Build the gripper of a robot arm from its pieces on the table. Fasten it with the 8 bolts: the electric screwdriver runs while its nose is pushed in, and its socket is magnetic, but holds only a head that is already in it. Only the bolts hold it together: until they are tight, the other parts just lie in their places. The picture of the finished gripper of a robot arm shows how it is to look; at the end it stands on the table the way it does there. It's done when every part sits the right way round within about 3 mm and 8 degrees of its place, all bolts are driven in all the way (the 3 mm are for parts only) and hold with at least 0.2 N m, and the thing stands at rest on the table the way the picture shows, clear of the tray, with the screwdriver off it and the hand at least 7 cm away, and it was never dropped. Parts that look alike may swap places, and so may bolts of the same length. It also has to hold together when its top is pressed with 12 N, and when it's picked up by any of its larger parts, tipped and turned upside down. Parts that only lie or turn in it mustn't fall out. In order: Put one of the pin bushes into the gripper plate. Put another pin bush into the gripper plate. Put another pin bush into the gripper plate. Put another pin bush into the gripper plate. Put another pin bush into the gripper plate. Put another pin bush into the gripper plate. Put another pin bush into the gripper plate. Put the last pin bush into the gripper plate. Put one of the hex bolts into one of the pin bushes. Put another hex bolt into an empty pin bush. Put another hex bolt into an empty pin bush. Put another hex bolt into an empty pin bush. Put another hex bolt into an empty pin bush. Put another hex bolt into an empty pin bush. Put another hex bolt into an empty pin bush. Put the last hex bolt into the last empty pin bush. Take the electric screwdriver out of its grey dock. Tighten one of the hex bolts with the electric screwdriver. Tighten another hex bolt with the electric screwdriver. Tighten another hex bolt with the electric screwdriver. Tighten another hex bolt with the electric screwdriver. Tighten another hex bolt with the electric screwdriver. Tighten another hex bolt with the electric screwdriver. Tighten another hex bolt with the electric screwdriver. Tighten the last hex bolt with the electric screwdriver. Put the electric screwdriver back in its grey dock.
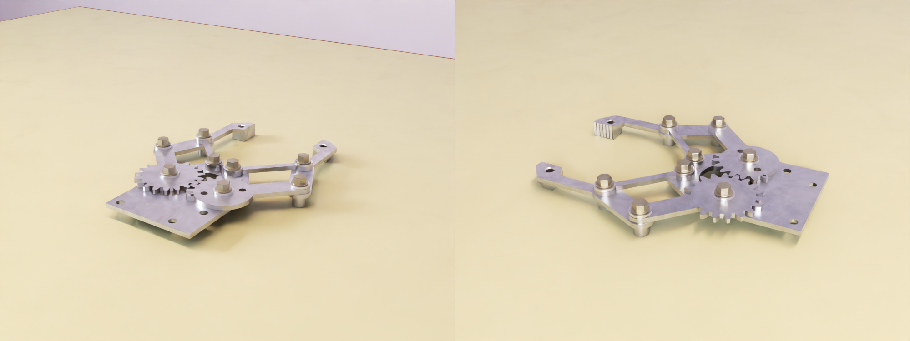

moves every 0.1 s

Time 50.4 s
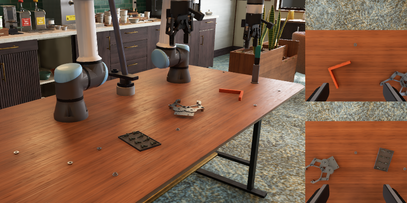C518 R529549579501600500437500422085 L622565664500600500437500422085

hold
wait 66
R500504500501500501500
R501509500502500502460
R501520500502500503460
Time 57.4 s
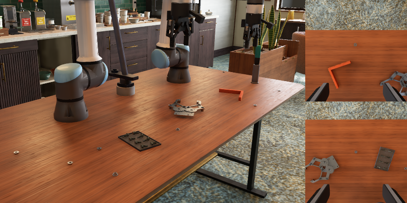C518 R530552579499600502437501422072 L622565665500600500437500422085

R500530499503500504460
R499541499504500505469
R500546499504500505500
R500551499504500505500
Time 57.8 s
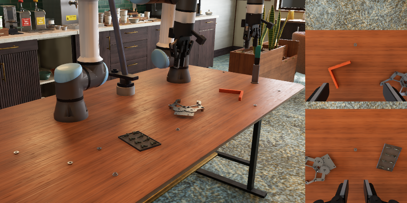C518 R530570578491599507437500422026 L622565665500600500437500422085

R500552499504500504500
R501553500504500504500
R503552501503500504500
R503551502503500504500
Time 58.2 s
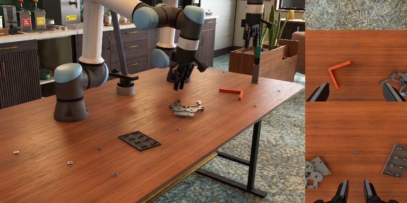C518 R530593578484598513437500422026 L622565665500600500437500422085

R502551502504500504500
R502550501504500504500
R501550500503500505500
R501545499503500505500
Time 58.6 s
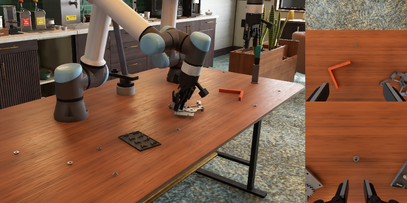C518 R531615579477595519437500422026 L622565665500600500437500422085

R501539499504500504500
R500527499503500503500
R499517500502500503500
R499508501502500502500
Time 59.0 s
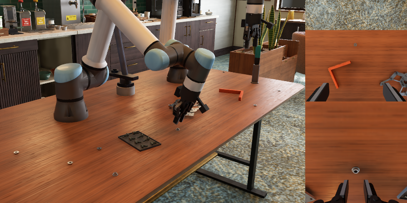C518 R531626579471593523437500422026 L622565665500600500437500422085

R499503501
hold
hold
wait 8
R500501500500500500487
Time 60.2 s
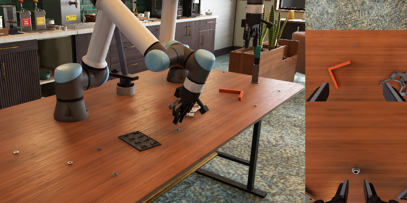C518 R531626579471593524437501422026 L622565665500600500437500422085

R500504501
R500506502
R499506501
R499505500
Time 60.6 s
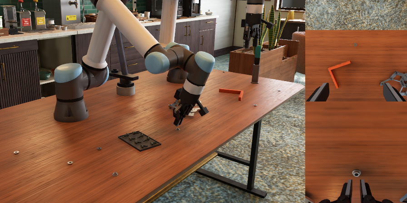C518 R531628579471593524437500422013 L622565664500600500437500422085

R499505500
R500505500
R500506500
R500506500
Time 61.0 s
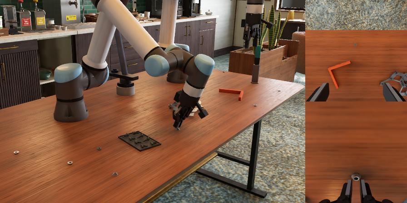C518 R530631579471593524437501422013 L622565665500600500437500422085

R500505500
R499504501
hold
R500502500
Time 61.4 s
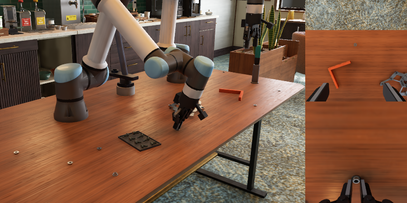C518 R530632579471593524437501422013 L622565665500600500437500422085

R501502500
R501503500
R500500500
hold
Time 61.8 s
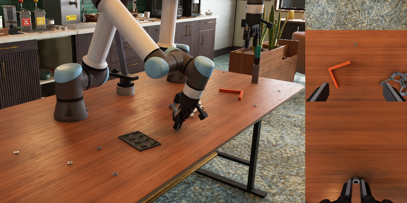C518 R530632579471593524437500422013 L622565665500600500437500422085

hold
hold
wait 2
R500500500500500500493
R500500500500500500493
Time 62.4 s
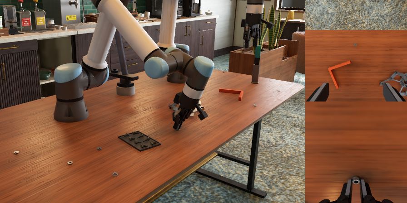C518 R530632579471593524437500422011 L622565665500600500437500422085

hold
hold
hold
R501500500500500500504
hold
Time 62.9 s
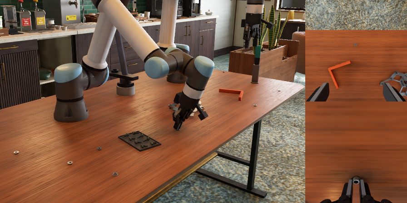C518 R530632579471593524437500422011 L622565665500600500437500422085

R500500500
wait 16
L499500500
R500497500 L495500499497498498500
R499493501 L489500497493495496460
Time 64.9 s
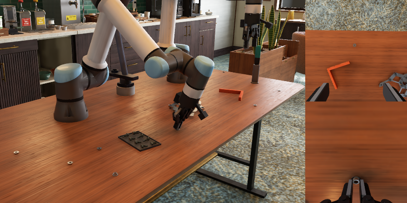C518 R530631579471593524437501422011 L620565664502600497439499421085

R501485503503500502500 L478503496489493494460
R502480506507499505500 L469505495486492493460
R504478509512498508500 L462506494485491493469
R505479512515498510500 L457507493484491493500
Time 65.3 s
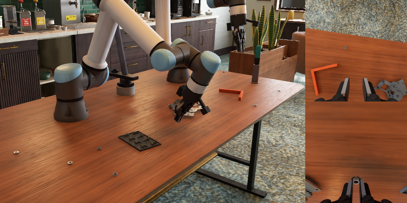C518 R531623582464587534439505421011 L606567662514597479449488415027

R505479514517498511500 L456507492483491493500
R505481514517498511500 L458505491483492494500
R506482515517498511500 L457505490483492495500
R507482517517499511500 L458507489483492496500
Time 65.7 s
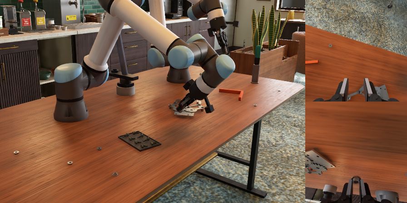C518 R534615589450571550440514421011 L588570657526587458458471414026

R508482517518499511500 L458508489483492496500
R508482516518499511500 L459510490483493496500
R508482516518499510500 L459509489482493497500
R507482516518499510500 L457510488482493497500
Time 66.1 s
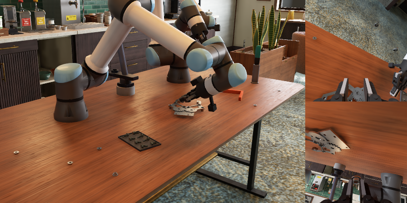C518 R537606596441549564439524425011 L570573652536572441466452419026

R506482516518500511500 L457508487482494497500
R506483516518500511500 L459506487482495498500
R507483516518500510500 L459507485481495498500
R508483517518500510500 L459508483481495498500
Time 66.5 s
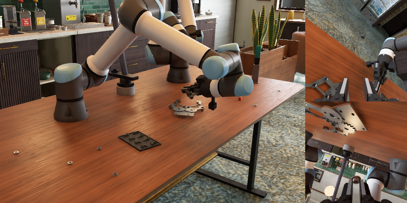C518 R540599602435523572435533431011 L552576647544553428470433432026

R508483516518500510500 L461509480481496498500
R508483516518501510500 L464510477481496498500
R508483516518501510500 L477511473481497499500
R507483518518501511500 L491510470481497499500
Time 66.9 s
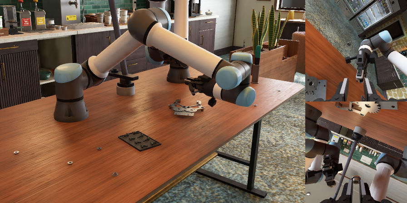C518 R543591610434496575430539440011 L539579637549532419473417451026

R506483519518501511500 L501508474483498498500
R506484519518502510500 L504505483486499498500
R505485519517502510500 L504502491492500499500
R504486519517502510500
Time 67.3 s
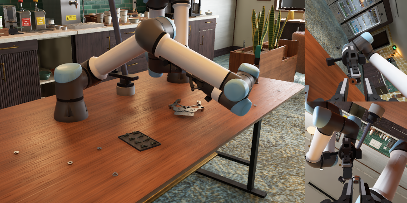C518 R545584618438468572423542452011 L540580631551518416472411464026

R501490516515502509500 L501500498499500499500
R498495512512501507500
R498499507507501504500
hold
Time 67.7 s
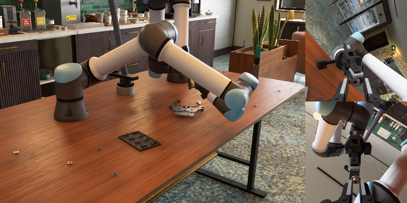C518 R544582622442453567419542459011 L540581631551517416472411465026

hold
hold
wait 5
L500502498
L500503496
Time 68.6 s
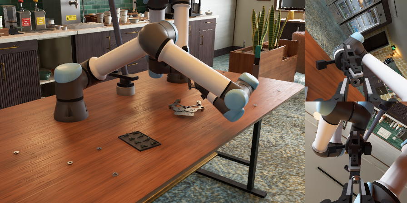C518 R544582622442454567419542459011 L540581630551517416472411465026

L501503496
L502501496
L502501497
L501501498
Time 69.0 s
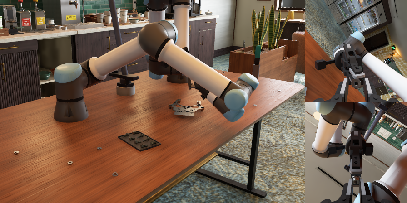C518 R544582622442454567419542459011 L541582629551517416472411465026

hold
L500500499500500500486
hold
L500500500
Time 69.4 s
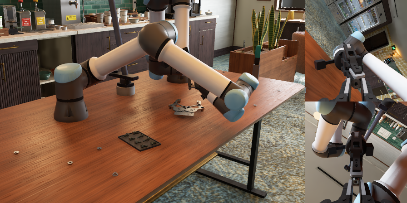C518 R544583622442453567419542459011 L541582628551517416472411465016

hold
hold
L500500500500500500495
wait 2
L499501500
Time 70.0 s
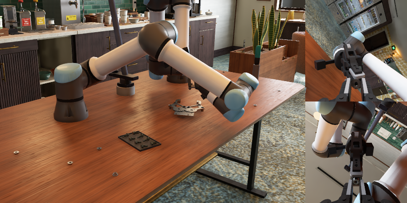C518 R544582622442454567419542459011 L541582628551517416472411465016

hold
hold
hold
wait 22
R500499500500500501515
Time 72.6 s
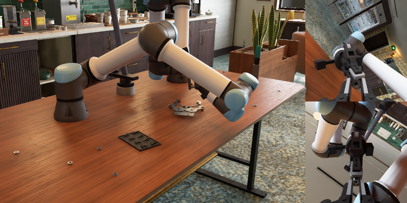C518 R544583622442454567419542459011 L541582628551517416472411465016

R500499500500500501510
hold
hold
hold
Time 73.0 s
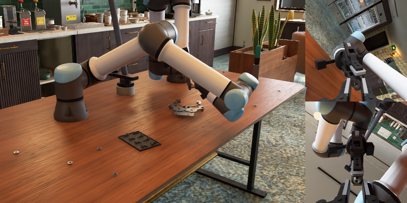C518 R544582622443453567419541459021 L541582628551517416472411465016

R501501497 L499499502
R503501493 L496498507
R500503484498500498500 L493498512502500502500
R493508475495500495505 L492499515506500504500
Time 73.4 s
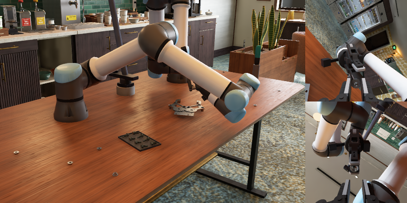C518 R544583617442456568420542458021 L539582632551520416473411463016

R484511468490500492500 L493505516511500506500
R476513468487499489500 L496514514515500508500
R471514468485499488500 L498519511516500510500
R468515469485499488500 L499521509517500510500
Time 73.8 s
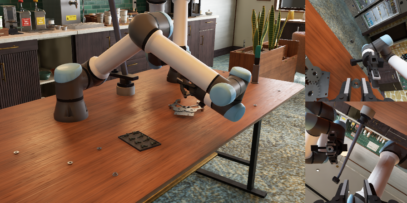C518 R534589603437478574426545450026 L537588637547542422483418446016

R466514469485499487500 L500522507517500510500
R464514468484498486500 L502522505517500510500
R464515468483498487500 L503522503516500510500
R467514470484498487500 L504520503516500510500
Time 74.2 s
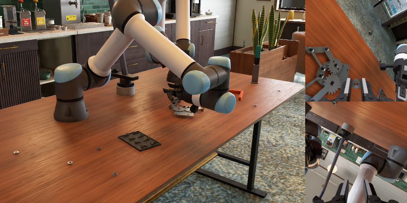C518 R519596589434506575435545439026 L538598639540565435494431428016

R467513469484498487500 L504520502517500510500
R468512468484498487500 L503520502516500510500
R466513467483498487500 L503521502516500510500
R464513468483498487500 L502522503516500510500
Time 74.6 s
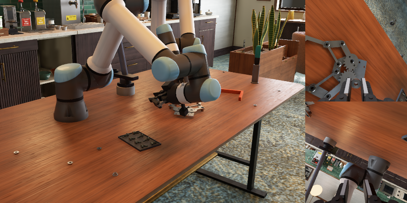C518 R504602575437535570444541428026 L540607640529583453503450413016

R464514469484498487500 L503522502516500510500
R464515468484498487500 L503522500516501509500
R464515468484498487500 L503521499516501509500
R465514469484498487500 L503519500515500510500
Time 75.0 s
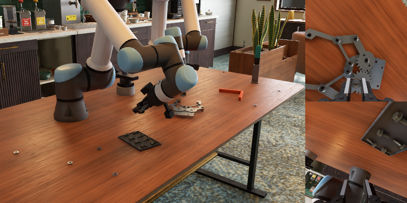C518 R489608562445560559451534420026 L541617640517595474508472404016

R465514469483498488500 L503520501516500510500
R466515467483498488500 L502520501516500510500
R467515467484498488500 L501517501514500509500
R467514467483498488500 L501513500511500507500
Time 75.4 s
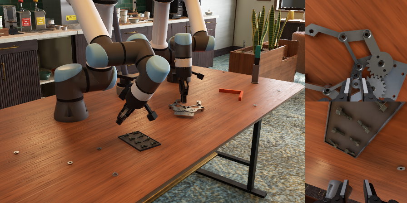C518 R474614547457580542457523413026 L542625640503600495511495401016

R467514469483498488500 L500508500507500504500
R466515470483498488500
R469517473484498488500
R474519476483498488500 L501500500500500500500
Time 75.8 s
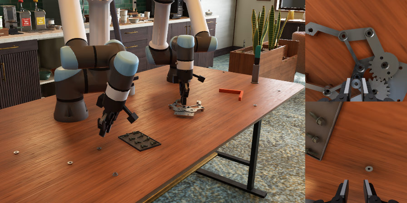C518 R461621535472594522462510408026 L541626640500600500511500401016

R483517484485498489500
R492513492488498492500 L500500499
R497509497491498495500
L500500500
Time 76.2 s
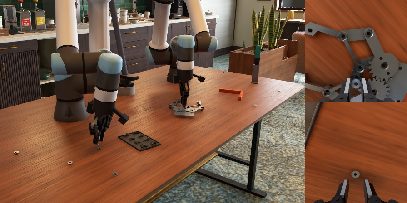C518 R457626531482598507464500407026 L542626640500600500511500401016

hold
hold
hold
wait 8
L501502499
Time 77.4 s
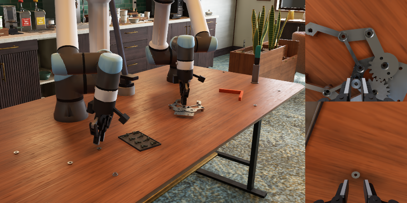C518 R457626531482598506464500407026 L542626640500600500511500401016

L502505499
L502508500
L500508500
L500506500
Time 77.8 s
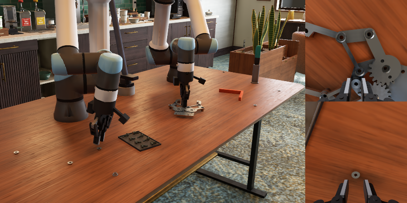C518 R457626531482598506464500407026 L542629640500600500511500401016

L500505500
L500504500
L500503500
hold
L500502500
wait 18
R500500500500500499500
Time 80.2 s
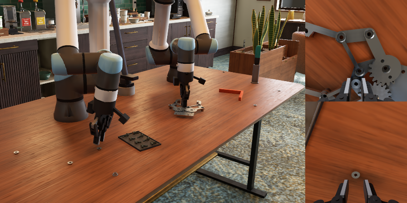C518 R457626531482598506464500407026 L542629640500600500511500401016

R500503500499500496500
R499505500497500494500
R499506500497500493500
R500506500497500493500
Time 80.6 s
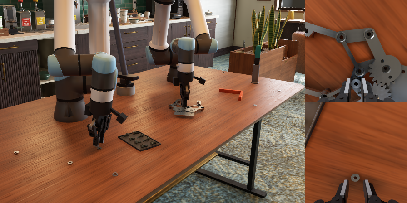C518 R457628531491600503464500407026 L542629640500600500511500401016

R500506500497500493500
R500505500497500494500
R500505500498500494500
R500506500
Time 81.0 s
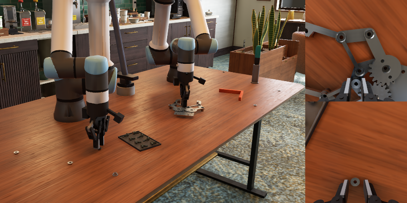C518 R457631531500600500464500407026 L542629640500600500511500401016

R500507500
R500506500
R500504500
R500503500
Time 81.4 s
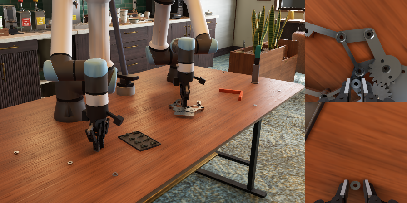C518 R457633531500600500465500407026 L542629640500600500511500401016

R500502500
R500502500
R500502501
R500500500 L500500500
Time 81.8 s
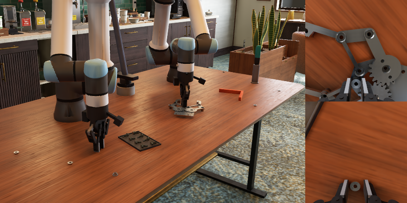C518 R457633531500600500465500407026 L542629640500600500511500401016

hold
R500500500
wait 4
R500499501
R500498501500501500487
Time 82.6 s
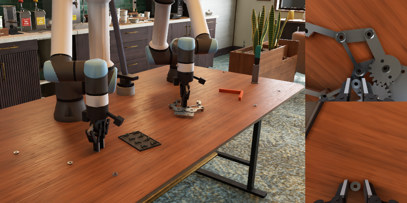C518 R457633532500600500465500407026 L542629640500600500511500401016

R500498501
hold
R500500500
hold
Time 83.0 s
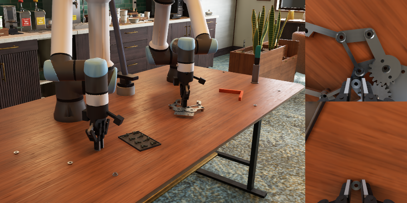C518 R457633532500600500464500407016 L542629640500600500511500401016

R500500500500500500495
R500500500
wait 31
L500500500500500500514
L500500500500500500507
hold
hold
hold
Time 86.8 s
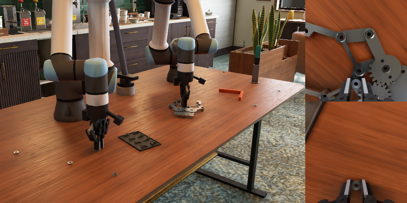C518 R457633532500600500464500407016 L542629640500600500511500401019

hold
hold
hold
R500498500 L500498500
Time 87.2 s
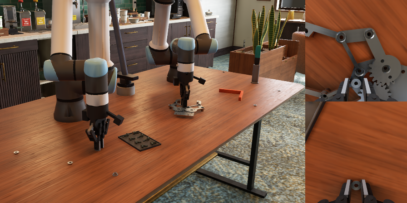C518 R457633532500600500464500407016 L542629640500600500511500401023

R500493500 L500494500
R503485502 L503486501
R506476506500499500500 L507475502500500501500
R513474515 L517470503500500502503
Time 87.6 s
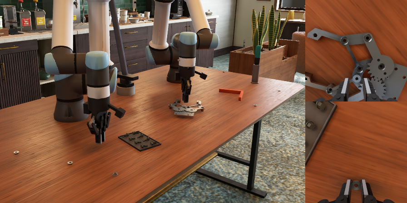C518 R459625534500600499464499407016 L544621641500600499510499401023

R523477528500498500500 L532471504500500502500
R530483536 L542477507500500503500
R533485538500498500500 L548480509500500503500
R533487538501498499500 L550486511501500503500
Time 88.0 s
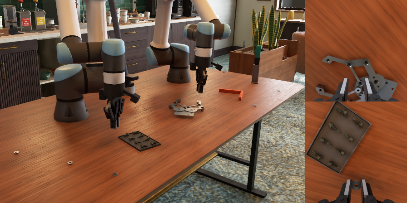C518 R472617549500600498467498406016 L563611644496600499510500401026

R530489538 L549492510500500502500
R530492539501499499500 L550496509500500502500
R532494541501498500500 L554497510500500502500
R533495540 L553499510500500502500
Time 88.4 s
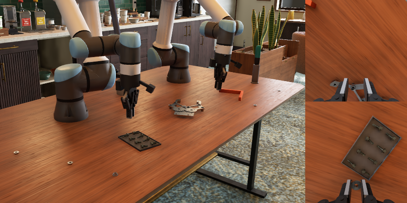C518 R485614566500600499469499405016 L585609649492600499510500401026

R534494540501498499500 L551500509500500502500
R536495540 L551502509500500502500
R536497540501498499500 L551504510501500502500
R535499540 L551505509500500502500
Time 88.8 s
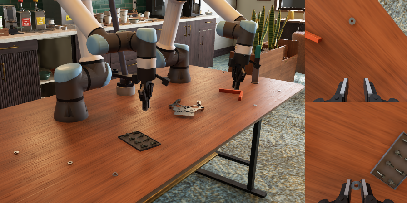C518 R500612584500600499471499404016 L607610653488599499510500401026

R535500540501498499500 L549508507500500502500
R535501540 L548513506500500502500
R534502539501499499500 L546519507500500502500
R534502539501498499500 L539524507500500502500
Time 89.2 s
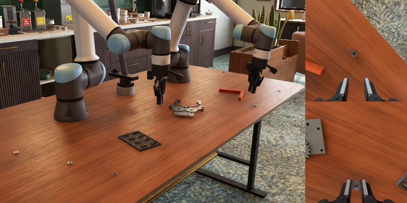C518 R514612601500600499473499404016 L627616656484599499510500401026

R534503538 L525528506500500502500
R535504538501498499500 L512526504
R536504539 L504519503499499501500
R535503539501498499500 L499510501
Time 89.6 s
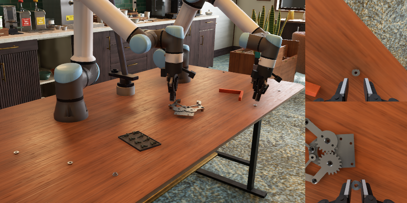C518 R529613617500600499476499403016 L632626658481598498511500401026

R534504540 L499504500500500500500
R533507540501499499500
R532511540501498499500
R527518534
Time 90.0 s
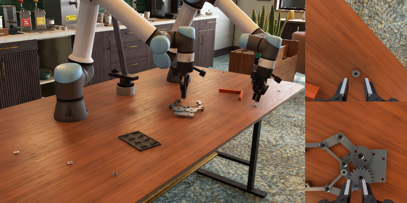C518 R542617635500600499478499402016 L632626658481598498511500401026

R520525525501498499500
R512525514
R506518505501499499500
R502511500
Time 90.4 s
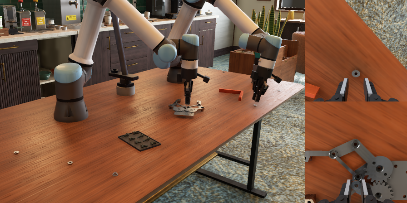C518 R546625640500600500480500402016 L632626658481598498511500401026

hold
hold
hold
R500500500
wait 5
R500501500
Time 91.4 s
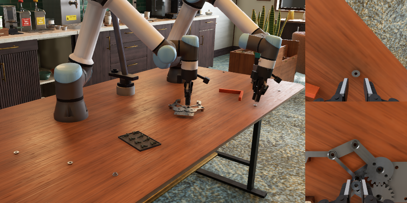C518 R547626640501600500480501402016 L632626658481598498511500401026

R501502499
R501503498
R500504498
R500505498
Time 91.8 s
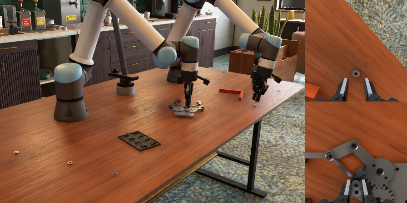C518 R547628639501600501480501402016 L632626658481598498511500401026

R500507499
R500508500
R500506500
R500505500
R500504500
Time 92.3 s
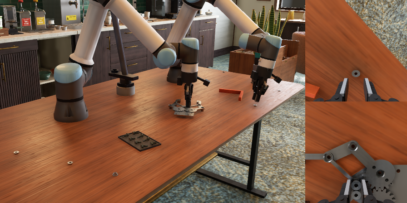C518 R547629639501600501480501402016 L632626658481598498511500401026

R500503500
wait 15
L500502500500500498500
L500504500500500495500
L500505500501500493500
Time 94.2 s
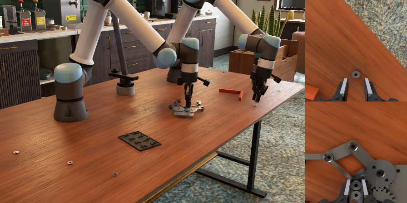C518 R547629639501600500480501402016 L632627658485599498511500401026

L499505500501500492500
L500505500501500492500
L500506500501500493500
L500506500501500493500
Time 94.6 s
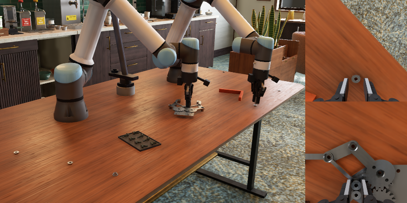C518 R547629639501600501480501402016 L632629658496600500511500401026

L500506500500500495500
L500505500
L500505500
L500504500
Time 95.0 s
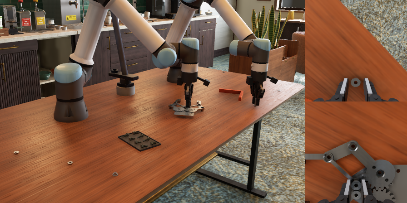C518 R547629639501600501480501402016 L632632657500600500511500401026

L500503500
L500502500
L500502500
L500503500
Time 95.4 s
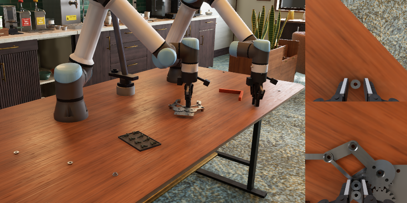C518 R547629639501600501480501402016 L632633657500600500511500401026

L500503501
L499503501
L499503500
R500500500 L500500500
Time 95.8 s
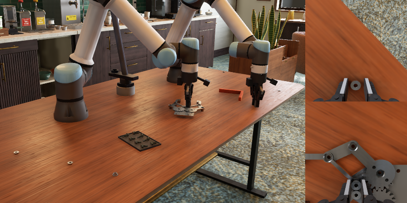C518 R547629639501600500480501402016 L632633658500600500511500401026

hold
hold
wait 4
L499498500
L499497500500500500486
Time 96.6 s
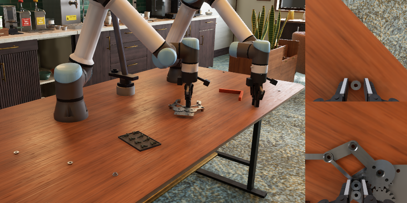C518 R547629639501600500480501402016 L632633658500600500511500401026

hold
hold
hold
L501500500500500500495
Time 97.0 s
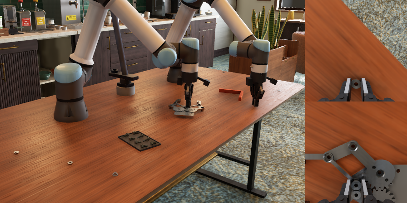C518 R547629639501600500480501402016 L632633658500600500511500401016

hold
L500500500
hold
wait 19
R500500500500500500514
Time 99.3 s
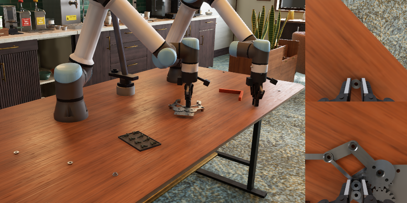C518 R547629639501600500480501402016 L632633658500600500511500401016

R500500500500500500507
hold
hold
hold
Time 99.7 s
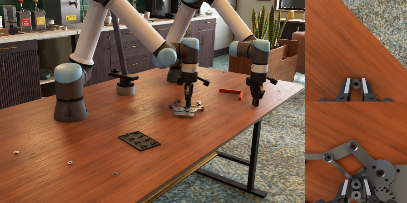C518 R547629639501600500480501402023 L632633658500600500511500401016

R500497500 L500497500
R500493500 L500493500
R498484496 L496482499
R495476491500500500503 L491471497
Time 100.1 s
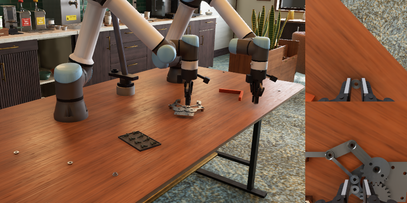C518 R546624638501600500480501402024 L631627657500600500511500401016

R490473479500500501500 L479467494
R483477465501500502500 L466471491
R480482456501500502500 L456477487
R480486454500500502500 L452483486
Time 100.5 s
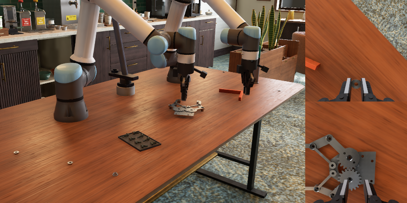C518 R539615622500600501480501402026 L615616653500600500511500401016

R479490452500500502500 L450488485
R477494452500500503500 L451492486
R476496451 L450495486
R475497451499500503500 L450498485
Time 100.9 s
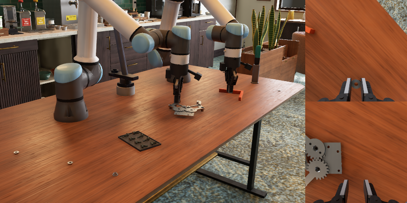C518 R530612602497600502480501402026 L594613646501600500511500401016

R476497451 L450500485
R477496452500500502500 L448501484
R478497452500500502500 L449506484
R479498453500500503500 L453513486
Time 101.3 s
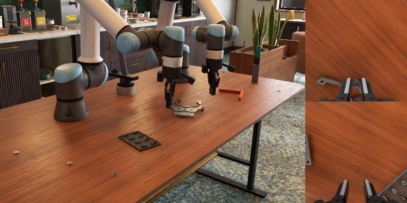C518 R520610581495600502480501402026 L572614640501600500511500401016

R478499453 L463522489
R477499453499500502500 L476528493
R477499452499500502500 L489525497
R478498452500500502500 L497516500
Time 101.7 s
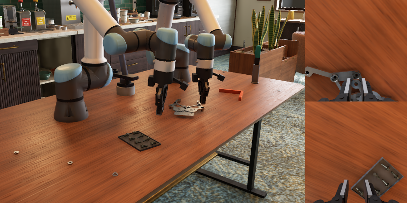C518 R510610560492600502480501402026 L563624637500600500511500401016

R479499452500500502500 L501508500
R480500453500500503500 L501503500
R478503451
R477503450499500502500
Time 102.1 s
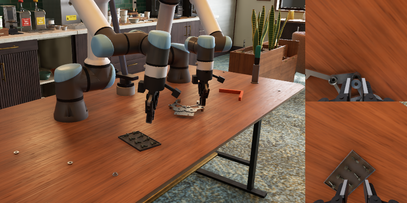C518 R501610539490599503480501402026 L563626637500600500511500401016

R477504451499500502500
R479503452499500502500
R479503454500500502500
R478504455500500502500
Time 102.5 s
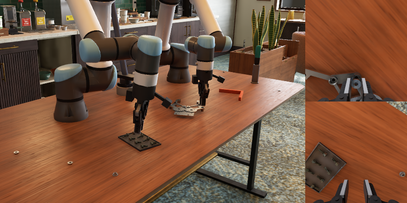C518 R492611519487599504480501402026 L563626637500600500511500401016

R478506455
R476509452499500502500
R476513451
R478517455500500502500
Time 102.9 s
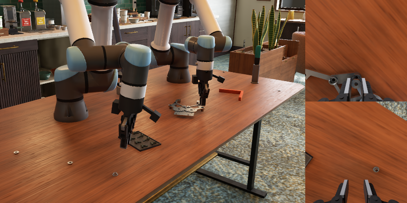C518 R482616499485599504480500402026 L563626637500600500511500401016

R481522462500500502500
R487525473500500502500
R493521485
R497515494499500501500
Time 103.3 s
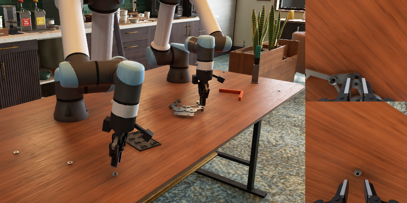C518 R477625488483598504480501402026 L563626637500600500511500401016

R500508498
hold
hold
hold
hold
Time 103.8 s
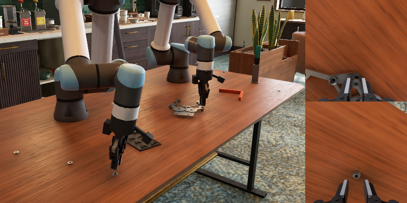C518 R477626488482598504480500402026 L563626637500600500511500401016

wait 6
L500501500
L500503500
L500506500
L500509500
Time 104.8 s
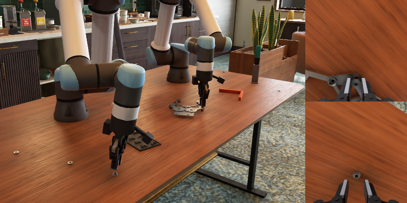C518 R477626488482598504480500402026 L563627637500600500511500401016

L500508500
L500505500
L500503500
hold
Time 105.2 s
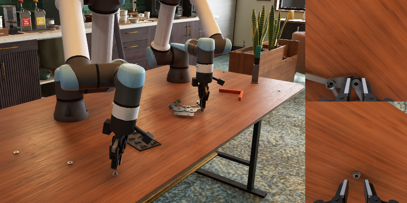C518 R477626488482598504480500402026 L564629637500600499511499401016

hold
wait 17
R500500500500500501487
R499502500501500504500
R498504501501500507500
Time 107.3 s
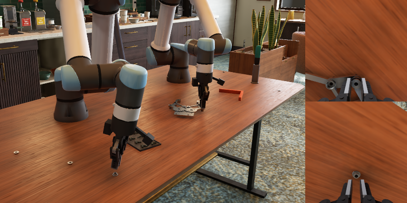C518 R477627488479598504480500402013 L564629637500600499511499401016

R497505502502500509500
R498504501502500509500
R499505500502500509500
R499505500501500508500
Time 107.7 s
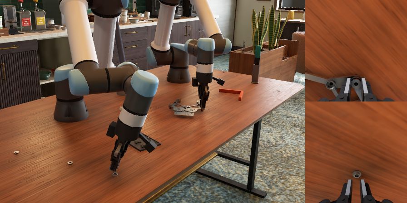C518 R476629488466594507480500402013 L564629637500600499511499401016

R499506500
R499507500
R500506500
hold
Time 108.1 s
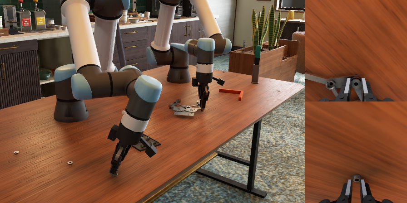C518 R476631488464593507480500402013 L564629637500600499511499401016

R500502499
R500502499
R500502500
R500502501
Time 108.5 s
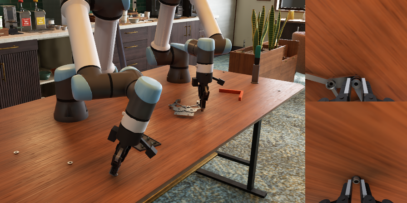C518 R476632488464593507480499402013 L564629637500600499511499401016

R500502501
R500500500 L500500500
hold
hold
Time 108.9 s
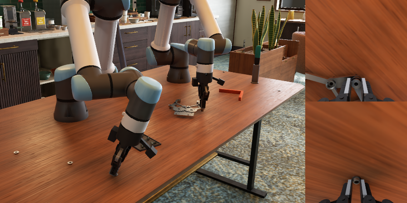C518 R476632488464593507480499402013 L564629637500600500511500401016

hold
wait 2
R500500500500500500495
hold
hold
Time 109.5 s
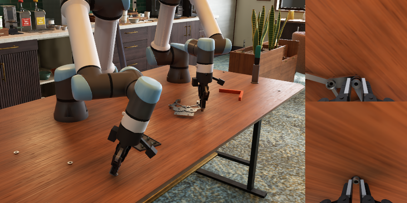C518 R476632488464593507480500402011 L564629637500600500511500401016

hold
R500500501500500500497
R500500501500500500497
R500500500500500500497
R500500500500500500497
R500501500501500500497
R500500500501500500497
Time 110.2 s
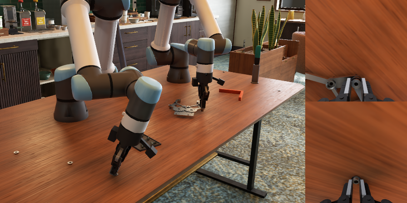C518 R476632489464593508480500402011 L564629637500600500511500401016

R500500500500500500497
R500501500499500500497
R500500500500500500497
R500500500500500500497
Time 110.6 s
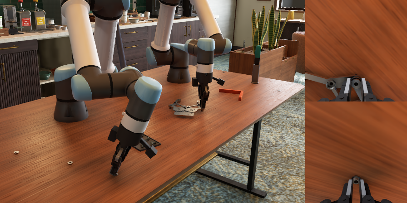C518 R476632489464593508480500402011 L564629637500600500511500401016

R500501500500500500497
R500500500500500500497
R500500500500500500497
R500500500500500500504
hold
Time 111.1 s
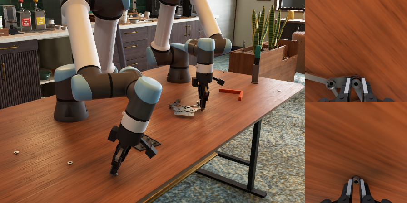C518 R476632489464593507480500402011 L564629637500600500511500401016

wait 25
L500500500500500500514
L500500500500500500507
hold
hold
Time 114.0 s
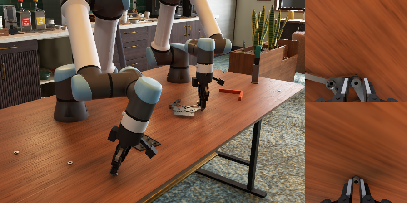C518 R476632489464593507480500402011 L564629637500600500511500401023

hold
R500497500 L500497500
R500493501 L500493501
R505485508502501502500 L497486501496500498500
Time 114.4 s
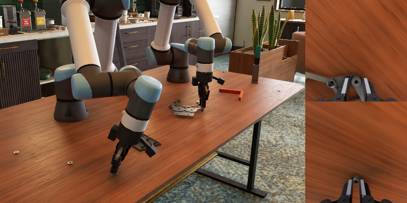C518 R476631489464593507480500402011 L564627637500600500511500401023

R510479519506502504500 L494480501493500496503
R517477530510502507500 L491477500489500493500
R524479539513503509500 L489477500486500491500
R525482543513504510500 L487479501485500491500
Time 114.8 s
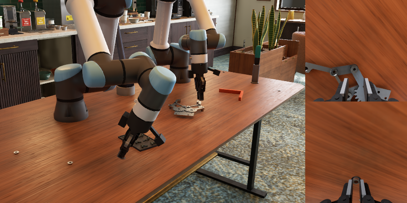C518 R482622501457588519476510403011 L560618637509598484510483402026

R525483544514504510500 L486479501484500491500
R526484545515504510500 L486480501484500491500
R527484545514504510500 L487480501484500490500
R528484545514504510500 L487479502484500490500
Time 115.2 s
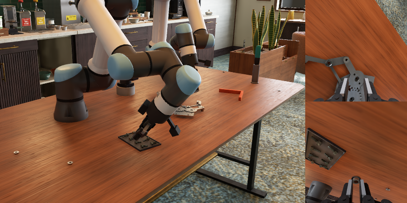C518 R493615520446576537469523408011 L554609638523590462506460409026

R528484546514504511500 L486479502485500491500
R527485546514504511500 L486478501485500491500
R526484547514504511500 L485477500484500490500
R524485546514504511500 L486477500484500490500
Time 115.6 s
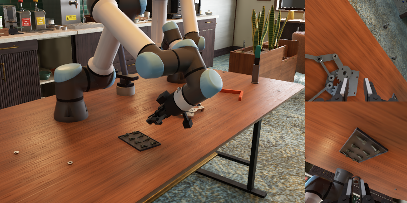C518 R505608540438558552460534415011 L548599638534575443499440420026

R524486547514504511500 L486478500484500490500
R526485547514504511500 L487478499484500491500
R528483547514504511500 L488477498484500490500
R528483546514504511500 L489478497484500490500
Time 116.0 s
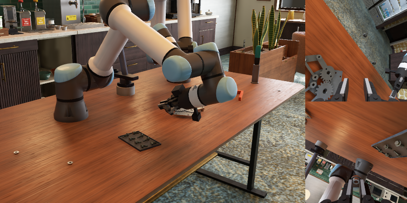C518 R516601560433537564451543424011 L542589639543554428489424436026

R527484546513504512500 L489479495484500490500
R526485547513503512500 L492481489484500490500
R526486548514503512500 L497486482484500490500
R525485548514503512500 L502493481486500491500
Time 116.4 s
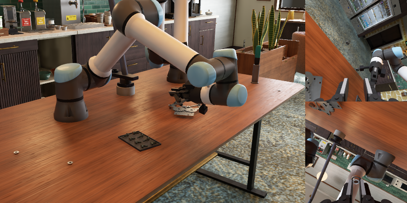C518 R526595580431514571441547434011 L539580634549530418478414455026

R525484548514503512500 L505500485488500493500
R524485547513503512500 L504502491492500496500
R523487547513503512500
R523486548513503512500
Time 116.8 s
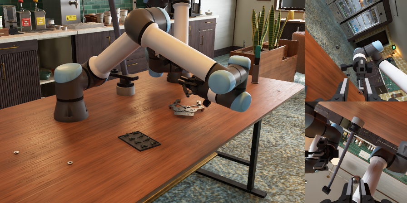C518 R536588600433489573432547444011 L540580631550518415472411465026

R523484549513503512500
R518487543513502512500
R513491535513502512500
R508495525512502511500
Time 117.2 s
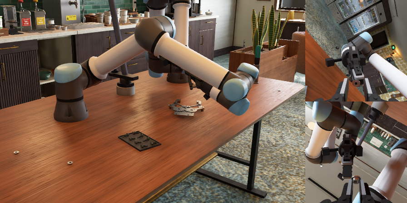C518 R544583618438465571423544454011 L540580630551517415472411465026

R503498514509502509500
R500500506505501505500
R500501502502500502500
hold
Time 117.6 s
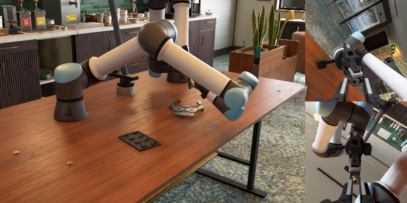C518 R544582622443454568419542459011 L540580630551517415472411465026

hold
hold
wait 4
L501502498
L501504497
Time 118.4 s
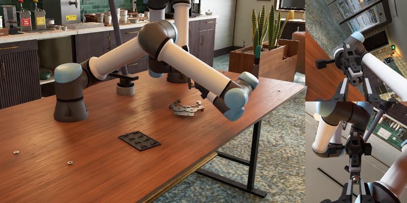C518 R544582622443454568419541459011 L540581630550517415472411465026

L502504497
L502502497
R500500501 L502500497
L501500498
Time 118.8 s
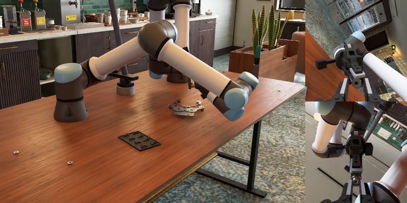C518 R544582622443454568419541459011 L541582629551517415472411465026

R500500500 L500500499
L500500499500500499486
hold
L500500500
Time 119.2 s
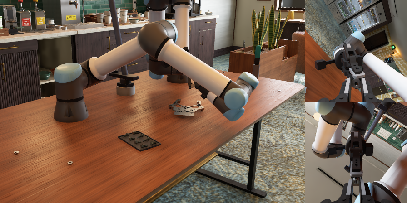C518 R544582622442454568419542459011 L541582628551517415471411465016

hold
L500500500500500500494
hold
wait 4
L499500500
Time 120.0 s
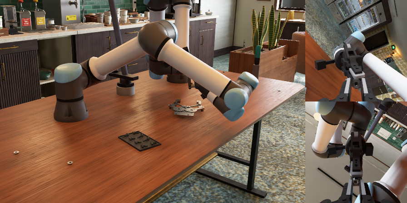C518 R544582622443454568419542459011 L541582629551517415471411465016

hold
hold
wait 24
R500500500500501500514
R500500500500501500510
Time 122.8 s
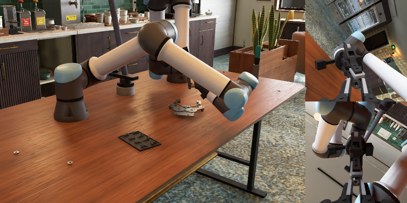C518 R544582622443454568419542460022 L541582629551517415471411465016

hold
hold
hold
R502501496 L498499503
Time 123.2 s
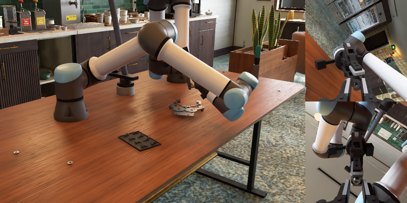C518 R544582622443454568418542460021 L541582629551517415471411465016

R504502491 L496499508
R499505483497500498500 L493499514503500502500
R491508475494500495505 L491499519507500505500
R481510466491500492500 L495506520512500507500
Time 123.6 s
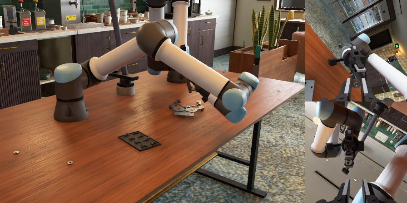C518 R542585613441461571421543457027 L538582635550524417475412459016

R473512461488500489500 L502515519515500509500
R469512461486500488500 L508520515516500510500
R467512461485499488500 L510522512517500510500
R467512464485499488500 L512522509517500510500
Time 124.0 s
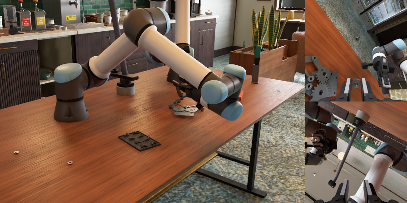C518 R529590597437485576427546449026 L541590641545549425486421440016

R466512465485499487500 L514521508517500510500
R464512465485499487500 L514521506516500510500
R463512464485499487500 L513520504516500510500
R463512464485499487500 L513520504516500509500
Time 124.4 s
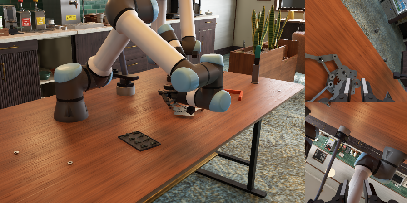C518 R514596581437512577436547439026 L547600643536571439497436423016

R463513464485499487500 L513521505517500509500
R463513464485499488500 L513522506517500510500
R464511465485499488500 L513520505516500510500
R463511464484499487500 L513521505516500509500
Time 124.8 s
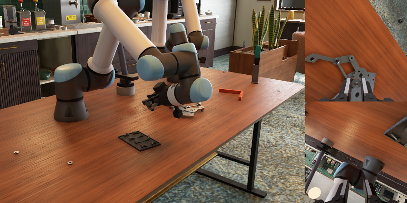C518 R498601565442538572443544430026 L553609645525588458504456410016

R462512463484499487500 L513522504516500509500
R462513464485499488500 L514521503516500510500
R461513464485499488500 L514521504516500510500
R463513464485498488500 L513520504516500509500
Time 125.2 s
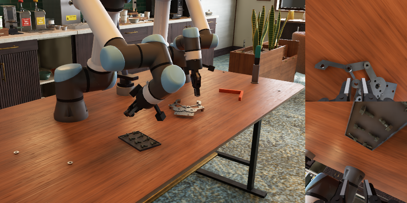C518 R481607550451562561450538422026 L559619647511597481509480403016

R466512463485498488500 L511519503515500509500
R466512463485499488500 L507517503513500508500
R464513464484499488500 L503513502511500507500
R464513466485499489500 L501507500506500504500
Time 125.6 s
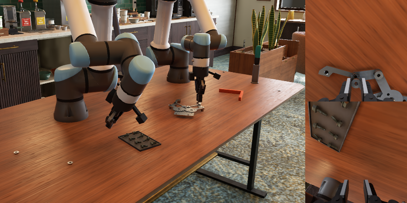C518 R466612534463581546457529414026 L561625648500600498510498401016

R463512465485499489500 L501503500503500501500
R465512464485499488500
R465513462484499488500
R465515463485499488500
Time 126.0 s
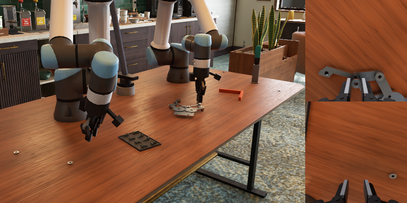C518 R451618518478594528461517410026 L561626648500600500510500401016

R466516465485499489500
R470517469485500489500
R475517475485500489500
R484514484486499490500
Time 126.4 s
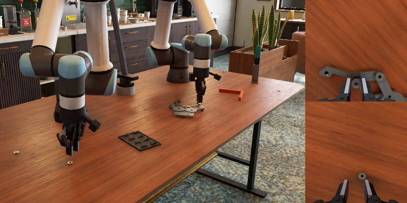C518 R439625505494600508462505407026 L561626648500600500510500401016

R492510492489499492500
R498505496493500495500
R500502499
hold
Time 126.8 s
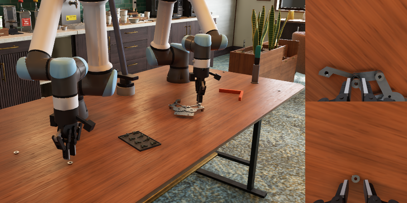C518 R438627504501600500463500407026 L561626648500600500510500401016

hold
hold
R500500500
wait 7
L500501500
L500503501
L500506501
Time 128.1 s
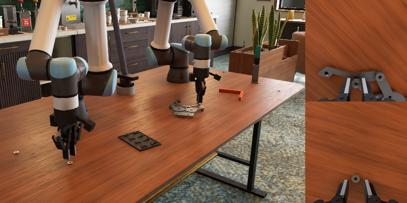C518 R438627504500600500463500407026 L561626648500600500510500401016

L500509500
L500509500
L500506500
L500504500
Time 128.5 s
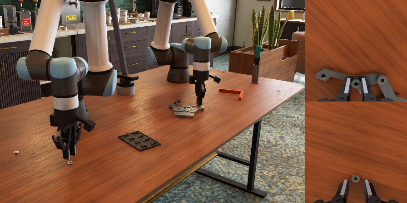C518 R438627504500600500463500407026 L561629648500600499510499401016

L500503501
L500502501
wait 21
R500502500
R499504501
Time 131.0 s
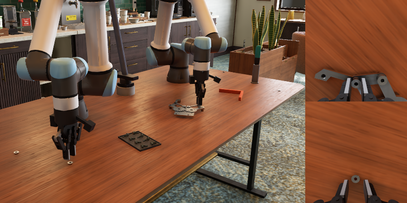C518 R438627504500600500463500407026 L561629648500600499510499401016

R499506501
R500506501
R500506500
R500506500
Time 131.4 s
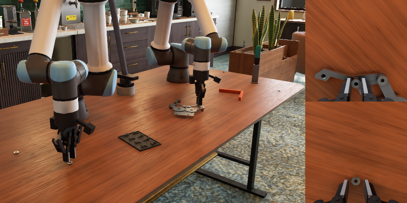C518 R437630504500600500463500407026 L561629648500600499510499401016

R500506500
R501506500
R501505500
R500505500
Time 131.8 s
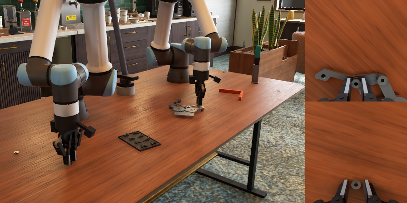C518 R438632504500600500463500407026 L561629648500600499510499401016

R499504500
R499503500
R500502500
R500502500
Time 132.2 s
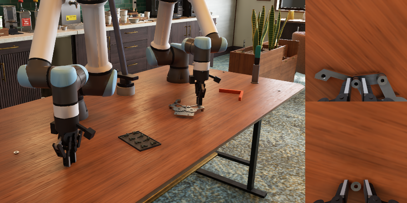C518 R437633504500600500463500407026 L561629648500600499510499401016

R500502500
R500500500 L500500500500500500500
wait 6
R500499500
R500498500500500500486
hold
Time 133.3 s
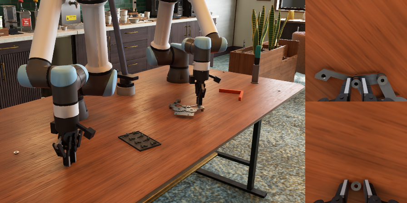C518 R437633504500600500463500407023 L561629648500600499510499401016

R500499500
hold
hold
R500500500500500500494
hold
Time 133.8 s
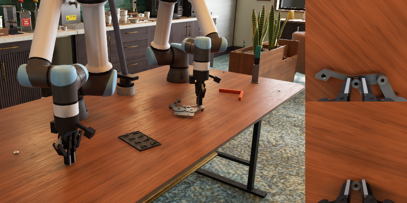C518 R437633504500600500463500407016 L561629648500600499510499401016

hold
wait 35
L500500500500500500515
L500500500500500500507
hold
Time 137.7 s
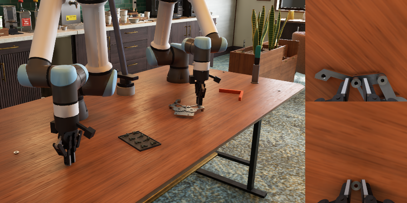C518 R437633504500600500463500407016 L561629648500600499510499401023

R500497499 L500497500
R500493499 L500493500
R503485502 L503483502
R507476508 L508473506500500501503
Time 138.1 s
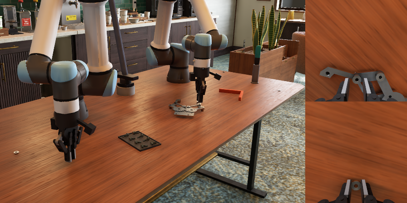C518 R438628505501600499463500407016 L562624649500600499510499401023

R514473519 L519470512500500502500
R523477533 L531476520500500503500
R529482541 L539485525500500503500
R531487542 L540491525500500503500
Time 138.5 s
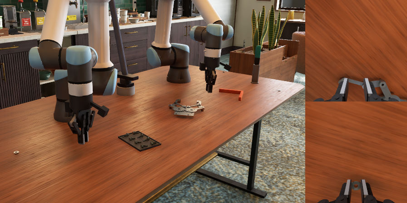C518 R448619519500600499463499407016 L575615658496600498510498401026

R533488544 L541493525501500503500
R534487544 L541493525501500503500
R534489544 L542493525500500502500
R534493543 L543494524500500502500
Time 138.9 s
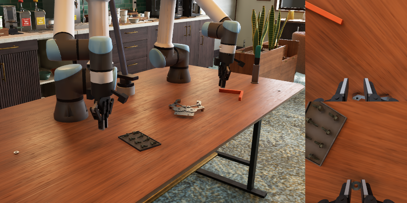C518 R463614538500600499463499407016 L593611668492600497510498401026

R534494543 L546495525501500503500
R533494542 L546497527501500503500
R533496542 L544498526500500502500
R535498542 L543498525500500502500
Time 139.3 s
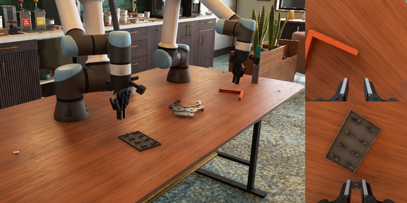C518 R477612557500600499463499407016 L613610680487599497510498401026

R535498542 L543499524501500502500
R535498542 L543501524501500502500
R536499543 L544501526500500502500
R537502542 L542499527500500502500
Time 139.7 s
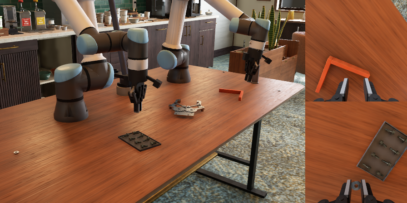C518 R492612575500600499463499407016 L631610691483599497510499401026

R537502542 L543500527500500502500
R536502541 L544501527500500503500
R535503542 L544503527501500503500
R534504545 L544504526501500502500
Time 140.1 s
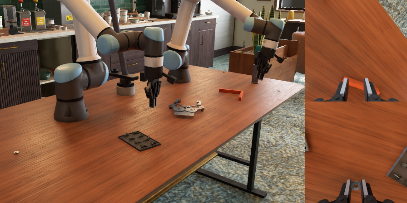C518 R507613594500600500463500407016 L650610703479598497510499401026

R533504545 L543505525500500502500
R533503542 L543505525500500502500
R534505541 L542506526500500503500
R535506542 L541508526500500503500
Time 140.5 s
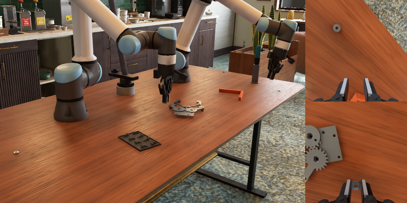C518 R521614612500600500463500407016 L669613714475597496510499401026

R534509542 L541512526500500502500
R531512540 L539516523500500502500
R526518534 L533522519500500503500
R519521524 L523527514500500503500
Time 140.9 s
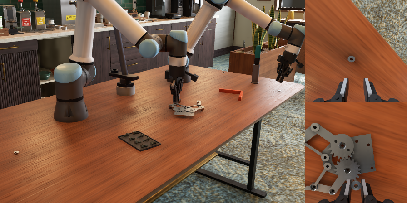C518 R533620628500600500463500407016 L684621723471596496510499401026

R512520514 L513523508
R506515506 L505515504500500501500
R502508501 L500506500
R501503499
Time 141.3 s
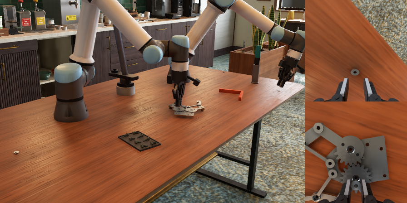C518 R535625631501600501463501407016 L686626725469595496510499401026

hold
L500500500
hold
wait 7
R500502500
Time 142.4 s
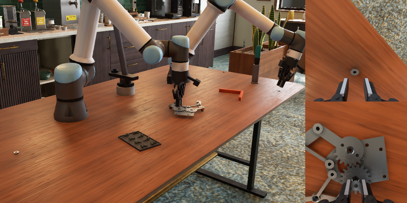C518 R535625630501600501463501407016 L686626725469595496510499401026

R500504501
R500507501
R500510500
R500509500
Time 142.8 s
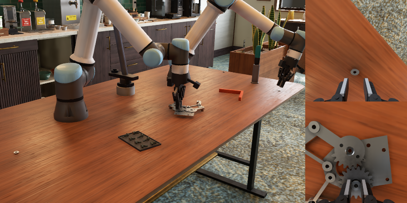C518 R535629631501600501463501407016 L686626725469595496510499401026

R500505500
hold
R499503500
R499502500
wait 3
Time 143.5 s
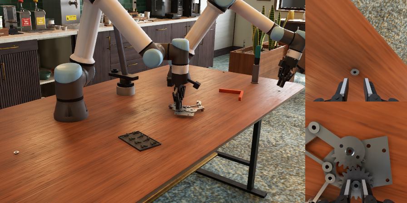C518 R535629631501600501463501407016 L686626725469595496510499401026

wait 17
L499502500
L499504501
L498504501
L499504500
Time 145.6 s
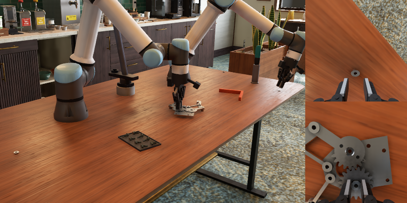C518 R535629631501600501463501407016 L685628725469595496510499401026

L500505500
L500506500
L499506500
L499505500
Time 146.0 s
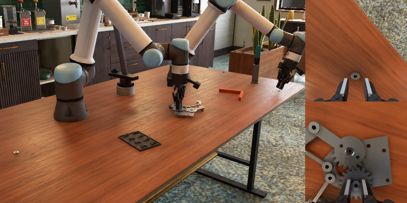C518 R535629631501600501463501407016 L685630725469595496510499401026

L499505501
L500504501
L500503501
L500502501
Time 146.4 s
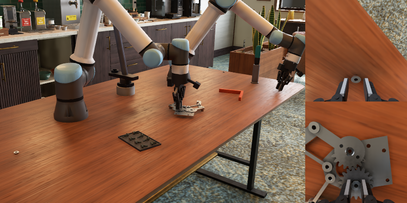C518 R535629631501600501463501407016 L685632725469595496510499401026

L499502501
L500503500
hold
L500502500
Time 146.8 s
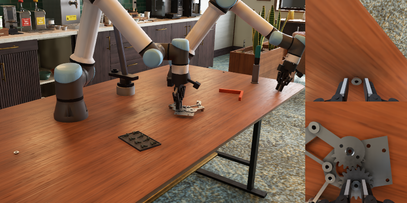C518 R535629631501600501463501407016 L685633726469595496510499401026

L500502500
R500500500 L500500500
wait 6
L500499500
L499498500500500500487
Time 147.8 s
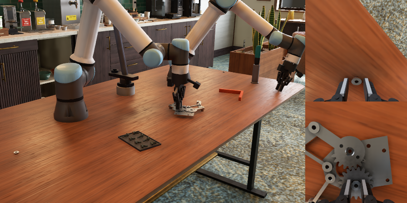C518 R535629631501600501463501407016 L685633726469595496510499401026

hold
hold
hold
hold
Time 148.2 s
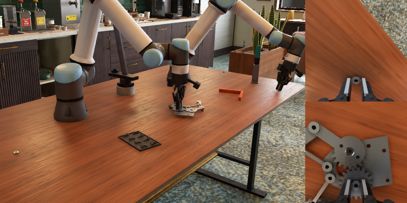C518 R535629631501600501463501407016 L685632726469595496510499401016

L500500500500500500495
hold
hold
hold
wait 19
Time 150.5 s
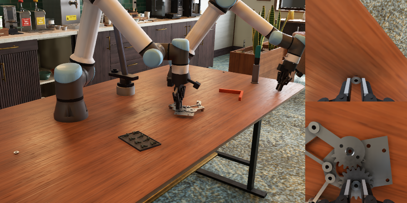C518 R535629631501600501463501407016 L685632726469595496510499401016

hold
hold
R500500500500500500514
R500500500500500500507
hold
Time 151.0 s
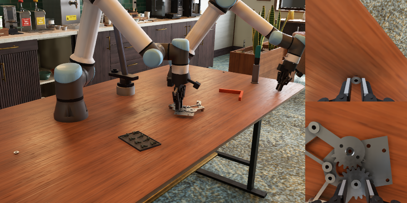C518 R535629631501600501463501407023 L685632726469595496510499401016

hold
R500499500 L500499500
R500496500 L500496500
R498490500 L499490499
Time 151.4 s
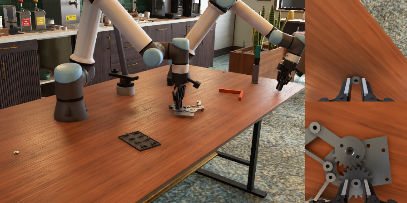C518 R535627631501600501463501407023 L685631726469595496510499401016

R493480497 L495480495
R486474492500500501503 L487472489
R475474482 L474472481
R465479474501500501500 L463478475
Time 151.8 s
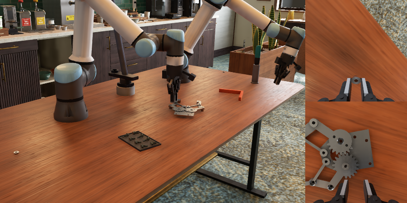C518 R527617625501600501463501407026 L677620719470595496510499401016

R459485471501500502500 L459485471
R458490472 L460489470
R460493471500500502500 L459492470
R462495470500500503500 L458493471
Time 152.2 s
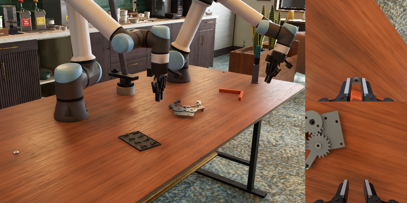C518 R510613612499600502463502407026 L659616706470595497510500401016

R460495470 L457494471
R458495471500500503500 L457493470
R457495471 L456494469
R458496470500500502500 L458495470
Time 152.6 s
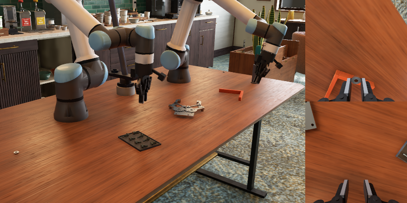C518 R492611600497600503463502407026 L640613693469595497510500401016

R457497469500500503500 L457495470
R458498469 L457495470
R459498468 L458497470
R459499467500500503500 L458498470
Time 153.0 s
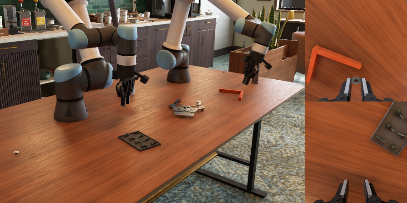C518 R474610586495600503463501407026 L622612680470595497510500401016

R459499467 L456498469
R459499468500500503500 L456498468
R460501470 L457499468
R460502472500500502500 L459500469
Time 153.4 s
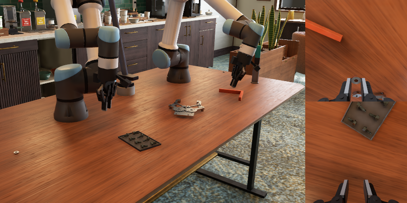C518 R457610573493600504463501407026 L603611666470595497510500401016

R459501472500500503500 L458500469
R457500470500500503500 L455500469
R458501469 L455501470
R458503469500500502500 L455503470
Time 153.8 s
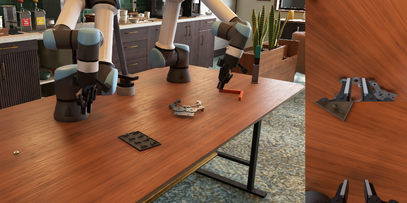C518 R439610560491599504463501407026 L584612653470595497510500401016

R458503469500500503500 L455505470
R458502470 L457506469
R456501470500500502500 L459506468
R456501471500500502500 L460507469
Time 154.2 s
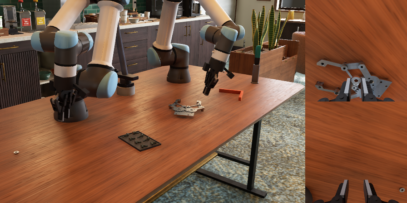C518 R421611547489599505463501407026 L565614639470595497510500401016

R456504471500500503500 L461510470
R456506471 L463515473
R459507471500500502500 L471520480
R460508469500500502500 L480523488
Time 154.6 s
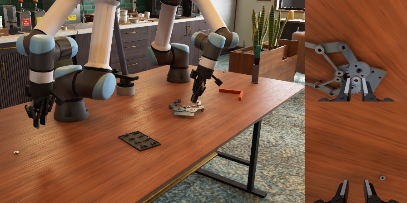C518 R403613534486599506462501407026 L551621629470595497510500401016

R462513469500500502500 L490519494
R465518472500500502500 L497512497
R472522478500499503500 L500506499
R479523484
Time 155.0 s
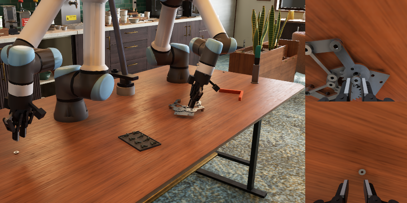C518 R389621524484598508463501407026 L549626628469595496510499401016

R489518491499500502500
R496512497
hold
R500502500
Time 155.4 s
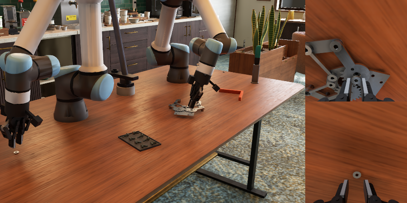C518 R387626522483598507463500407026 L549626628469595496510499401016

hold
hold
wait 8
L500501499
L500503499
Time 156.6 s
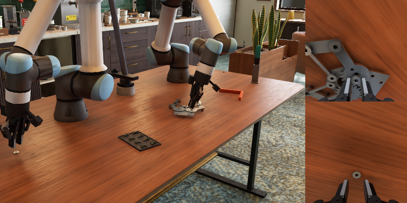C518 R387626522483598507463500407026 L549626628469595496510499401016

L500505499
L500507500
L500507500
L500505500
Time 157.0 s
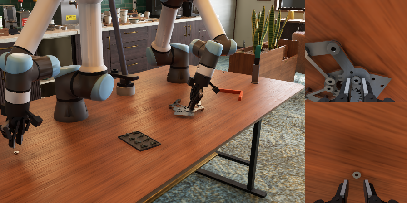C518 R387626522483598507463500407026 L549628628469595496510500401016

L500504500
L500503500
L500502500
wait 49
R500501500
R500503499499500497500
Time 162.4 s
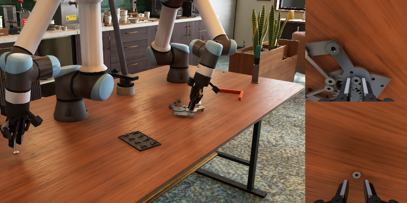C518 R387626522483598507463500407026 L549628628469595496510499401016

R499505499498500494500
R499506500497500493500
R499506500497500493500
R500506499497500494500
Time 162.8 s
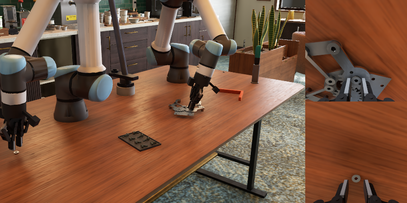C518 R387628522492600503463500407026 L549628628469595496510499401016

R500506499497500494500
R500506499497500494500
R500506500498500496500
R500506500
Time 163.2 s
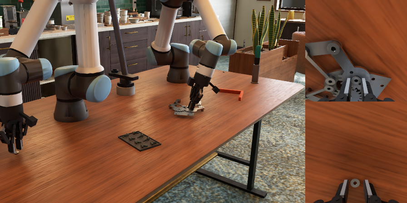C518 R387631522500600500463500407026 L549628628469595496510499401016

R500505501
R500504501
R500503500500500500500
hold
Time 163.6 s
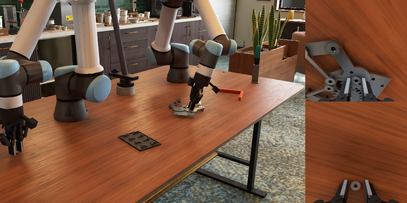C518 R387633522500600500463500407026 L549628628469595496510500401016

R500502500
R500503500
R500503500
R500503500
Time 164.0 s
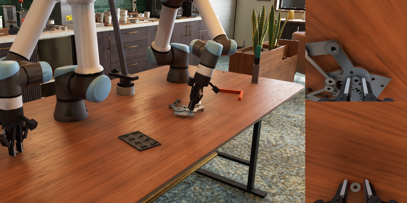C518 R387633522500600500463500407026 L549628628469595496510499401016

R500500500 L500500500
hold
hold
hold
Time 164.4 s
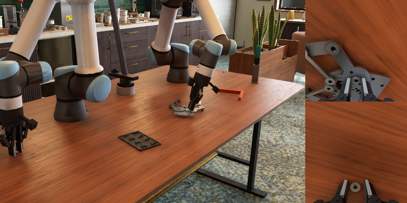C518 R387633522500600500463500407026 L549628628469595496510499401016

hold
hold
R500499500
R499497500
R499496500500500500487
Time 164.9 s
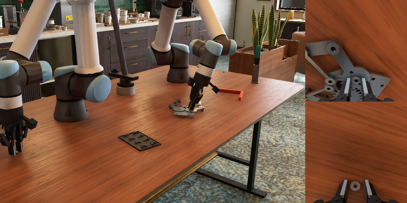C518 R387633522500600500463500407025 L549628628469595496510499401016

hold
hold
R500500500
R500500500500500500495
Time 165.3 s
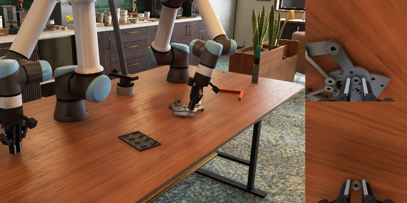C518 R387632522500600500463500407016 L549628628469595496510499401016

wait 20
L500500500500500500515
L500500500500500500507
hold
hold
hold
hold
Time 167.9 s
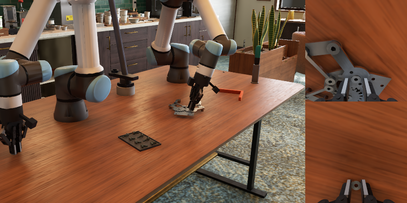C518 R387632522500600500463500407016 L549628628469595496510499401023

hold
R500497500 L500497500
R501493500 L500493501
R508485500 L503483505
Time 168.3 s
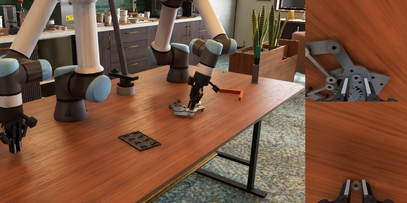C518 R387631522500600499463499407016 L549627628469595496510499401023

R517477501 L506475512500500500503
R529476505 L511473523
R539481512 L515479535501500499500
R546485518 L518485544
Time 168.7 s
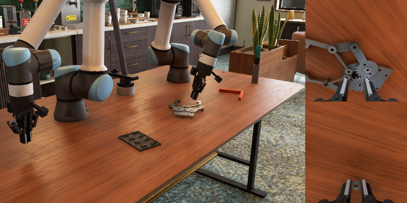C518 R399622524500600499463499407016 L554616637470595496511499401026

R548489522 L518490549
R546491526 L519493552501500499500
R543492528 L518494551
R543492529 L519495550501501499500
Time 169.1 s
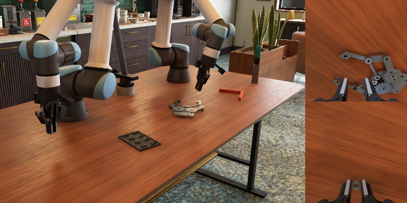C518 R418618535499600499463499407016 L561613659471596496511499401026

R543493529 L519496548
R542493530 L518497548501500499500
R540494529 L517497548
R541495530 L518496549
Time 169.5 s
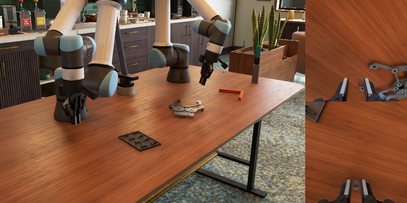C518 R436615548499600499463499407016 L569611680472596495511498401026

R542496531 L519495548502501499500
R543496532 L519495549
R542497532 L519496550501500498500
R542498533 L519498550
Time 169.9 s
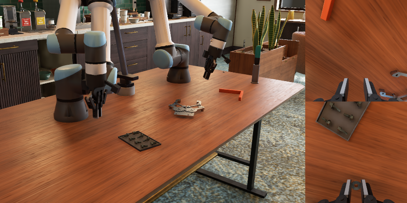C518 R454613562499600499463499407016 L577609701473596495511498401026

R543498535 L520499550
R542498536 L520501549502501499500
R540498536 L520501548
R539498536 L519501549502500499500
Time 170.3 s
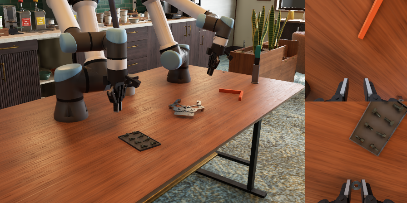C518 R472612577500600499463499407016 L585609722474596496510498401026

R539499536 L517501549
R539500536 L518501549502500499500
R539501536 L522500551
R538501536 L521500551502501499500
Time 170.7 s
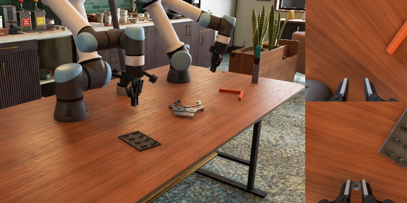C518 R488612593500600499463499407016 L593610743475597496511499401026

R538502537 L520500552
R537503537 L519500550501500499500
R538504538 L520501550501500499500
R537504538 L519501549
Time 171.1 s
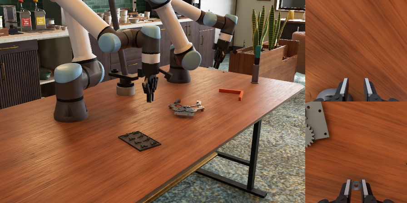C518 R504613610500600499463499407016 L601610765476597496511498401026

R535504539 L519501550502500499500
R533506540 L520501552
R532508541 L521502552
R530512542 L520503550501501499500
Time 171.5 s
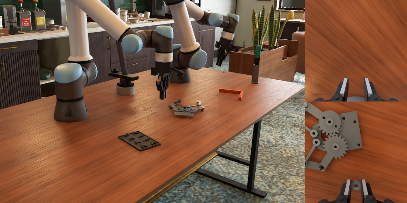C518 R518615627500600499463499407016 L609610787477597496511499401026

R528515542 L519504549
R521519537 L518506550501500499500
R512522528 L518508550
R505520517 L520508550501500499500
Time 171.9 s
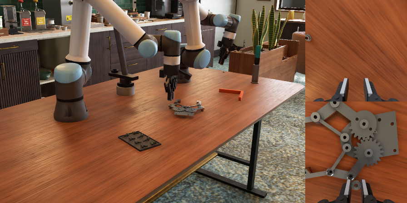C518 R526622643500600500463500407016 L617613807478597496511499401026

R502515508 L522508550
R501507502 L521509548502500498500
R500503500 L519512547
L515517538
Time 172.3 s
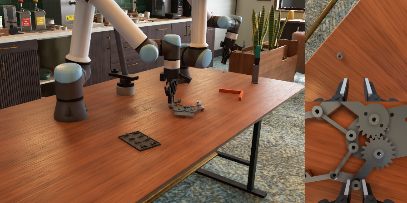C518 R527626645501600501463501407016 L625617828479598497511499401026

L511523528
L506521515501501498500
L503516506
L501508501501500499500
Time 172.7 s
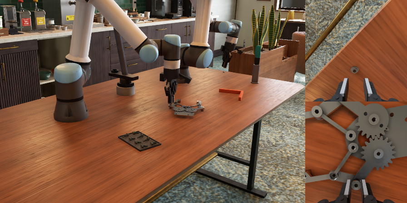C518 R527626645501600501463501407016 L628625836480598498510500401026

hold
hold
hold
L501500500
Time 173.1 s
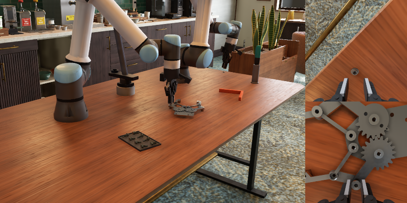C518 R527626645501600501463501407016 L628626836480598498510500401026

hold
L500500500
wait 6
R499502499
R498505498
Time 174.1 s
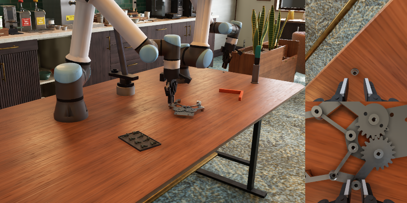C518 R527627645501600501463501407016 L628626836481598498510500401026

R499507499
R500507500
R500506500
hold
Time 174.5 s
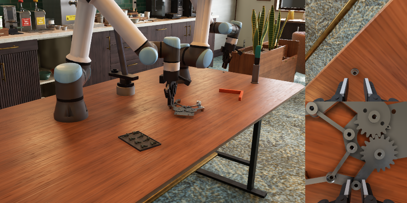C518 R526629644501600500463501407016 L628626836481598498510500401026

hold
R500502499
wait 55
L500501500500500501487
L499503500500500505500
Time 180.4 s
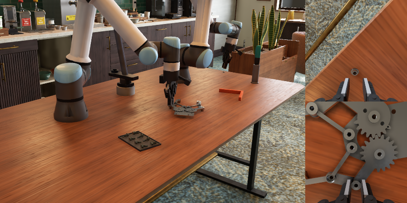C518 R526629644501600501463501407016 L628626836479598498510500401012

L498505501499500508500
L498505501499500509500
L499506501499500509500
L499506501499500508500
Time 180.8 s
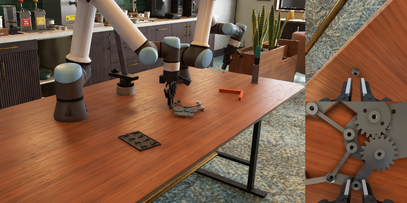C518 R526629644501600501463501407016 L627628836467594496510500401013

L498506500499500507500
L499506500
L500506500
L500505500
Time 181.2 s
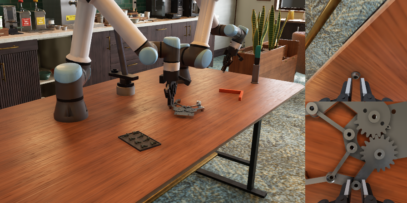C518 R526629644501600501463501407016 L627631836462593496510500401013

L500504500
L500503500
L500502500
L500502500
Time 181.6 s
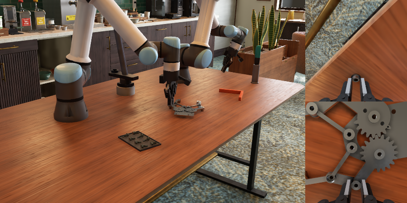C518 R526629644501600501463501407016 L627632836462593496510500401013

L500502500
R500500500 L500500500
hold
hold
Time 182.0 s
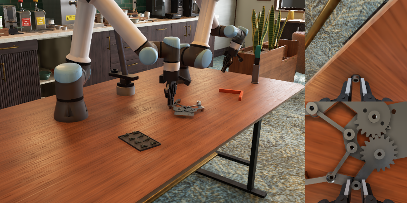C518 R526629644501600500463501407016 L627632836462593496510500401013

hold
hold
hold
L500500500500500500494
hold
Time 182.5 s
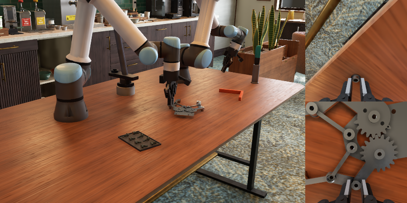C518 R526629644501600500463501407016 L627632836462593496510500401011

hold
hold
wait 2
L500500501500500500505
hold
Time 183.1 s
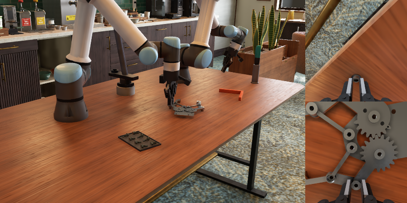C518 R526629644501600500463501407016 L627632836462593496510500401011

L500500500
hold
hold
hold
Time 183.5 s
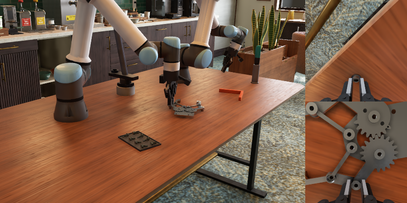C518 R526629644501600500463501407016 L627632836462593496510500401011

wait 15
R500500500500500500514
R500500500500500500507
hold
hold
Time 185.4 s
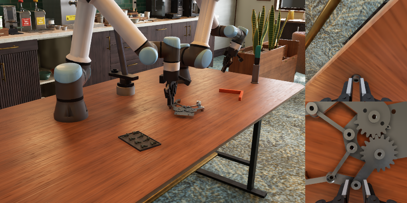C518 R526629644501600500463501407024 L627632836462593496510500401011

hold
R500497500 L500498500
R500493500 L500493500
R501487501499498498500 L494488495501500502500
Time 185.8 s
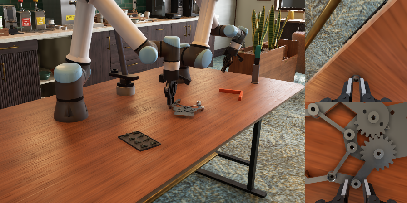C518 R526627644501600500463501407023 L627631836462593496510500401011

R503483502498496494503 L485484487501499505500
R506481502496493490500 L479482476502498508500
R508482502495491488500 L476482465503498510500
R509482502494489487500 L476483458503498511500
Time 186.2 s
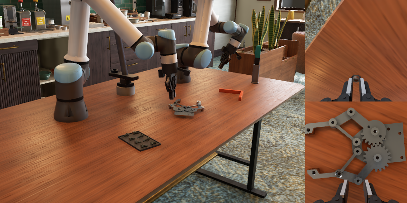C518 R529619645514599496472500404026 L619624826454589498512504401011

R509482502493489487500 L477486454503498512500
R510482503492490487500 L479487453503497513500
R510483504492490487500 L482487454503497512500
R510483504491490487500 L484487455503498512500
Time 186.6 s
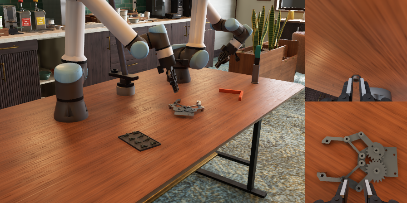C518 R533611647534593489487493401026 L610618806440580501514512402011

R510484504490490487500 L484488454503498512500
R511484504490490487500 L485490454503497512500
R511483504490491487500 L484489453503497512500
R510482504489491487500 L484489452503497512500
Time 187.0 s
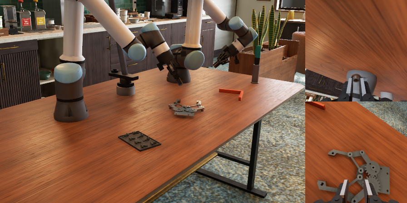C518 R537604648553583483499480402026 L603613786427568504514520403011

R511482504489491487500 L484489452503498512500
R511483503488492488500 L485489451503498513500
R511482503487493488500 L485487450503497512500
R511481503487493487500 L486487451504497512500
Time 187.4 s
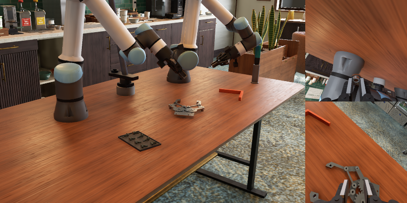C518 R542596650569568477506463407026 L597608766417555506512528405011

R512482503487493488500 L486488450504497512500
R512484503486493488500 L486488450504498512500
R513484503486494488500 L487487450503498512500
R515485503486495488500 L488487451504497512500
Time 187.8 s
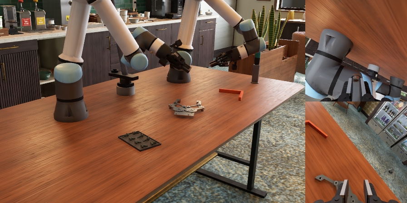C518 R546588651582550473507444417026 L591602744409540508508536407011

R516484503485495488500 L488488450504497513500
R515486502485496488500 L487490450504498512500
R515487501485497488500 L487492449504498512500
R514491499487497489500 L487491449504498512500
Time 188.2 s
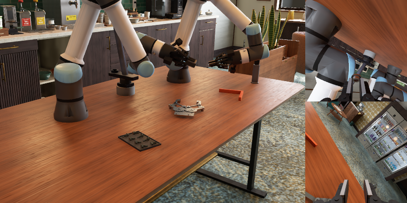C518 R553581652591529470501427432026 L585598723403524509502543410011

R513496498489498491500 L487489448505498513500
R509499498492499494500 L486489447505499512500
L487490448505499512500
L488491450505498512500
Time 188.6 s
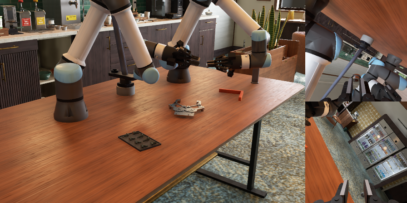C518 R556580652593518469495420440026 L580593701401507511494549413011

R501501500500500499500 L489491450505498513500
L491489451505499513500
L492489450505500512500
L492490450505499512500
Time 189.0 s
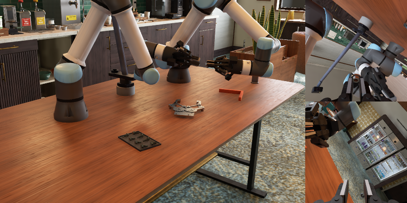C518 R556580652593517469495420440026 L576588680401490511486553417011

L491491449505499513500
L490492450505500513500
L489493450505500513500
L487494455505500513500
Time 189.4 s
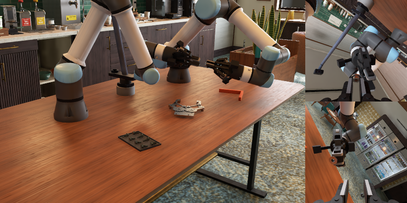C518 R556580652593517469495420440026 L572584659404473511475556421011

L486494464505500513500
L486496477505500511500
L489499490504500509500
L494501498503500506500
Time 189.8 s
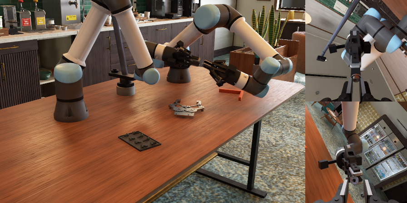C518 R556580652593517469495420440026 L566582648410458510466556424011

L498501500
hold
hold
L500500500
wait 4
R501501499
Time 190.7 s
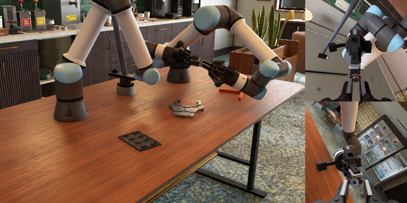C518 R556580652593517469495420440026 L566582648411456510465556425011

R504503499
R506504499
R506502499
R504500499
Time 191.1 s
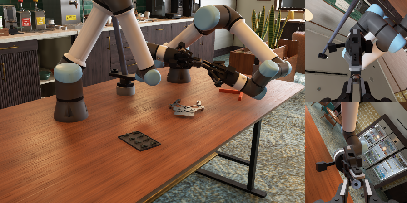C518 R558581651593517469495420440026 L566582648411456510465556425011

R503501499
R502501500
R501500500500500500487
hold
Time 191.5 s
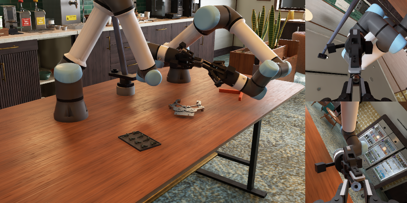C518 R559582651593517469495420440026 L566582648411456510465556425011

hold
L500500500500500501500
hold
R500500500500500500495
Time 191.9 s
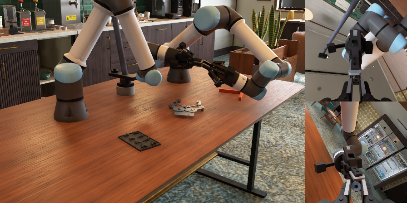C518 R559582651593517469495420440016 L566582648411456510464556425011

hold
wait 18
L500500500500500500515
L500500500500500500510
hold
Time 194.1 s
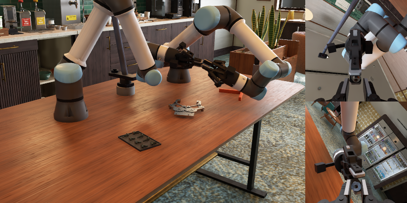C518 R559582651593517469495420440016 L566582648411456510464556425023

hold
R499500500
R496499502 L504501499
R491499504 L509502499
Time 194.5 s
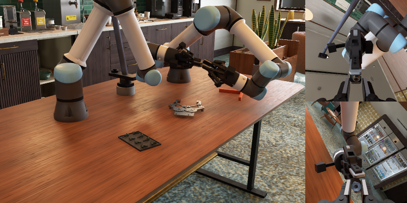C518 R559581651593517469495420440016 L566582648411456510464556425021

R486502505501500504500 L517501503497498497500
R483506504503500509500 L522499510493497494529
R483511503505500514500 L524495518490496491500
R485516502506500517500 L523493524488496489500
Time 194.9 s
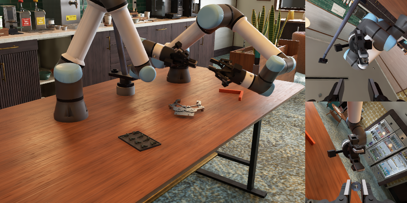C518 R552584653591528470503422438016 L575582652407463510471551419052

R487519502506500518500 L521492526487496488500
R488520501507500519500 L520494527486497488500
R489520501507500519500 L520495527486498488500
R488519500506500518500 L522494528486499488500
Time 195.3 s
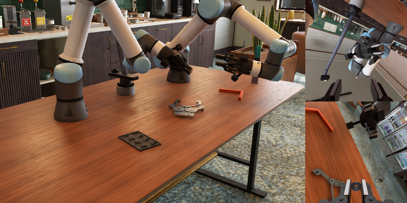C518 R547593654580554473523431431016 L584579664402482510484538409050

R487519500506499518500 L522494527486499489500
R487520500507499518500 L521493526486500489500
R489522500507500518500 L521493526486500488500
R491522501506500518500 L522494526486501488500
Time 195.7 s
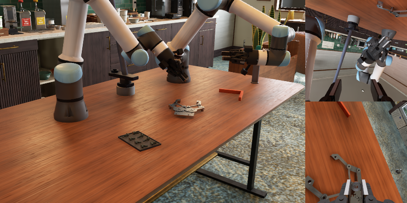C518 R542602654564574479539446425016 L593577676400501510490520403050

R491522500506500518500 L522495527486502488500
R491522499506500518500 L521495529486502488500
R491521500506500518500 L520494529486503488500
R492519501506500518500 L520494528486504488500
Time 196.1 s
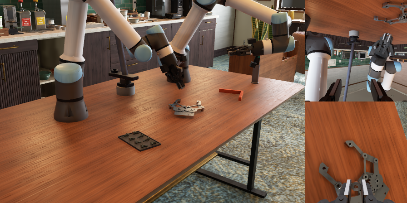C518 R538612653542590486551464422016 L602574688402520510490501400050

R491519501507500518500 L520495527486504488500
R491520500507500517500 L520495526487504489500
R492520501506500517500 L521494527487505489500
R493519501506500517500 L521494528487506488500
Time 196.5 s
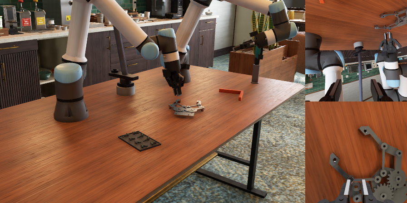C518 R535620654517598495557485419016 L611572700408538509483483403050

R495515501505500515500 L520494528487506488500
R497512500504500512500 L521494529488507488500
R499506500503500506500 L520494529488507488500
L520494529488508488500
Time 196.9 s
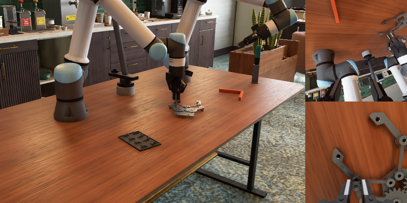C518 R533626654500600501558500419016 L620570712417555508471469409050

L521494529489509488500
L522495529490509488500
L520496527490509489500
L520496527490509488500
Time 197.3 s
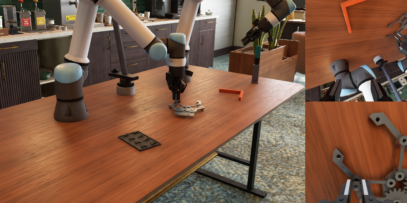C518 R533625654501600501558501419016 L629567725429570507454462420050

L520495527490510488500
L520494528491511488500
L520496528492511488500
L520497527492511488500
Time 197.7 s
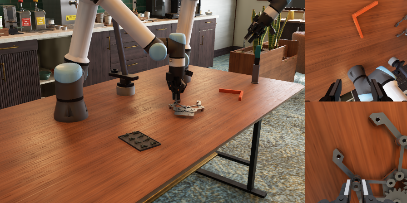C518 R533625654501600501558500419016 L638565737443582506436461434050

L520497527492511487500
L520497528493511487500
L521497528494512488500
L522497527494512488500
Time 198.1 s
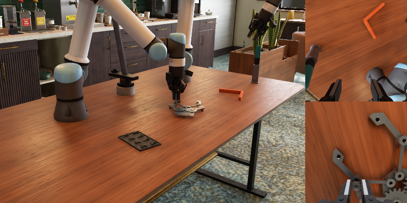C518 R533625654501600501558500419016 L647564749459591505420467450050

L522498527494512487500
L520499528495512487500
L520501528496513487500
L519504526496513487500
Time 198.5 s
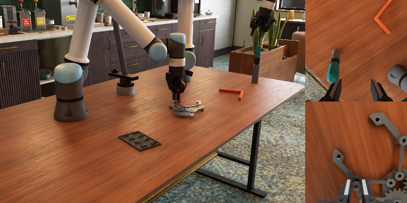C518 R533625654501600501558500419016 L656563761477597503408479468050

L517512522497513487500
L513519517497512487500
L507519509498510489500
L503514503499508490500
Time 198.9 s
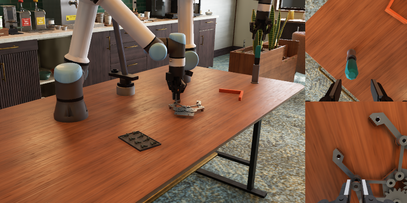C518 R533625654501600501558500419016 L661570769494600501401495485050

L501507499500505494500
hold
hold
L500500500
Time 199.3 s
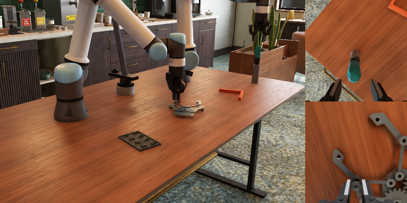C518 R533625654501600501558500419016 L662571769500600501401500490050

hold
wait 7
R500501500
R500504500
R499507500
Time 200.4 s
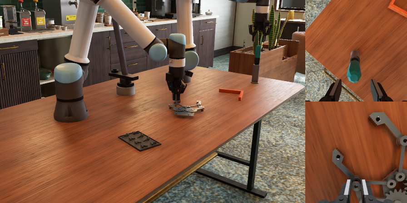C518 R533627654501600501558500419016 L662571769500600501401500490050

R499509500
R500509500
R500506500
hold
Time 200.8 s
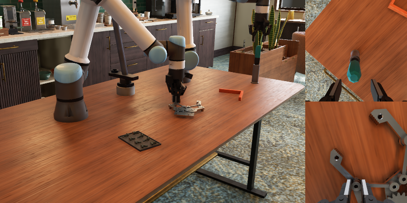C518 R533629654501600500558500419016 L662571769500600501401500490050

R500503500
R500502500
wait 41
R500502500
hold
hold
hold
hold
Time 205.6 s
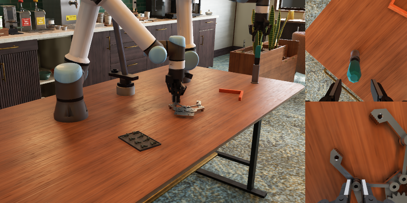C518 R533629654501600501558500419016 L662571769500600501401500490050

R500502500500500500515
R500502500500500500506
hold
hold
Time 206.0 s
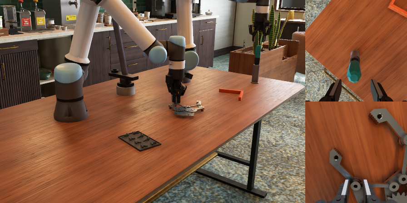C518 R533629654501600500558500419023 L662571769500600501401500490050

R500499501
R500496501
R499487497500500501500
R496476490498500503500
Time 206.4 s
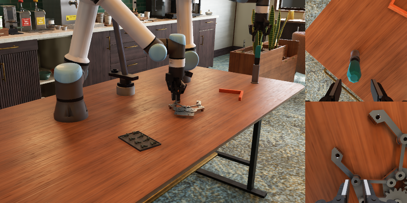C518 R533625653500600500558500419023 L662571769500600501401500490050

R493474478497500505504
R490480465496500506500
R487488456496500507497
R485493453495500507500
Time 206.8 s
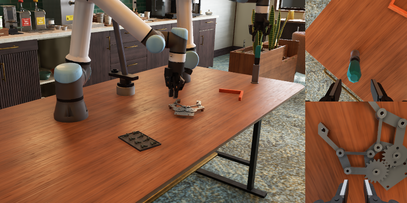C518 R528618638491599495558501419024 L662571769500600501401500490050

R485496453495500507500
R486496452494500507500
R487497451494500508500
R487498451494500508500
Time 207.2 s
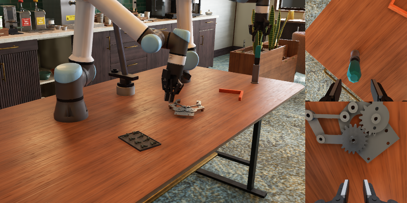C518 R522616617481597488558501419024 L662571769500600501401500490050

R486498449494500508500
R486497450494500507500
R486498451494500507500
R484500451494500507500
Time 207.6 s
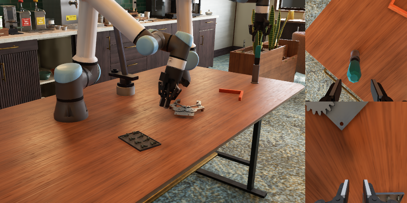C518 R516616595472594481558500418024 L662571769500600501401500490050

R483501450494500507500
R483501451495500507500
R484501452495500508500
R485501452494500508500
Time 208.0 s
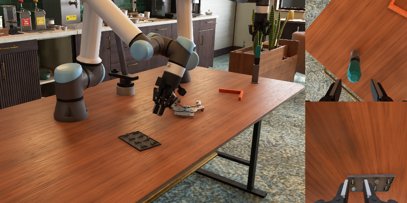C518 R509616574462589475557501418024 L662571769500600501401500490050

R487501455493500507500
R489500461494500507500
R491500469495500506500
R494500480495500505500
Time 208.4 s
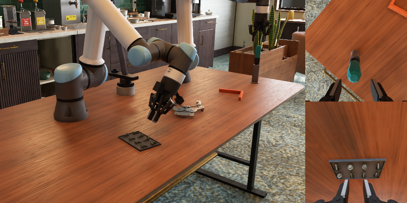C518 R505616559455583469557500418024 L662571769500600501401500490050

R497500490496500504500
R499500496
hold
hold
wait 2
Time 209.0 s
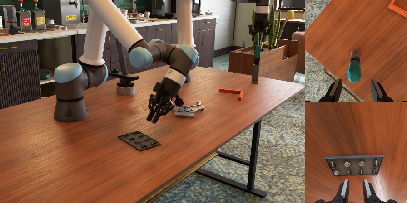C518 R504616558452581466557499418024 L662571769500600501401500490050

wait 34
R499503498499500502500
R497507495497501504500
R496512492495501507500
R495515489494501509500
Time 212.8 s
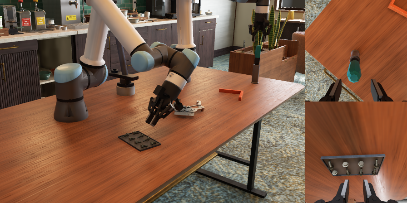C518 R503619556447577464556499417024 L662571769500600501401500490050

R495516488494502510500
R496515489494502510500
R497513492494501508500
R498510495495501506500
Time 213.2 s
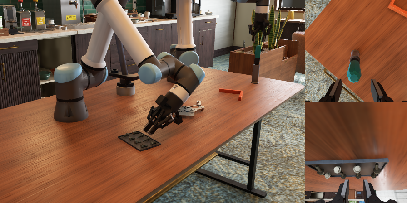C518 R501626551436566459554500416024 L662571769500600501401500490050

R499506497497501504500
hold
hold
hold
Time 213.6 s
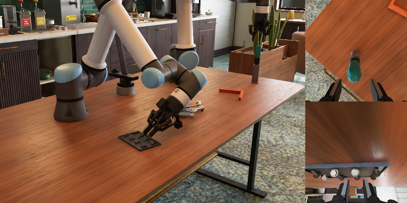C518 R501627550434562458553500415024 L662571769500600501401500490050

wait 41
R500501500
R500502500
R500504500500501500500
R500504500
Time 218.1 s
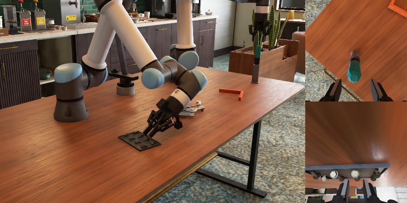C518 R501628550434562458553499415024 L662571769500600501401500490050

R499505500
R500505500
R500505500
R500504500
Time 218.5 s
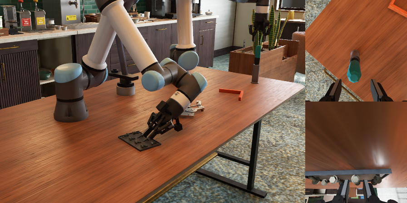C518 R501630550433562459552500415024 L662571769500600501401500490050

R500503500
R500502500
R500502501
R500502501
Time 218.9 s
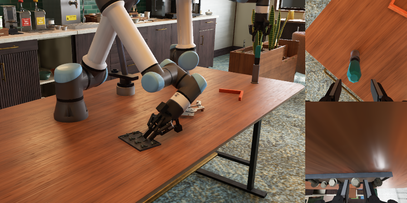C518 R501631550434562459552499415024 L662571769500600501401500490050

R500502501
R500503501
R500500500
hold
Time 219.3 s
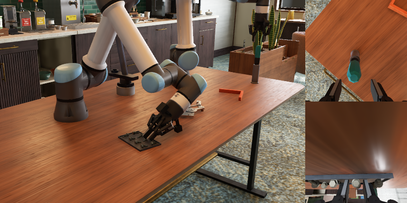C518 R501631550433562459552500415024 L662571769500600501401500490050

hold
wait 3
R500500501500500500476
hold
hold
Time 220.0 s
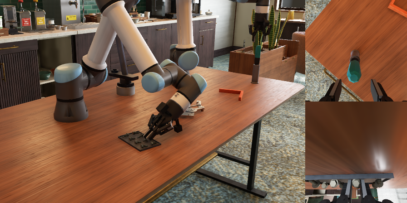C518 R501632551434562459552500415013 L662571769500600501401500490050

hold
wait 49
R500499500
R500492500
R500484501500500499500
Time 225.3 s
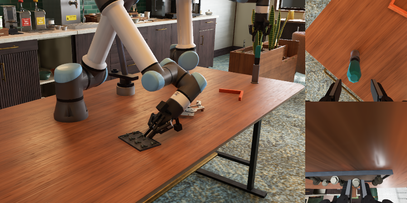C518 R501629551434562459553499415013 L662571769500600501401500490050

R503475504502501496500
R506471511504501492500
R513471525505501487500
R518476537506502485500
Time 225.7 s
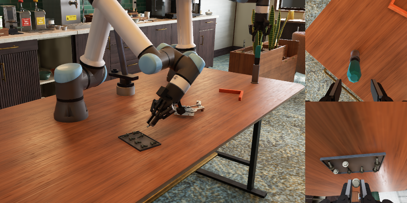C518 R505618559443574463551496414013 L662571769500600501401500490050

R522481543508502484500
R524485546509502484500
R524489548508502483500
R524493549508502483500
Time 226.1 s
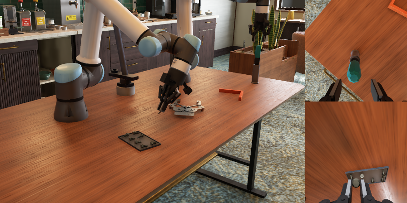C518 R515612579462589473548494413013 L662571769500600501401500490050

R525497548509502483500
R526498547509502484500
R525498548509502483500
R523499548509502483500
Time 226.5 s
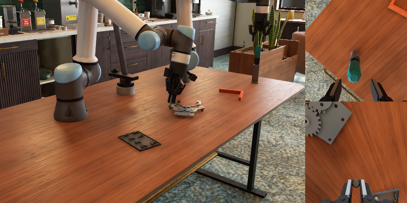C518 R525610600484597485545493411013 L662571769500600501401500490050

R523500547509502483500
R524502548509502484500
R524505548510502484500
R524508547510502483500
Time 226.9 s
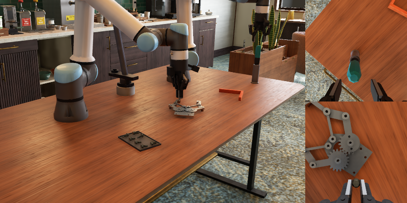C518 R536611620506600498541495409013 L662571769500600501401500490050

R524511546510502483500
R523515543509502483500
R518521531510502483500
R512525519510502484500
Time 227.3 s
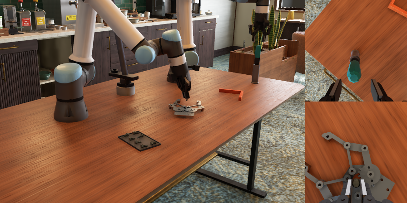C518 R544618636529595510537498407013 L662571769500600501401500490050

R506521509509501486500
R502514503506501489500
R500507500503501494500
hold
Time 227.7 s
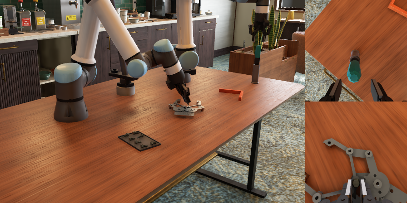C518 R545623638541590517536501407013 L662571769500600501401500490050

hold
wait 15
R500501500
R501503501
R501504501
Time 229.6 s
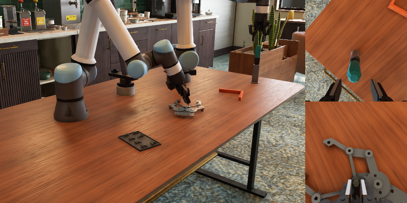C518 R545624638541590516536501407013 L662571769500600501401500490050

R500505500
R500505500
R500504500
hold
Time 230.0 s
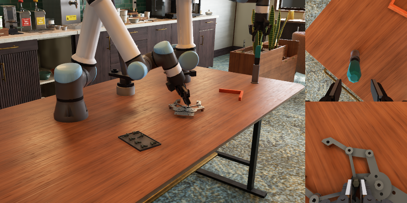C518 R545625638542589516536500407013 L662571769500600501401500490050

hold
hold
hold
R500502500
hold
hold
hold
hold
R500503500
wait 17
R500502500
R500500500
R500498500
R500499501
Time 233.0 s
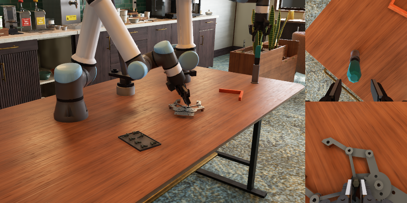C518 R545625638541590516536501407013 L662571769500600501401500490050

R499501502
R499502501
R500502500
R500503500
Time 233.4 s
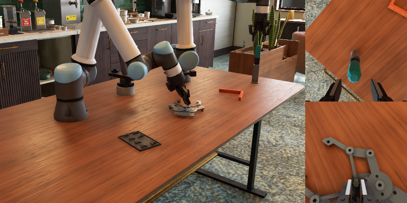C518 R545626638541590516536501407013 L662571769500600501401500490050

R500503500
R500502500
R500502500
R500502500
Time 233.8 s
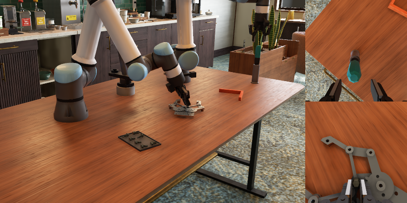C518 R545627638541590516536501407013 L662571769500600501401500490050

R500502500
R500502500
R500502500
R500503500
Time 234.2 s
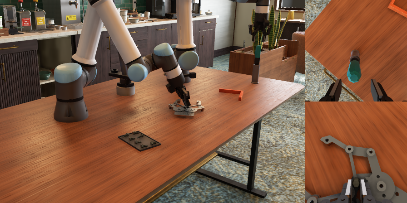C518 R545627638541590516536501407013 L662571769500600501401500490050

hold
R500503500
hold
hold
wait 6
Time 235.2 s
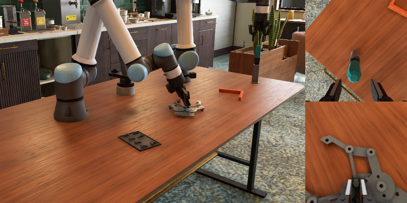C518 R545627638541589517536501407013 L662571769500600501401500490050

hold
hold
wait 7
R500503500500500500515
R500503500500500500508
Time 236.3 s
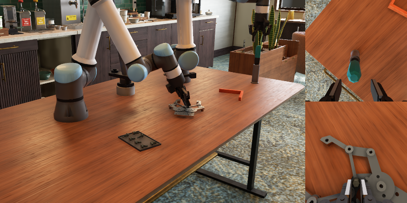C518 R545627638542589517536501407026 L662571769500600501401500490050

hold
R500503499
R500500500
R500493500
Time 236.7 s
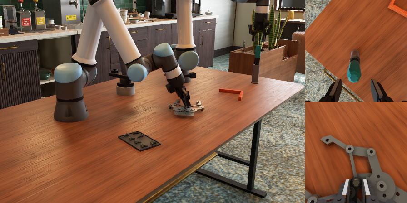C518 R545627638541589517536501407021 L662571769500600501401500490050

R499482498499500501500
R497472495497499505500
R492469488494499509503
R484471475492498512500
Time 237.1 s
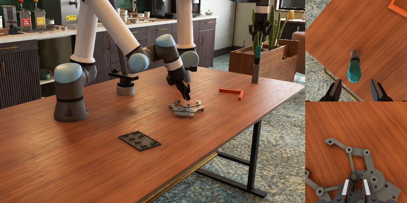C518 R543617636535593513537499407025 L662571769500600501401500490050

R479477464491497514500
R475484458490498516500
R473491458490498517500
R472496458490498517500
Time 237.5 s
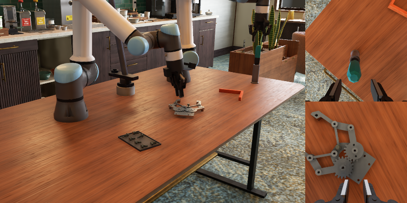C518 R533610619515599501541495409024 L662571769500600501401500490050

R472499457490497516500
R471501455490497517500
R470501454490498517500
R470501455490498517500
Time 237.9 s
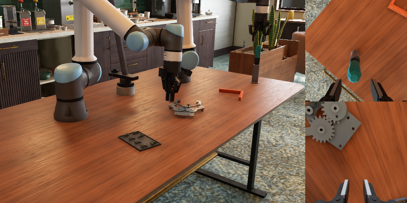C518 R521610600492599488546493411024 L662571769500600501401500490050

R470502455491498517500
R471503454491498517500
R472505453491497517500
R473509454491497518500
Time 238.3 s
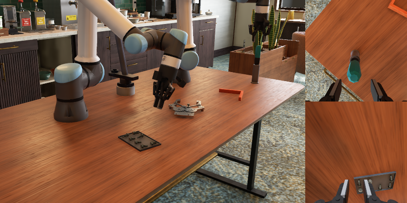C518 R509611581470592475550493414024 L662571769500600501401500490050

R473514455491498518500
R473519456491498517500
R475522460491498517500
R482525472491498517500
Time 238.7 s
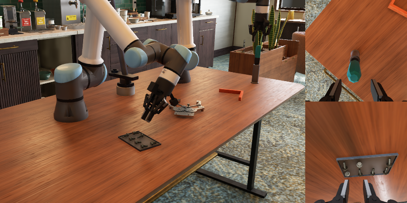C518 R498619562450579464554496416024 L662571769500600501401500490050

R489525482491498516500
R495519492493498514500
R498512498495498510500
R499506500497499506500
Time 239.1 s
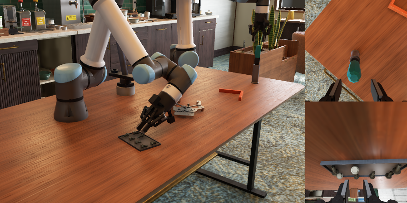C518 R495627558436564456556499417024 L662571769500600501401500490050

hold
hold
hold
hold
R500500500
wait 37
R500501500
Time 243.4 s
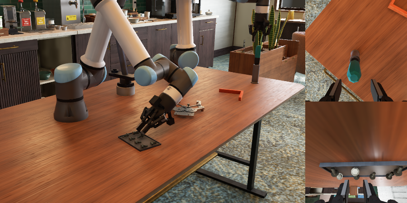C518 R495627558435562455557500418024 L662571769500600501401500490050

R501502501
R501504502500499500500
R500504502
R500505501
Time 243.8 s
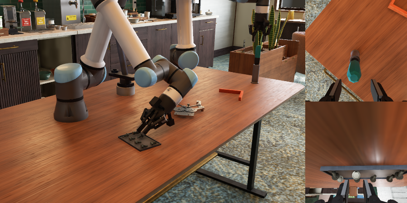C518 R495629558436562455557500418024 L662571769500600501401500490050

R500505500
R499506500
R499505500
R500504500
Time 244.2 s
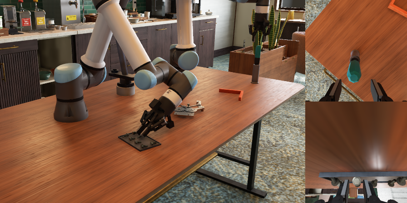C518 R495631558436562455557500418024 L662571769500600501401500490050

hold
R500502500
R501502500
R501503500
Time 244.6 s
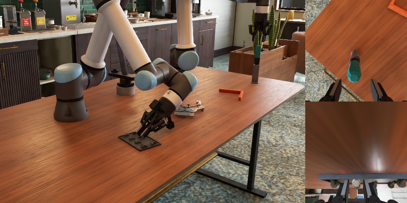C518 R495632558436562455557500418025 L662571769500600501401500490050

R500500500
hold
hold
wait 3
R500500500500500500476
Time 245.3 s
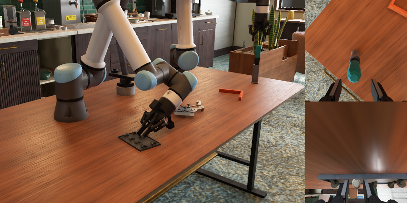C518 R495632558436562455557500418024 L662571769500600501401500490050

hold
hold
hold
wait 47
R500498500
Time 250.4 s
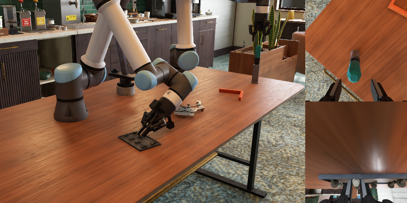C518 R495632558436562455557500418013 L662571769500600501401500490050

R500492500
R501485501500500498500
R504476505502500495500
R509470513504501491500
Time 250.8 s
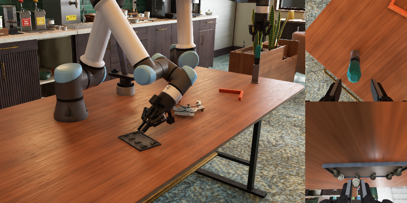C518 R495625559438564455557498418013 L662571769500600501401500490050

R516471525506502487500
R521476535508502485500
R522482540508502484500
R522487543508502483500
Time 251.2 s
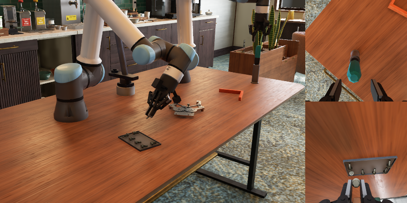C518 R503615573452580463555494417013 L662571769500600501401500490050

R524492545509502483500
R526496546509503484500
R525498545509503484500
R524499546510502484500
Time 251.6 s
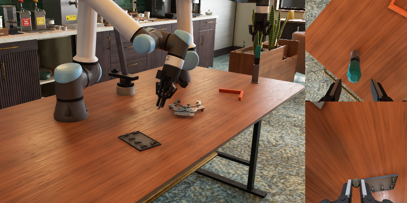C518 R514612592472593474550491414013 L662571769500600501401500490050

R524498545510502483500
R526498544510503483500
R528500544510503484500
R528502544510503484500
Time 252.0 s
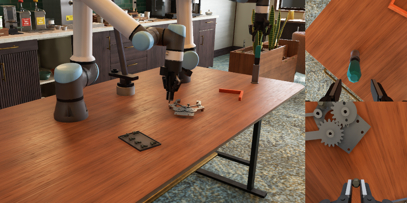C518 R525611611494599488546492411013 L662571769500600501401500490050

R525503542510503484500
R524505541510502483500
R524511541510502484500
R523518539511502484500
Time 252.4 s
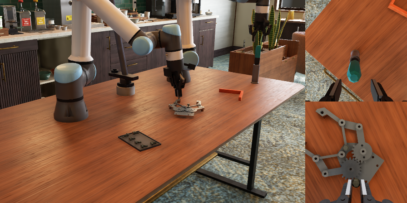C518 R535613629516599501541494409013 L662571769500600501401500490050

R517525530511503484500
R510526519511503484500
R505521509509502486500
R502513503507501490500
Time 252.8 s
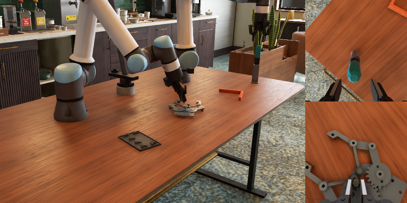C518 R540622638537592514537499407013 L662571769500600501401500490050

hold
R500503500
hold
hold
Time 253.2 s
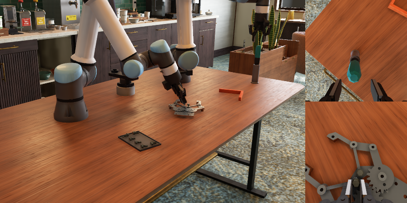C518 R541624638541590517536501407013 L662571769500600501401500490050

hold
hold
hold
hold
R500500500500500499500
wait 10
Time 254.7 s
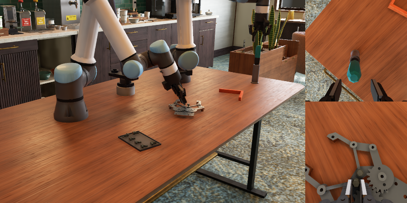C518 R541624638541590517536500407013 L662571769500600501401500490050

R499500501
R498501501
R498502501
R499503501
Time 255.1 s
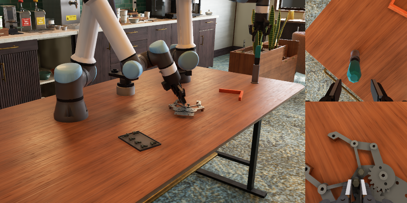C518 R540625639541590517536500407013 L662571769500600501401500490050

R499504501
R499504500
R500504500
R500503500
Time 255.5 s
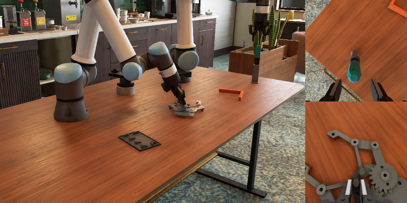C518 R540627639541590517536501407013 L662571769500600501401500490050

R500502500
R500502500
R500502500
R500502500
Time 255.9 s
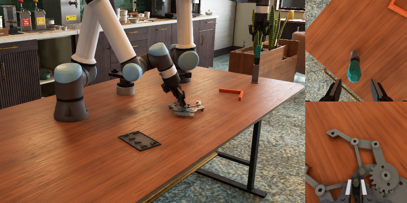C518 R540627639541590517536500407013 L662571769500600501401500490050

R500502500
R500503500
hold
R500503500
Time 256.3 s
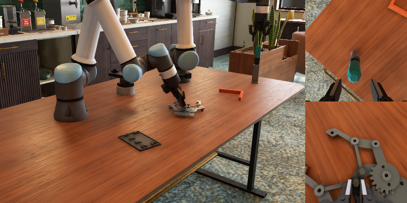C518 R540628639541589516536500407013 L662571769500600501401500490050

hold
R500503500
hold
hold
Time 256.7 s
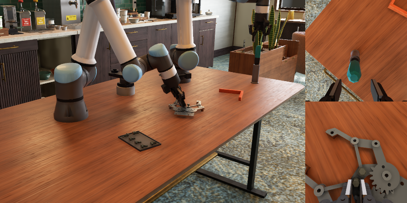C518 R540628639542589516536500407013 L662571769500600501401500490050

hold
hold
hold
hold
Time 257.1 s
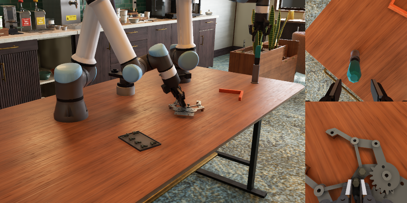C518 R540628639542589516536500407013 L662571769500600501401500490050

hold
hold
hold
hold
hold
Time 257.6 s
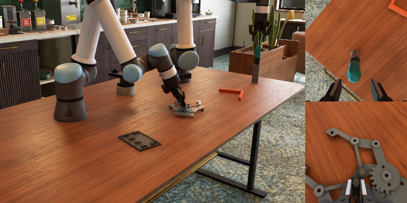C518 R540628639542589516536500407013 L662571769500600501401500490050

hold
hold
hold
hold
R500503500500500501514
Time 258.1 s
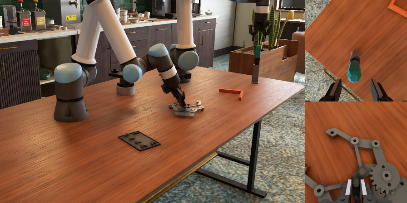C518 R540628639542589516536500407013 L662571769500600501401500490050

R500503500500500501508
hold
hold
R500502500
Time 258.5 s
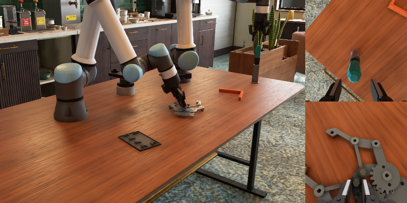C518 R540628639541590516536500407020 L662571769500600501401500490050

R500495500
R500487500
R498476497499499503500
R494469492496499507503
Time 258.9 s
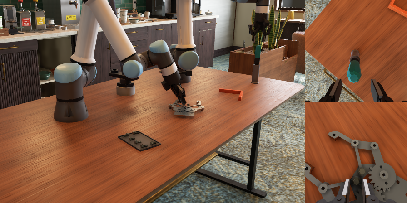C518 R540623639539591516537500407021 L662571769500600501401500490050

R485470482494498511500
R477475472493497513500
R473481464492497515500
R471487461492497516500
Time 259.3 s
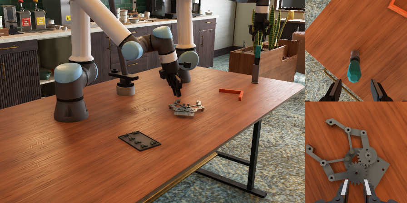C518 R531612628523597508540498408024 L662571769500600501401500490050

R471493460492497516500
R471496459492497516500
R471498459492497516500
R470500459493497516500
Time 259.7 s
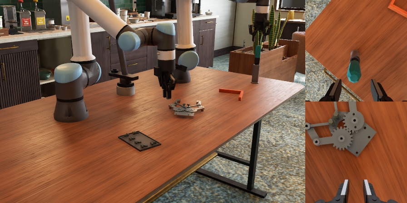C518 R519610610501600498545497411024 L662571769500600501401500490050

R469501459493497516500
R470502460492497516500
R470503459492497517500
R469503458493497517500
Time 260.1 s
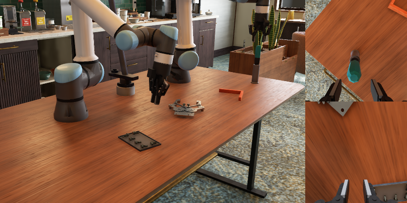C518 R506611593479597487549499413024 L662571769500600501401500490050

R471503459493497516500
R472504460493497516500
R472508461493497517500
R473511461493497517500
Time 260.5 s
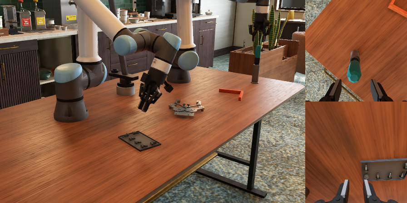C518 R494613576459588478552503415024 L662571769500600501401500490050

R474515462494497517500
R475518463494498517500
R480523471494498516500
R486526482494497516500
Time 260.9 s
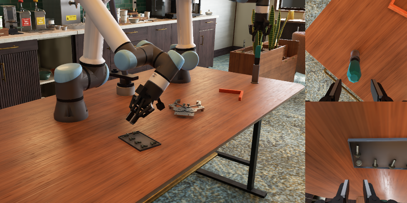C518 R483620561440574471553510416024 L662571769500600501401500490050

R492521491494497514500
R497513497495498511500
R500507500497499506500
hold
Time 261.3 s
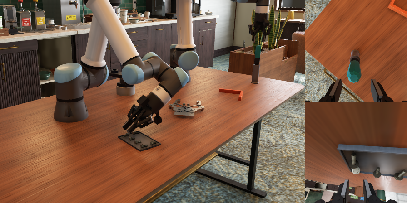C518 R481627559430562465554513417024 L662571769500600501401500490050

hold
hold
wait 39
R499501500500499500500
R499503500500498500500
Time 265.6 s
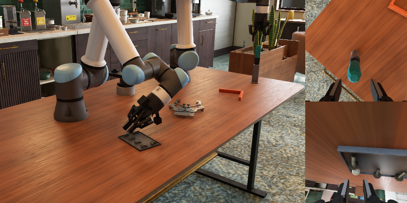C518 R481627559430562464554513417024 L662571769500600501401500490050

R499504500500498500500
R499504500
R500505500500499500500
R500506500
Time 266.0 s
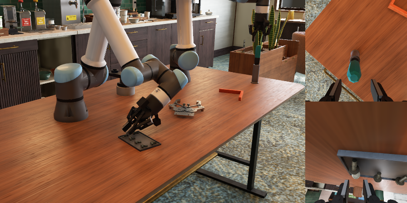C518 R481629559431562463556513418024 L662571769500600501401500490050

R500506501
R500505500
R500503500
R500502500
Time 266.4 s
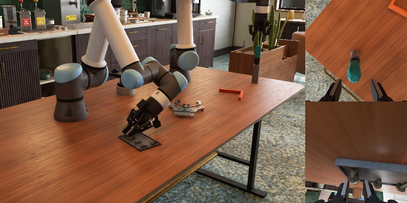C518 R481631559431562462556513418024 L662571769500600501401500490050

R500502500
R500502500
R500500500
hold
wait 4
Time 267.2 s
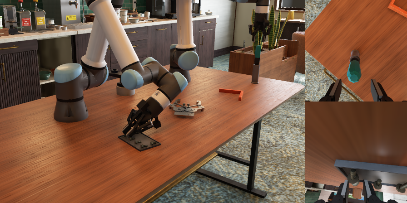C518 R481631559431562462556513418024 L662571769500600501401500490050

R500500500500500500476
hold
hold
hold
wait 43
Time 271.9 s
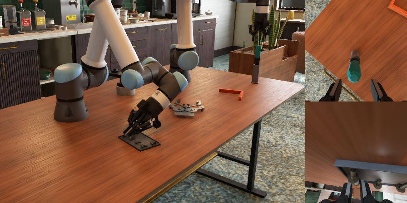C518 R481631559431562462556513418013 L662571769500600501401500490050

R499496500
R500489500
R501481501499501498500
R503475505497503495500
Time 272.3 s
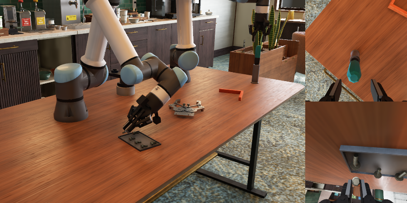C518 R481625559432563462556511418013 L662571769500600501401500490050

R507474510494506490500
R512478515492508488500
R515483518492508486500
R516487520492508486500
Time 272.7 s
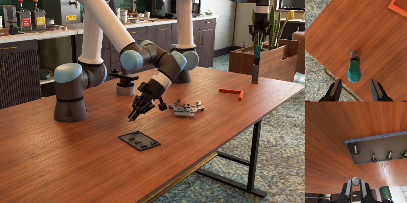C518 R486616566441571461547491412013 L662571769500600501401500490050

R517489523493509486500
R518490525493510486500
R518492526493510485500
R517495526494510485500
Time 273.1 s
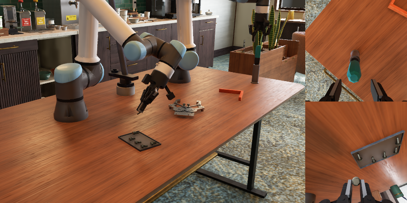C518 R494612577451578461530472409013 L662571769500600501401500490050

R518496526494510485500
R519496526495510485500
R520496525495510485500
R520496524496511485500
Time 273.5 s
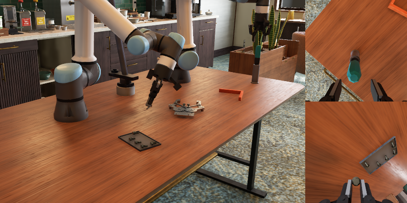C518 R502610588463584460508460409013 L662571769500600501401500490050

R519498525496511485500
R519499526496511485500
R518500526497511485500
R519500527498511485500
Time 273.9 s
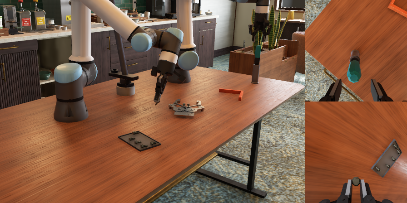C518 R510610600476589461484456412013 L662571769500600501401500490050

R518501526498511485500
R518501526498511485500
R519501525498511485500
R520501525499512485500
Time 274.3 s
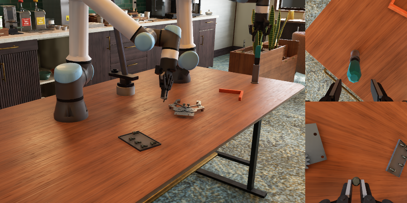C518 R518610611489591461459460418013 L662571769500600501401500490050

R519503526500512485500
R518504526500511485500
R518506526500512484500
R517507526501512484500
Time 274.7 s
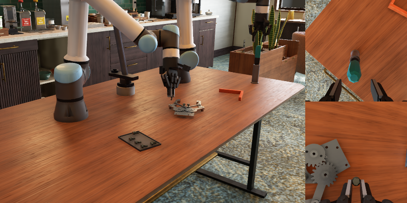C518 R526612623503592462437472428013 L662571769500600501401500490050

R516510525502511485500
R516515524502511485500
R514521519502511485500
R511525513503511485500
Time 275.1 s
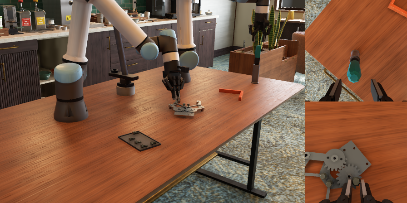C518 R532619632516591463421489439013 L662571769500600501401500490050

R507523508503510486500
R502516503502508489500
R500509500501505493500
R500503499501502497500
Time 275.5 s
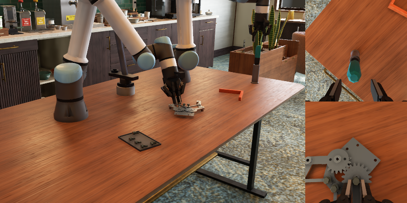C518 R534624634525590463415502448013 L662571769500600501401500490050

hold
hold
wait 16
R501501499498500502500
R501503498497500504500
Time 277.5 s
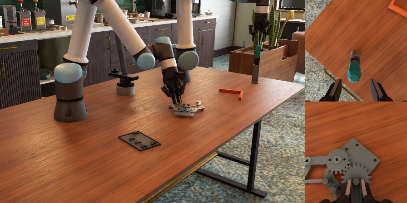C518 R534625634524590463415501448013 L662571769500600501401500490050

hold
R500502500
R500502500
R500503500
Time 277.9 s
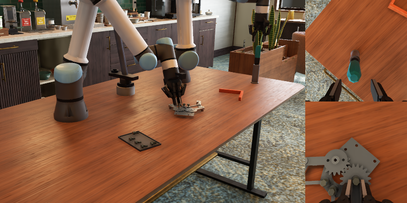C518 R534626633522590461415498448013 L662571769500600501401500490050

R500504500
R500503500
R500502500
R500502500
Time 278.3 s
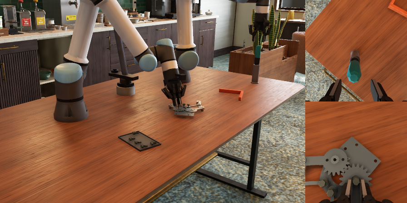C518 R534627633522590461415498448013 L662571769500600501401500490050

R500502500
R500502500
R500502500
R500503500
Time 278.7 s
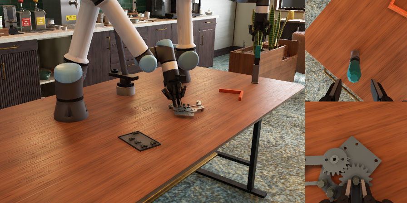C518 R534628633522590461415498448013 L662571769500600501401500490050

R500503500
hold
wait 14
R500503500500500500514
R500503500500500500508
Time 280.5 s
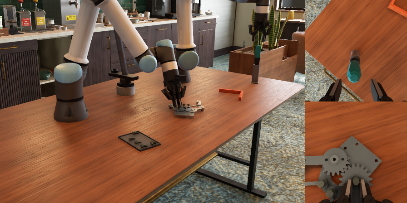C518 R534628633522590461415498448015 L662571769500600501401500490050

hold
hold
hold
R499496499500500501500
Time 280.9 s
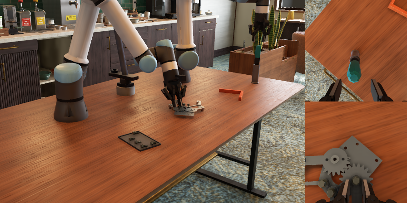C518 R534628633522590461415499448021 L662571769500600501401500490050

R499487499
R499477497502502498500
R497470495505505496503
R492472487509508494500
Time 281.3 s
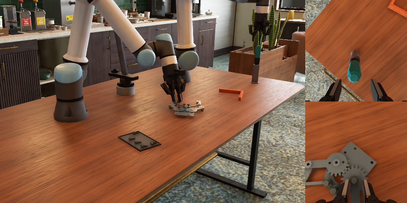C518 R533619632523590464413503451025 L662571769500600501401500490050

R487478478511509493500
R484485472512510492500
R482491471513511492500
R481493470513511493500
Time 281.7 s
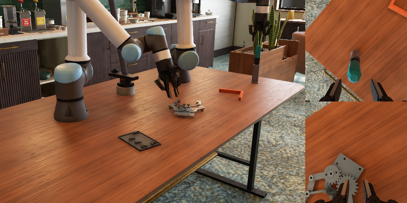C518 R527612621530593477408521466024 L662571769500600501401500490050

R481493470512511493500
R481494469513511494500
R480496467513511494500
R481498468513511495500
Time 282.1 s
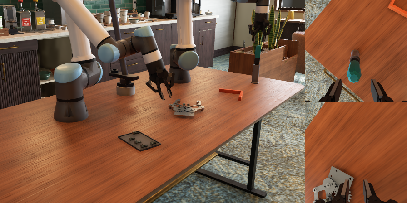C518 R518609607536593490407535486024 L662571769500600501401500490050

R482498469513510495500
R482499469514510496500
R483500470514511496500
R483501471514511496500
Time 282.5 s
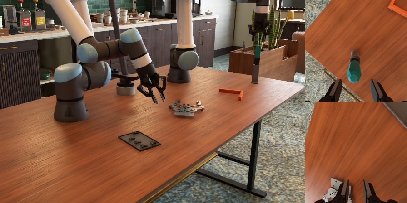C518 R511609594542590503410542509024 L662571769500600501401500490050

R482502470515510497500
R481503469515510498500
R480503468514510498500
R480503468515510498500
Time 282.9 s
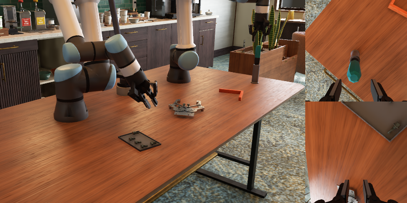C518 R503610580548586516415542532024 L662571769500600501401500490050

R480504469515509498500
R481507470515509499500
R482509470516509500500
R483509469516509500500
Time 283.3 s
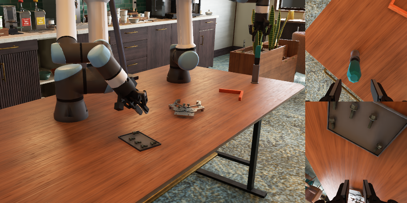C518 R494613567553580529422534552024 L662571769500600501401500490050

R482509468516509500500
R481513470516508501500
R482517474516507501500
R485522479516507501500
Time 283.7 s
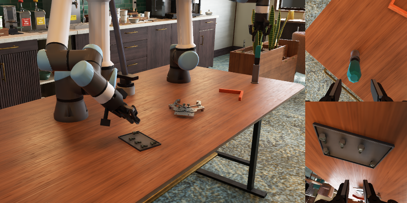C518 R486618554558571540429519568024 L662571769500600501401500490050

R490525485516507501500
R495521491514506502500
R498514497511505502500
R499507500506503501500
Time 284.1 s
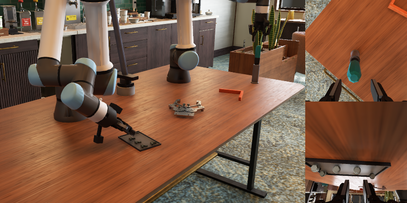C518 R484627550560563549436502577024 L662571769500600501401500490050

hold
hold
R500500500500500500500
hold
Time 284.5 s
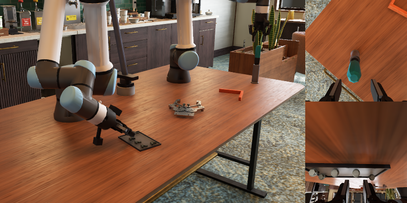C518 R483627550561562550436501577024 L662571769500600501401500490050

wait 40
R501500500
R501502501500499500500
R501503502
R500504501500498500500
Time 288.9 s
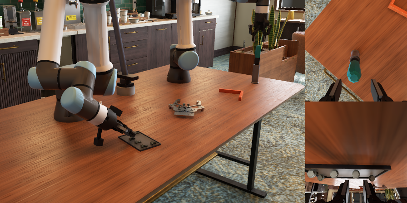C518 R484628550560562550436501577024 L662571769500600501401500490050

R500505500
R500506500
R500506500
R500505500
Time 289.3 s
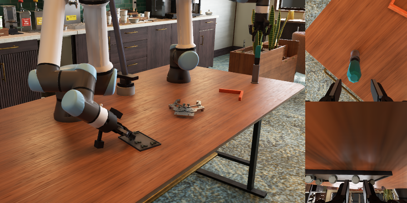C518 R484631550560562551435501576024 L662571769500600501401500490050

R500504501
hold
R500502500
R500502500
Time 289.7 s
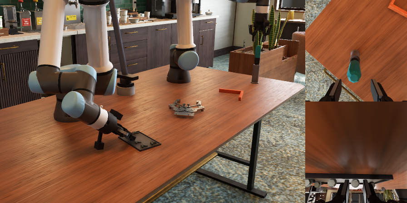C518 R484632550560562551435501576024 L662571769500600501401500490050

R500500500
hold
hold
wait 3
R500500500500500500476
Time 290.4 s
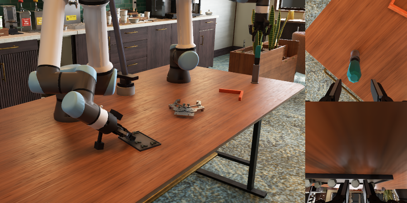C518 R484632550560562551435501576024 L662571769500600501401500490050

hold
hold
hold
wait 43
R500497500
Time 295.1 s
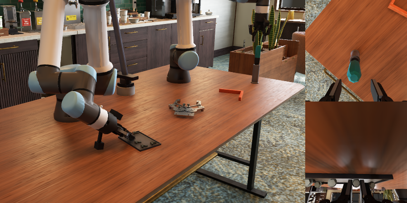C518 R484631550560562551435500576013 L662571769500600501401500490050

R500490500
R502481502499500502500
R505474506496500505500
R513471514493500508500
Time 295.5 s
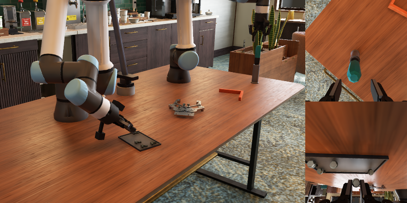C518 R485623552557567548435501576013 L662571769500600501401500490050

R524473525492500510500
R531478534490500512500
R532483537489500512500
R532487538490500511500
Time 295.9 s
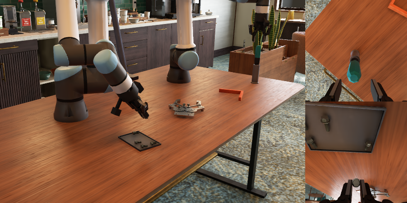C518 R498614567543582537435500576013 L662571769500600501401500490050

R532490537490500511500
R533493538490500512500
R533495539490500511500
R532497539490500511500
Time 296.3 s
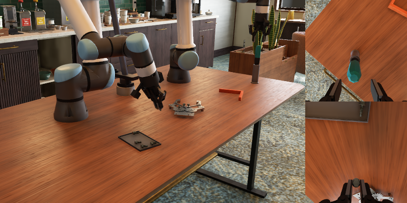C518 R512611584527593524434500576013 L662571769500600501401500490050

R532499540489500511500
R534499539489500512500
R535499538490500511500
R535499539491499511500
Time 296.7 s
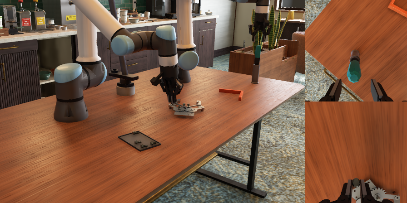C518 R527610601510599508435500576013 L662571769500600501401500490050

R535501540490499512500
R534503540490500512500
R533505540490500512500
R532508539490500512500
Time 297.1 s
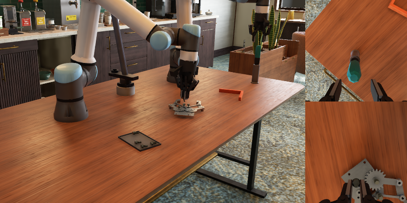C518 R542612618491599493434500575013 L662571769500600501401500490050

R531513535490500512500
R527519529490500512500
R518523520490499512500
R509522511491499511500
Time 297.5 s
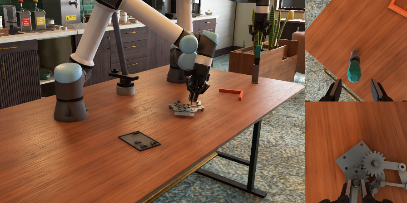C518 R551620630473594478434499575013 L662571769500600501401500490050

R503516504493500509500
R500508500495500505500
R499504499498500502500
hold
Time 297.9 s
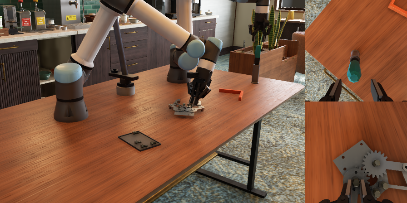C518 R551624630467590472434499575013 L662571769500600501401500490050

R500500500
hold
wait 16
R500501499501500501500
R501502498502500502500
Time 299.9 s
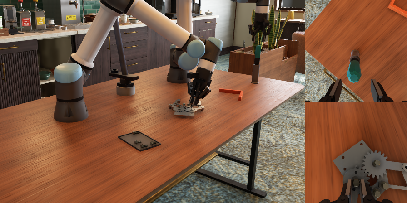C518 R551624630466590473434498575013 L662571769500600501401500490050

R501503499502500502500
R500503500
R500503500
R500503500
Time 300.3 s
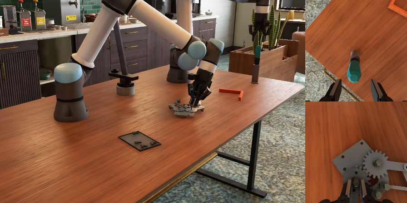C518 R552625629465590474434496575013 L662571769500600501401500490050

R500503500
hold
R500502500
R500502500
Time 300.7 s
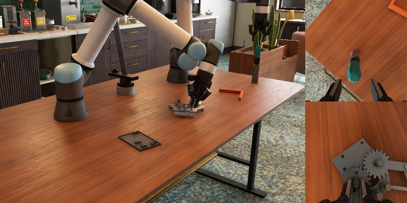C518 R552626629465590474434496575013 L662571769500600501401500490050

R500503500
R500502500
R500502500
R500502500
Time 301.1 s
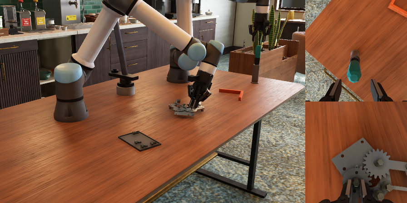C518 R552627629465590474434496575013 L662571769500600501401500490050

R500503500
hold
R500501500
hold
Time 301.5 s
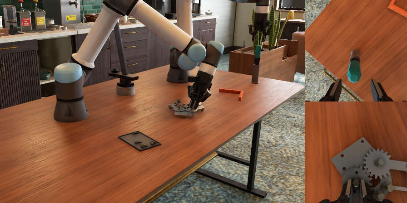C518 R552628629465590474434496575013 L662571769500600501401500490050

hold
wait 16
R500501500500500500514
R500501500500500500508
hold
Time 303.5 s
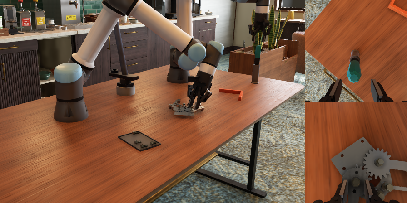C518 R552628629466590474434497575024 L662571769500600501401500490050

hold
hold
R500495500
R500487500
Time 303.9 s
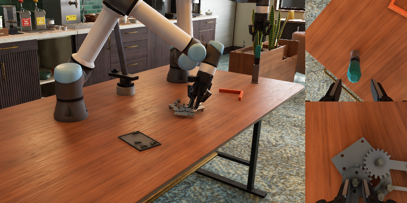C518 R552627629465590474434496575021 L662571769500600501401500490050

R499477497501500498500
R497472493503501495503
R491472484505502491500
R482476473507502489500
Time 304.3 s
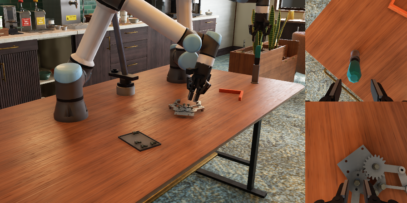C518 R550616626472593478435498576024 L662571769500600501401500490050

R477483467508501488500
R475489465508502487500
R473494464507502487500
R471496461507502487500
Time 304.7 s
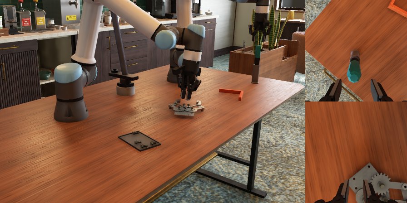C518 R539611611490599490437501578024 L662571769500600501401500490050

R471498461507502488500
R471499462508502488500
R471500462508502488500
R471502461507502488500
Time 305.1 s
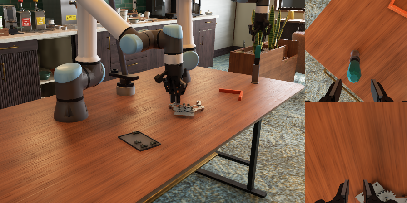C518 R527610594509600502440503580024 L662571769500600501401500490050

R471503462507502488500
R470503463508502488500
R470503462508502488500
R471503462508502488500
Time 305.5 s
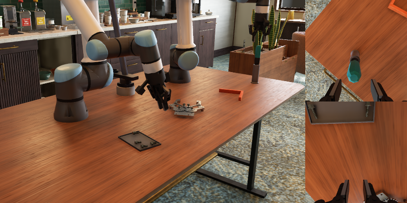C518 R514611577528595514443505582024 L662571769500600501401500490050

R473504462508501489500
R473505460508501489500
R474507460509502489500
R474510460509502489500
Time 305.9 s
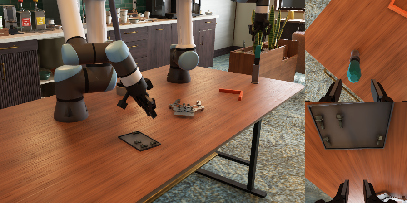C518 R502613560544586524445504584024 L662571769500600501401500490050

R474514462509502489500
R473517464509501488500
R478520472509501488500
R485524481509502489500
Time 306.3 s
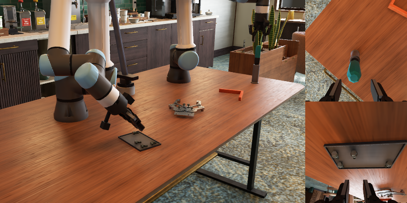C518 R491620545559573534447502585024 L662571769500600501401500490050

R493522490508501491500
R497515496506501492500
R500507499503501495500
hold
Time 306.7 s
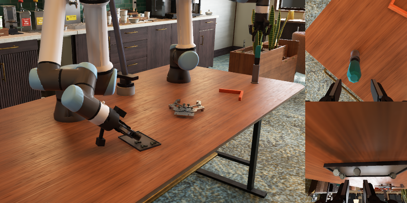C518 R489627542568562540449501586024 L662571769500600501401500490050

R500500500
hold
hold
hold
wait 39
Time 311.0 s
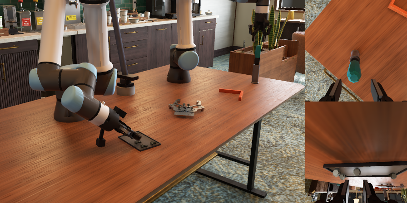C518 R489627542568562540449501586024 L662571769500600501401500490050

R500502501500498500500
R500503501500496500500
R500504501500495500500
R500505501500496500500
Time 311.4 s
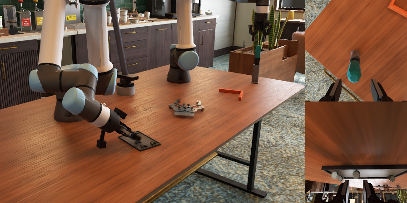C518 R489628542565562543444501583024 L662571769500600501401500490050

R500506502
R500505502
R500505501
R500505500
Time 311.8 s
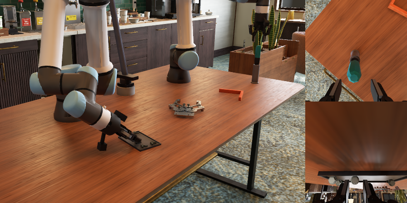C518 R489631543565562544444501583024 L662571769500600501401500490050

R500504500
R500502500
R500502500
R500502501
R500500500
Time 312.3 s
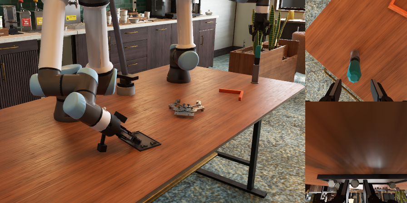C518 R489632543565562544444501583024 L662571769500600501401500490050

hold
hold
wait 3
R500500501500500500476
hold
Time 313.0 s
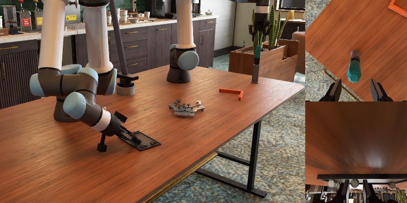C518 R489632543565562544444500583014 L662571769500600501401500490050

hold
hold
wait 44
R500496500
R501489501
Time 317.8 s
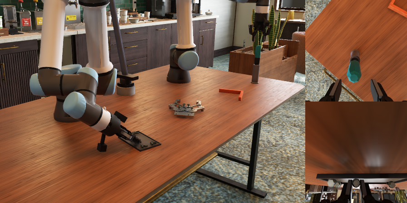C518 R489631543565562544444501583013 L662571769500600501401500490050

R501481503498499502500
R502474507496499504500
R507472518493499507500
R513475531491498509500
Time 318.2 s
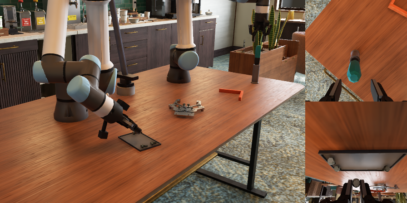C518 R491621547561568541443502582013 L662571769500600501401500490050

R517480539489498510500
R517484544489498510500
R516488546489498510500
R516491546489498510500
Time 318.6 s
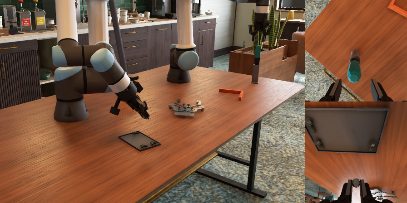C518 R498614566548582530440506580013 L662571769500600501401500490050

R516492546490498510500
R517493546490498510500
R518495545490497510500
R518497545490497510500
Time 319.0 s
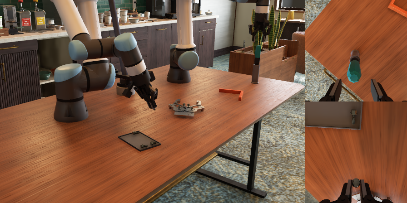C518 R505611586534593517436509576013 L662571769500600501401500490050

R518498544490497510500
R519497543490498510500
R519497544491498511500
R520498544491497511500
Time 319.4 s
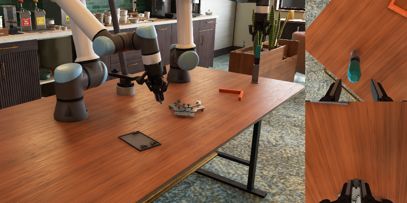C518 R513610605518598503432510573013 L662571769500600501401500490050

R520500545491497511500
R518502547491497511500
R517503547491497511500
R517504546492497511500
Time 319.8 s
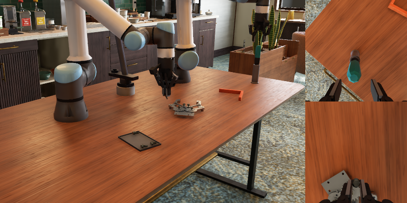C518 R521610625501599489428509568013 L662571769500600501401500490050

R516508544492497512500
R515514543492498512500
R511520534492498512500
R507525523492497512500
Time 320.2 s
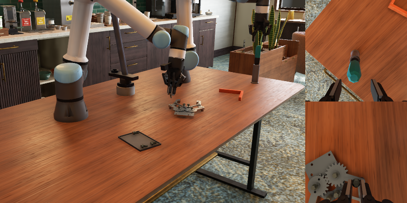C518 R527616643484596475424504565013 L662571769500600501401500490050

R504523512493498511500
R502516504494499508500
R501508500497499505500
hold
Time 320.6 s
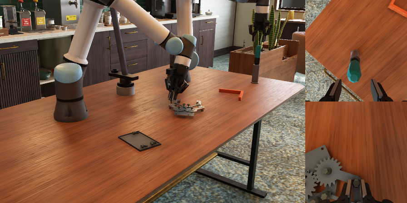C518 R528623646473590467422500563013 L662571769500600501401500490050

hold
hold
R500500500
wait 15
R500500500500500501500
R499501501502500503500
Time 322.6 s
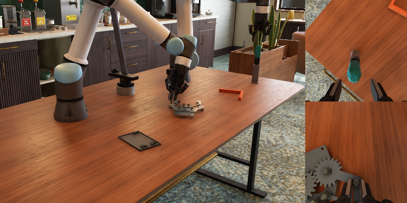C518 R528624646472590467422499563013 L662571769500600501401500490050

R499502501504500505500
R499502501504500505500
R499503500503500504500
R500504500
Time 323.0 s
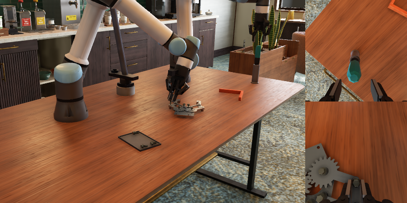C518 R528625646466590471422491563013 L662571769500600501401500490050

R500504500
R500503500
R500503500
R500502500
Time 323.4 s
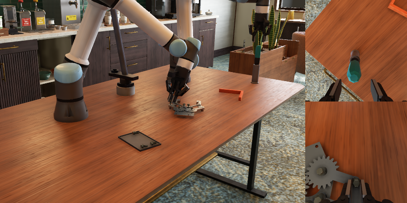C518 R528626646466590472423490563013 L662571769500600501401500490050

R500502500
R500502500
R500502500
R500502500
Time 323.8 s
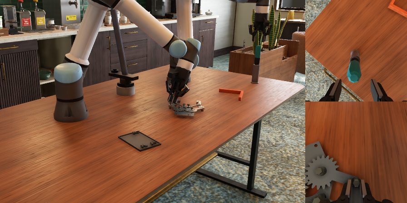C518 R528627646466590472423490563013 L662571769500600501401500490050

R500502500
R500502500
R500502500
R500503500
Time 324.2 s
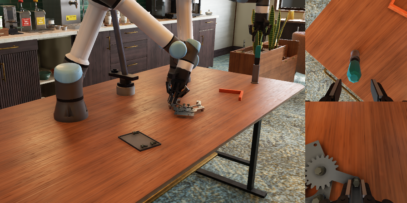C518 R528628646466590471423490563013 L662571769500600501401500490050

hold
hold
hold
hold
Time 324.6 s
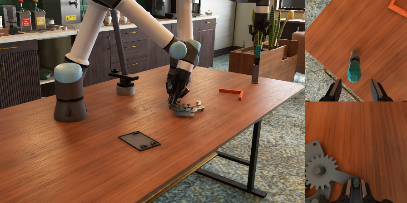C518 R528628646466590471423490563013 L662571769500600501401500490050

hold
hold
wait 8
R500501500500500500514
R500501500500500500508
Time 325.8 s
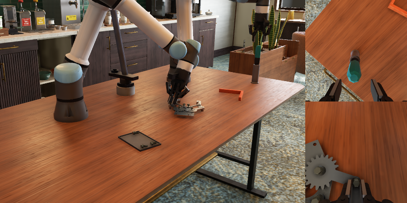C518 R528628646466590471423490563016 L662571769500600501401500490050

hold
R499500500
R499500500
R500495500
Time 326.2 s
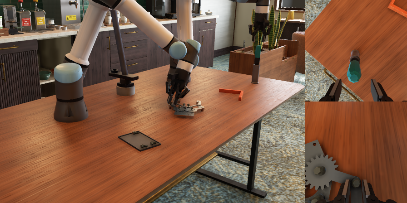C518 R528628646466590471423491563021 L662571769500600501401500490050

R500487501
R500477500502501498500
R499470496504502494503
R494469484507503490500
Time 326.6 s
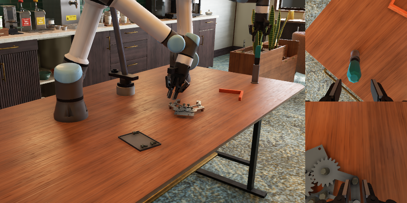C518 R528620645469592474423492563021 L662571769500600501401500490050

R485473470509504488500
R480480459511505486500
R479488454511505486500
R477492452511505486500
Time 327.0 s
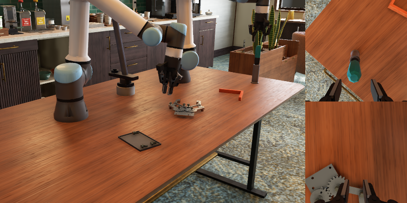C518 R520611629487599491426497567024 L662571769500600501401500490050

R477493454511504486500
R476496454511504487500
R476500454511505487500
R475502455511505487500
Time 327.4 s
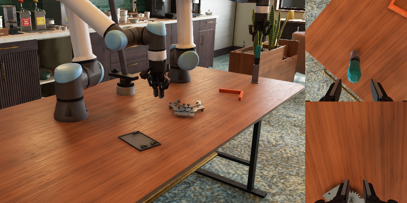C518 R510609609508599509430499572024 L662571769500600501401500490050

R474501454511505488500
R476502455511505488500
R477506455512505488500
R478510456513505489500
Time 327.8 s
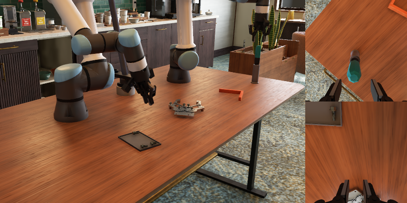C518 R499610589528593525436499577024 L662571769500600501401500490050

R478512457513504489500
R478515457513504489500
R479518459513504489500
R483522466514504489500
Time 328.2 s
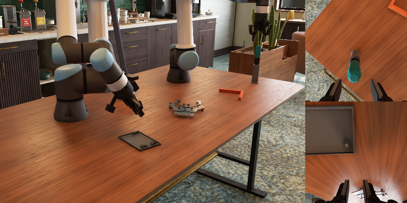C518 R490616570546579540440494580024 L662571769500600501401500490050

R489525478514504490500
R494523489512503491500
R498517495510502492500
R500508499506501495500
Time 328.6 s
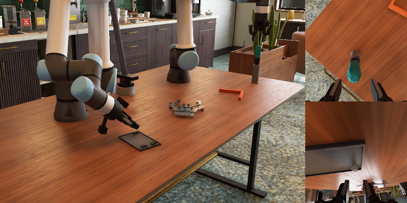C518 R487625564558563551442488581024 L662571769500600501401500490050

hold
hold
R500500500
hold
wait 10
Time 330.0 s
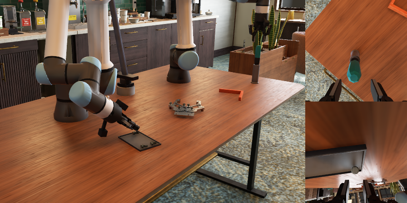C518 R487626564559561552442487581024 L662571769500600501401500490050

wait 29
R500501500
R500503500500501500500
R500504501
R501505501
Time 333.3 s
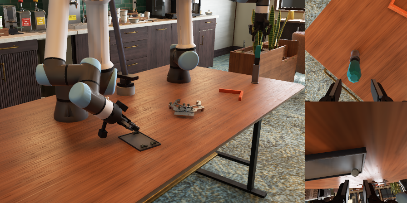C518 R487628564560561552443487581024 L662571769500600501401500490050

R501505500500501500500
R501505499
R501505499
R501505499
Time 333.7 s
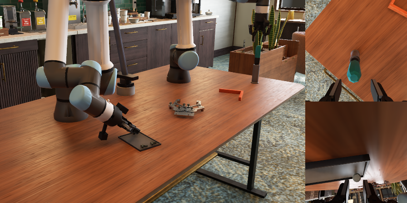C518 R487630564560561551444487582024 L662571769500600501401500490050

R500504499
R500503500
R500502500
R500502500
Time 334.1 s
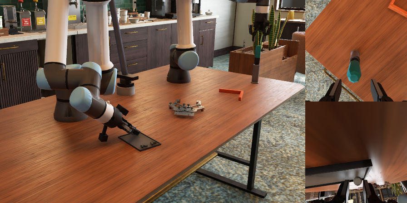C518 R487631564560561552444487582024 L662571769500600501401500490050

R499502501
R500500500
hold
hold
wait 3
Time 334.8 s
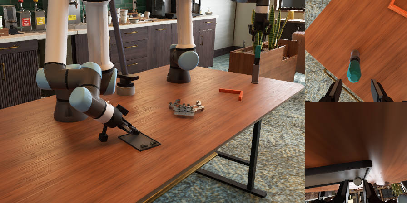C518 R487631564560561551444487582024 L662571769500600501401500490050

R500500501500500500476
hold
hold
hold
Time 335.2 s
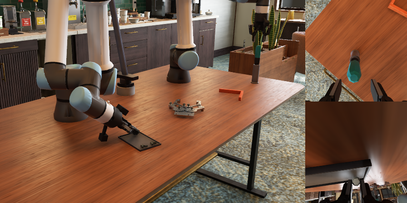C518 R487631564560561551444487582013 L662571769500600501401500490050

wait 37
R499498500
R499492499
R501483500499500501500
R503474504496499503500
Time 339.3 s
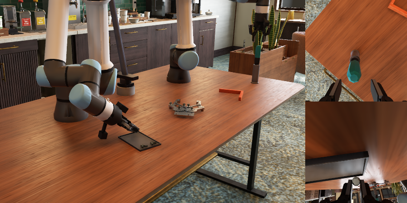C518 R487627564560562551444487582013 L662571769500600501401500490050

R507470513493498506500
R515473526490497509500
R521479537488497510500
R524486543487497509500
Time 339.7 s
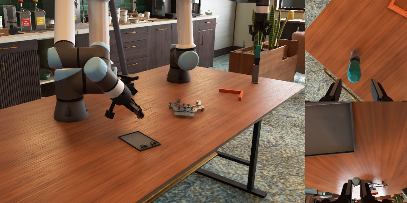C518 R493616574550576543442492581013 L662571769500600501401500490050

R525490545487497509500
R524492546487497510500
R523494544488497510500
R521495544488497509500
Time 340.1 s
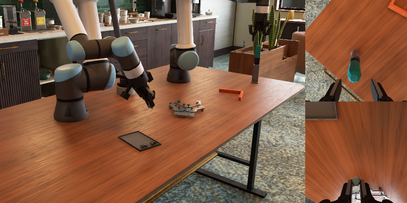C518 R504612594535589529439498579013 L662571769500600501401500490050

R521496545488496510500
R522496546488496510500
R523496547489496511500
R524496548489496511500
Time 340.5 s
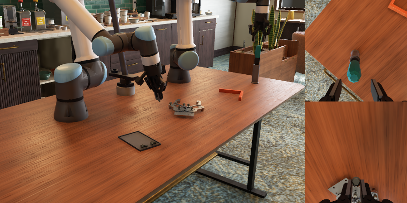C518 R513610614519597513435503576013 L662571769500600501401500490050

R525498547489496511500
R525501547489496511500
R524504545490496512500
R524506543490496512500
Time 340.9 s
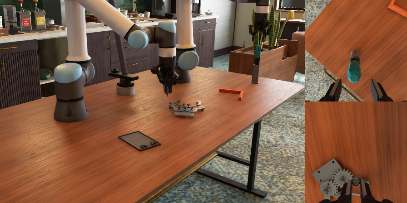C518 R523610634501600497430503571013 L662571769500600501401500490050

R525509542490496512500
R522512541491496512500
R518517537491496513500
R513522527490496513500
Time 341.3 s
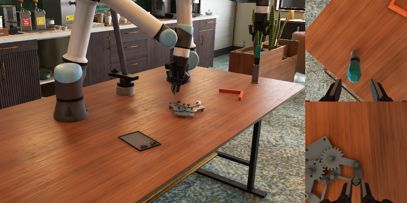C518 R533616652483597481425500567013 L662571769500600501401500490050

R507524515491496512500
R503519506493497510500
R501511501495498506500
R500505499498499503500
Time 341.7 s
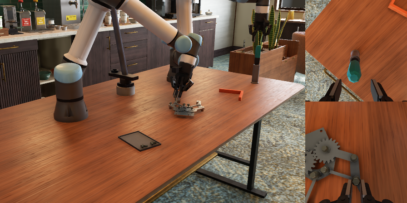C518 R535624656470590469423497563013 L662571769500600501401500490050

hold
hold
hold
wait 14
R500500501498500499500
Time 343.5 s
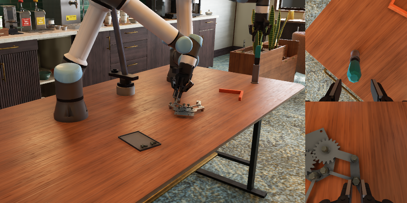C518 R535624656470590469423496563013 L662571769500600501401500490050

R501501502497500497500
R501502502497500496500
R501503501497500496500
R500503500
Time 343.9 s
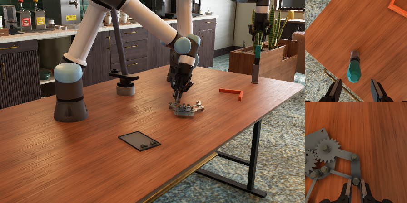C518 R535625656474590465423503563013 L662571769500600501401500490050

R499504500
hold
R500502500
R501502500
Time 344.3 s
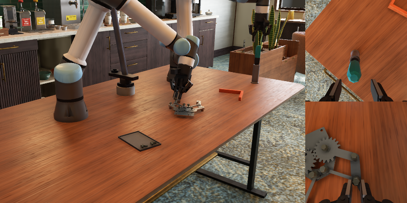C518 R535626656475590464423504563013 L662571769500600501401500490050

R500502500
R500502500
hold
R500502500
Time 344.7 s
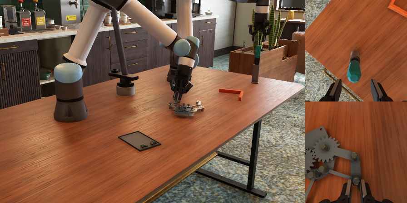C518 R535627656475590464423503563013 L662571769500600501401500490050

R500502500
R500502500
R500501500
R500502500
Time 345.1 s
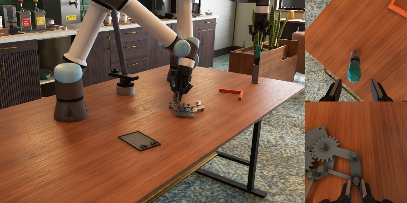C518 R535628656475590464423504563013 L662571769500600501401500490050

hold
R500501500
hold
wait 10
R500500500500500500515
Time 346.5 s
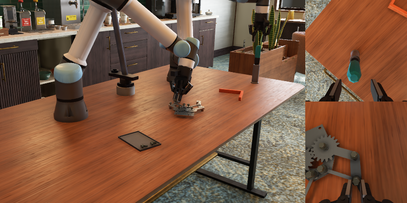C518 R535628656475590464423504563013 L662571769500600501401500490050

R500500500500500500508
hold
hold
hold
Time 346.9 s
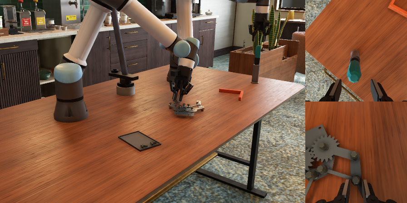C518 R535628656475590464423504563021 L662571769500600501401500490050

R500495501
R499487501
R499478498501500498500
R499472492504500496503
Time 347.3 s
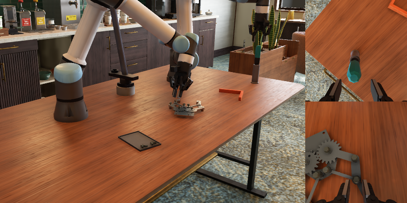C518 R534621656477591465423504563021 L662571769500600501401500490050

R495471481506500494500
R491475468508500492500
R488483460509500491500
R487488455509500490500
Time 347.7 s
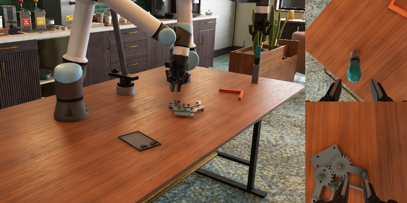C518 R531612641489597477423506564024 L662571769500600501401500490050

R486492453509500490500
R486495453509500490500
R486497453509499490500
R487498453509499490500
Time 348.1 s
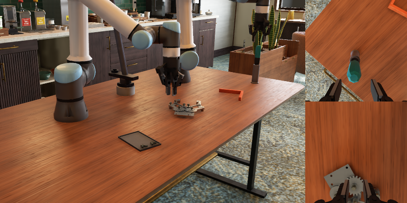C518 R525610621504600492424508564024 L662571769500600501401500490050

R488498453509500490500
R489497453509500490500
R489497454508500490500
R488499454508500491500
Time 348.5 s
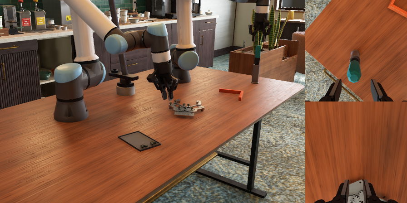C518 R520608601519598505425511565024 L662571769500600501401500490050

R487501453509500491500
R488502453509500490500
R487503454509500490500
R486505455509500491500
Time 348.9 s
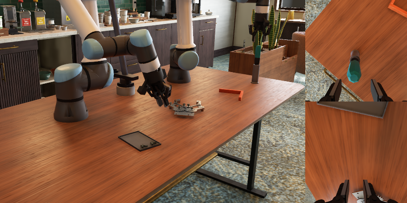C518 R514609580533592519426513567024 L662571769500600501401500490050

R485506454509500491500
R488506455509500491500
R489507454509500491500
R488509453509500490500
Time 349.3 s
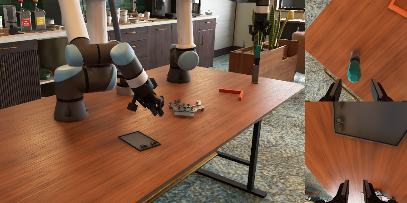C518 R509612560545583531428513568024 L662571769500600501401500490050

R487511455509500490500
R486516455509500490500
R489521463509500491500
R493527473509500491500
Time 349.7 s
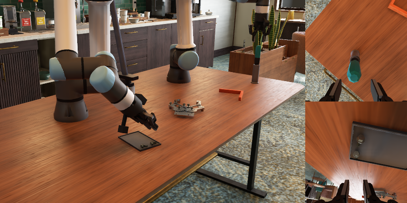C518 R504620543557571542430514570024 L662571769500600501401500490050

R497524485508500491500
R499517495507500493500
R500509500504500496500
R501503501
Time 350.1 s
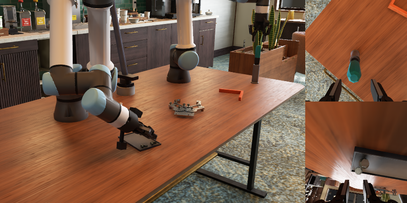C518 R503626540562561548431514571024 L662571769500600501401500490050

hold
R500500500500500500500
hold
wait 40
R500500501
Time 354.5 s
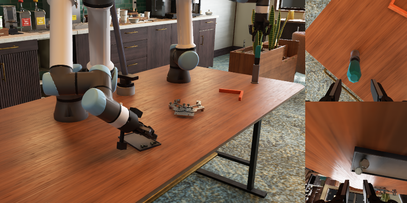C518 R504626540562561548431514571024 L662571769500600501401500490050

R501502502
R502504503
R502505502
R501504501
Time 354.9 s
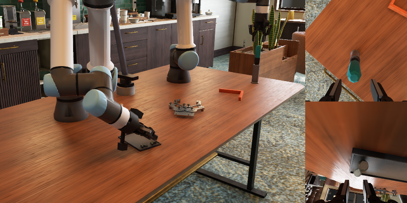C518 R504628541562561548431514571024 L662571769500600501401500490050

R500505500
R500506500
R499506500
R499504500
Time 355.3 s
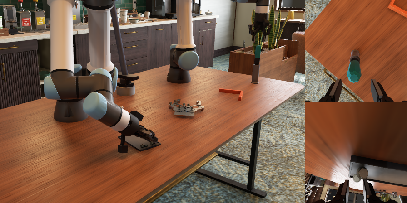C518 R504630541562561548431514571024 L662571769500600501401500490050

R500503500
R501502501
R501502501
R500503500
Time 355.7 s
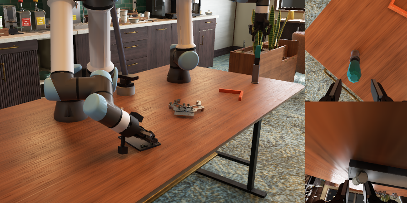C518 R504631541562561548431514571024 L662571769500600501401500490050

R500503500
R500500500
hold
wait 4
R500500500500500500476
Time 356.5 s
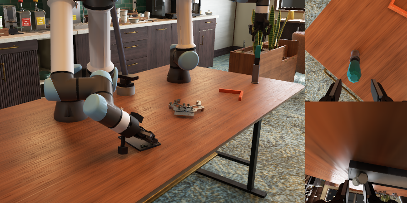C518 R504631541562561548431514571024 L662571769500600501401500490050

hold
hold
hold
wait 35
R500499500
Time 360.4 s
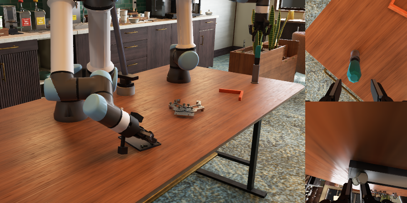C518 R504631541562561548431514571013 L662571769500600501401500490050

R500493500
R501485501
R503477504498500503500
R507472510496500506500
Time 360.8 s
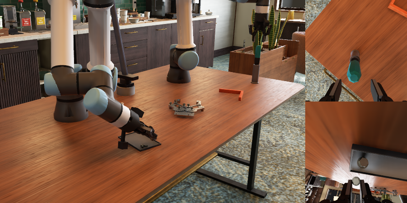C518 R505625542562563548431514571013 L662571769500600501401500490050

R514473521493501509500
R521478533492501511500
R525483539491501512500
R526487541491501512500
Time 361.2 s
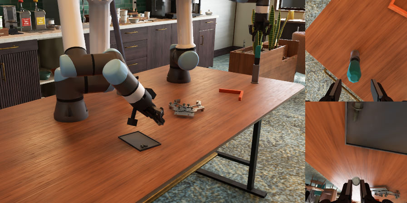C518 R513615555551577539430511570013 L662571769500600501401500490050

R527490542491501512500
R529492545491502512500
R529494544491502511500
R527494544491501511500
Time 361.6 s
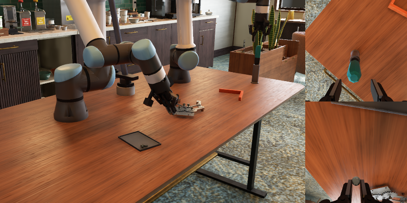C518 R525612574537589527430508571013 L662571769500600501401500490050

R527495544491501511500
R528496543491502511500
R528498542491502511500
R528499542491501511500
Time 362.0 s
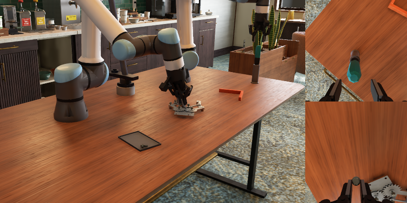C518 R537610593521597513430506572013 L662571769500600501401500490050

R528499543491501511500
R526499543491501511500
R526500543491501511500
R526502542492502511500
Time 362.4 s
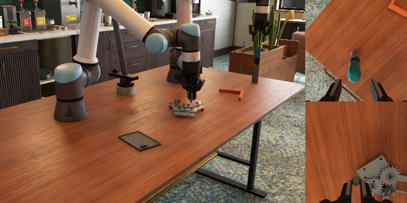C518 R548610611504600499431504572013 L662571769500600501401500490050

R528504544491502511500
R528506544491501511500
R526510544491501511500
R523514542491502511500
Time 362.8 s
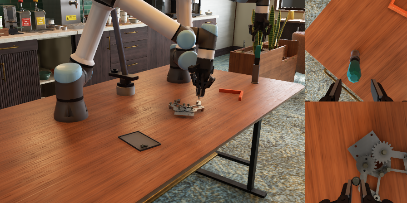C518 R560613630487598485432502574013 L662571769500600501401500490050

R517521532490501511500
R511525519491501510500
R506521507493501509500
R503513502494501507500 L500500500
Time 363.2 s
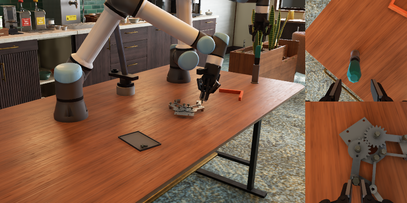C518 R565622640472592473433502575013 L662571769500600501401500490050

R501505499496501504500
hold
R500500500
hold
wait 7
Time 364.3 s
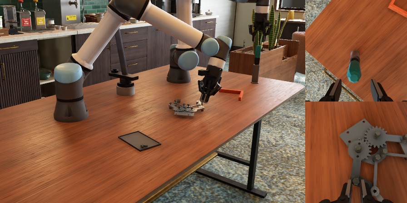C518 R566623640468590470434502575013 L662571769500600501401500490050

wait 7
R501501499
R501502498
R501503498
R501504499
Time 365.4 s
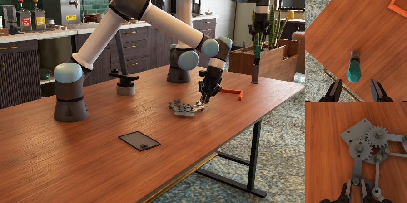C518 R566624639468590470434502575013 L662571769500600501401500490050

R501506500
R500506500
R500505500
hold
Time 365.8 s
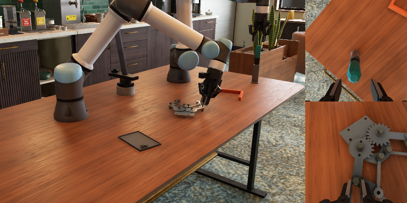C518 R566626639468590470434502575013 L662571769500600501401500490050

hold
R500501500
R500502500
R500502500
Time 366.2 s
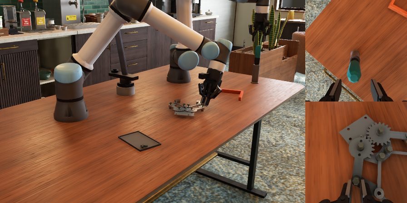C518 R566627639468590470434502575013 L662571769500600501401500490050

R500502500
R500502500
R500502500
R500502500
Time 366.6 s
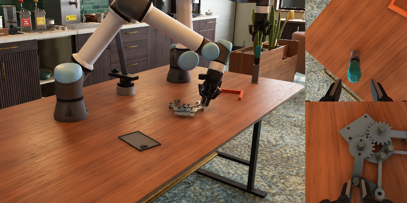C518 R566628639468590470434502575013 L662571769500600501401500490050

R500503500
hold
R500501500
hold
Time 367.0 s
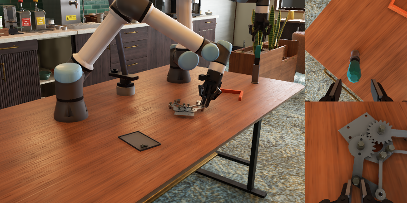C518 R566629639468590470434502575013 L662571769500600501401500490050

hold
hold
hold
hold
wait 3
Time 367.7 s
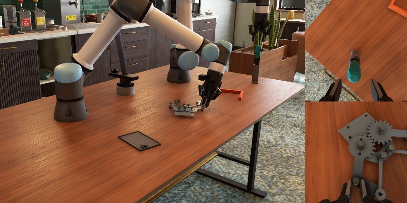C518 R566629639468590470434502575013 L662571769500600501401500490050

R500500500500500500514
R500500500500500500508
hold
hold
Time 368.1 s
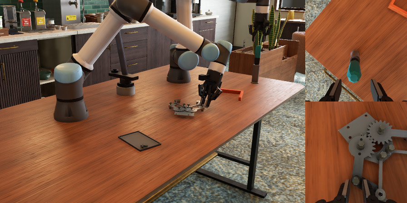C518 R566629639468590470434502575021 L662571769500600501401500490050

R500499500
R500492500
R501484500
R499476497502500497500
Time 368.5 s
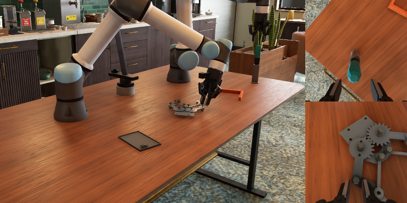C518 R566625639469590470434502575021 L662571769500600501401500490050

R494472491504500494503
R486472479506500491500
R478478468507500490500
R473483463507500488500
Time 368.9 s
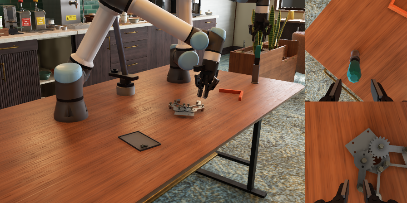C518 R561614631480595477434504575024 L662571769500600501401500490050

R471487461507500488500
R470492460507500489500
R470495458507500489500 L500500500
R471498458507500488500
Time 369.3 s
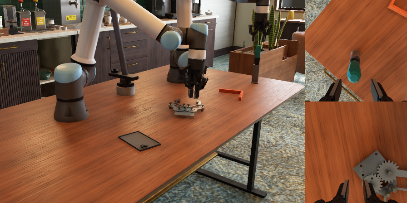C518 R548610613497599488435507576024 L662571769500600501401500490050

R471498457507500488500
R471499456507501489500
R471499456507501489500
R471499458507500489500
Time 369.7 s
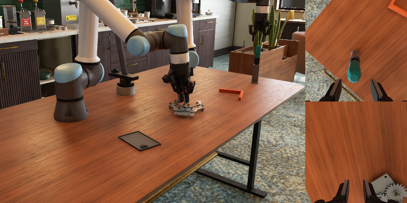C518 R536610594515599499437510577024 L662571769500600501401500490050

R469500458507500489500
R469503459507500489500
R469504459507500489500
R470504460507500490500
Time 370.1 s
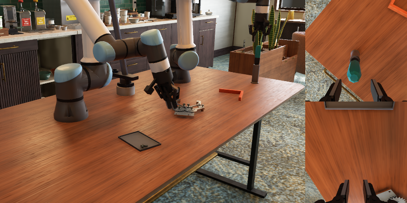C518 R522610576532594510439513578024 L662571769500600501401500490050

R470503460507500490500
R471504460507500489500
R472505459508501489500
R473508458508501489500
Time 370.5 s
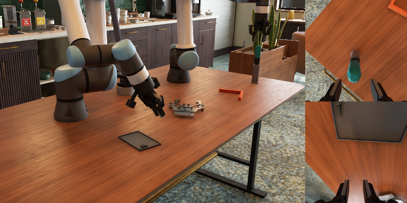C518 R510612558547586520441514580024 L662571769500600501401500490050

R474509456507500489500
R475513458507500490500
R478516463507500490500
R482521472508500489500
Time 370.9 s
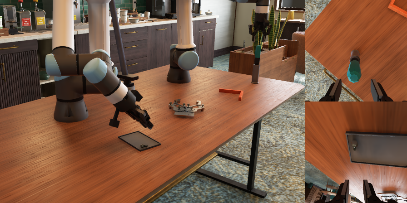C518 R499617540560575529444514581024 L662571769500600501401500490050

R487523481507500489500
R494519492506500491500
R498513497505500493500
R499507499
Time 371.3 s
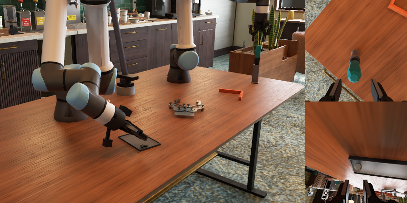C518 R495625535570562536445514583024 L662571769500600501401500490050

hold
R500500501500500500500 L500500500
hold
hold
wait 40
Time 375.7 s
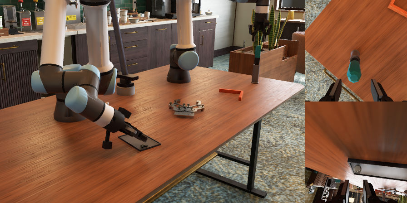C518 R495626535570561536445514583024 L662571769500600501401500490050

R501502501
R501505502
R501506502
R500506501
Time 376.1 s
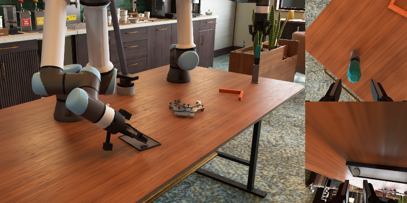C518 R496628536570561536445514583024 L662571769500600501401500490050

R500507500
R500507499
R500506499
R500505500
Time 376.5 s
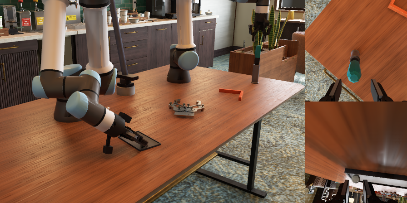C518 R496630536570561536445514583024 L662571769500600501401500490050

hold
R500502500
hold
R500500500
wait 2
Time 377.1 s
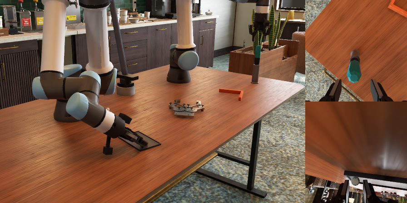C518 R496631536570561536445514583024 L662571769500600501401500490050

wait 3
R500500500500500500476
hold
R499500500
hold
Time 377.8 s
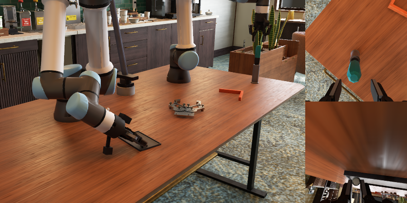C518 R495631536570561536445514583013 L662571769500600501401500490050

hold
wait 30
R501494500
R501487499
R503478504498500502500
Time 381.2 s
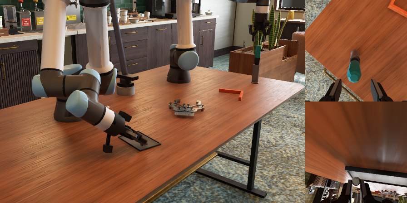C518 R496628536570561536446514583013 L662571769500600501401500490050

R506473511496500505500
R513474523493499507500
R519479534492499509500
R523484539492499509500
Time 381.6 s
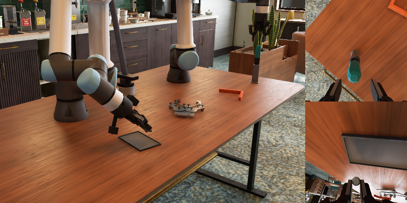C518 R501618545564571531443516581013 L662571769500600501401500490050

R526487541491499509500
R527491542492499509500
R526492542492499509500
R526494541492499509500
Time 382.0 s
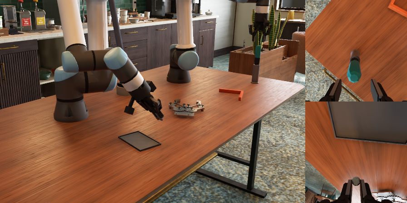C518 R512613563552583521440518578013 L662571769500600501401500490050

R524496540492499509500
R523496540492499509500
R523495541492499509500
R523494543492498510500
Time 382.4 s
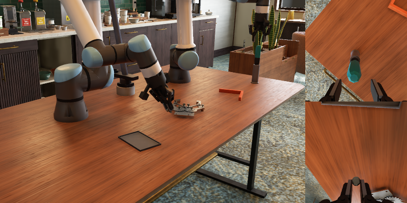C518 R522612581540591511436518575013 L662571769500600501401500490050

R524495545492498510500
R525496543493499509500
R527497542493499509500
R528497541493498510500
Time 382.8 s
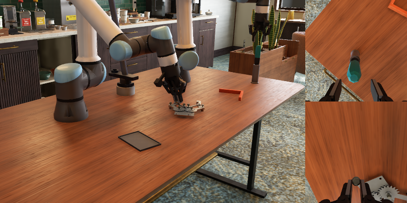C518 R533610600525597501432517572013 L662571769500600501401500490050

R527498540493498510500
R526500541492498510500
R525501541493499510500
R526502543493499510500
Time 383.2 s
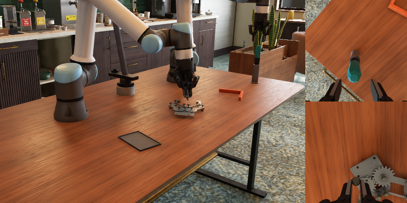C518 R545610618510599490428514568013 L662571769500600501401500490050

R527503543493498510500
R526505543493498510500
R525507542494499510500
R524510540494499510500
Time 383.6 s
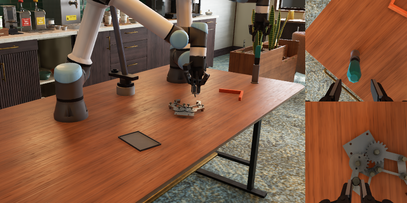C518 R556612637495598479425510565013 L662571769500600501401500490050

R523515539493498510500
R517521531493498510500
R511525521494499510500
R505521510495499509500
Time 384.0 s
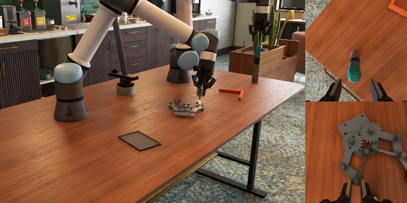C518 R563620650481593469423505563013 L662571769500600501401500490050

R501515504496499507500
R499507500498500504500
R499503500499500502500
R500500500
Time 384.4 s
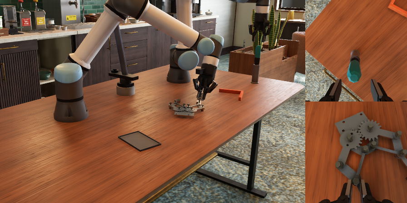C518 R563624651474590465422502562013 L662571769500600501401500490050

hold
hold
hold
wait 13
R500501500501500501500
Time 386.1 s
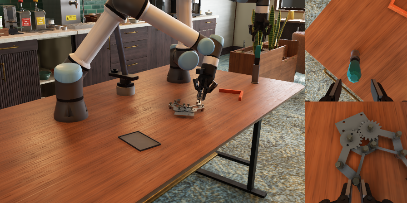C518 R563624651474590465422502562013 L662571769500600501401500490050

R500502499502500502500
R500503499502500502500
R500503499
hold
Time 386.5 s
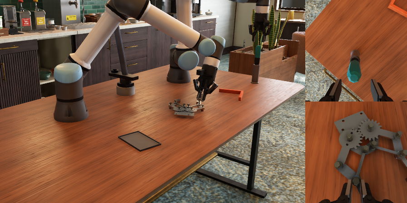C518 R563625651472590467422499562013 L662571769500600501401500490050

R500502500
R500502500
R500502500
R500502500
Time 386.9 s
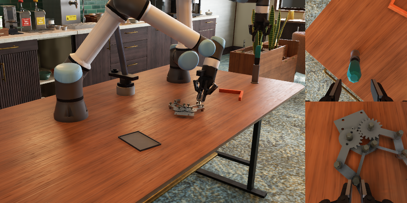C518 R563626651472590467422499562013 L662571769500600501401500490050

hold
R500502500
hold
R500502500
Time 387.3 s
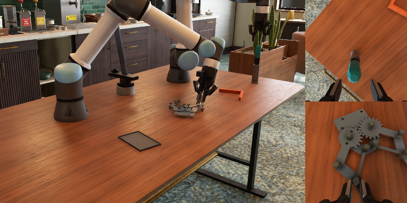C518 R563627651472590467422499562013 L662571769500600501401500490050

R500502500
R500502500
R500502500
hold
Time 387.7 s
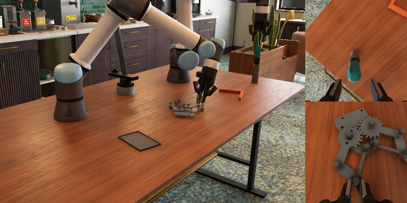C518 R563628651472590467422499562013 L662571769500600501401500490050

hold
hold
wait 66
L500501500500498500500
L502503500500492500500
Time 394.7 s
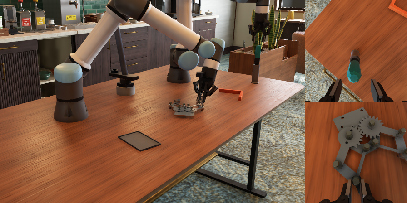C518 R563628651472590467422499562013 L662572769500600501401500487050

L502507501500487500500
L501512501500486500500
L501516501500486500500
L500520501500486500500
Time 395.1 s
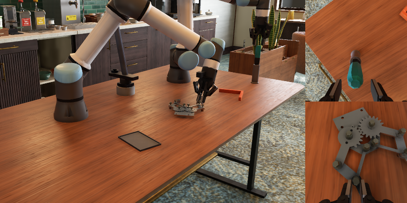C518 R563628651472590467422499562013 L663577770499600501406500466050

L500522501500488500500
L500523501500493500500
L500521500
L500517500
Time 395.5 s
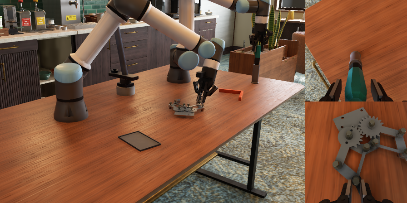C518 R563628651472590467422499562013 L662587770499600500409499458050

L501511500
L501506500
L500502500
L500501500
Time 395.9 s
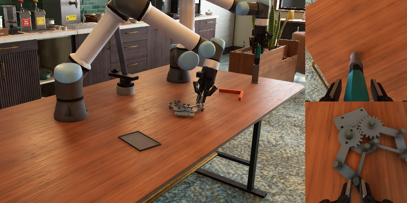C518 R563628651472590467422499562013 L663589770499600500409499458050

hold
hold
L500500500500500500460
L500500500500500500460
L500500500500500500460
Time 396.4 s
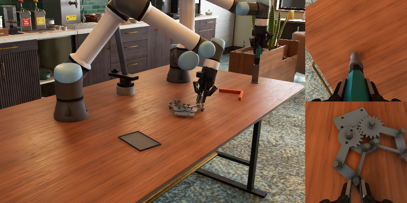C518 R563628651472590467422499562013 L663589770499600500409500458030

L500501500500500500490
L500500500500500500490
L500500500500500500490
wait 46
R500500500500500500515
R500500500500500500508
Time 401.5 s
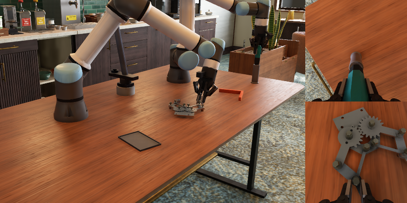C518 R563628651472590467422499562024 L663589770499600500409500458030

hold
hold
R500499500 L500499500
R501496500 L500494500
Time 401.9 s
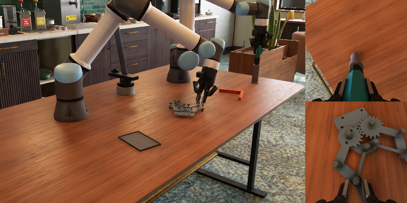C518 R563628651472590467422499562021 L663589770499600500409500458030

R501492500 L499485500
R500490500 L499472500
R499489500500499500500 L499463500
R499489500502495500500 L501455500
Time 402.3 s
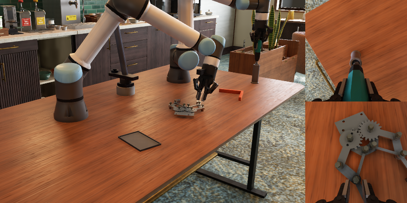C518 R563624651473590467421499562021 L662579770500600501409500458030

R500490501504491499500 L502451499
R499491500506487498500 L502447499
R497492500506485497500 L497449497
R494494499506484497500 L489454490500501500500
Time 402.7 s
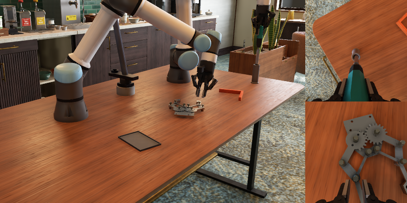C518 R563620651481593469412497547021 L662557769500600501409500458030

R493496499506483497500 L480465480500502500500
R492497498505483496500 L472479469500502500500
R492497499505483496485 L467491462500503500500
R491497499504483496500 L467499460500503501500
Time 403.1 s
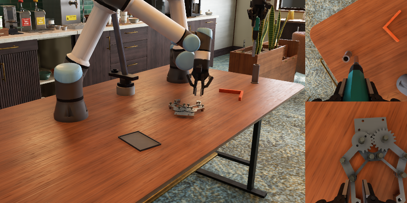C518 R559618650493596473403499522013 L651547757500600501408501461030

R491498499503482496500 L468502460499503501500
R492499499503482496500 L468504460499503500500
R492499499503483496500 L468505460499503500500
R492499499502483496500 L467507460500503501500
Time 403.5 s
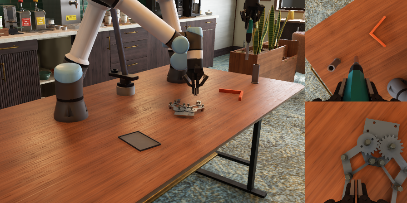C518 R556618650505597478400504496003 L637549740500600501406500465030

R493499499502483495500 L467507460500503501500
R492500499501483495500 L467507461499503500500
R492500499500483495500 L468507462499503500500
R492500499500482495500 L468508460
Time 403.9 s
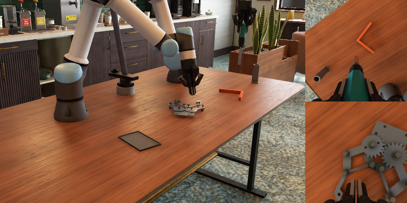C518 R552617649518597482405512471003 L623553723500600501405500470030

R492500499500483495500 L468508460499502500500
R491500499499483494500 L468509460499503500500
R491501498498483494500 L467510460499503501500
R491501498498483494500 L466512460499503501500
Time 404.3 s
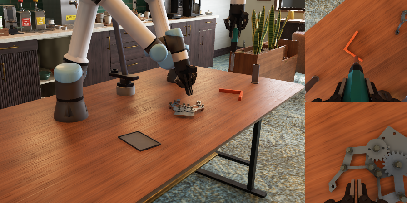C518 R548617649530594487417519447003 L609557705500600501404500473030

R492501499497484494500 L466511461499503500500
R492501499497484494500 L467511461499503500500
R492502498496484494500 L467512460499503501500
R492502498496484493500 L466512459499503501500
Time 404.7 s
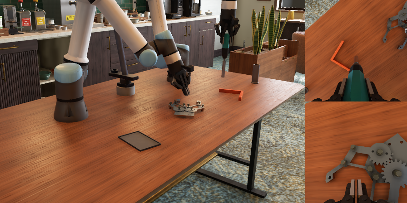C518 R545617648541591491435522428003 L595563688499600501403500477030

R492502499496484493500 L465510460500503500500
R492503499495484493500 L466509462500503500500
R492503499494485493500 L467510463499503501500
R492503499494485493500 L468511462499503501500
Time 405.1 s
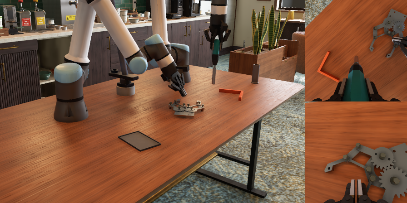C518 R541618647552585495456522413003 L580568671500600502402500482030

R492504499494485493500 L468512461499503501500
R492505499493485492500 L468515462499503500500
R493506500493486492500 L470517465499503500500
R494506499493487492500 L475518471499503501500
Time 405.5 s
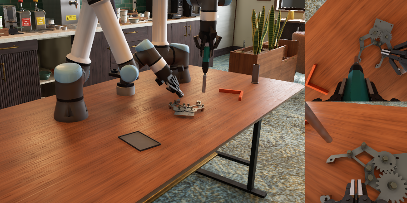C518 R538620647562578500479516404003 L566574655500600502401500486030

R495507499492486491500 L482517477499502501500
R497508499491486491500 L492513487499502500500
R499509499492487492500 L498509495
R500508500493490493500 L501504499
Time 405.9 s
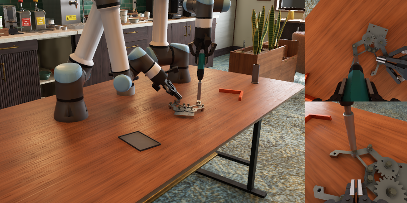C518 R536623647571570504501505400003 L561580649499600501401500489030

R501506500494493494500
hold
R501502499
hold
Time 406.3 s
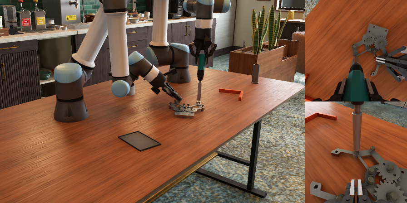C518 R536624647575567505507499400003 L561581649499600500401499489030

L500499500
hold
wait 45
R501501501
R501504501
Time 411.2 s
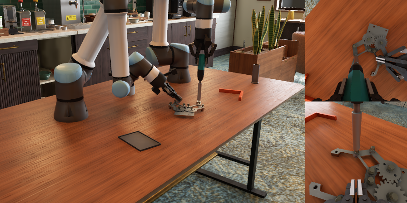C518 R537625647575567505507500400003 L561581649499600501401500489030

R501507501
R501509500
R501509500
R500508500
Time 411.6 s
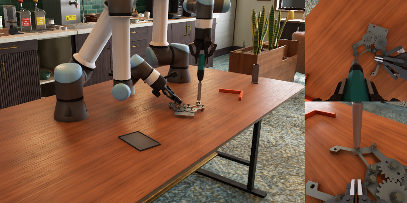C518 R537628647575566505507500400002 L561581649499600501401500489030

R500508500
R500509500
hold
R500508499
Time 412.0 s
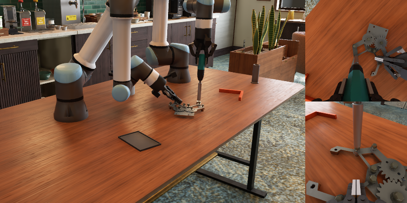C518 R537628647576565505507500400000 L561581649499600501401500489030

R500508499500500502500
R500509499
R500509499500500502497
hold
hold
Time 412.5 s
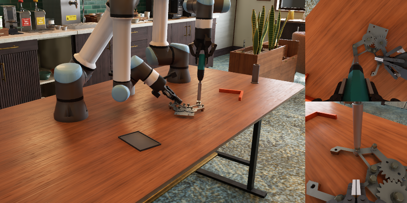C518 R537628647576565506507500400000 L561581649499600501401500489030

hold
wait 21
L502500500
L503501500
L502501500
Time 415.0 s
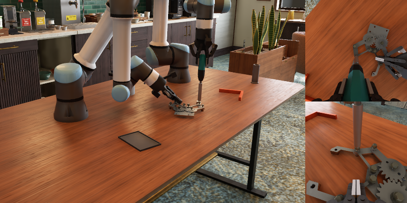C518 R537628647576565506508500400000 L562581649499600501401499489030

hold
L500500500
L500501500
hold
hold
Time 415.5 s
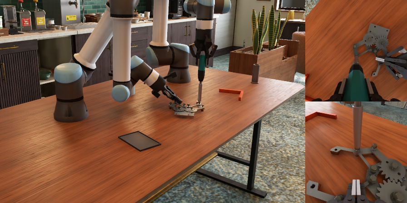C518 R537628647576565506508500400000 L562582649499600501401500489030

L500500500
L500501500
hold
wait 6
L500500500
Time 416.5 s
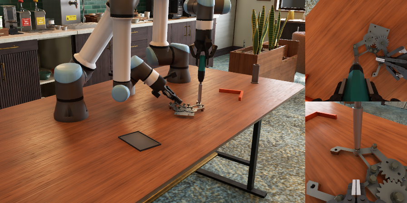C518 R537628647576565506508500400000 L562582649499600501401500489030

hold
L500501500
hold
hold
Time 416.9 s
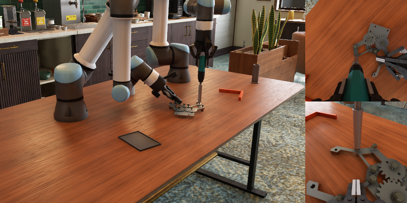C518 R537628647576565506508500400000 L562583649499600501401500489030

L500500500
hold
hold
hold
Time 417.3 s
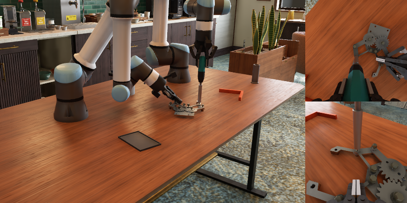C518 R537628647576565506508500400000 L562583649499600501401500489030

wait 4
L500501500
L500503500
L500504500
hold
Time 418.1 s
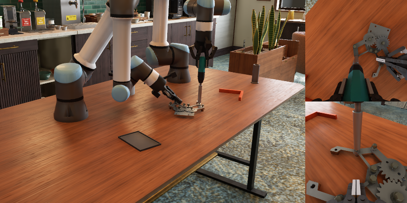C518 R537628647576565506508500400000 L562584649499600501401500489030

L500503500
hold
L500503500
hold
hold
L500503500
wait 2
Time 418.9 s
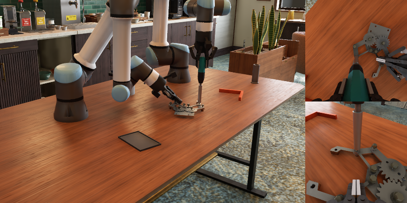C518 R537628647576565506508500400000 L562584649499600501401499489030

L500503500
hold
hold
hold
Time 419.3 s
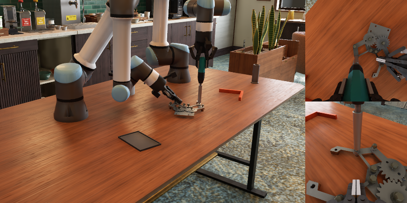C518 R537628647576565506508500400000 L562584649499600501401500489030

hold
hold
hold
L500504500
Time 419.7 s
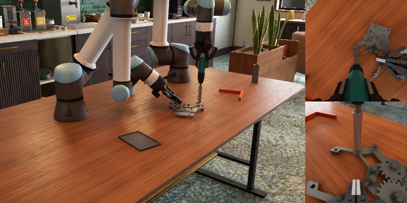C518 R537628647576565506508500400000 L562584649499600501401500489030

L500506501
L500506501
L500505501
L500505500
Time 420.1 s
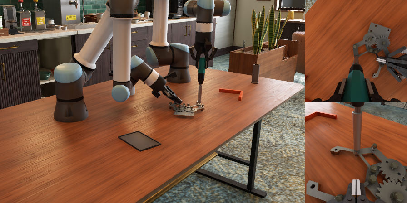C518 R537628647576565506508500400000 L562585649499600500401499489030

hold
L500505500
hold
L500505501
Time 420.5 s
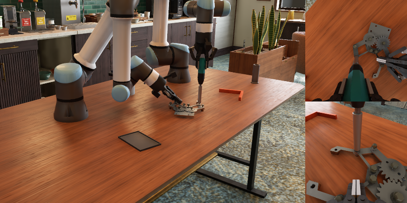C518 R537628647576565506508500400000 L562585649499600501401499489030

L500505501
L500505500
L500505500
L500506501
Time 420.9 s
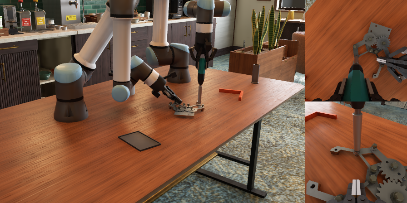C518 R537628647576565506508500400000 L562585649499600501401499489030

hold
hold
L500505500
L500505500
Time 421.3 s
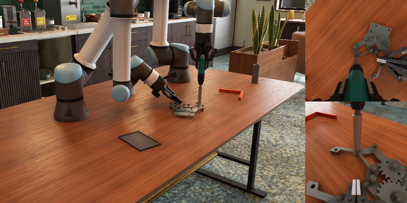C518 R537628647576565506508500400000 L562586649499600500401499489030

L500506500
L500506501500501500500
hold
hold
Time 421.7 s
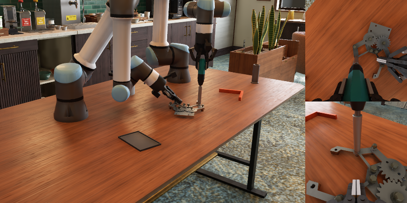C518 R537628647576565506508500400000 L562586649499600500401499489030

hold
hold
L500506501
hold
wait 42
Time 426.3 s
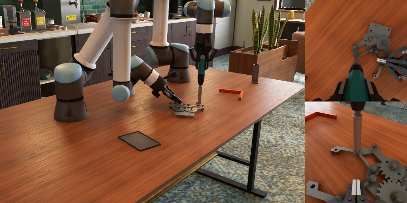C518 R537628647576565506508500400000 L562586649499600500401499490030

L499504500
L499498501
L500491501
L501484500
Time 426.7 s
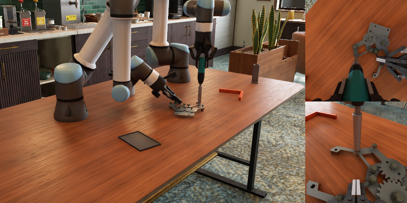C518 R537628647576565506508500400000 L562584649499600500401499490030

L502479496
L503482488
L504490481
L504499477
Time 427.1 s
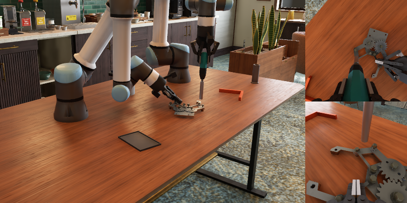C518 R537628647576565506508500400000 L563578643499600501401499490030

L503504478500500499500
L501507485
L500506492
L500503497
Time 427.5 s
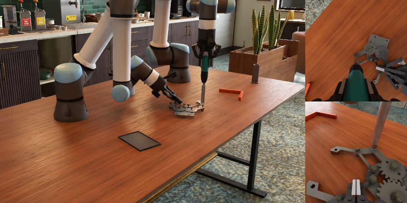C518 R537628647576565506508500400000 L564580637500600501401500490030

hold
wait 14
L500500500
L501502500
L501502500
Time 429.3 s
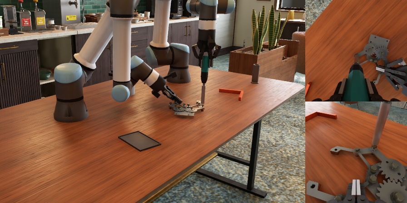C518 R537628647576565506508500400000 L564581637500600501401500490030

hold
hold
L500500500
L500501500
hold
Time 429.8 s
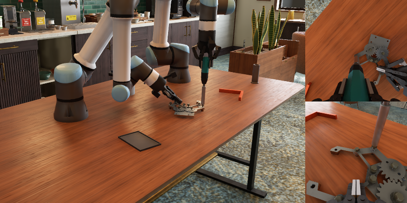C518 R537628647576565506508500400000 L564582637500600501401500490030

hold
L500500500
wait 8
L500500500
hold
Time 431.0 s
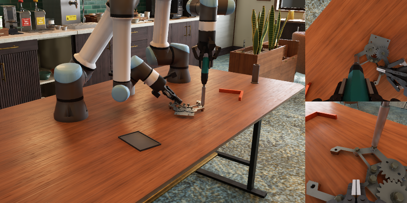C518 R537628647576565506508500400000 L564582637500600501401500490030

L500501500
hold
hold
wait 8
L500502500
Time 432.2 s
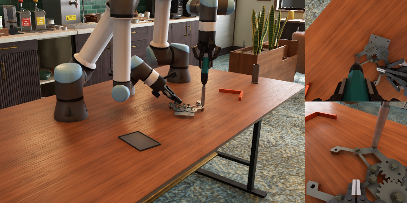C518 R537628647576565506508500400000 L564582637500600501401500490030

L500503501
L500504501
L500503501500500500500
hold
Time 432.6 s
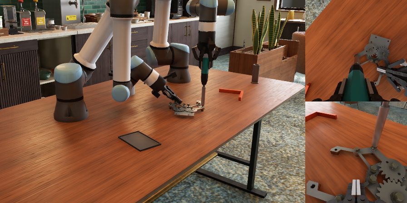C518 R537628647576565506508500400000 L564583638500600500401500490030

hold
hold
hold
hold
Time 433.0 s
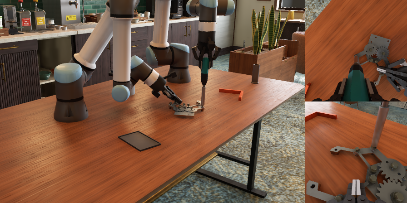C518 R537628647576565506508500400000 L564583638500600500401500490030

L501503500
hold
L500502500
hold
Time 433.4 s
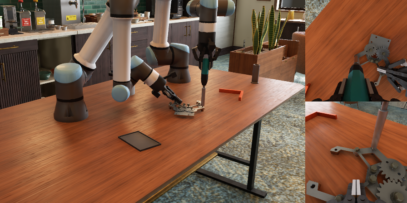C518 R537628647576565506508500400000 L564583638500600500401500490030

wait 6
L500502500
L500505500
L500506501
L500505501
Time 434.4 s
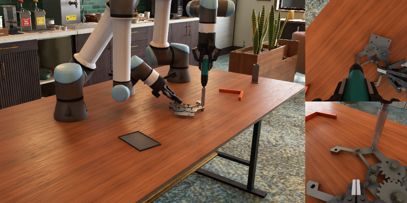C518 R537628647576565506508500400000 L564584638500600500401500490030

hold
L500505501
hold
hold
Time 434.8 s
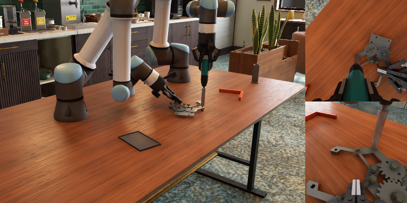C518 R537628647576565506508500400000 L564585638500600500401500490030

L500505500
hold
L500505501
L500505501
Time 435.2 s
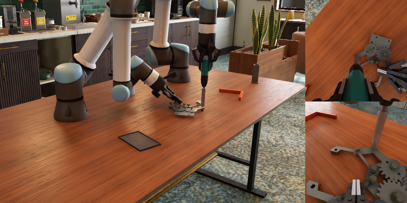C518 R537628647576565506508500400000 L564585638500600500401500490030

hold
hold
L500505501
hold
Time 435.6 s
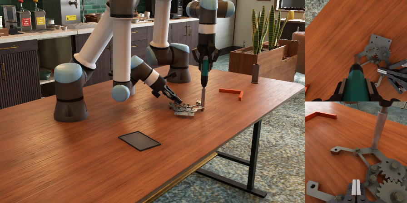C518 R537628647576565506508500400000 L564585638500600500401500490030

L500505500
L500505500
hold
hold
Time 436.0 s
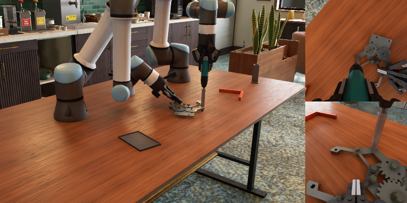C518 R537628647576565506508500400000 L564586638500600500401500490030

L500505501
hold
hold
L500505501
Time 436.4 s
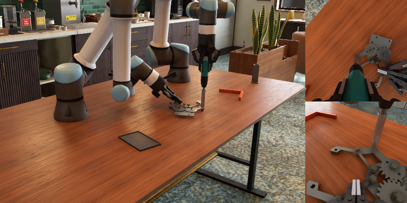C518 R537628647576565506508500400000 L564586638500600500401500490030

hold
hold
hold
hold
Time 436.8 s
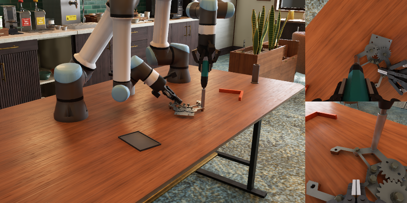C518 R537628647576565506508500400000 L564586638500600500401500490030

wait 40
L499500501
L499494502
L499485502
L498476500
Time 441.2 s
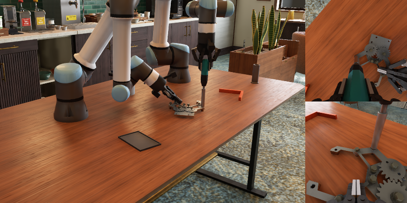C518 R537628647576565506508500400000 L564583638501600499401501490030

L487475491
L475484481
L470496478
L471504479500500500500
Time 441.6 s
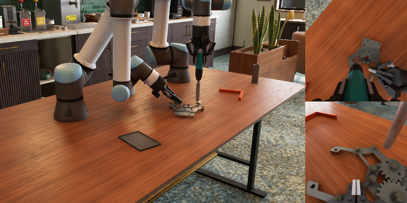C518 R537628647576565506508500400000 L555577632501600501401501490030

L481509486
L492509493
L498505498
L500501500
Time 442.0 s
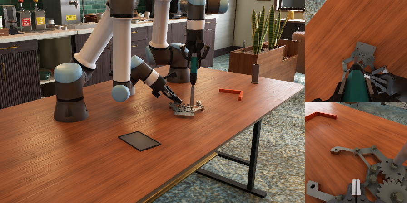C518 R537628647576565506508500400000 L550580628501600501401501490030

hold
hold
L500499500
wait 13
L500500500
L500502500
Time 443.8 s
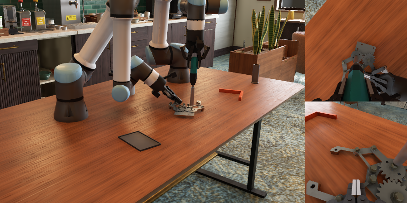C518 R537628647576565506508500400000 L550580628501600501401501490030

L501503500
hold
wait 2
L500500500
L500501500
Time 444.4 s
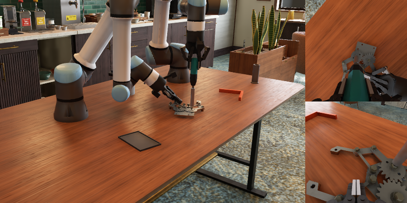C518 R537628647576565506508500400000 L550581628501600501401501490030

hold
L500500500
L500500500
hold
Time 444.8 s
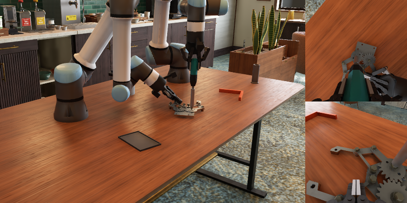C518 R537628647576565506508500400000 L550582628501600501401501490030

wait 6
L500500500
L500501500
hold
hold
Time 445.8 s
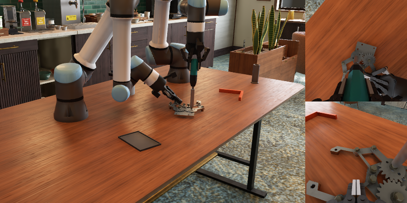C518 R537628647576565506508500400000 L550582628500600501401501490030

L500501500
hold
hold
hold
hold
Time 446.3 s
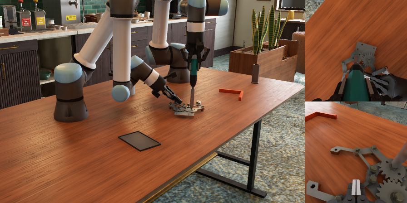C518 R537628647576565506508500400000 L550582628500600501401500490030

hold
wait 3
L500503500
L500504501
L500504501
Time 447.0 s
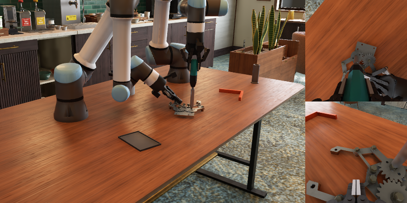C518 R537628647576565506508500400000 L550583628500600500401500490030

hold
hold
hold
L500503500
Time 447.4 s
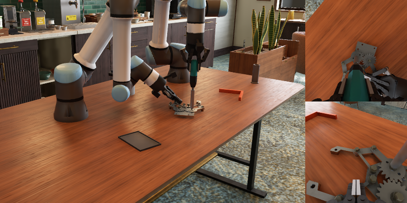C518 R537628647576565506508500400000 L550584628501600500401501490030

hold
L500501500
L500502500
L500503500
hold
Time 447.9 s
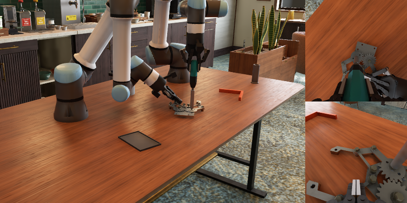C518 R537628647576565506508500400000 L550584628501600500401501490030

hold
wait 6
L500505500
L500506501
L500506501
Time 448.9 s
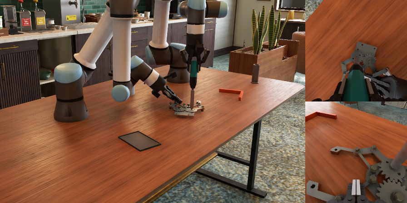C518 R537628647576565506508500400000 L550584629501600500401501490030

L500505501
hold
L500505501
hold
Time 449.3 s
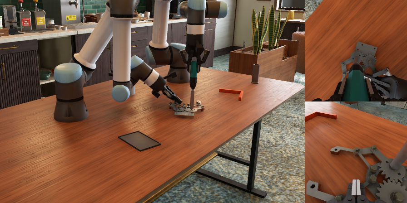C518 R537628647576565506508500400000 L550585629501600500401501490030

L500506501
hold
hold
hold
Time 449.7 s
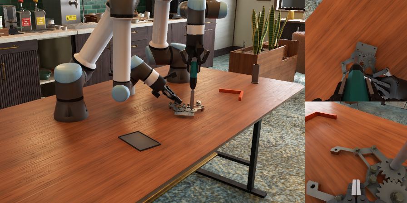C518 R537628647576565506508500400000 L550585629501600500401501490030

L500505500
L500505500
L500506501
hold
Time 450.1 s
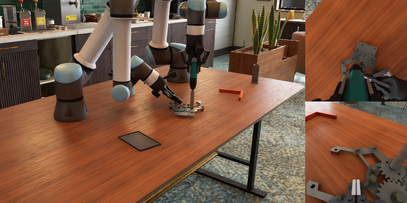C518 R537628647576565506508500400000 L550586629501600500401501490030

hold
hold
hold
L500505500
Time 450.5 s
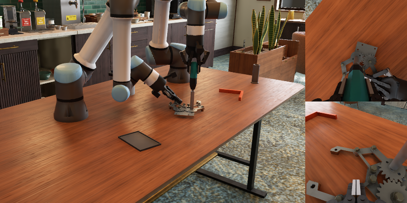C518 R537628647576565506508500400000 L550586629501600500401501490030

L500506500
L500505501
L500505501
hold
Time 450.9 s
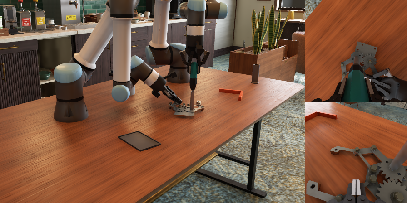C518 R537628647576565506508500400000 L550586628501600500401501489030

hold
L500505501
L500505501501500500500
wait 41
L500500501
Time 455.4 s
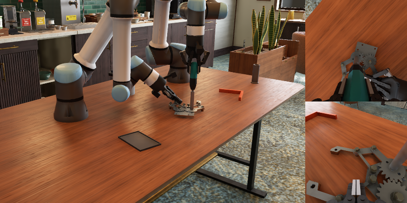C518 R537628647576565506508500400000 L550586628501600500401501490030

L500494501
L499487501
L498480501
L497479508
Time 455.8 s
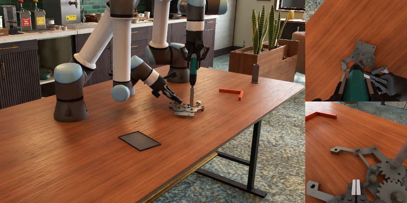C518 R537628647576565506508500400000 L550580629501600501401501490030

L496485516
L494495522
L494502522
L496507517
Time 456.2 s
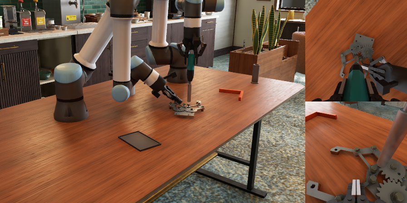C518 R537628647576565506508500400000 L547579638501600501401501490030

L498507511
L500504504
hold
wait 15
L500500500
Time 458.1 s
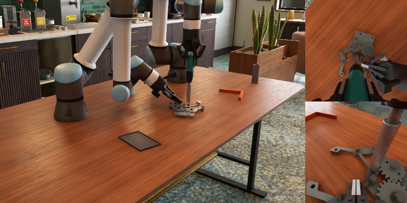C518 R537628647576565506508500400000 L547581640501600501401501490030

L501501499
L501501499
L501501499
hold
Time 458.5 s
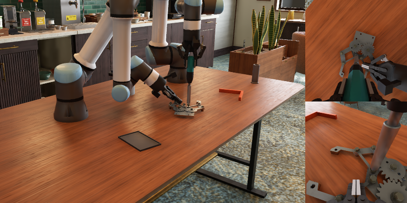C518 R537628647576565506508500400000 L547582639501600501401501490030

L500500500
L500500500
hold
L500501500
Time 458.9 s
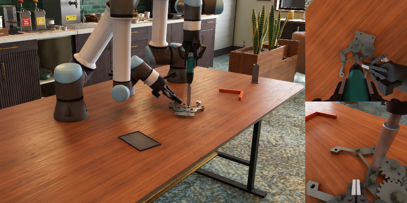C518 R537628647576565506508500400000 L547582639501600501401501490030

hold
hold
hold
hold
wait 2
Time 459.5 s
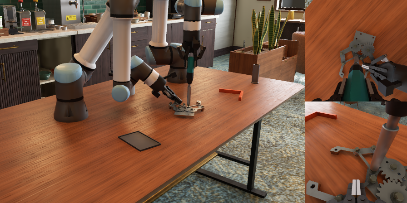C518 R537628647576565506508500400000 L547582639501600501401501490030

hold
hold
L500501500
L500503501
L500504501
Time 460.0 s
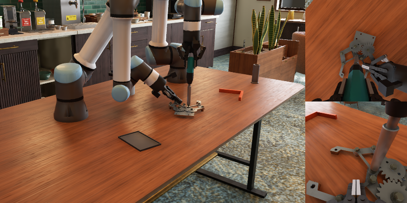C518 R537628647576565506508500400000 L547582639501600500401501490030

L500504501
hold
hold
hold
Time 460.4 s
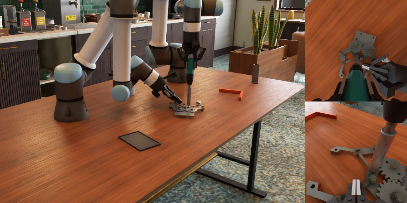C518 R537628647576565506508500400000 L547583640501600500401501490030

L500501500
L500502500
L500503500
hold
hold
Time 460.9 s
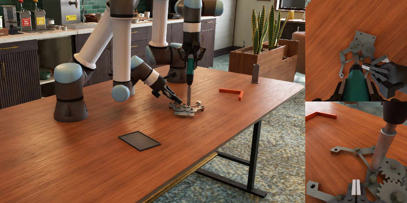C518 R537628647576565506508500400000 L547584639501600501401501490030

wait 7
L500504501
L500506501
L500506501
hold
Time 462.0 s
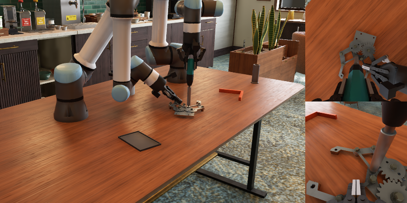C518 R537628647576565506508500400000 L547584639501600500401501490030

L500505501
hold
L500505501
L500506501
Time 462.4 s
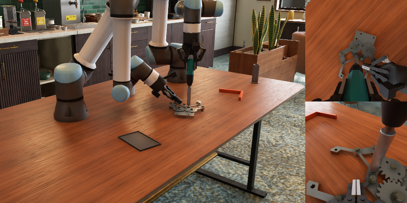C518 R537628647576565506508500400000 L547585639500600500401500489030

hold
hold
hold
L500505501
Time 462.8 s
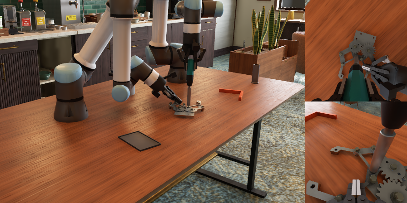C518 R537628647576565506508500400000 L547585640500600500401500490030

hold
L500505501
L500506501
hold
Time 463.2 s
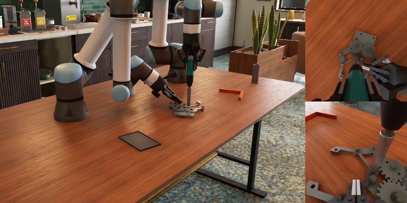C518 R537628647576565506508500400000 L547585640501600500401501490030

hold
hold
L500505501
L500506501
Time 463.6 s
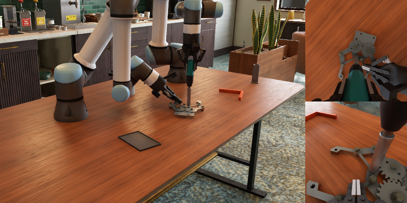C518 R537628647576565506508500400000 L547586640501600500401501490030

hold
hold
hold
hold
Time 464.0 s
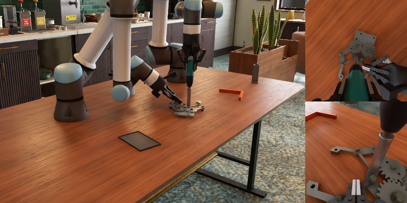C518 R537628647576565506508500400000 L547586640501600500401501490030

hold
hold
hold
hold
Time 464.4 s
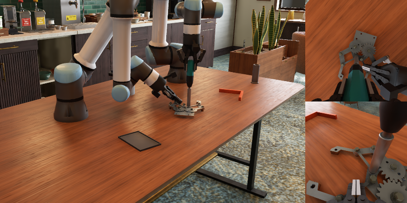C518 R537628647576565506508500400000 L547586640501600500401501489030

hold
hold
hold
hold
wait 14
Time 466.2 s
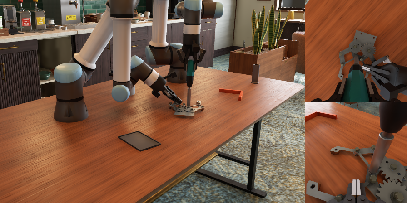C518 R537628647576565506508500400000 L547586640501600500401501490030

hold
hold
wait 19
L500503501
L500498501
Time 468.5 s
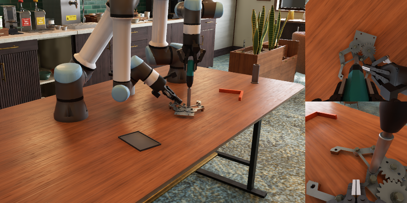C518 R537628647576565506508500400000 L547586640501600500401501490030

L500491501
L500484501
L498479501
L491486501
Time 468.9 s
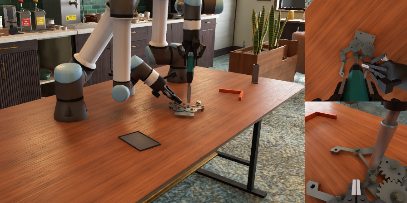C518 R537628647576565506508500400000 L547580640501600501401501490030

L486496501
L487503501
L491504501
L496503501
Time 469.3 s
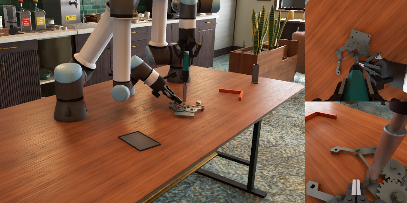C518 R537628647576565506508500400000 L542580640501600501401501490030

hold
hold
hold
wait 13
L501501499
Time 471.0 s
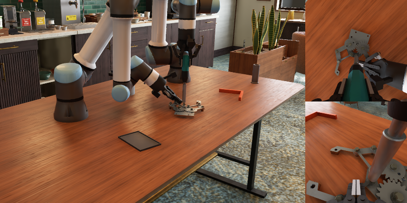C518 R537628647576565506508500400000 L542581641501600501401501490030

L501502499
L501501499
hold
L500500500
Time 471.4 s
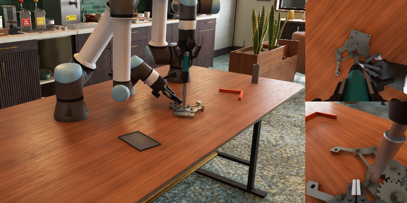C518 R537628647576565506508500400000 L542581640501600501401501490030

L500501500
hold
hold
L500500500
hold
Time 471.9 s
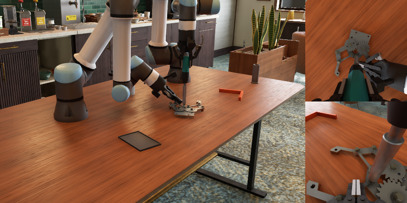C518 R537628647576565506508500400000 L542582640501600501401501490030

L500500500
hold
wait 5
L500502500
L500503500
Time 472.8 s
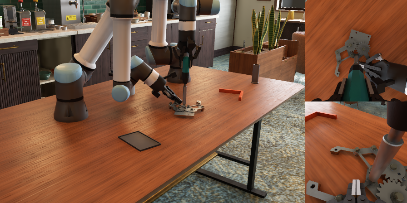C518 R537628647576565506508500400000 L542582640501600501401501490030

L500504501
L500504501
hold
hold
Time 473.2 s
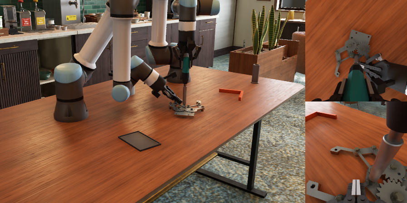C518 R537628647576565506508500400000 L542583640501600500401501490030

hold
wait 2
L500504501
hold
hold
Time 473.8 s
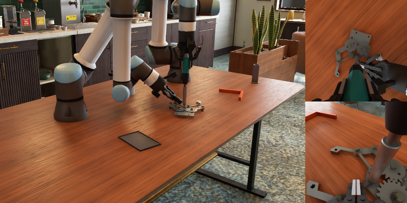C518 R537628647576565506508500400000 L542584640501600500401501490030

hold
hold
hold
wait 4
L500503500
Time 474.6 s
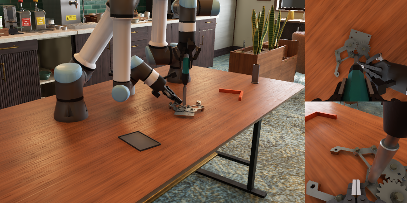C518 R537628647576565506508500400000 L542584640501600501401501490030

L500505501
L499506501
hold
L500504500
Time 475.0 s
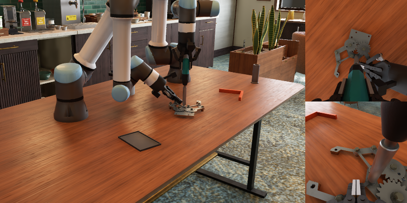C518 R537628647576565506508500400000 L542584641501600500401501490030

L500505500
hold
hold
L500505501
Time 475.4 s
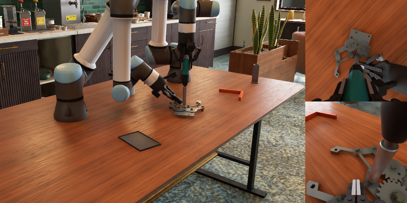C518 R537628647576565506508500400000 L542585640501600500401501490030

hold
hold
L500505500
hold
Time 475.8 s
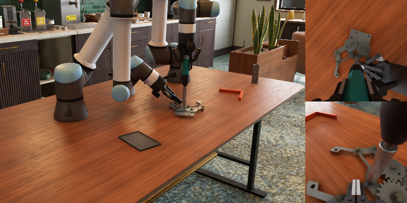C518 R537628647576565506508500400000 L542585640501600500401501490030

hold
hold
L500505500
hold
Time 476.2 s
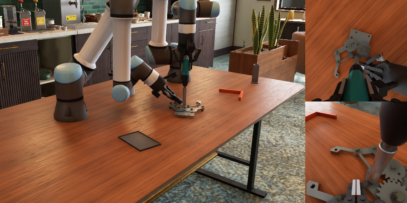C518 R537628647576565506508500400000 L542585640501600500401501490030

hold
hold
L500505501
hold
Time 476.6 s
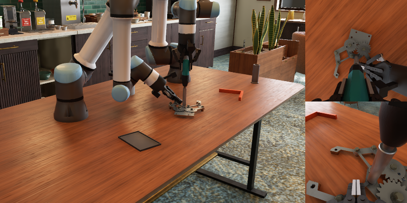C518 R537628647576565506508500400000 L542586641501600500401501490030

hold
hold
L500505500
hold
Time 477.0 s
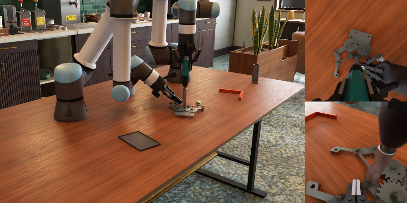C518 R537628647576565506508500400000 L542586640501600500401501490030

hold
hold
hold
hold
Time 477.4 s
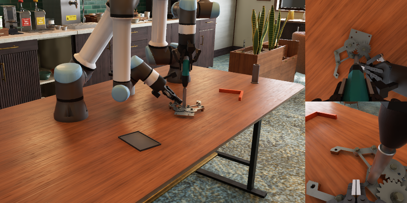C518 R537628647576565506508500400000 L542586640501600500401501489030

hold
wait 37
L499502501
L499498500
L499492500
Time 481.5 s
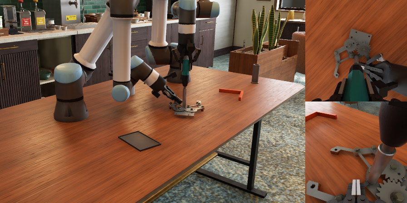C518 R537628647576565506508500400000 L542585640501600500401501490030

L499484500
L497477500
L493482493
L489490486
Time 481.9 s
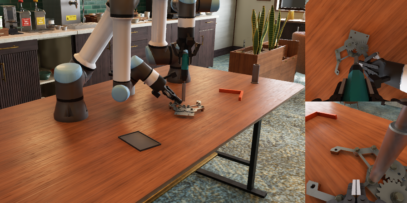C518 R537628647576565506508500400000 L541578639501600501401501490030

L486499481
L486505481
L490508486
L495506492
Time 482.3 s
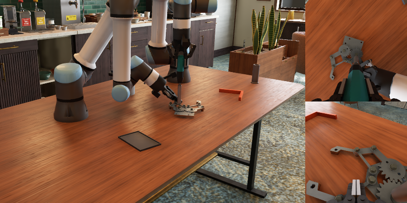C518 R537628647576565506508500400000 L535580632501600501401501490030

L499503497
hold
hold
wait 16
L501500499
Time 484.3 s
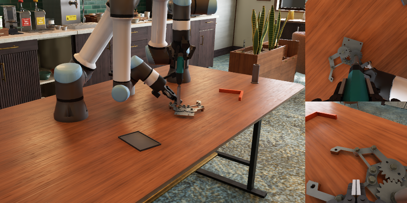C518 R537628647576565506508500400000 L535581631501600501401501490030

L502500498
L502500498
L501501499
L501502500
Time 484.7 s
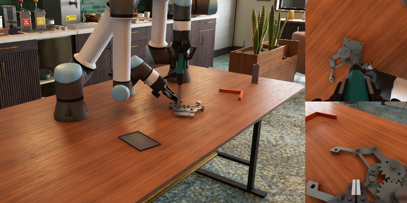C518 R537628647576565506508500400000 L536581631500600501401501490030

hold
hold
L500500500
L500501500
hold
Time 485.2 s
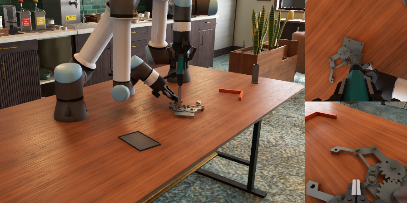C518 R537628647576565506508500400000 L536582631501600501401501490030

L500500500
hold
L500500500
hold
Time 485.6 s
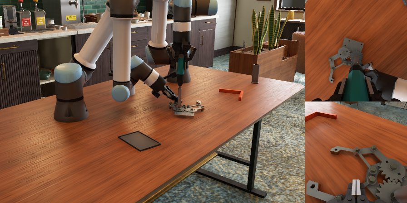C518 R537628647576565506508500400000 L536582631501600501401501490030

hold
hold
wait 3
L500502500
L500503501
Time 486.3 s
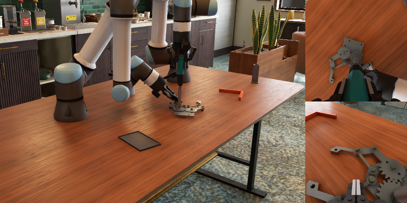C518 R537628647576565506508500400000 L536582631501600501401501490030

L499504501
L499504501
hold
hold
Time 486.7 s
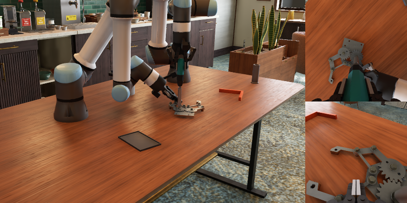C518 R537628647576565506508500400000 L536583631501600500401501490030

hold
hold
hold
L500501500500500500500
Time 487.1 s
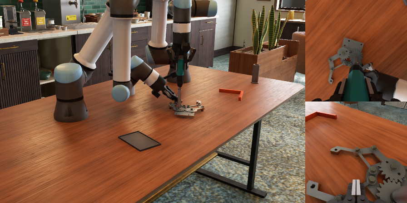C518 R537628647576565506508500400000 L535584631501600500401501490030

hold
L500502500
hold
L500502500
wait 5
L500503500
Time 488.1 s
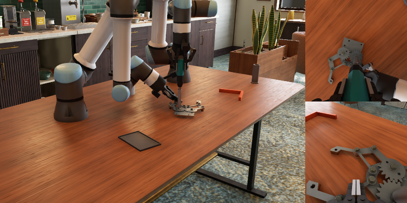C518 R537628647576565506508500400000 L535584631501600500401501490030

L500505501
L500506501
L500505501
L500505500
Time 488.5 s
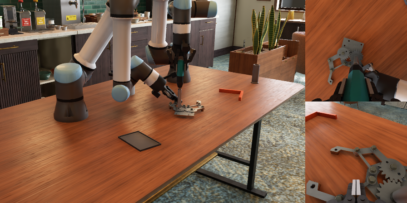C518 R537628647576565506508500400000 L535585631501600500401501490030

L500505501
L500505501
L500505501
hold
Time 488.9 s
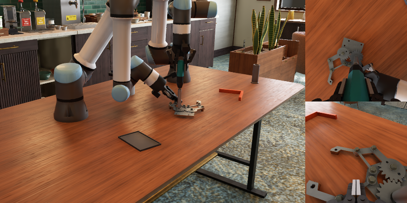C518 R537628647576565506508500400000 L535585631501600500401501490030

L500505500
L500505500
L500506501
hold
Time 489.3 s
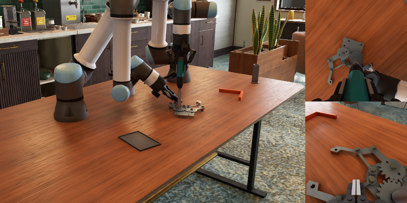C518 R537628647576565506508500400000 L535585631501600500401501490030

hold
hold
L500505500
hold
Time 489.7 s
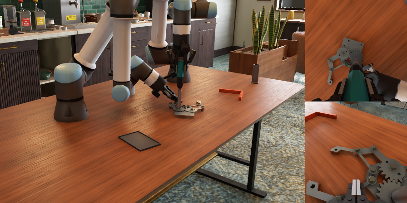C518 R537628647576565506508500400000 L535586631501600500401501490030

L500505501
L500505501
L500505501
L500505500
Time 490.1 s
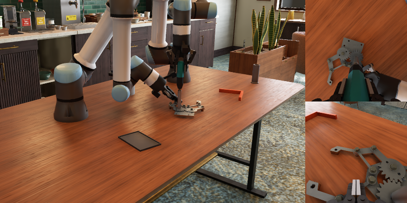C518 R537628647576565506508500400000 L535586631501600500401501490030

L500505500
L500506500
hold
L500505501
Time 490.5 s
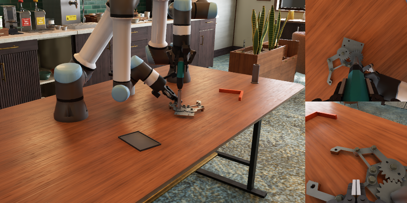C518 R537628647576565506508500400000 L536586631500600500401500489030

hold
hold
hold
hold
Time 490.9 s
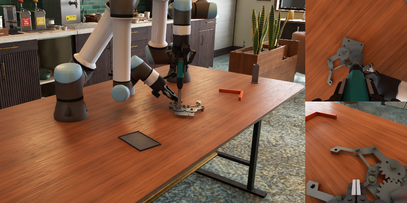C518 R537628647576565506508500400000 L536586631500600500401500490030

hold
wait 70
L500503501
L500498501
L500490501
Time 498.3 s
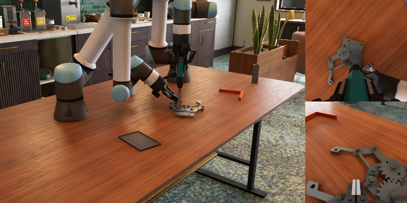C518 R537628647576565506508500400000 L536585631500600500401500490030

L500481500
L509475505
R499508499499500502505 L525476511
R498504499499500502504 L531483522
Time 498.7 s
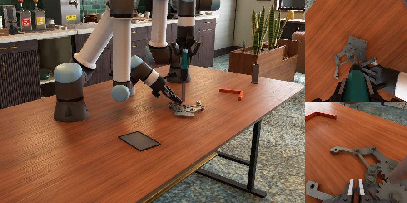C518 R537628647576565505507499400011 L542576635500600500401500490030

R495496500 L525490533
R493490495500498503500 L506497539
R493488487499494503496 L486504539
R496491482499489504500 L473509531
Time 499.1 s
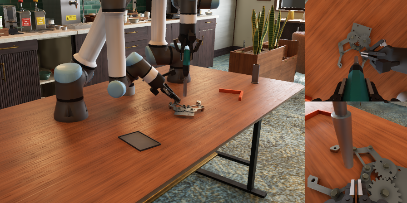C518 R534624643573568509513499401002 L542576651500600500401500490030

R499493480498485505500 L467510519
R502494480498483505500 L472509509
R504495480499483505500 L484507503
R508495481500483504500 L492504501
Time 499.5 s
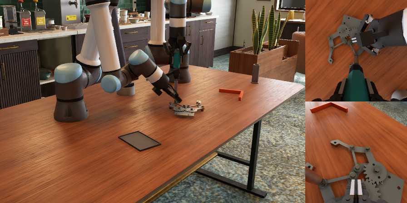C518 R536622634564573524537498407002 L532581655501600501401501490030

R512496484500483503500
R516497489500483502500
R519499495501482502500
R521501502501483501500
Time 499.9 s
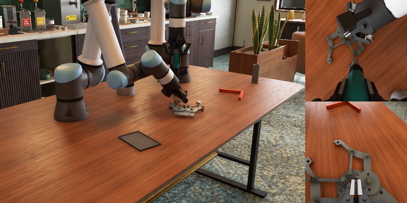C518 R543621631554574540560500420002 L532581654501600500401501490030

R521501508501483500500
R518502512502483499500 L500500500
R516504515503483498500
R514505517503483497500
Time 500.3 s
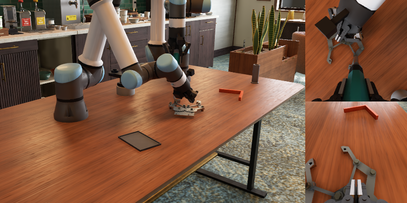C518 R551623636543571555579500438002 L532581654501600500401501490030

R512505519503484497500
R509505517504486497500
R505506513504488497500
R502506507502492498500
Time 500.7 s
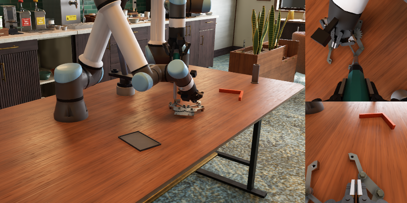C518 R554625643534567566589499455002 L532581654501600500401501490030

hold
hold
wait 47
R500501500
R500503499
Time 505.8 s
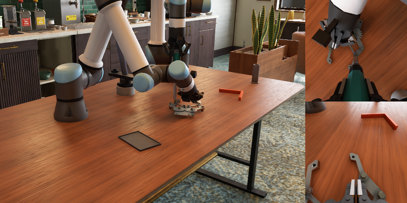C518 R554626643533567567590499456002 L532581654500600500401501490030

R500505498
R500505499
R500505500
R500505500
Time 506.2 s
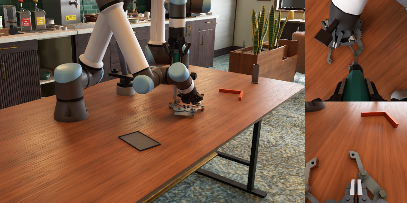C518 R554628643533567567590499456002 L532581654500600500401501490030

R500506500
R500507500500500500500
R500508500
R500509500
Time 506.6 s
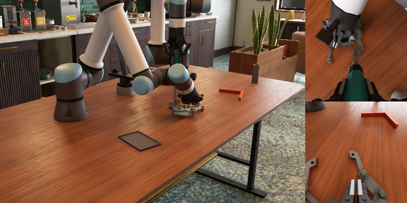C518 R554628643534566567590499456003 L532581654500600500401501490030

hold
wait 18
L501499500
L502501499
L503502499
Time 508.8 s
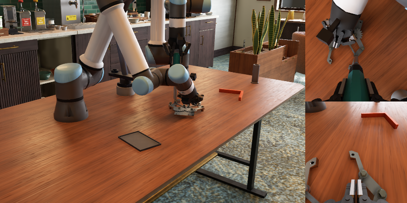C518 R554628643534565568590499456003 L532581654500600500401501490030

hold
hold
hold
L500501500
hold
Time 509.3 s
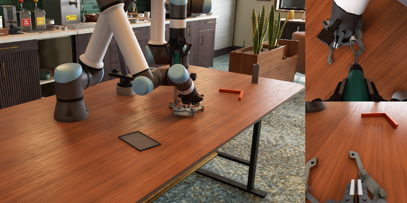C518 R554628643534565568590499456003 L533582654501600500401501490030

hold
L500500500
hold
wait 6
L500500500
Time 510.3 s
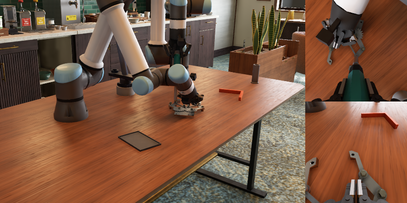C518 R554628643534565568590499456003 L533582654500600500401501490030

L500503501
L500504501
L500504501
L500503501
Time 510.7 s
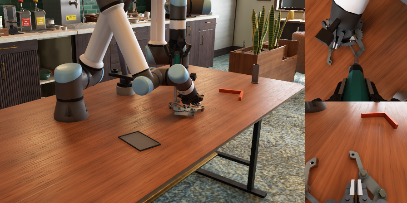C518 R554628643534565568590499456003 L533583654501600500401500490030

hold
hold
hold
hold
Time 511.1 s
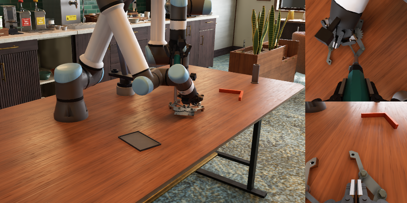C518 R554628643534565568590499456003 L533584655500600500401500489030

L499501500
L500502500
hold
L500502500
L500502500
hold
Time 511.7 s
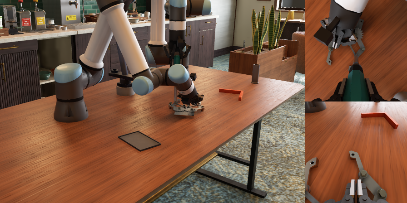C518 R554628643534565568590499456003 L533584655501600500401501490030

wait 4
L500503500
L500505500
L500506501
L500505501
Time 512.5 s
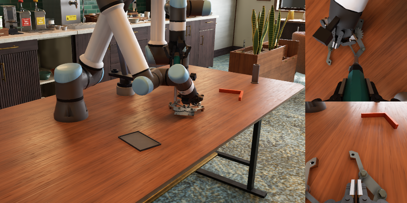C518 R554628643534565568590499456003 L533584655501600500401501490030

L500505501
hold
hold
L500505501
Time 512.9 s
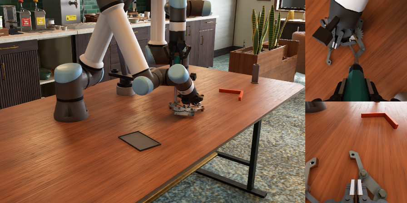C518 R554628643534565568590499456003 L533585655501600500401501490030

hold
L500505501
hold
L500505501
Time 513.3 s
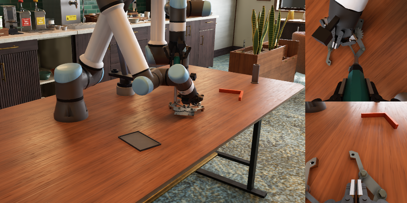C518 R554628643534565568590499456003 L533585655501600500401501490030

L500505501
hold
L500505500
L500506500
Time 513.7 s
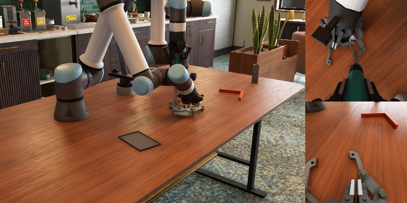C518 R554628643534565568590499456003 L533585654501600500401501490030

hold
L500505501
hold
L500505501
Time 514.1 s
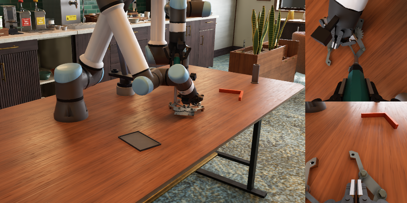C518 R554628643534565568590499456003 L533586655501600500401501490030

L500505501
L500505501
L500505501
hold
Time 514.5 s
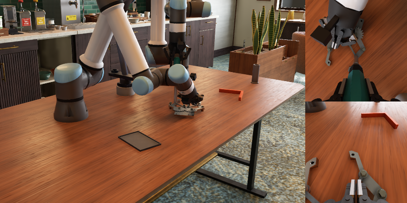C518 R554628643534565568590499456003 L533586655501600500401501490030

L500505501
hold
hold
hold
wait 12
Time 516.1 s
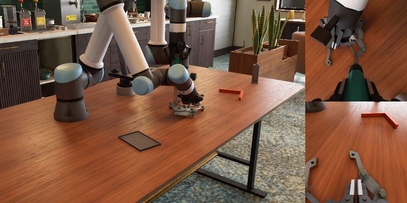C518 R554628643534565568590499456003 L533586655501600500401501490030

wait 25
L500502501
L500497501
L500490501
L499483500
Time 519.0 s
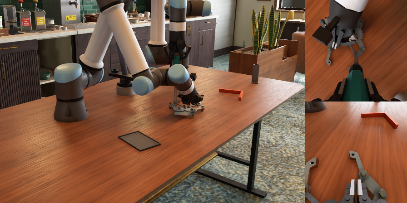C518 R554628643534565568590499456003 L533584655501600500401500490030

L496478496
L492482488
L488491482
L485500480
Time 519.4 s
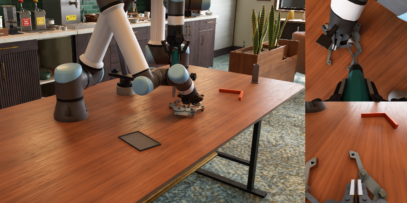C518 R554628643534565568590499456003 L529578650501600501401501490030

L487505483
L491508488
L496506494
hold
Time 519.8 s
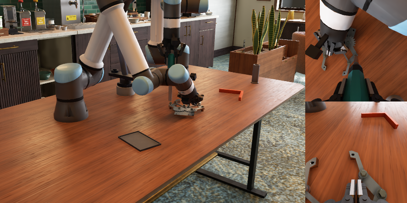C518 R554628643534565568590499456002 L525580645501600501401501490030

hold
hold
hold
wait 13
L501501499
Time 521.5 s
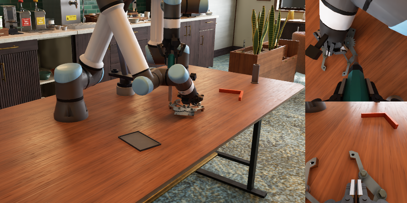C518 R554628643534565568590499456003 L525581645500600500401501490030

L502502499
L502501500
L501500500
hold
L500500500
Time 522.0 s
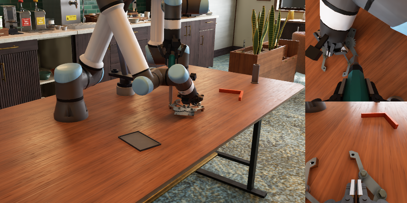C518 R554628643534565568590499456003 L526581645500600500401501490030

L500501500
hold
hold
L500500500
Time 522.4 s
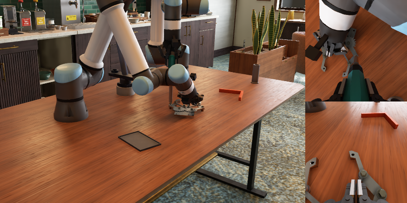C518 R554628643534565568590499456003 L526582645500600500401501490030

hold
hold
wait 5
L500501500
L500503500
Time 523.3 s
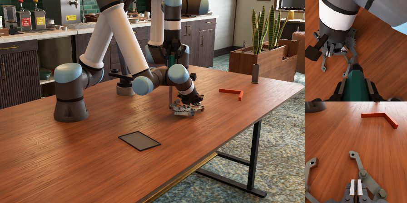C518 R554628643534565568590499456003 L526582645501600500401501490030

L500504501
L500503501
L500501501
L500502500
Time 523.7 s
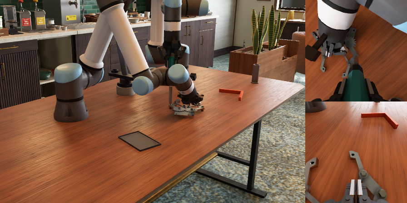C518 R554628643534565568590499456003 L526584645501600500401501490030

L500503500
hold
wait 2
L500503500
hold
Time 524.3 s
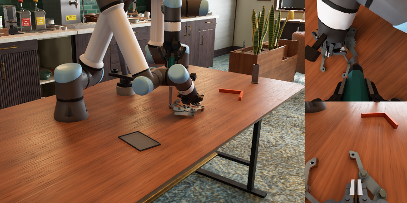C518 R554628643534565568590499456003 L526584645501600500401501490030

hold
hold
hold
hold
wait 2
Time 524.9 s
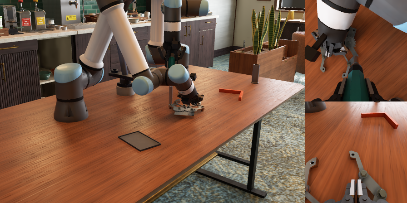C518 R554628643534565568590499456003 L526584645501600500401501490030

L500503501
L500504501
L500506501
L500506500
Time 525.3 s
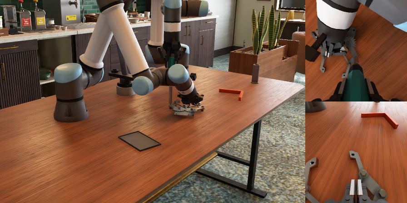C518 R554628643534565568590499456003 L526585645501600500401501490030

L500506501
hold
hold
L500505500
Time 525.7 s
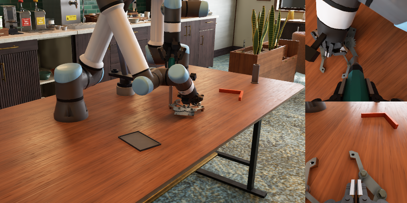C518 R554628643534565568590499456003 L526585645501600500401501490030

L500506500
hold
hold
hold
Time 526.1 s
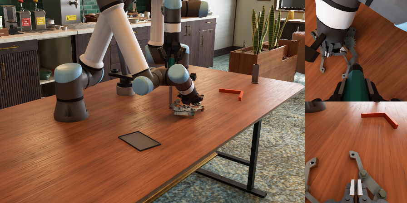C518 R554628643534565568590499456003 L526585645501600500401501490030

L500505501
L500506501
hold
hold
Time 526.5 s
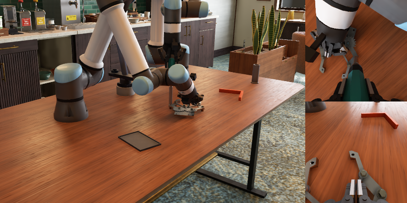C518 R554628643534565568590499456003 L526586645501600500401501490030

hold
L500506501
hold
hold
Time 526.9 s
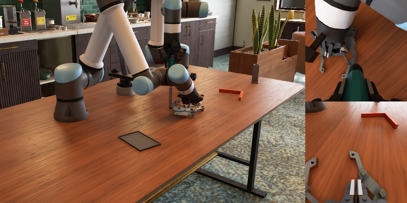C518 R554628643534565568590499456003 L526586645501600500401501490030

hold
L500506501
hold
hold
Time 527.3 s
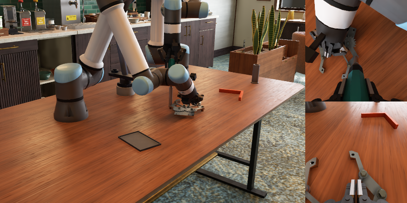C518 R554628643534565568590499456003 L526586645500600500401500489030

hold
hold
hold
hold
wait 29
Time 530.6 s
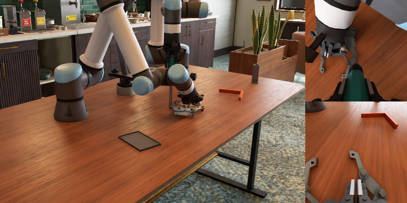C518 R554628643534565568590499456003 L526586645501600500401501490030

hold
hold
hold
hold
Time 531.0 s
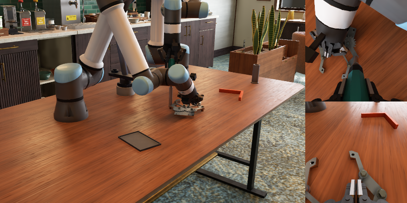C518 R554628643534565568590499456003 L526586645501600500401501490030

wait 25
L500504501
L499500501
L499494501
L499485501
L503476505501500501500
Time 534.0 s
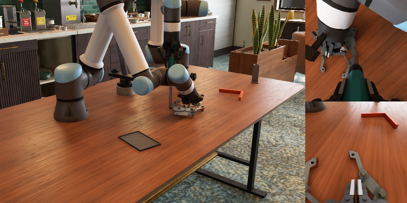C518 R554628643534565568590499456003 L526583645501600500401501490030

L514470515
L526471524
L534477530
R500506500498500501507 L537483534
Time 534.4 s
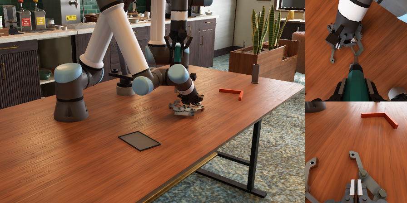C518 R554628643534565568590499456003 L535572655500600500401500490030

R498498497 L538486535
R495489493 L538487534
R490480487496501502500 L539488534
R484477481492501505517 L540487534
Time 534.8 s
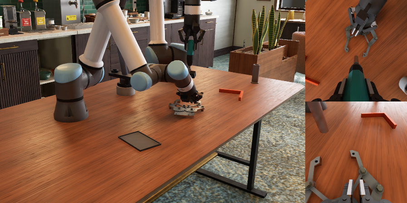C518 R552624640533568566590499456009 L552567670499600500401499490030

R477479471489501507500 L541487534
R472483463487502509500 L540487534
R468484460486502509500 L540488536
R467485461486502509500 L538489537
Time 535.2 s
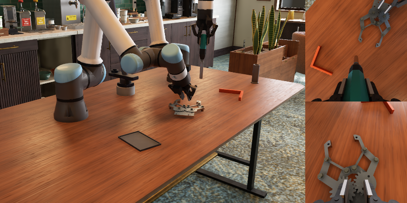C518 R541616625527581552588500453026 L569562685499600500401499490030

R466485460486502509500 L537490536
R466485459485502510500 L538489535
R467484459485502510500 L539489536
R469483458486502509500 L540490536
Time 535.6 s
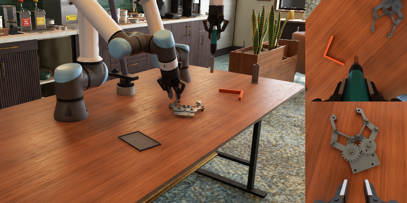C518 R527609608518593533586501450026 L585558701499600500401499490030

R470484458486502509500 L541490534
R471487460485502509500 L542490533
R474490465485502509500 L542492535
R479492473486502509500 L542494536
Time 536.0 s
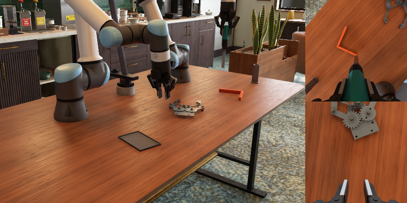C518 R515604591509599513584500446026 L602554716499600500401499490030

R486495482488502507500 L541492535
R492497490490501505500 L541490534
R496499496 L540491533
L539494535
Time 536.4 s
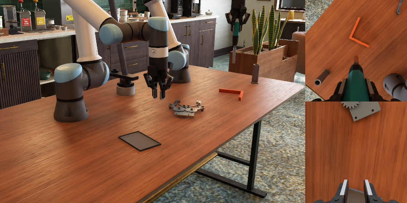C518 R511602585502600500583498445026 L619551731499600500401499490030

R500500500 L539494536
L540494537
L541494536
L543495536
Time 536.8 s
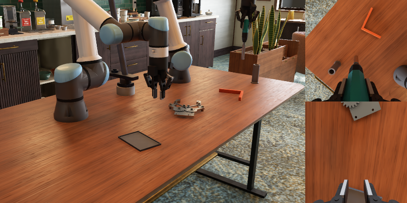C518 R511602585502600500583499445026 L636549746500600500401500490030

L542498535501500500500
L540502535
L539505535
L536507531
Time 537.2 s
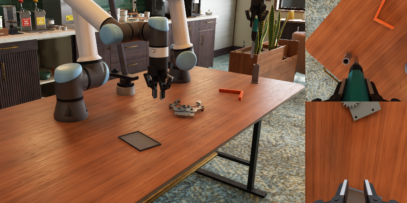C518 R511602585502600500583499445026 L654549762499600501401499490030

L528514525
L518518517
L509516508
L503510502
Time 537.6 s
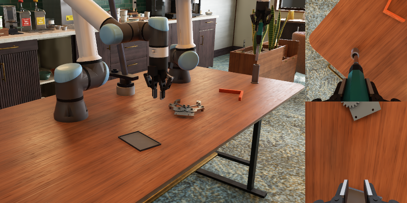C518 R511602585502600500583499445026 L662556770499600501401499490030

L500504500
hold
hold
hold
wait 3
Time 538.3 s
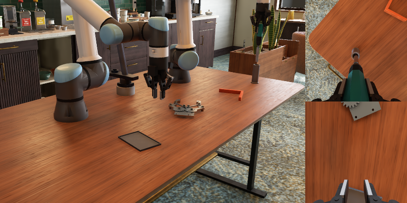C518 R511602586502600500583499445026 L662557770500600501401500490030

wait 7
L501502499
L502504499
L502506500
L502505500
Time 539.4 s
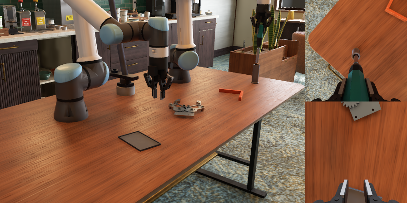C518 R511602586502600500583499445026 L663559770499600501401500490030

L501505500
L500505500
L500505500
L501505500
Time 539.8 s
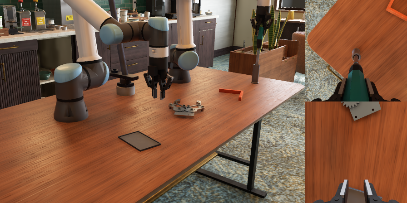C518 R511602585502600500583499445026 L663562770500600501401500490030

L501505500
L500504500
L500502500
hold
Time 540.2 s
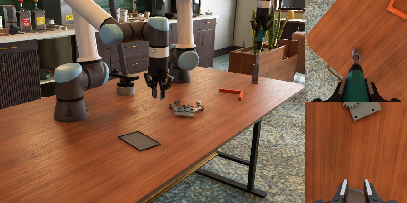C518 R511602585502600500583499445026 L663564770500600501401500490030

hold
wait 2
L500501500
L499507500
L498515500
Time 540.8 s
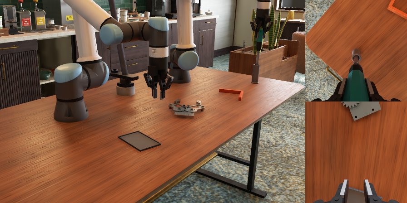C518 R511602585502600500583499445026 L663566770499600501401499490030

L499523500
L500527500
L500531500
L500530500
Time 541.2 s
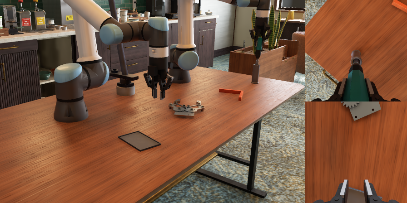C518 R511602586502600500583499445026 L663579770499600501401499490030

L499528500
L499523500
L500517500
L500512500
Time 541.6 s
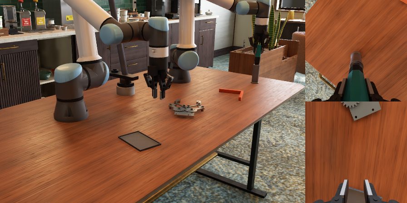C518 R511602585502600500583499445026 L663589770499600501401499490030

L500507500
hold
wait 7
L500503500500500499520
hold
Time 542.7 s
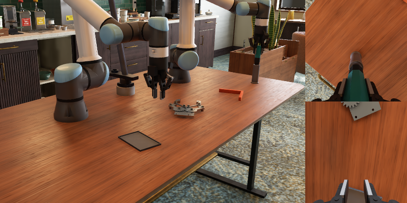C518 R511602585502600500583499445026 L663589770499600501401499490032

hold
hold
L500499499
L501496499
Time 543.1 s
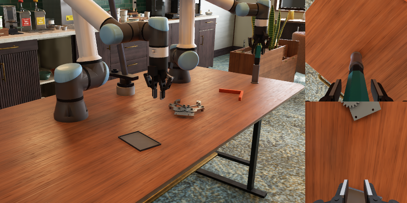C518 R511602585502600500583499445026 L663590770500600501401500490050

L501491500
L500484500
L499478499
L499473499
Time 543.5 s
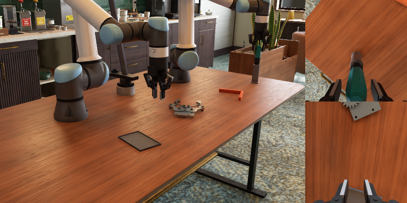C518 R511602585502600500583499445026 L663584769500600501401500490050

L501470501
L501471501
L501475501
L501483500
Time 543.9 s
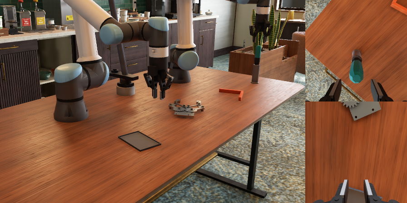C518 R511602586502600500583499445026 L663571770500600501401500490050

L500490500
L500496500
hold
hold
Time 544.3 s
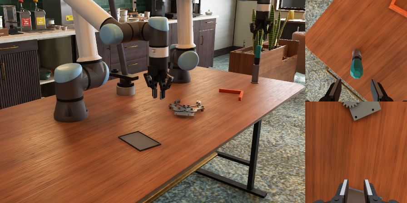C518 R511602586502600500583499445026 L663569770500600501401500490050

hold
hold
hold
hold
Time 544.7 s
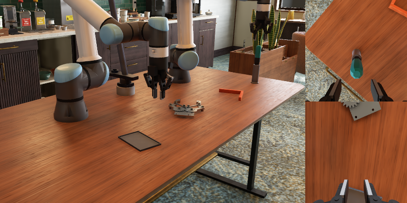C518 R511602586502600500583499445026 L663569770500600501401500490050

hold
hold
hold
hold
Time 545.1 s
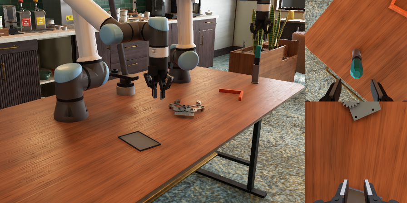C518 R511602586502600500583499445026 L663569770500600501401500490050

done
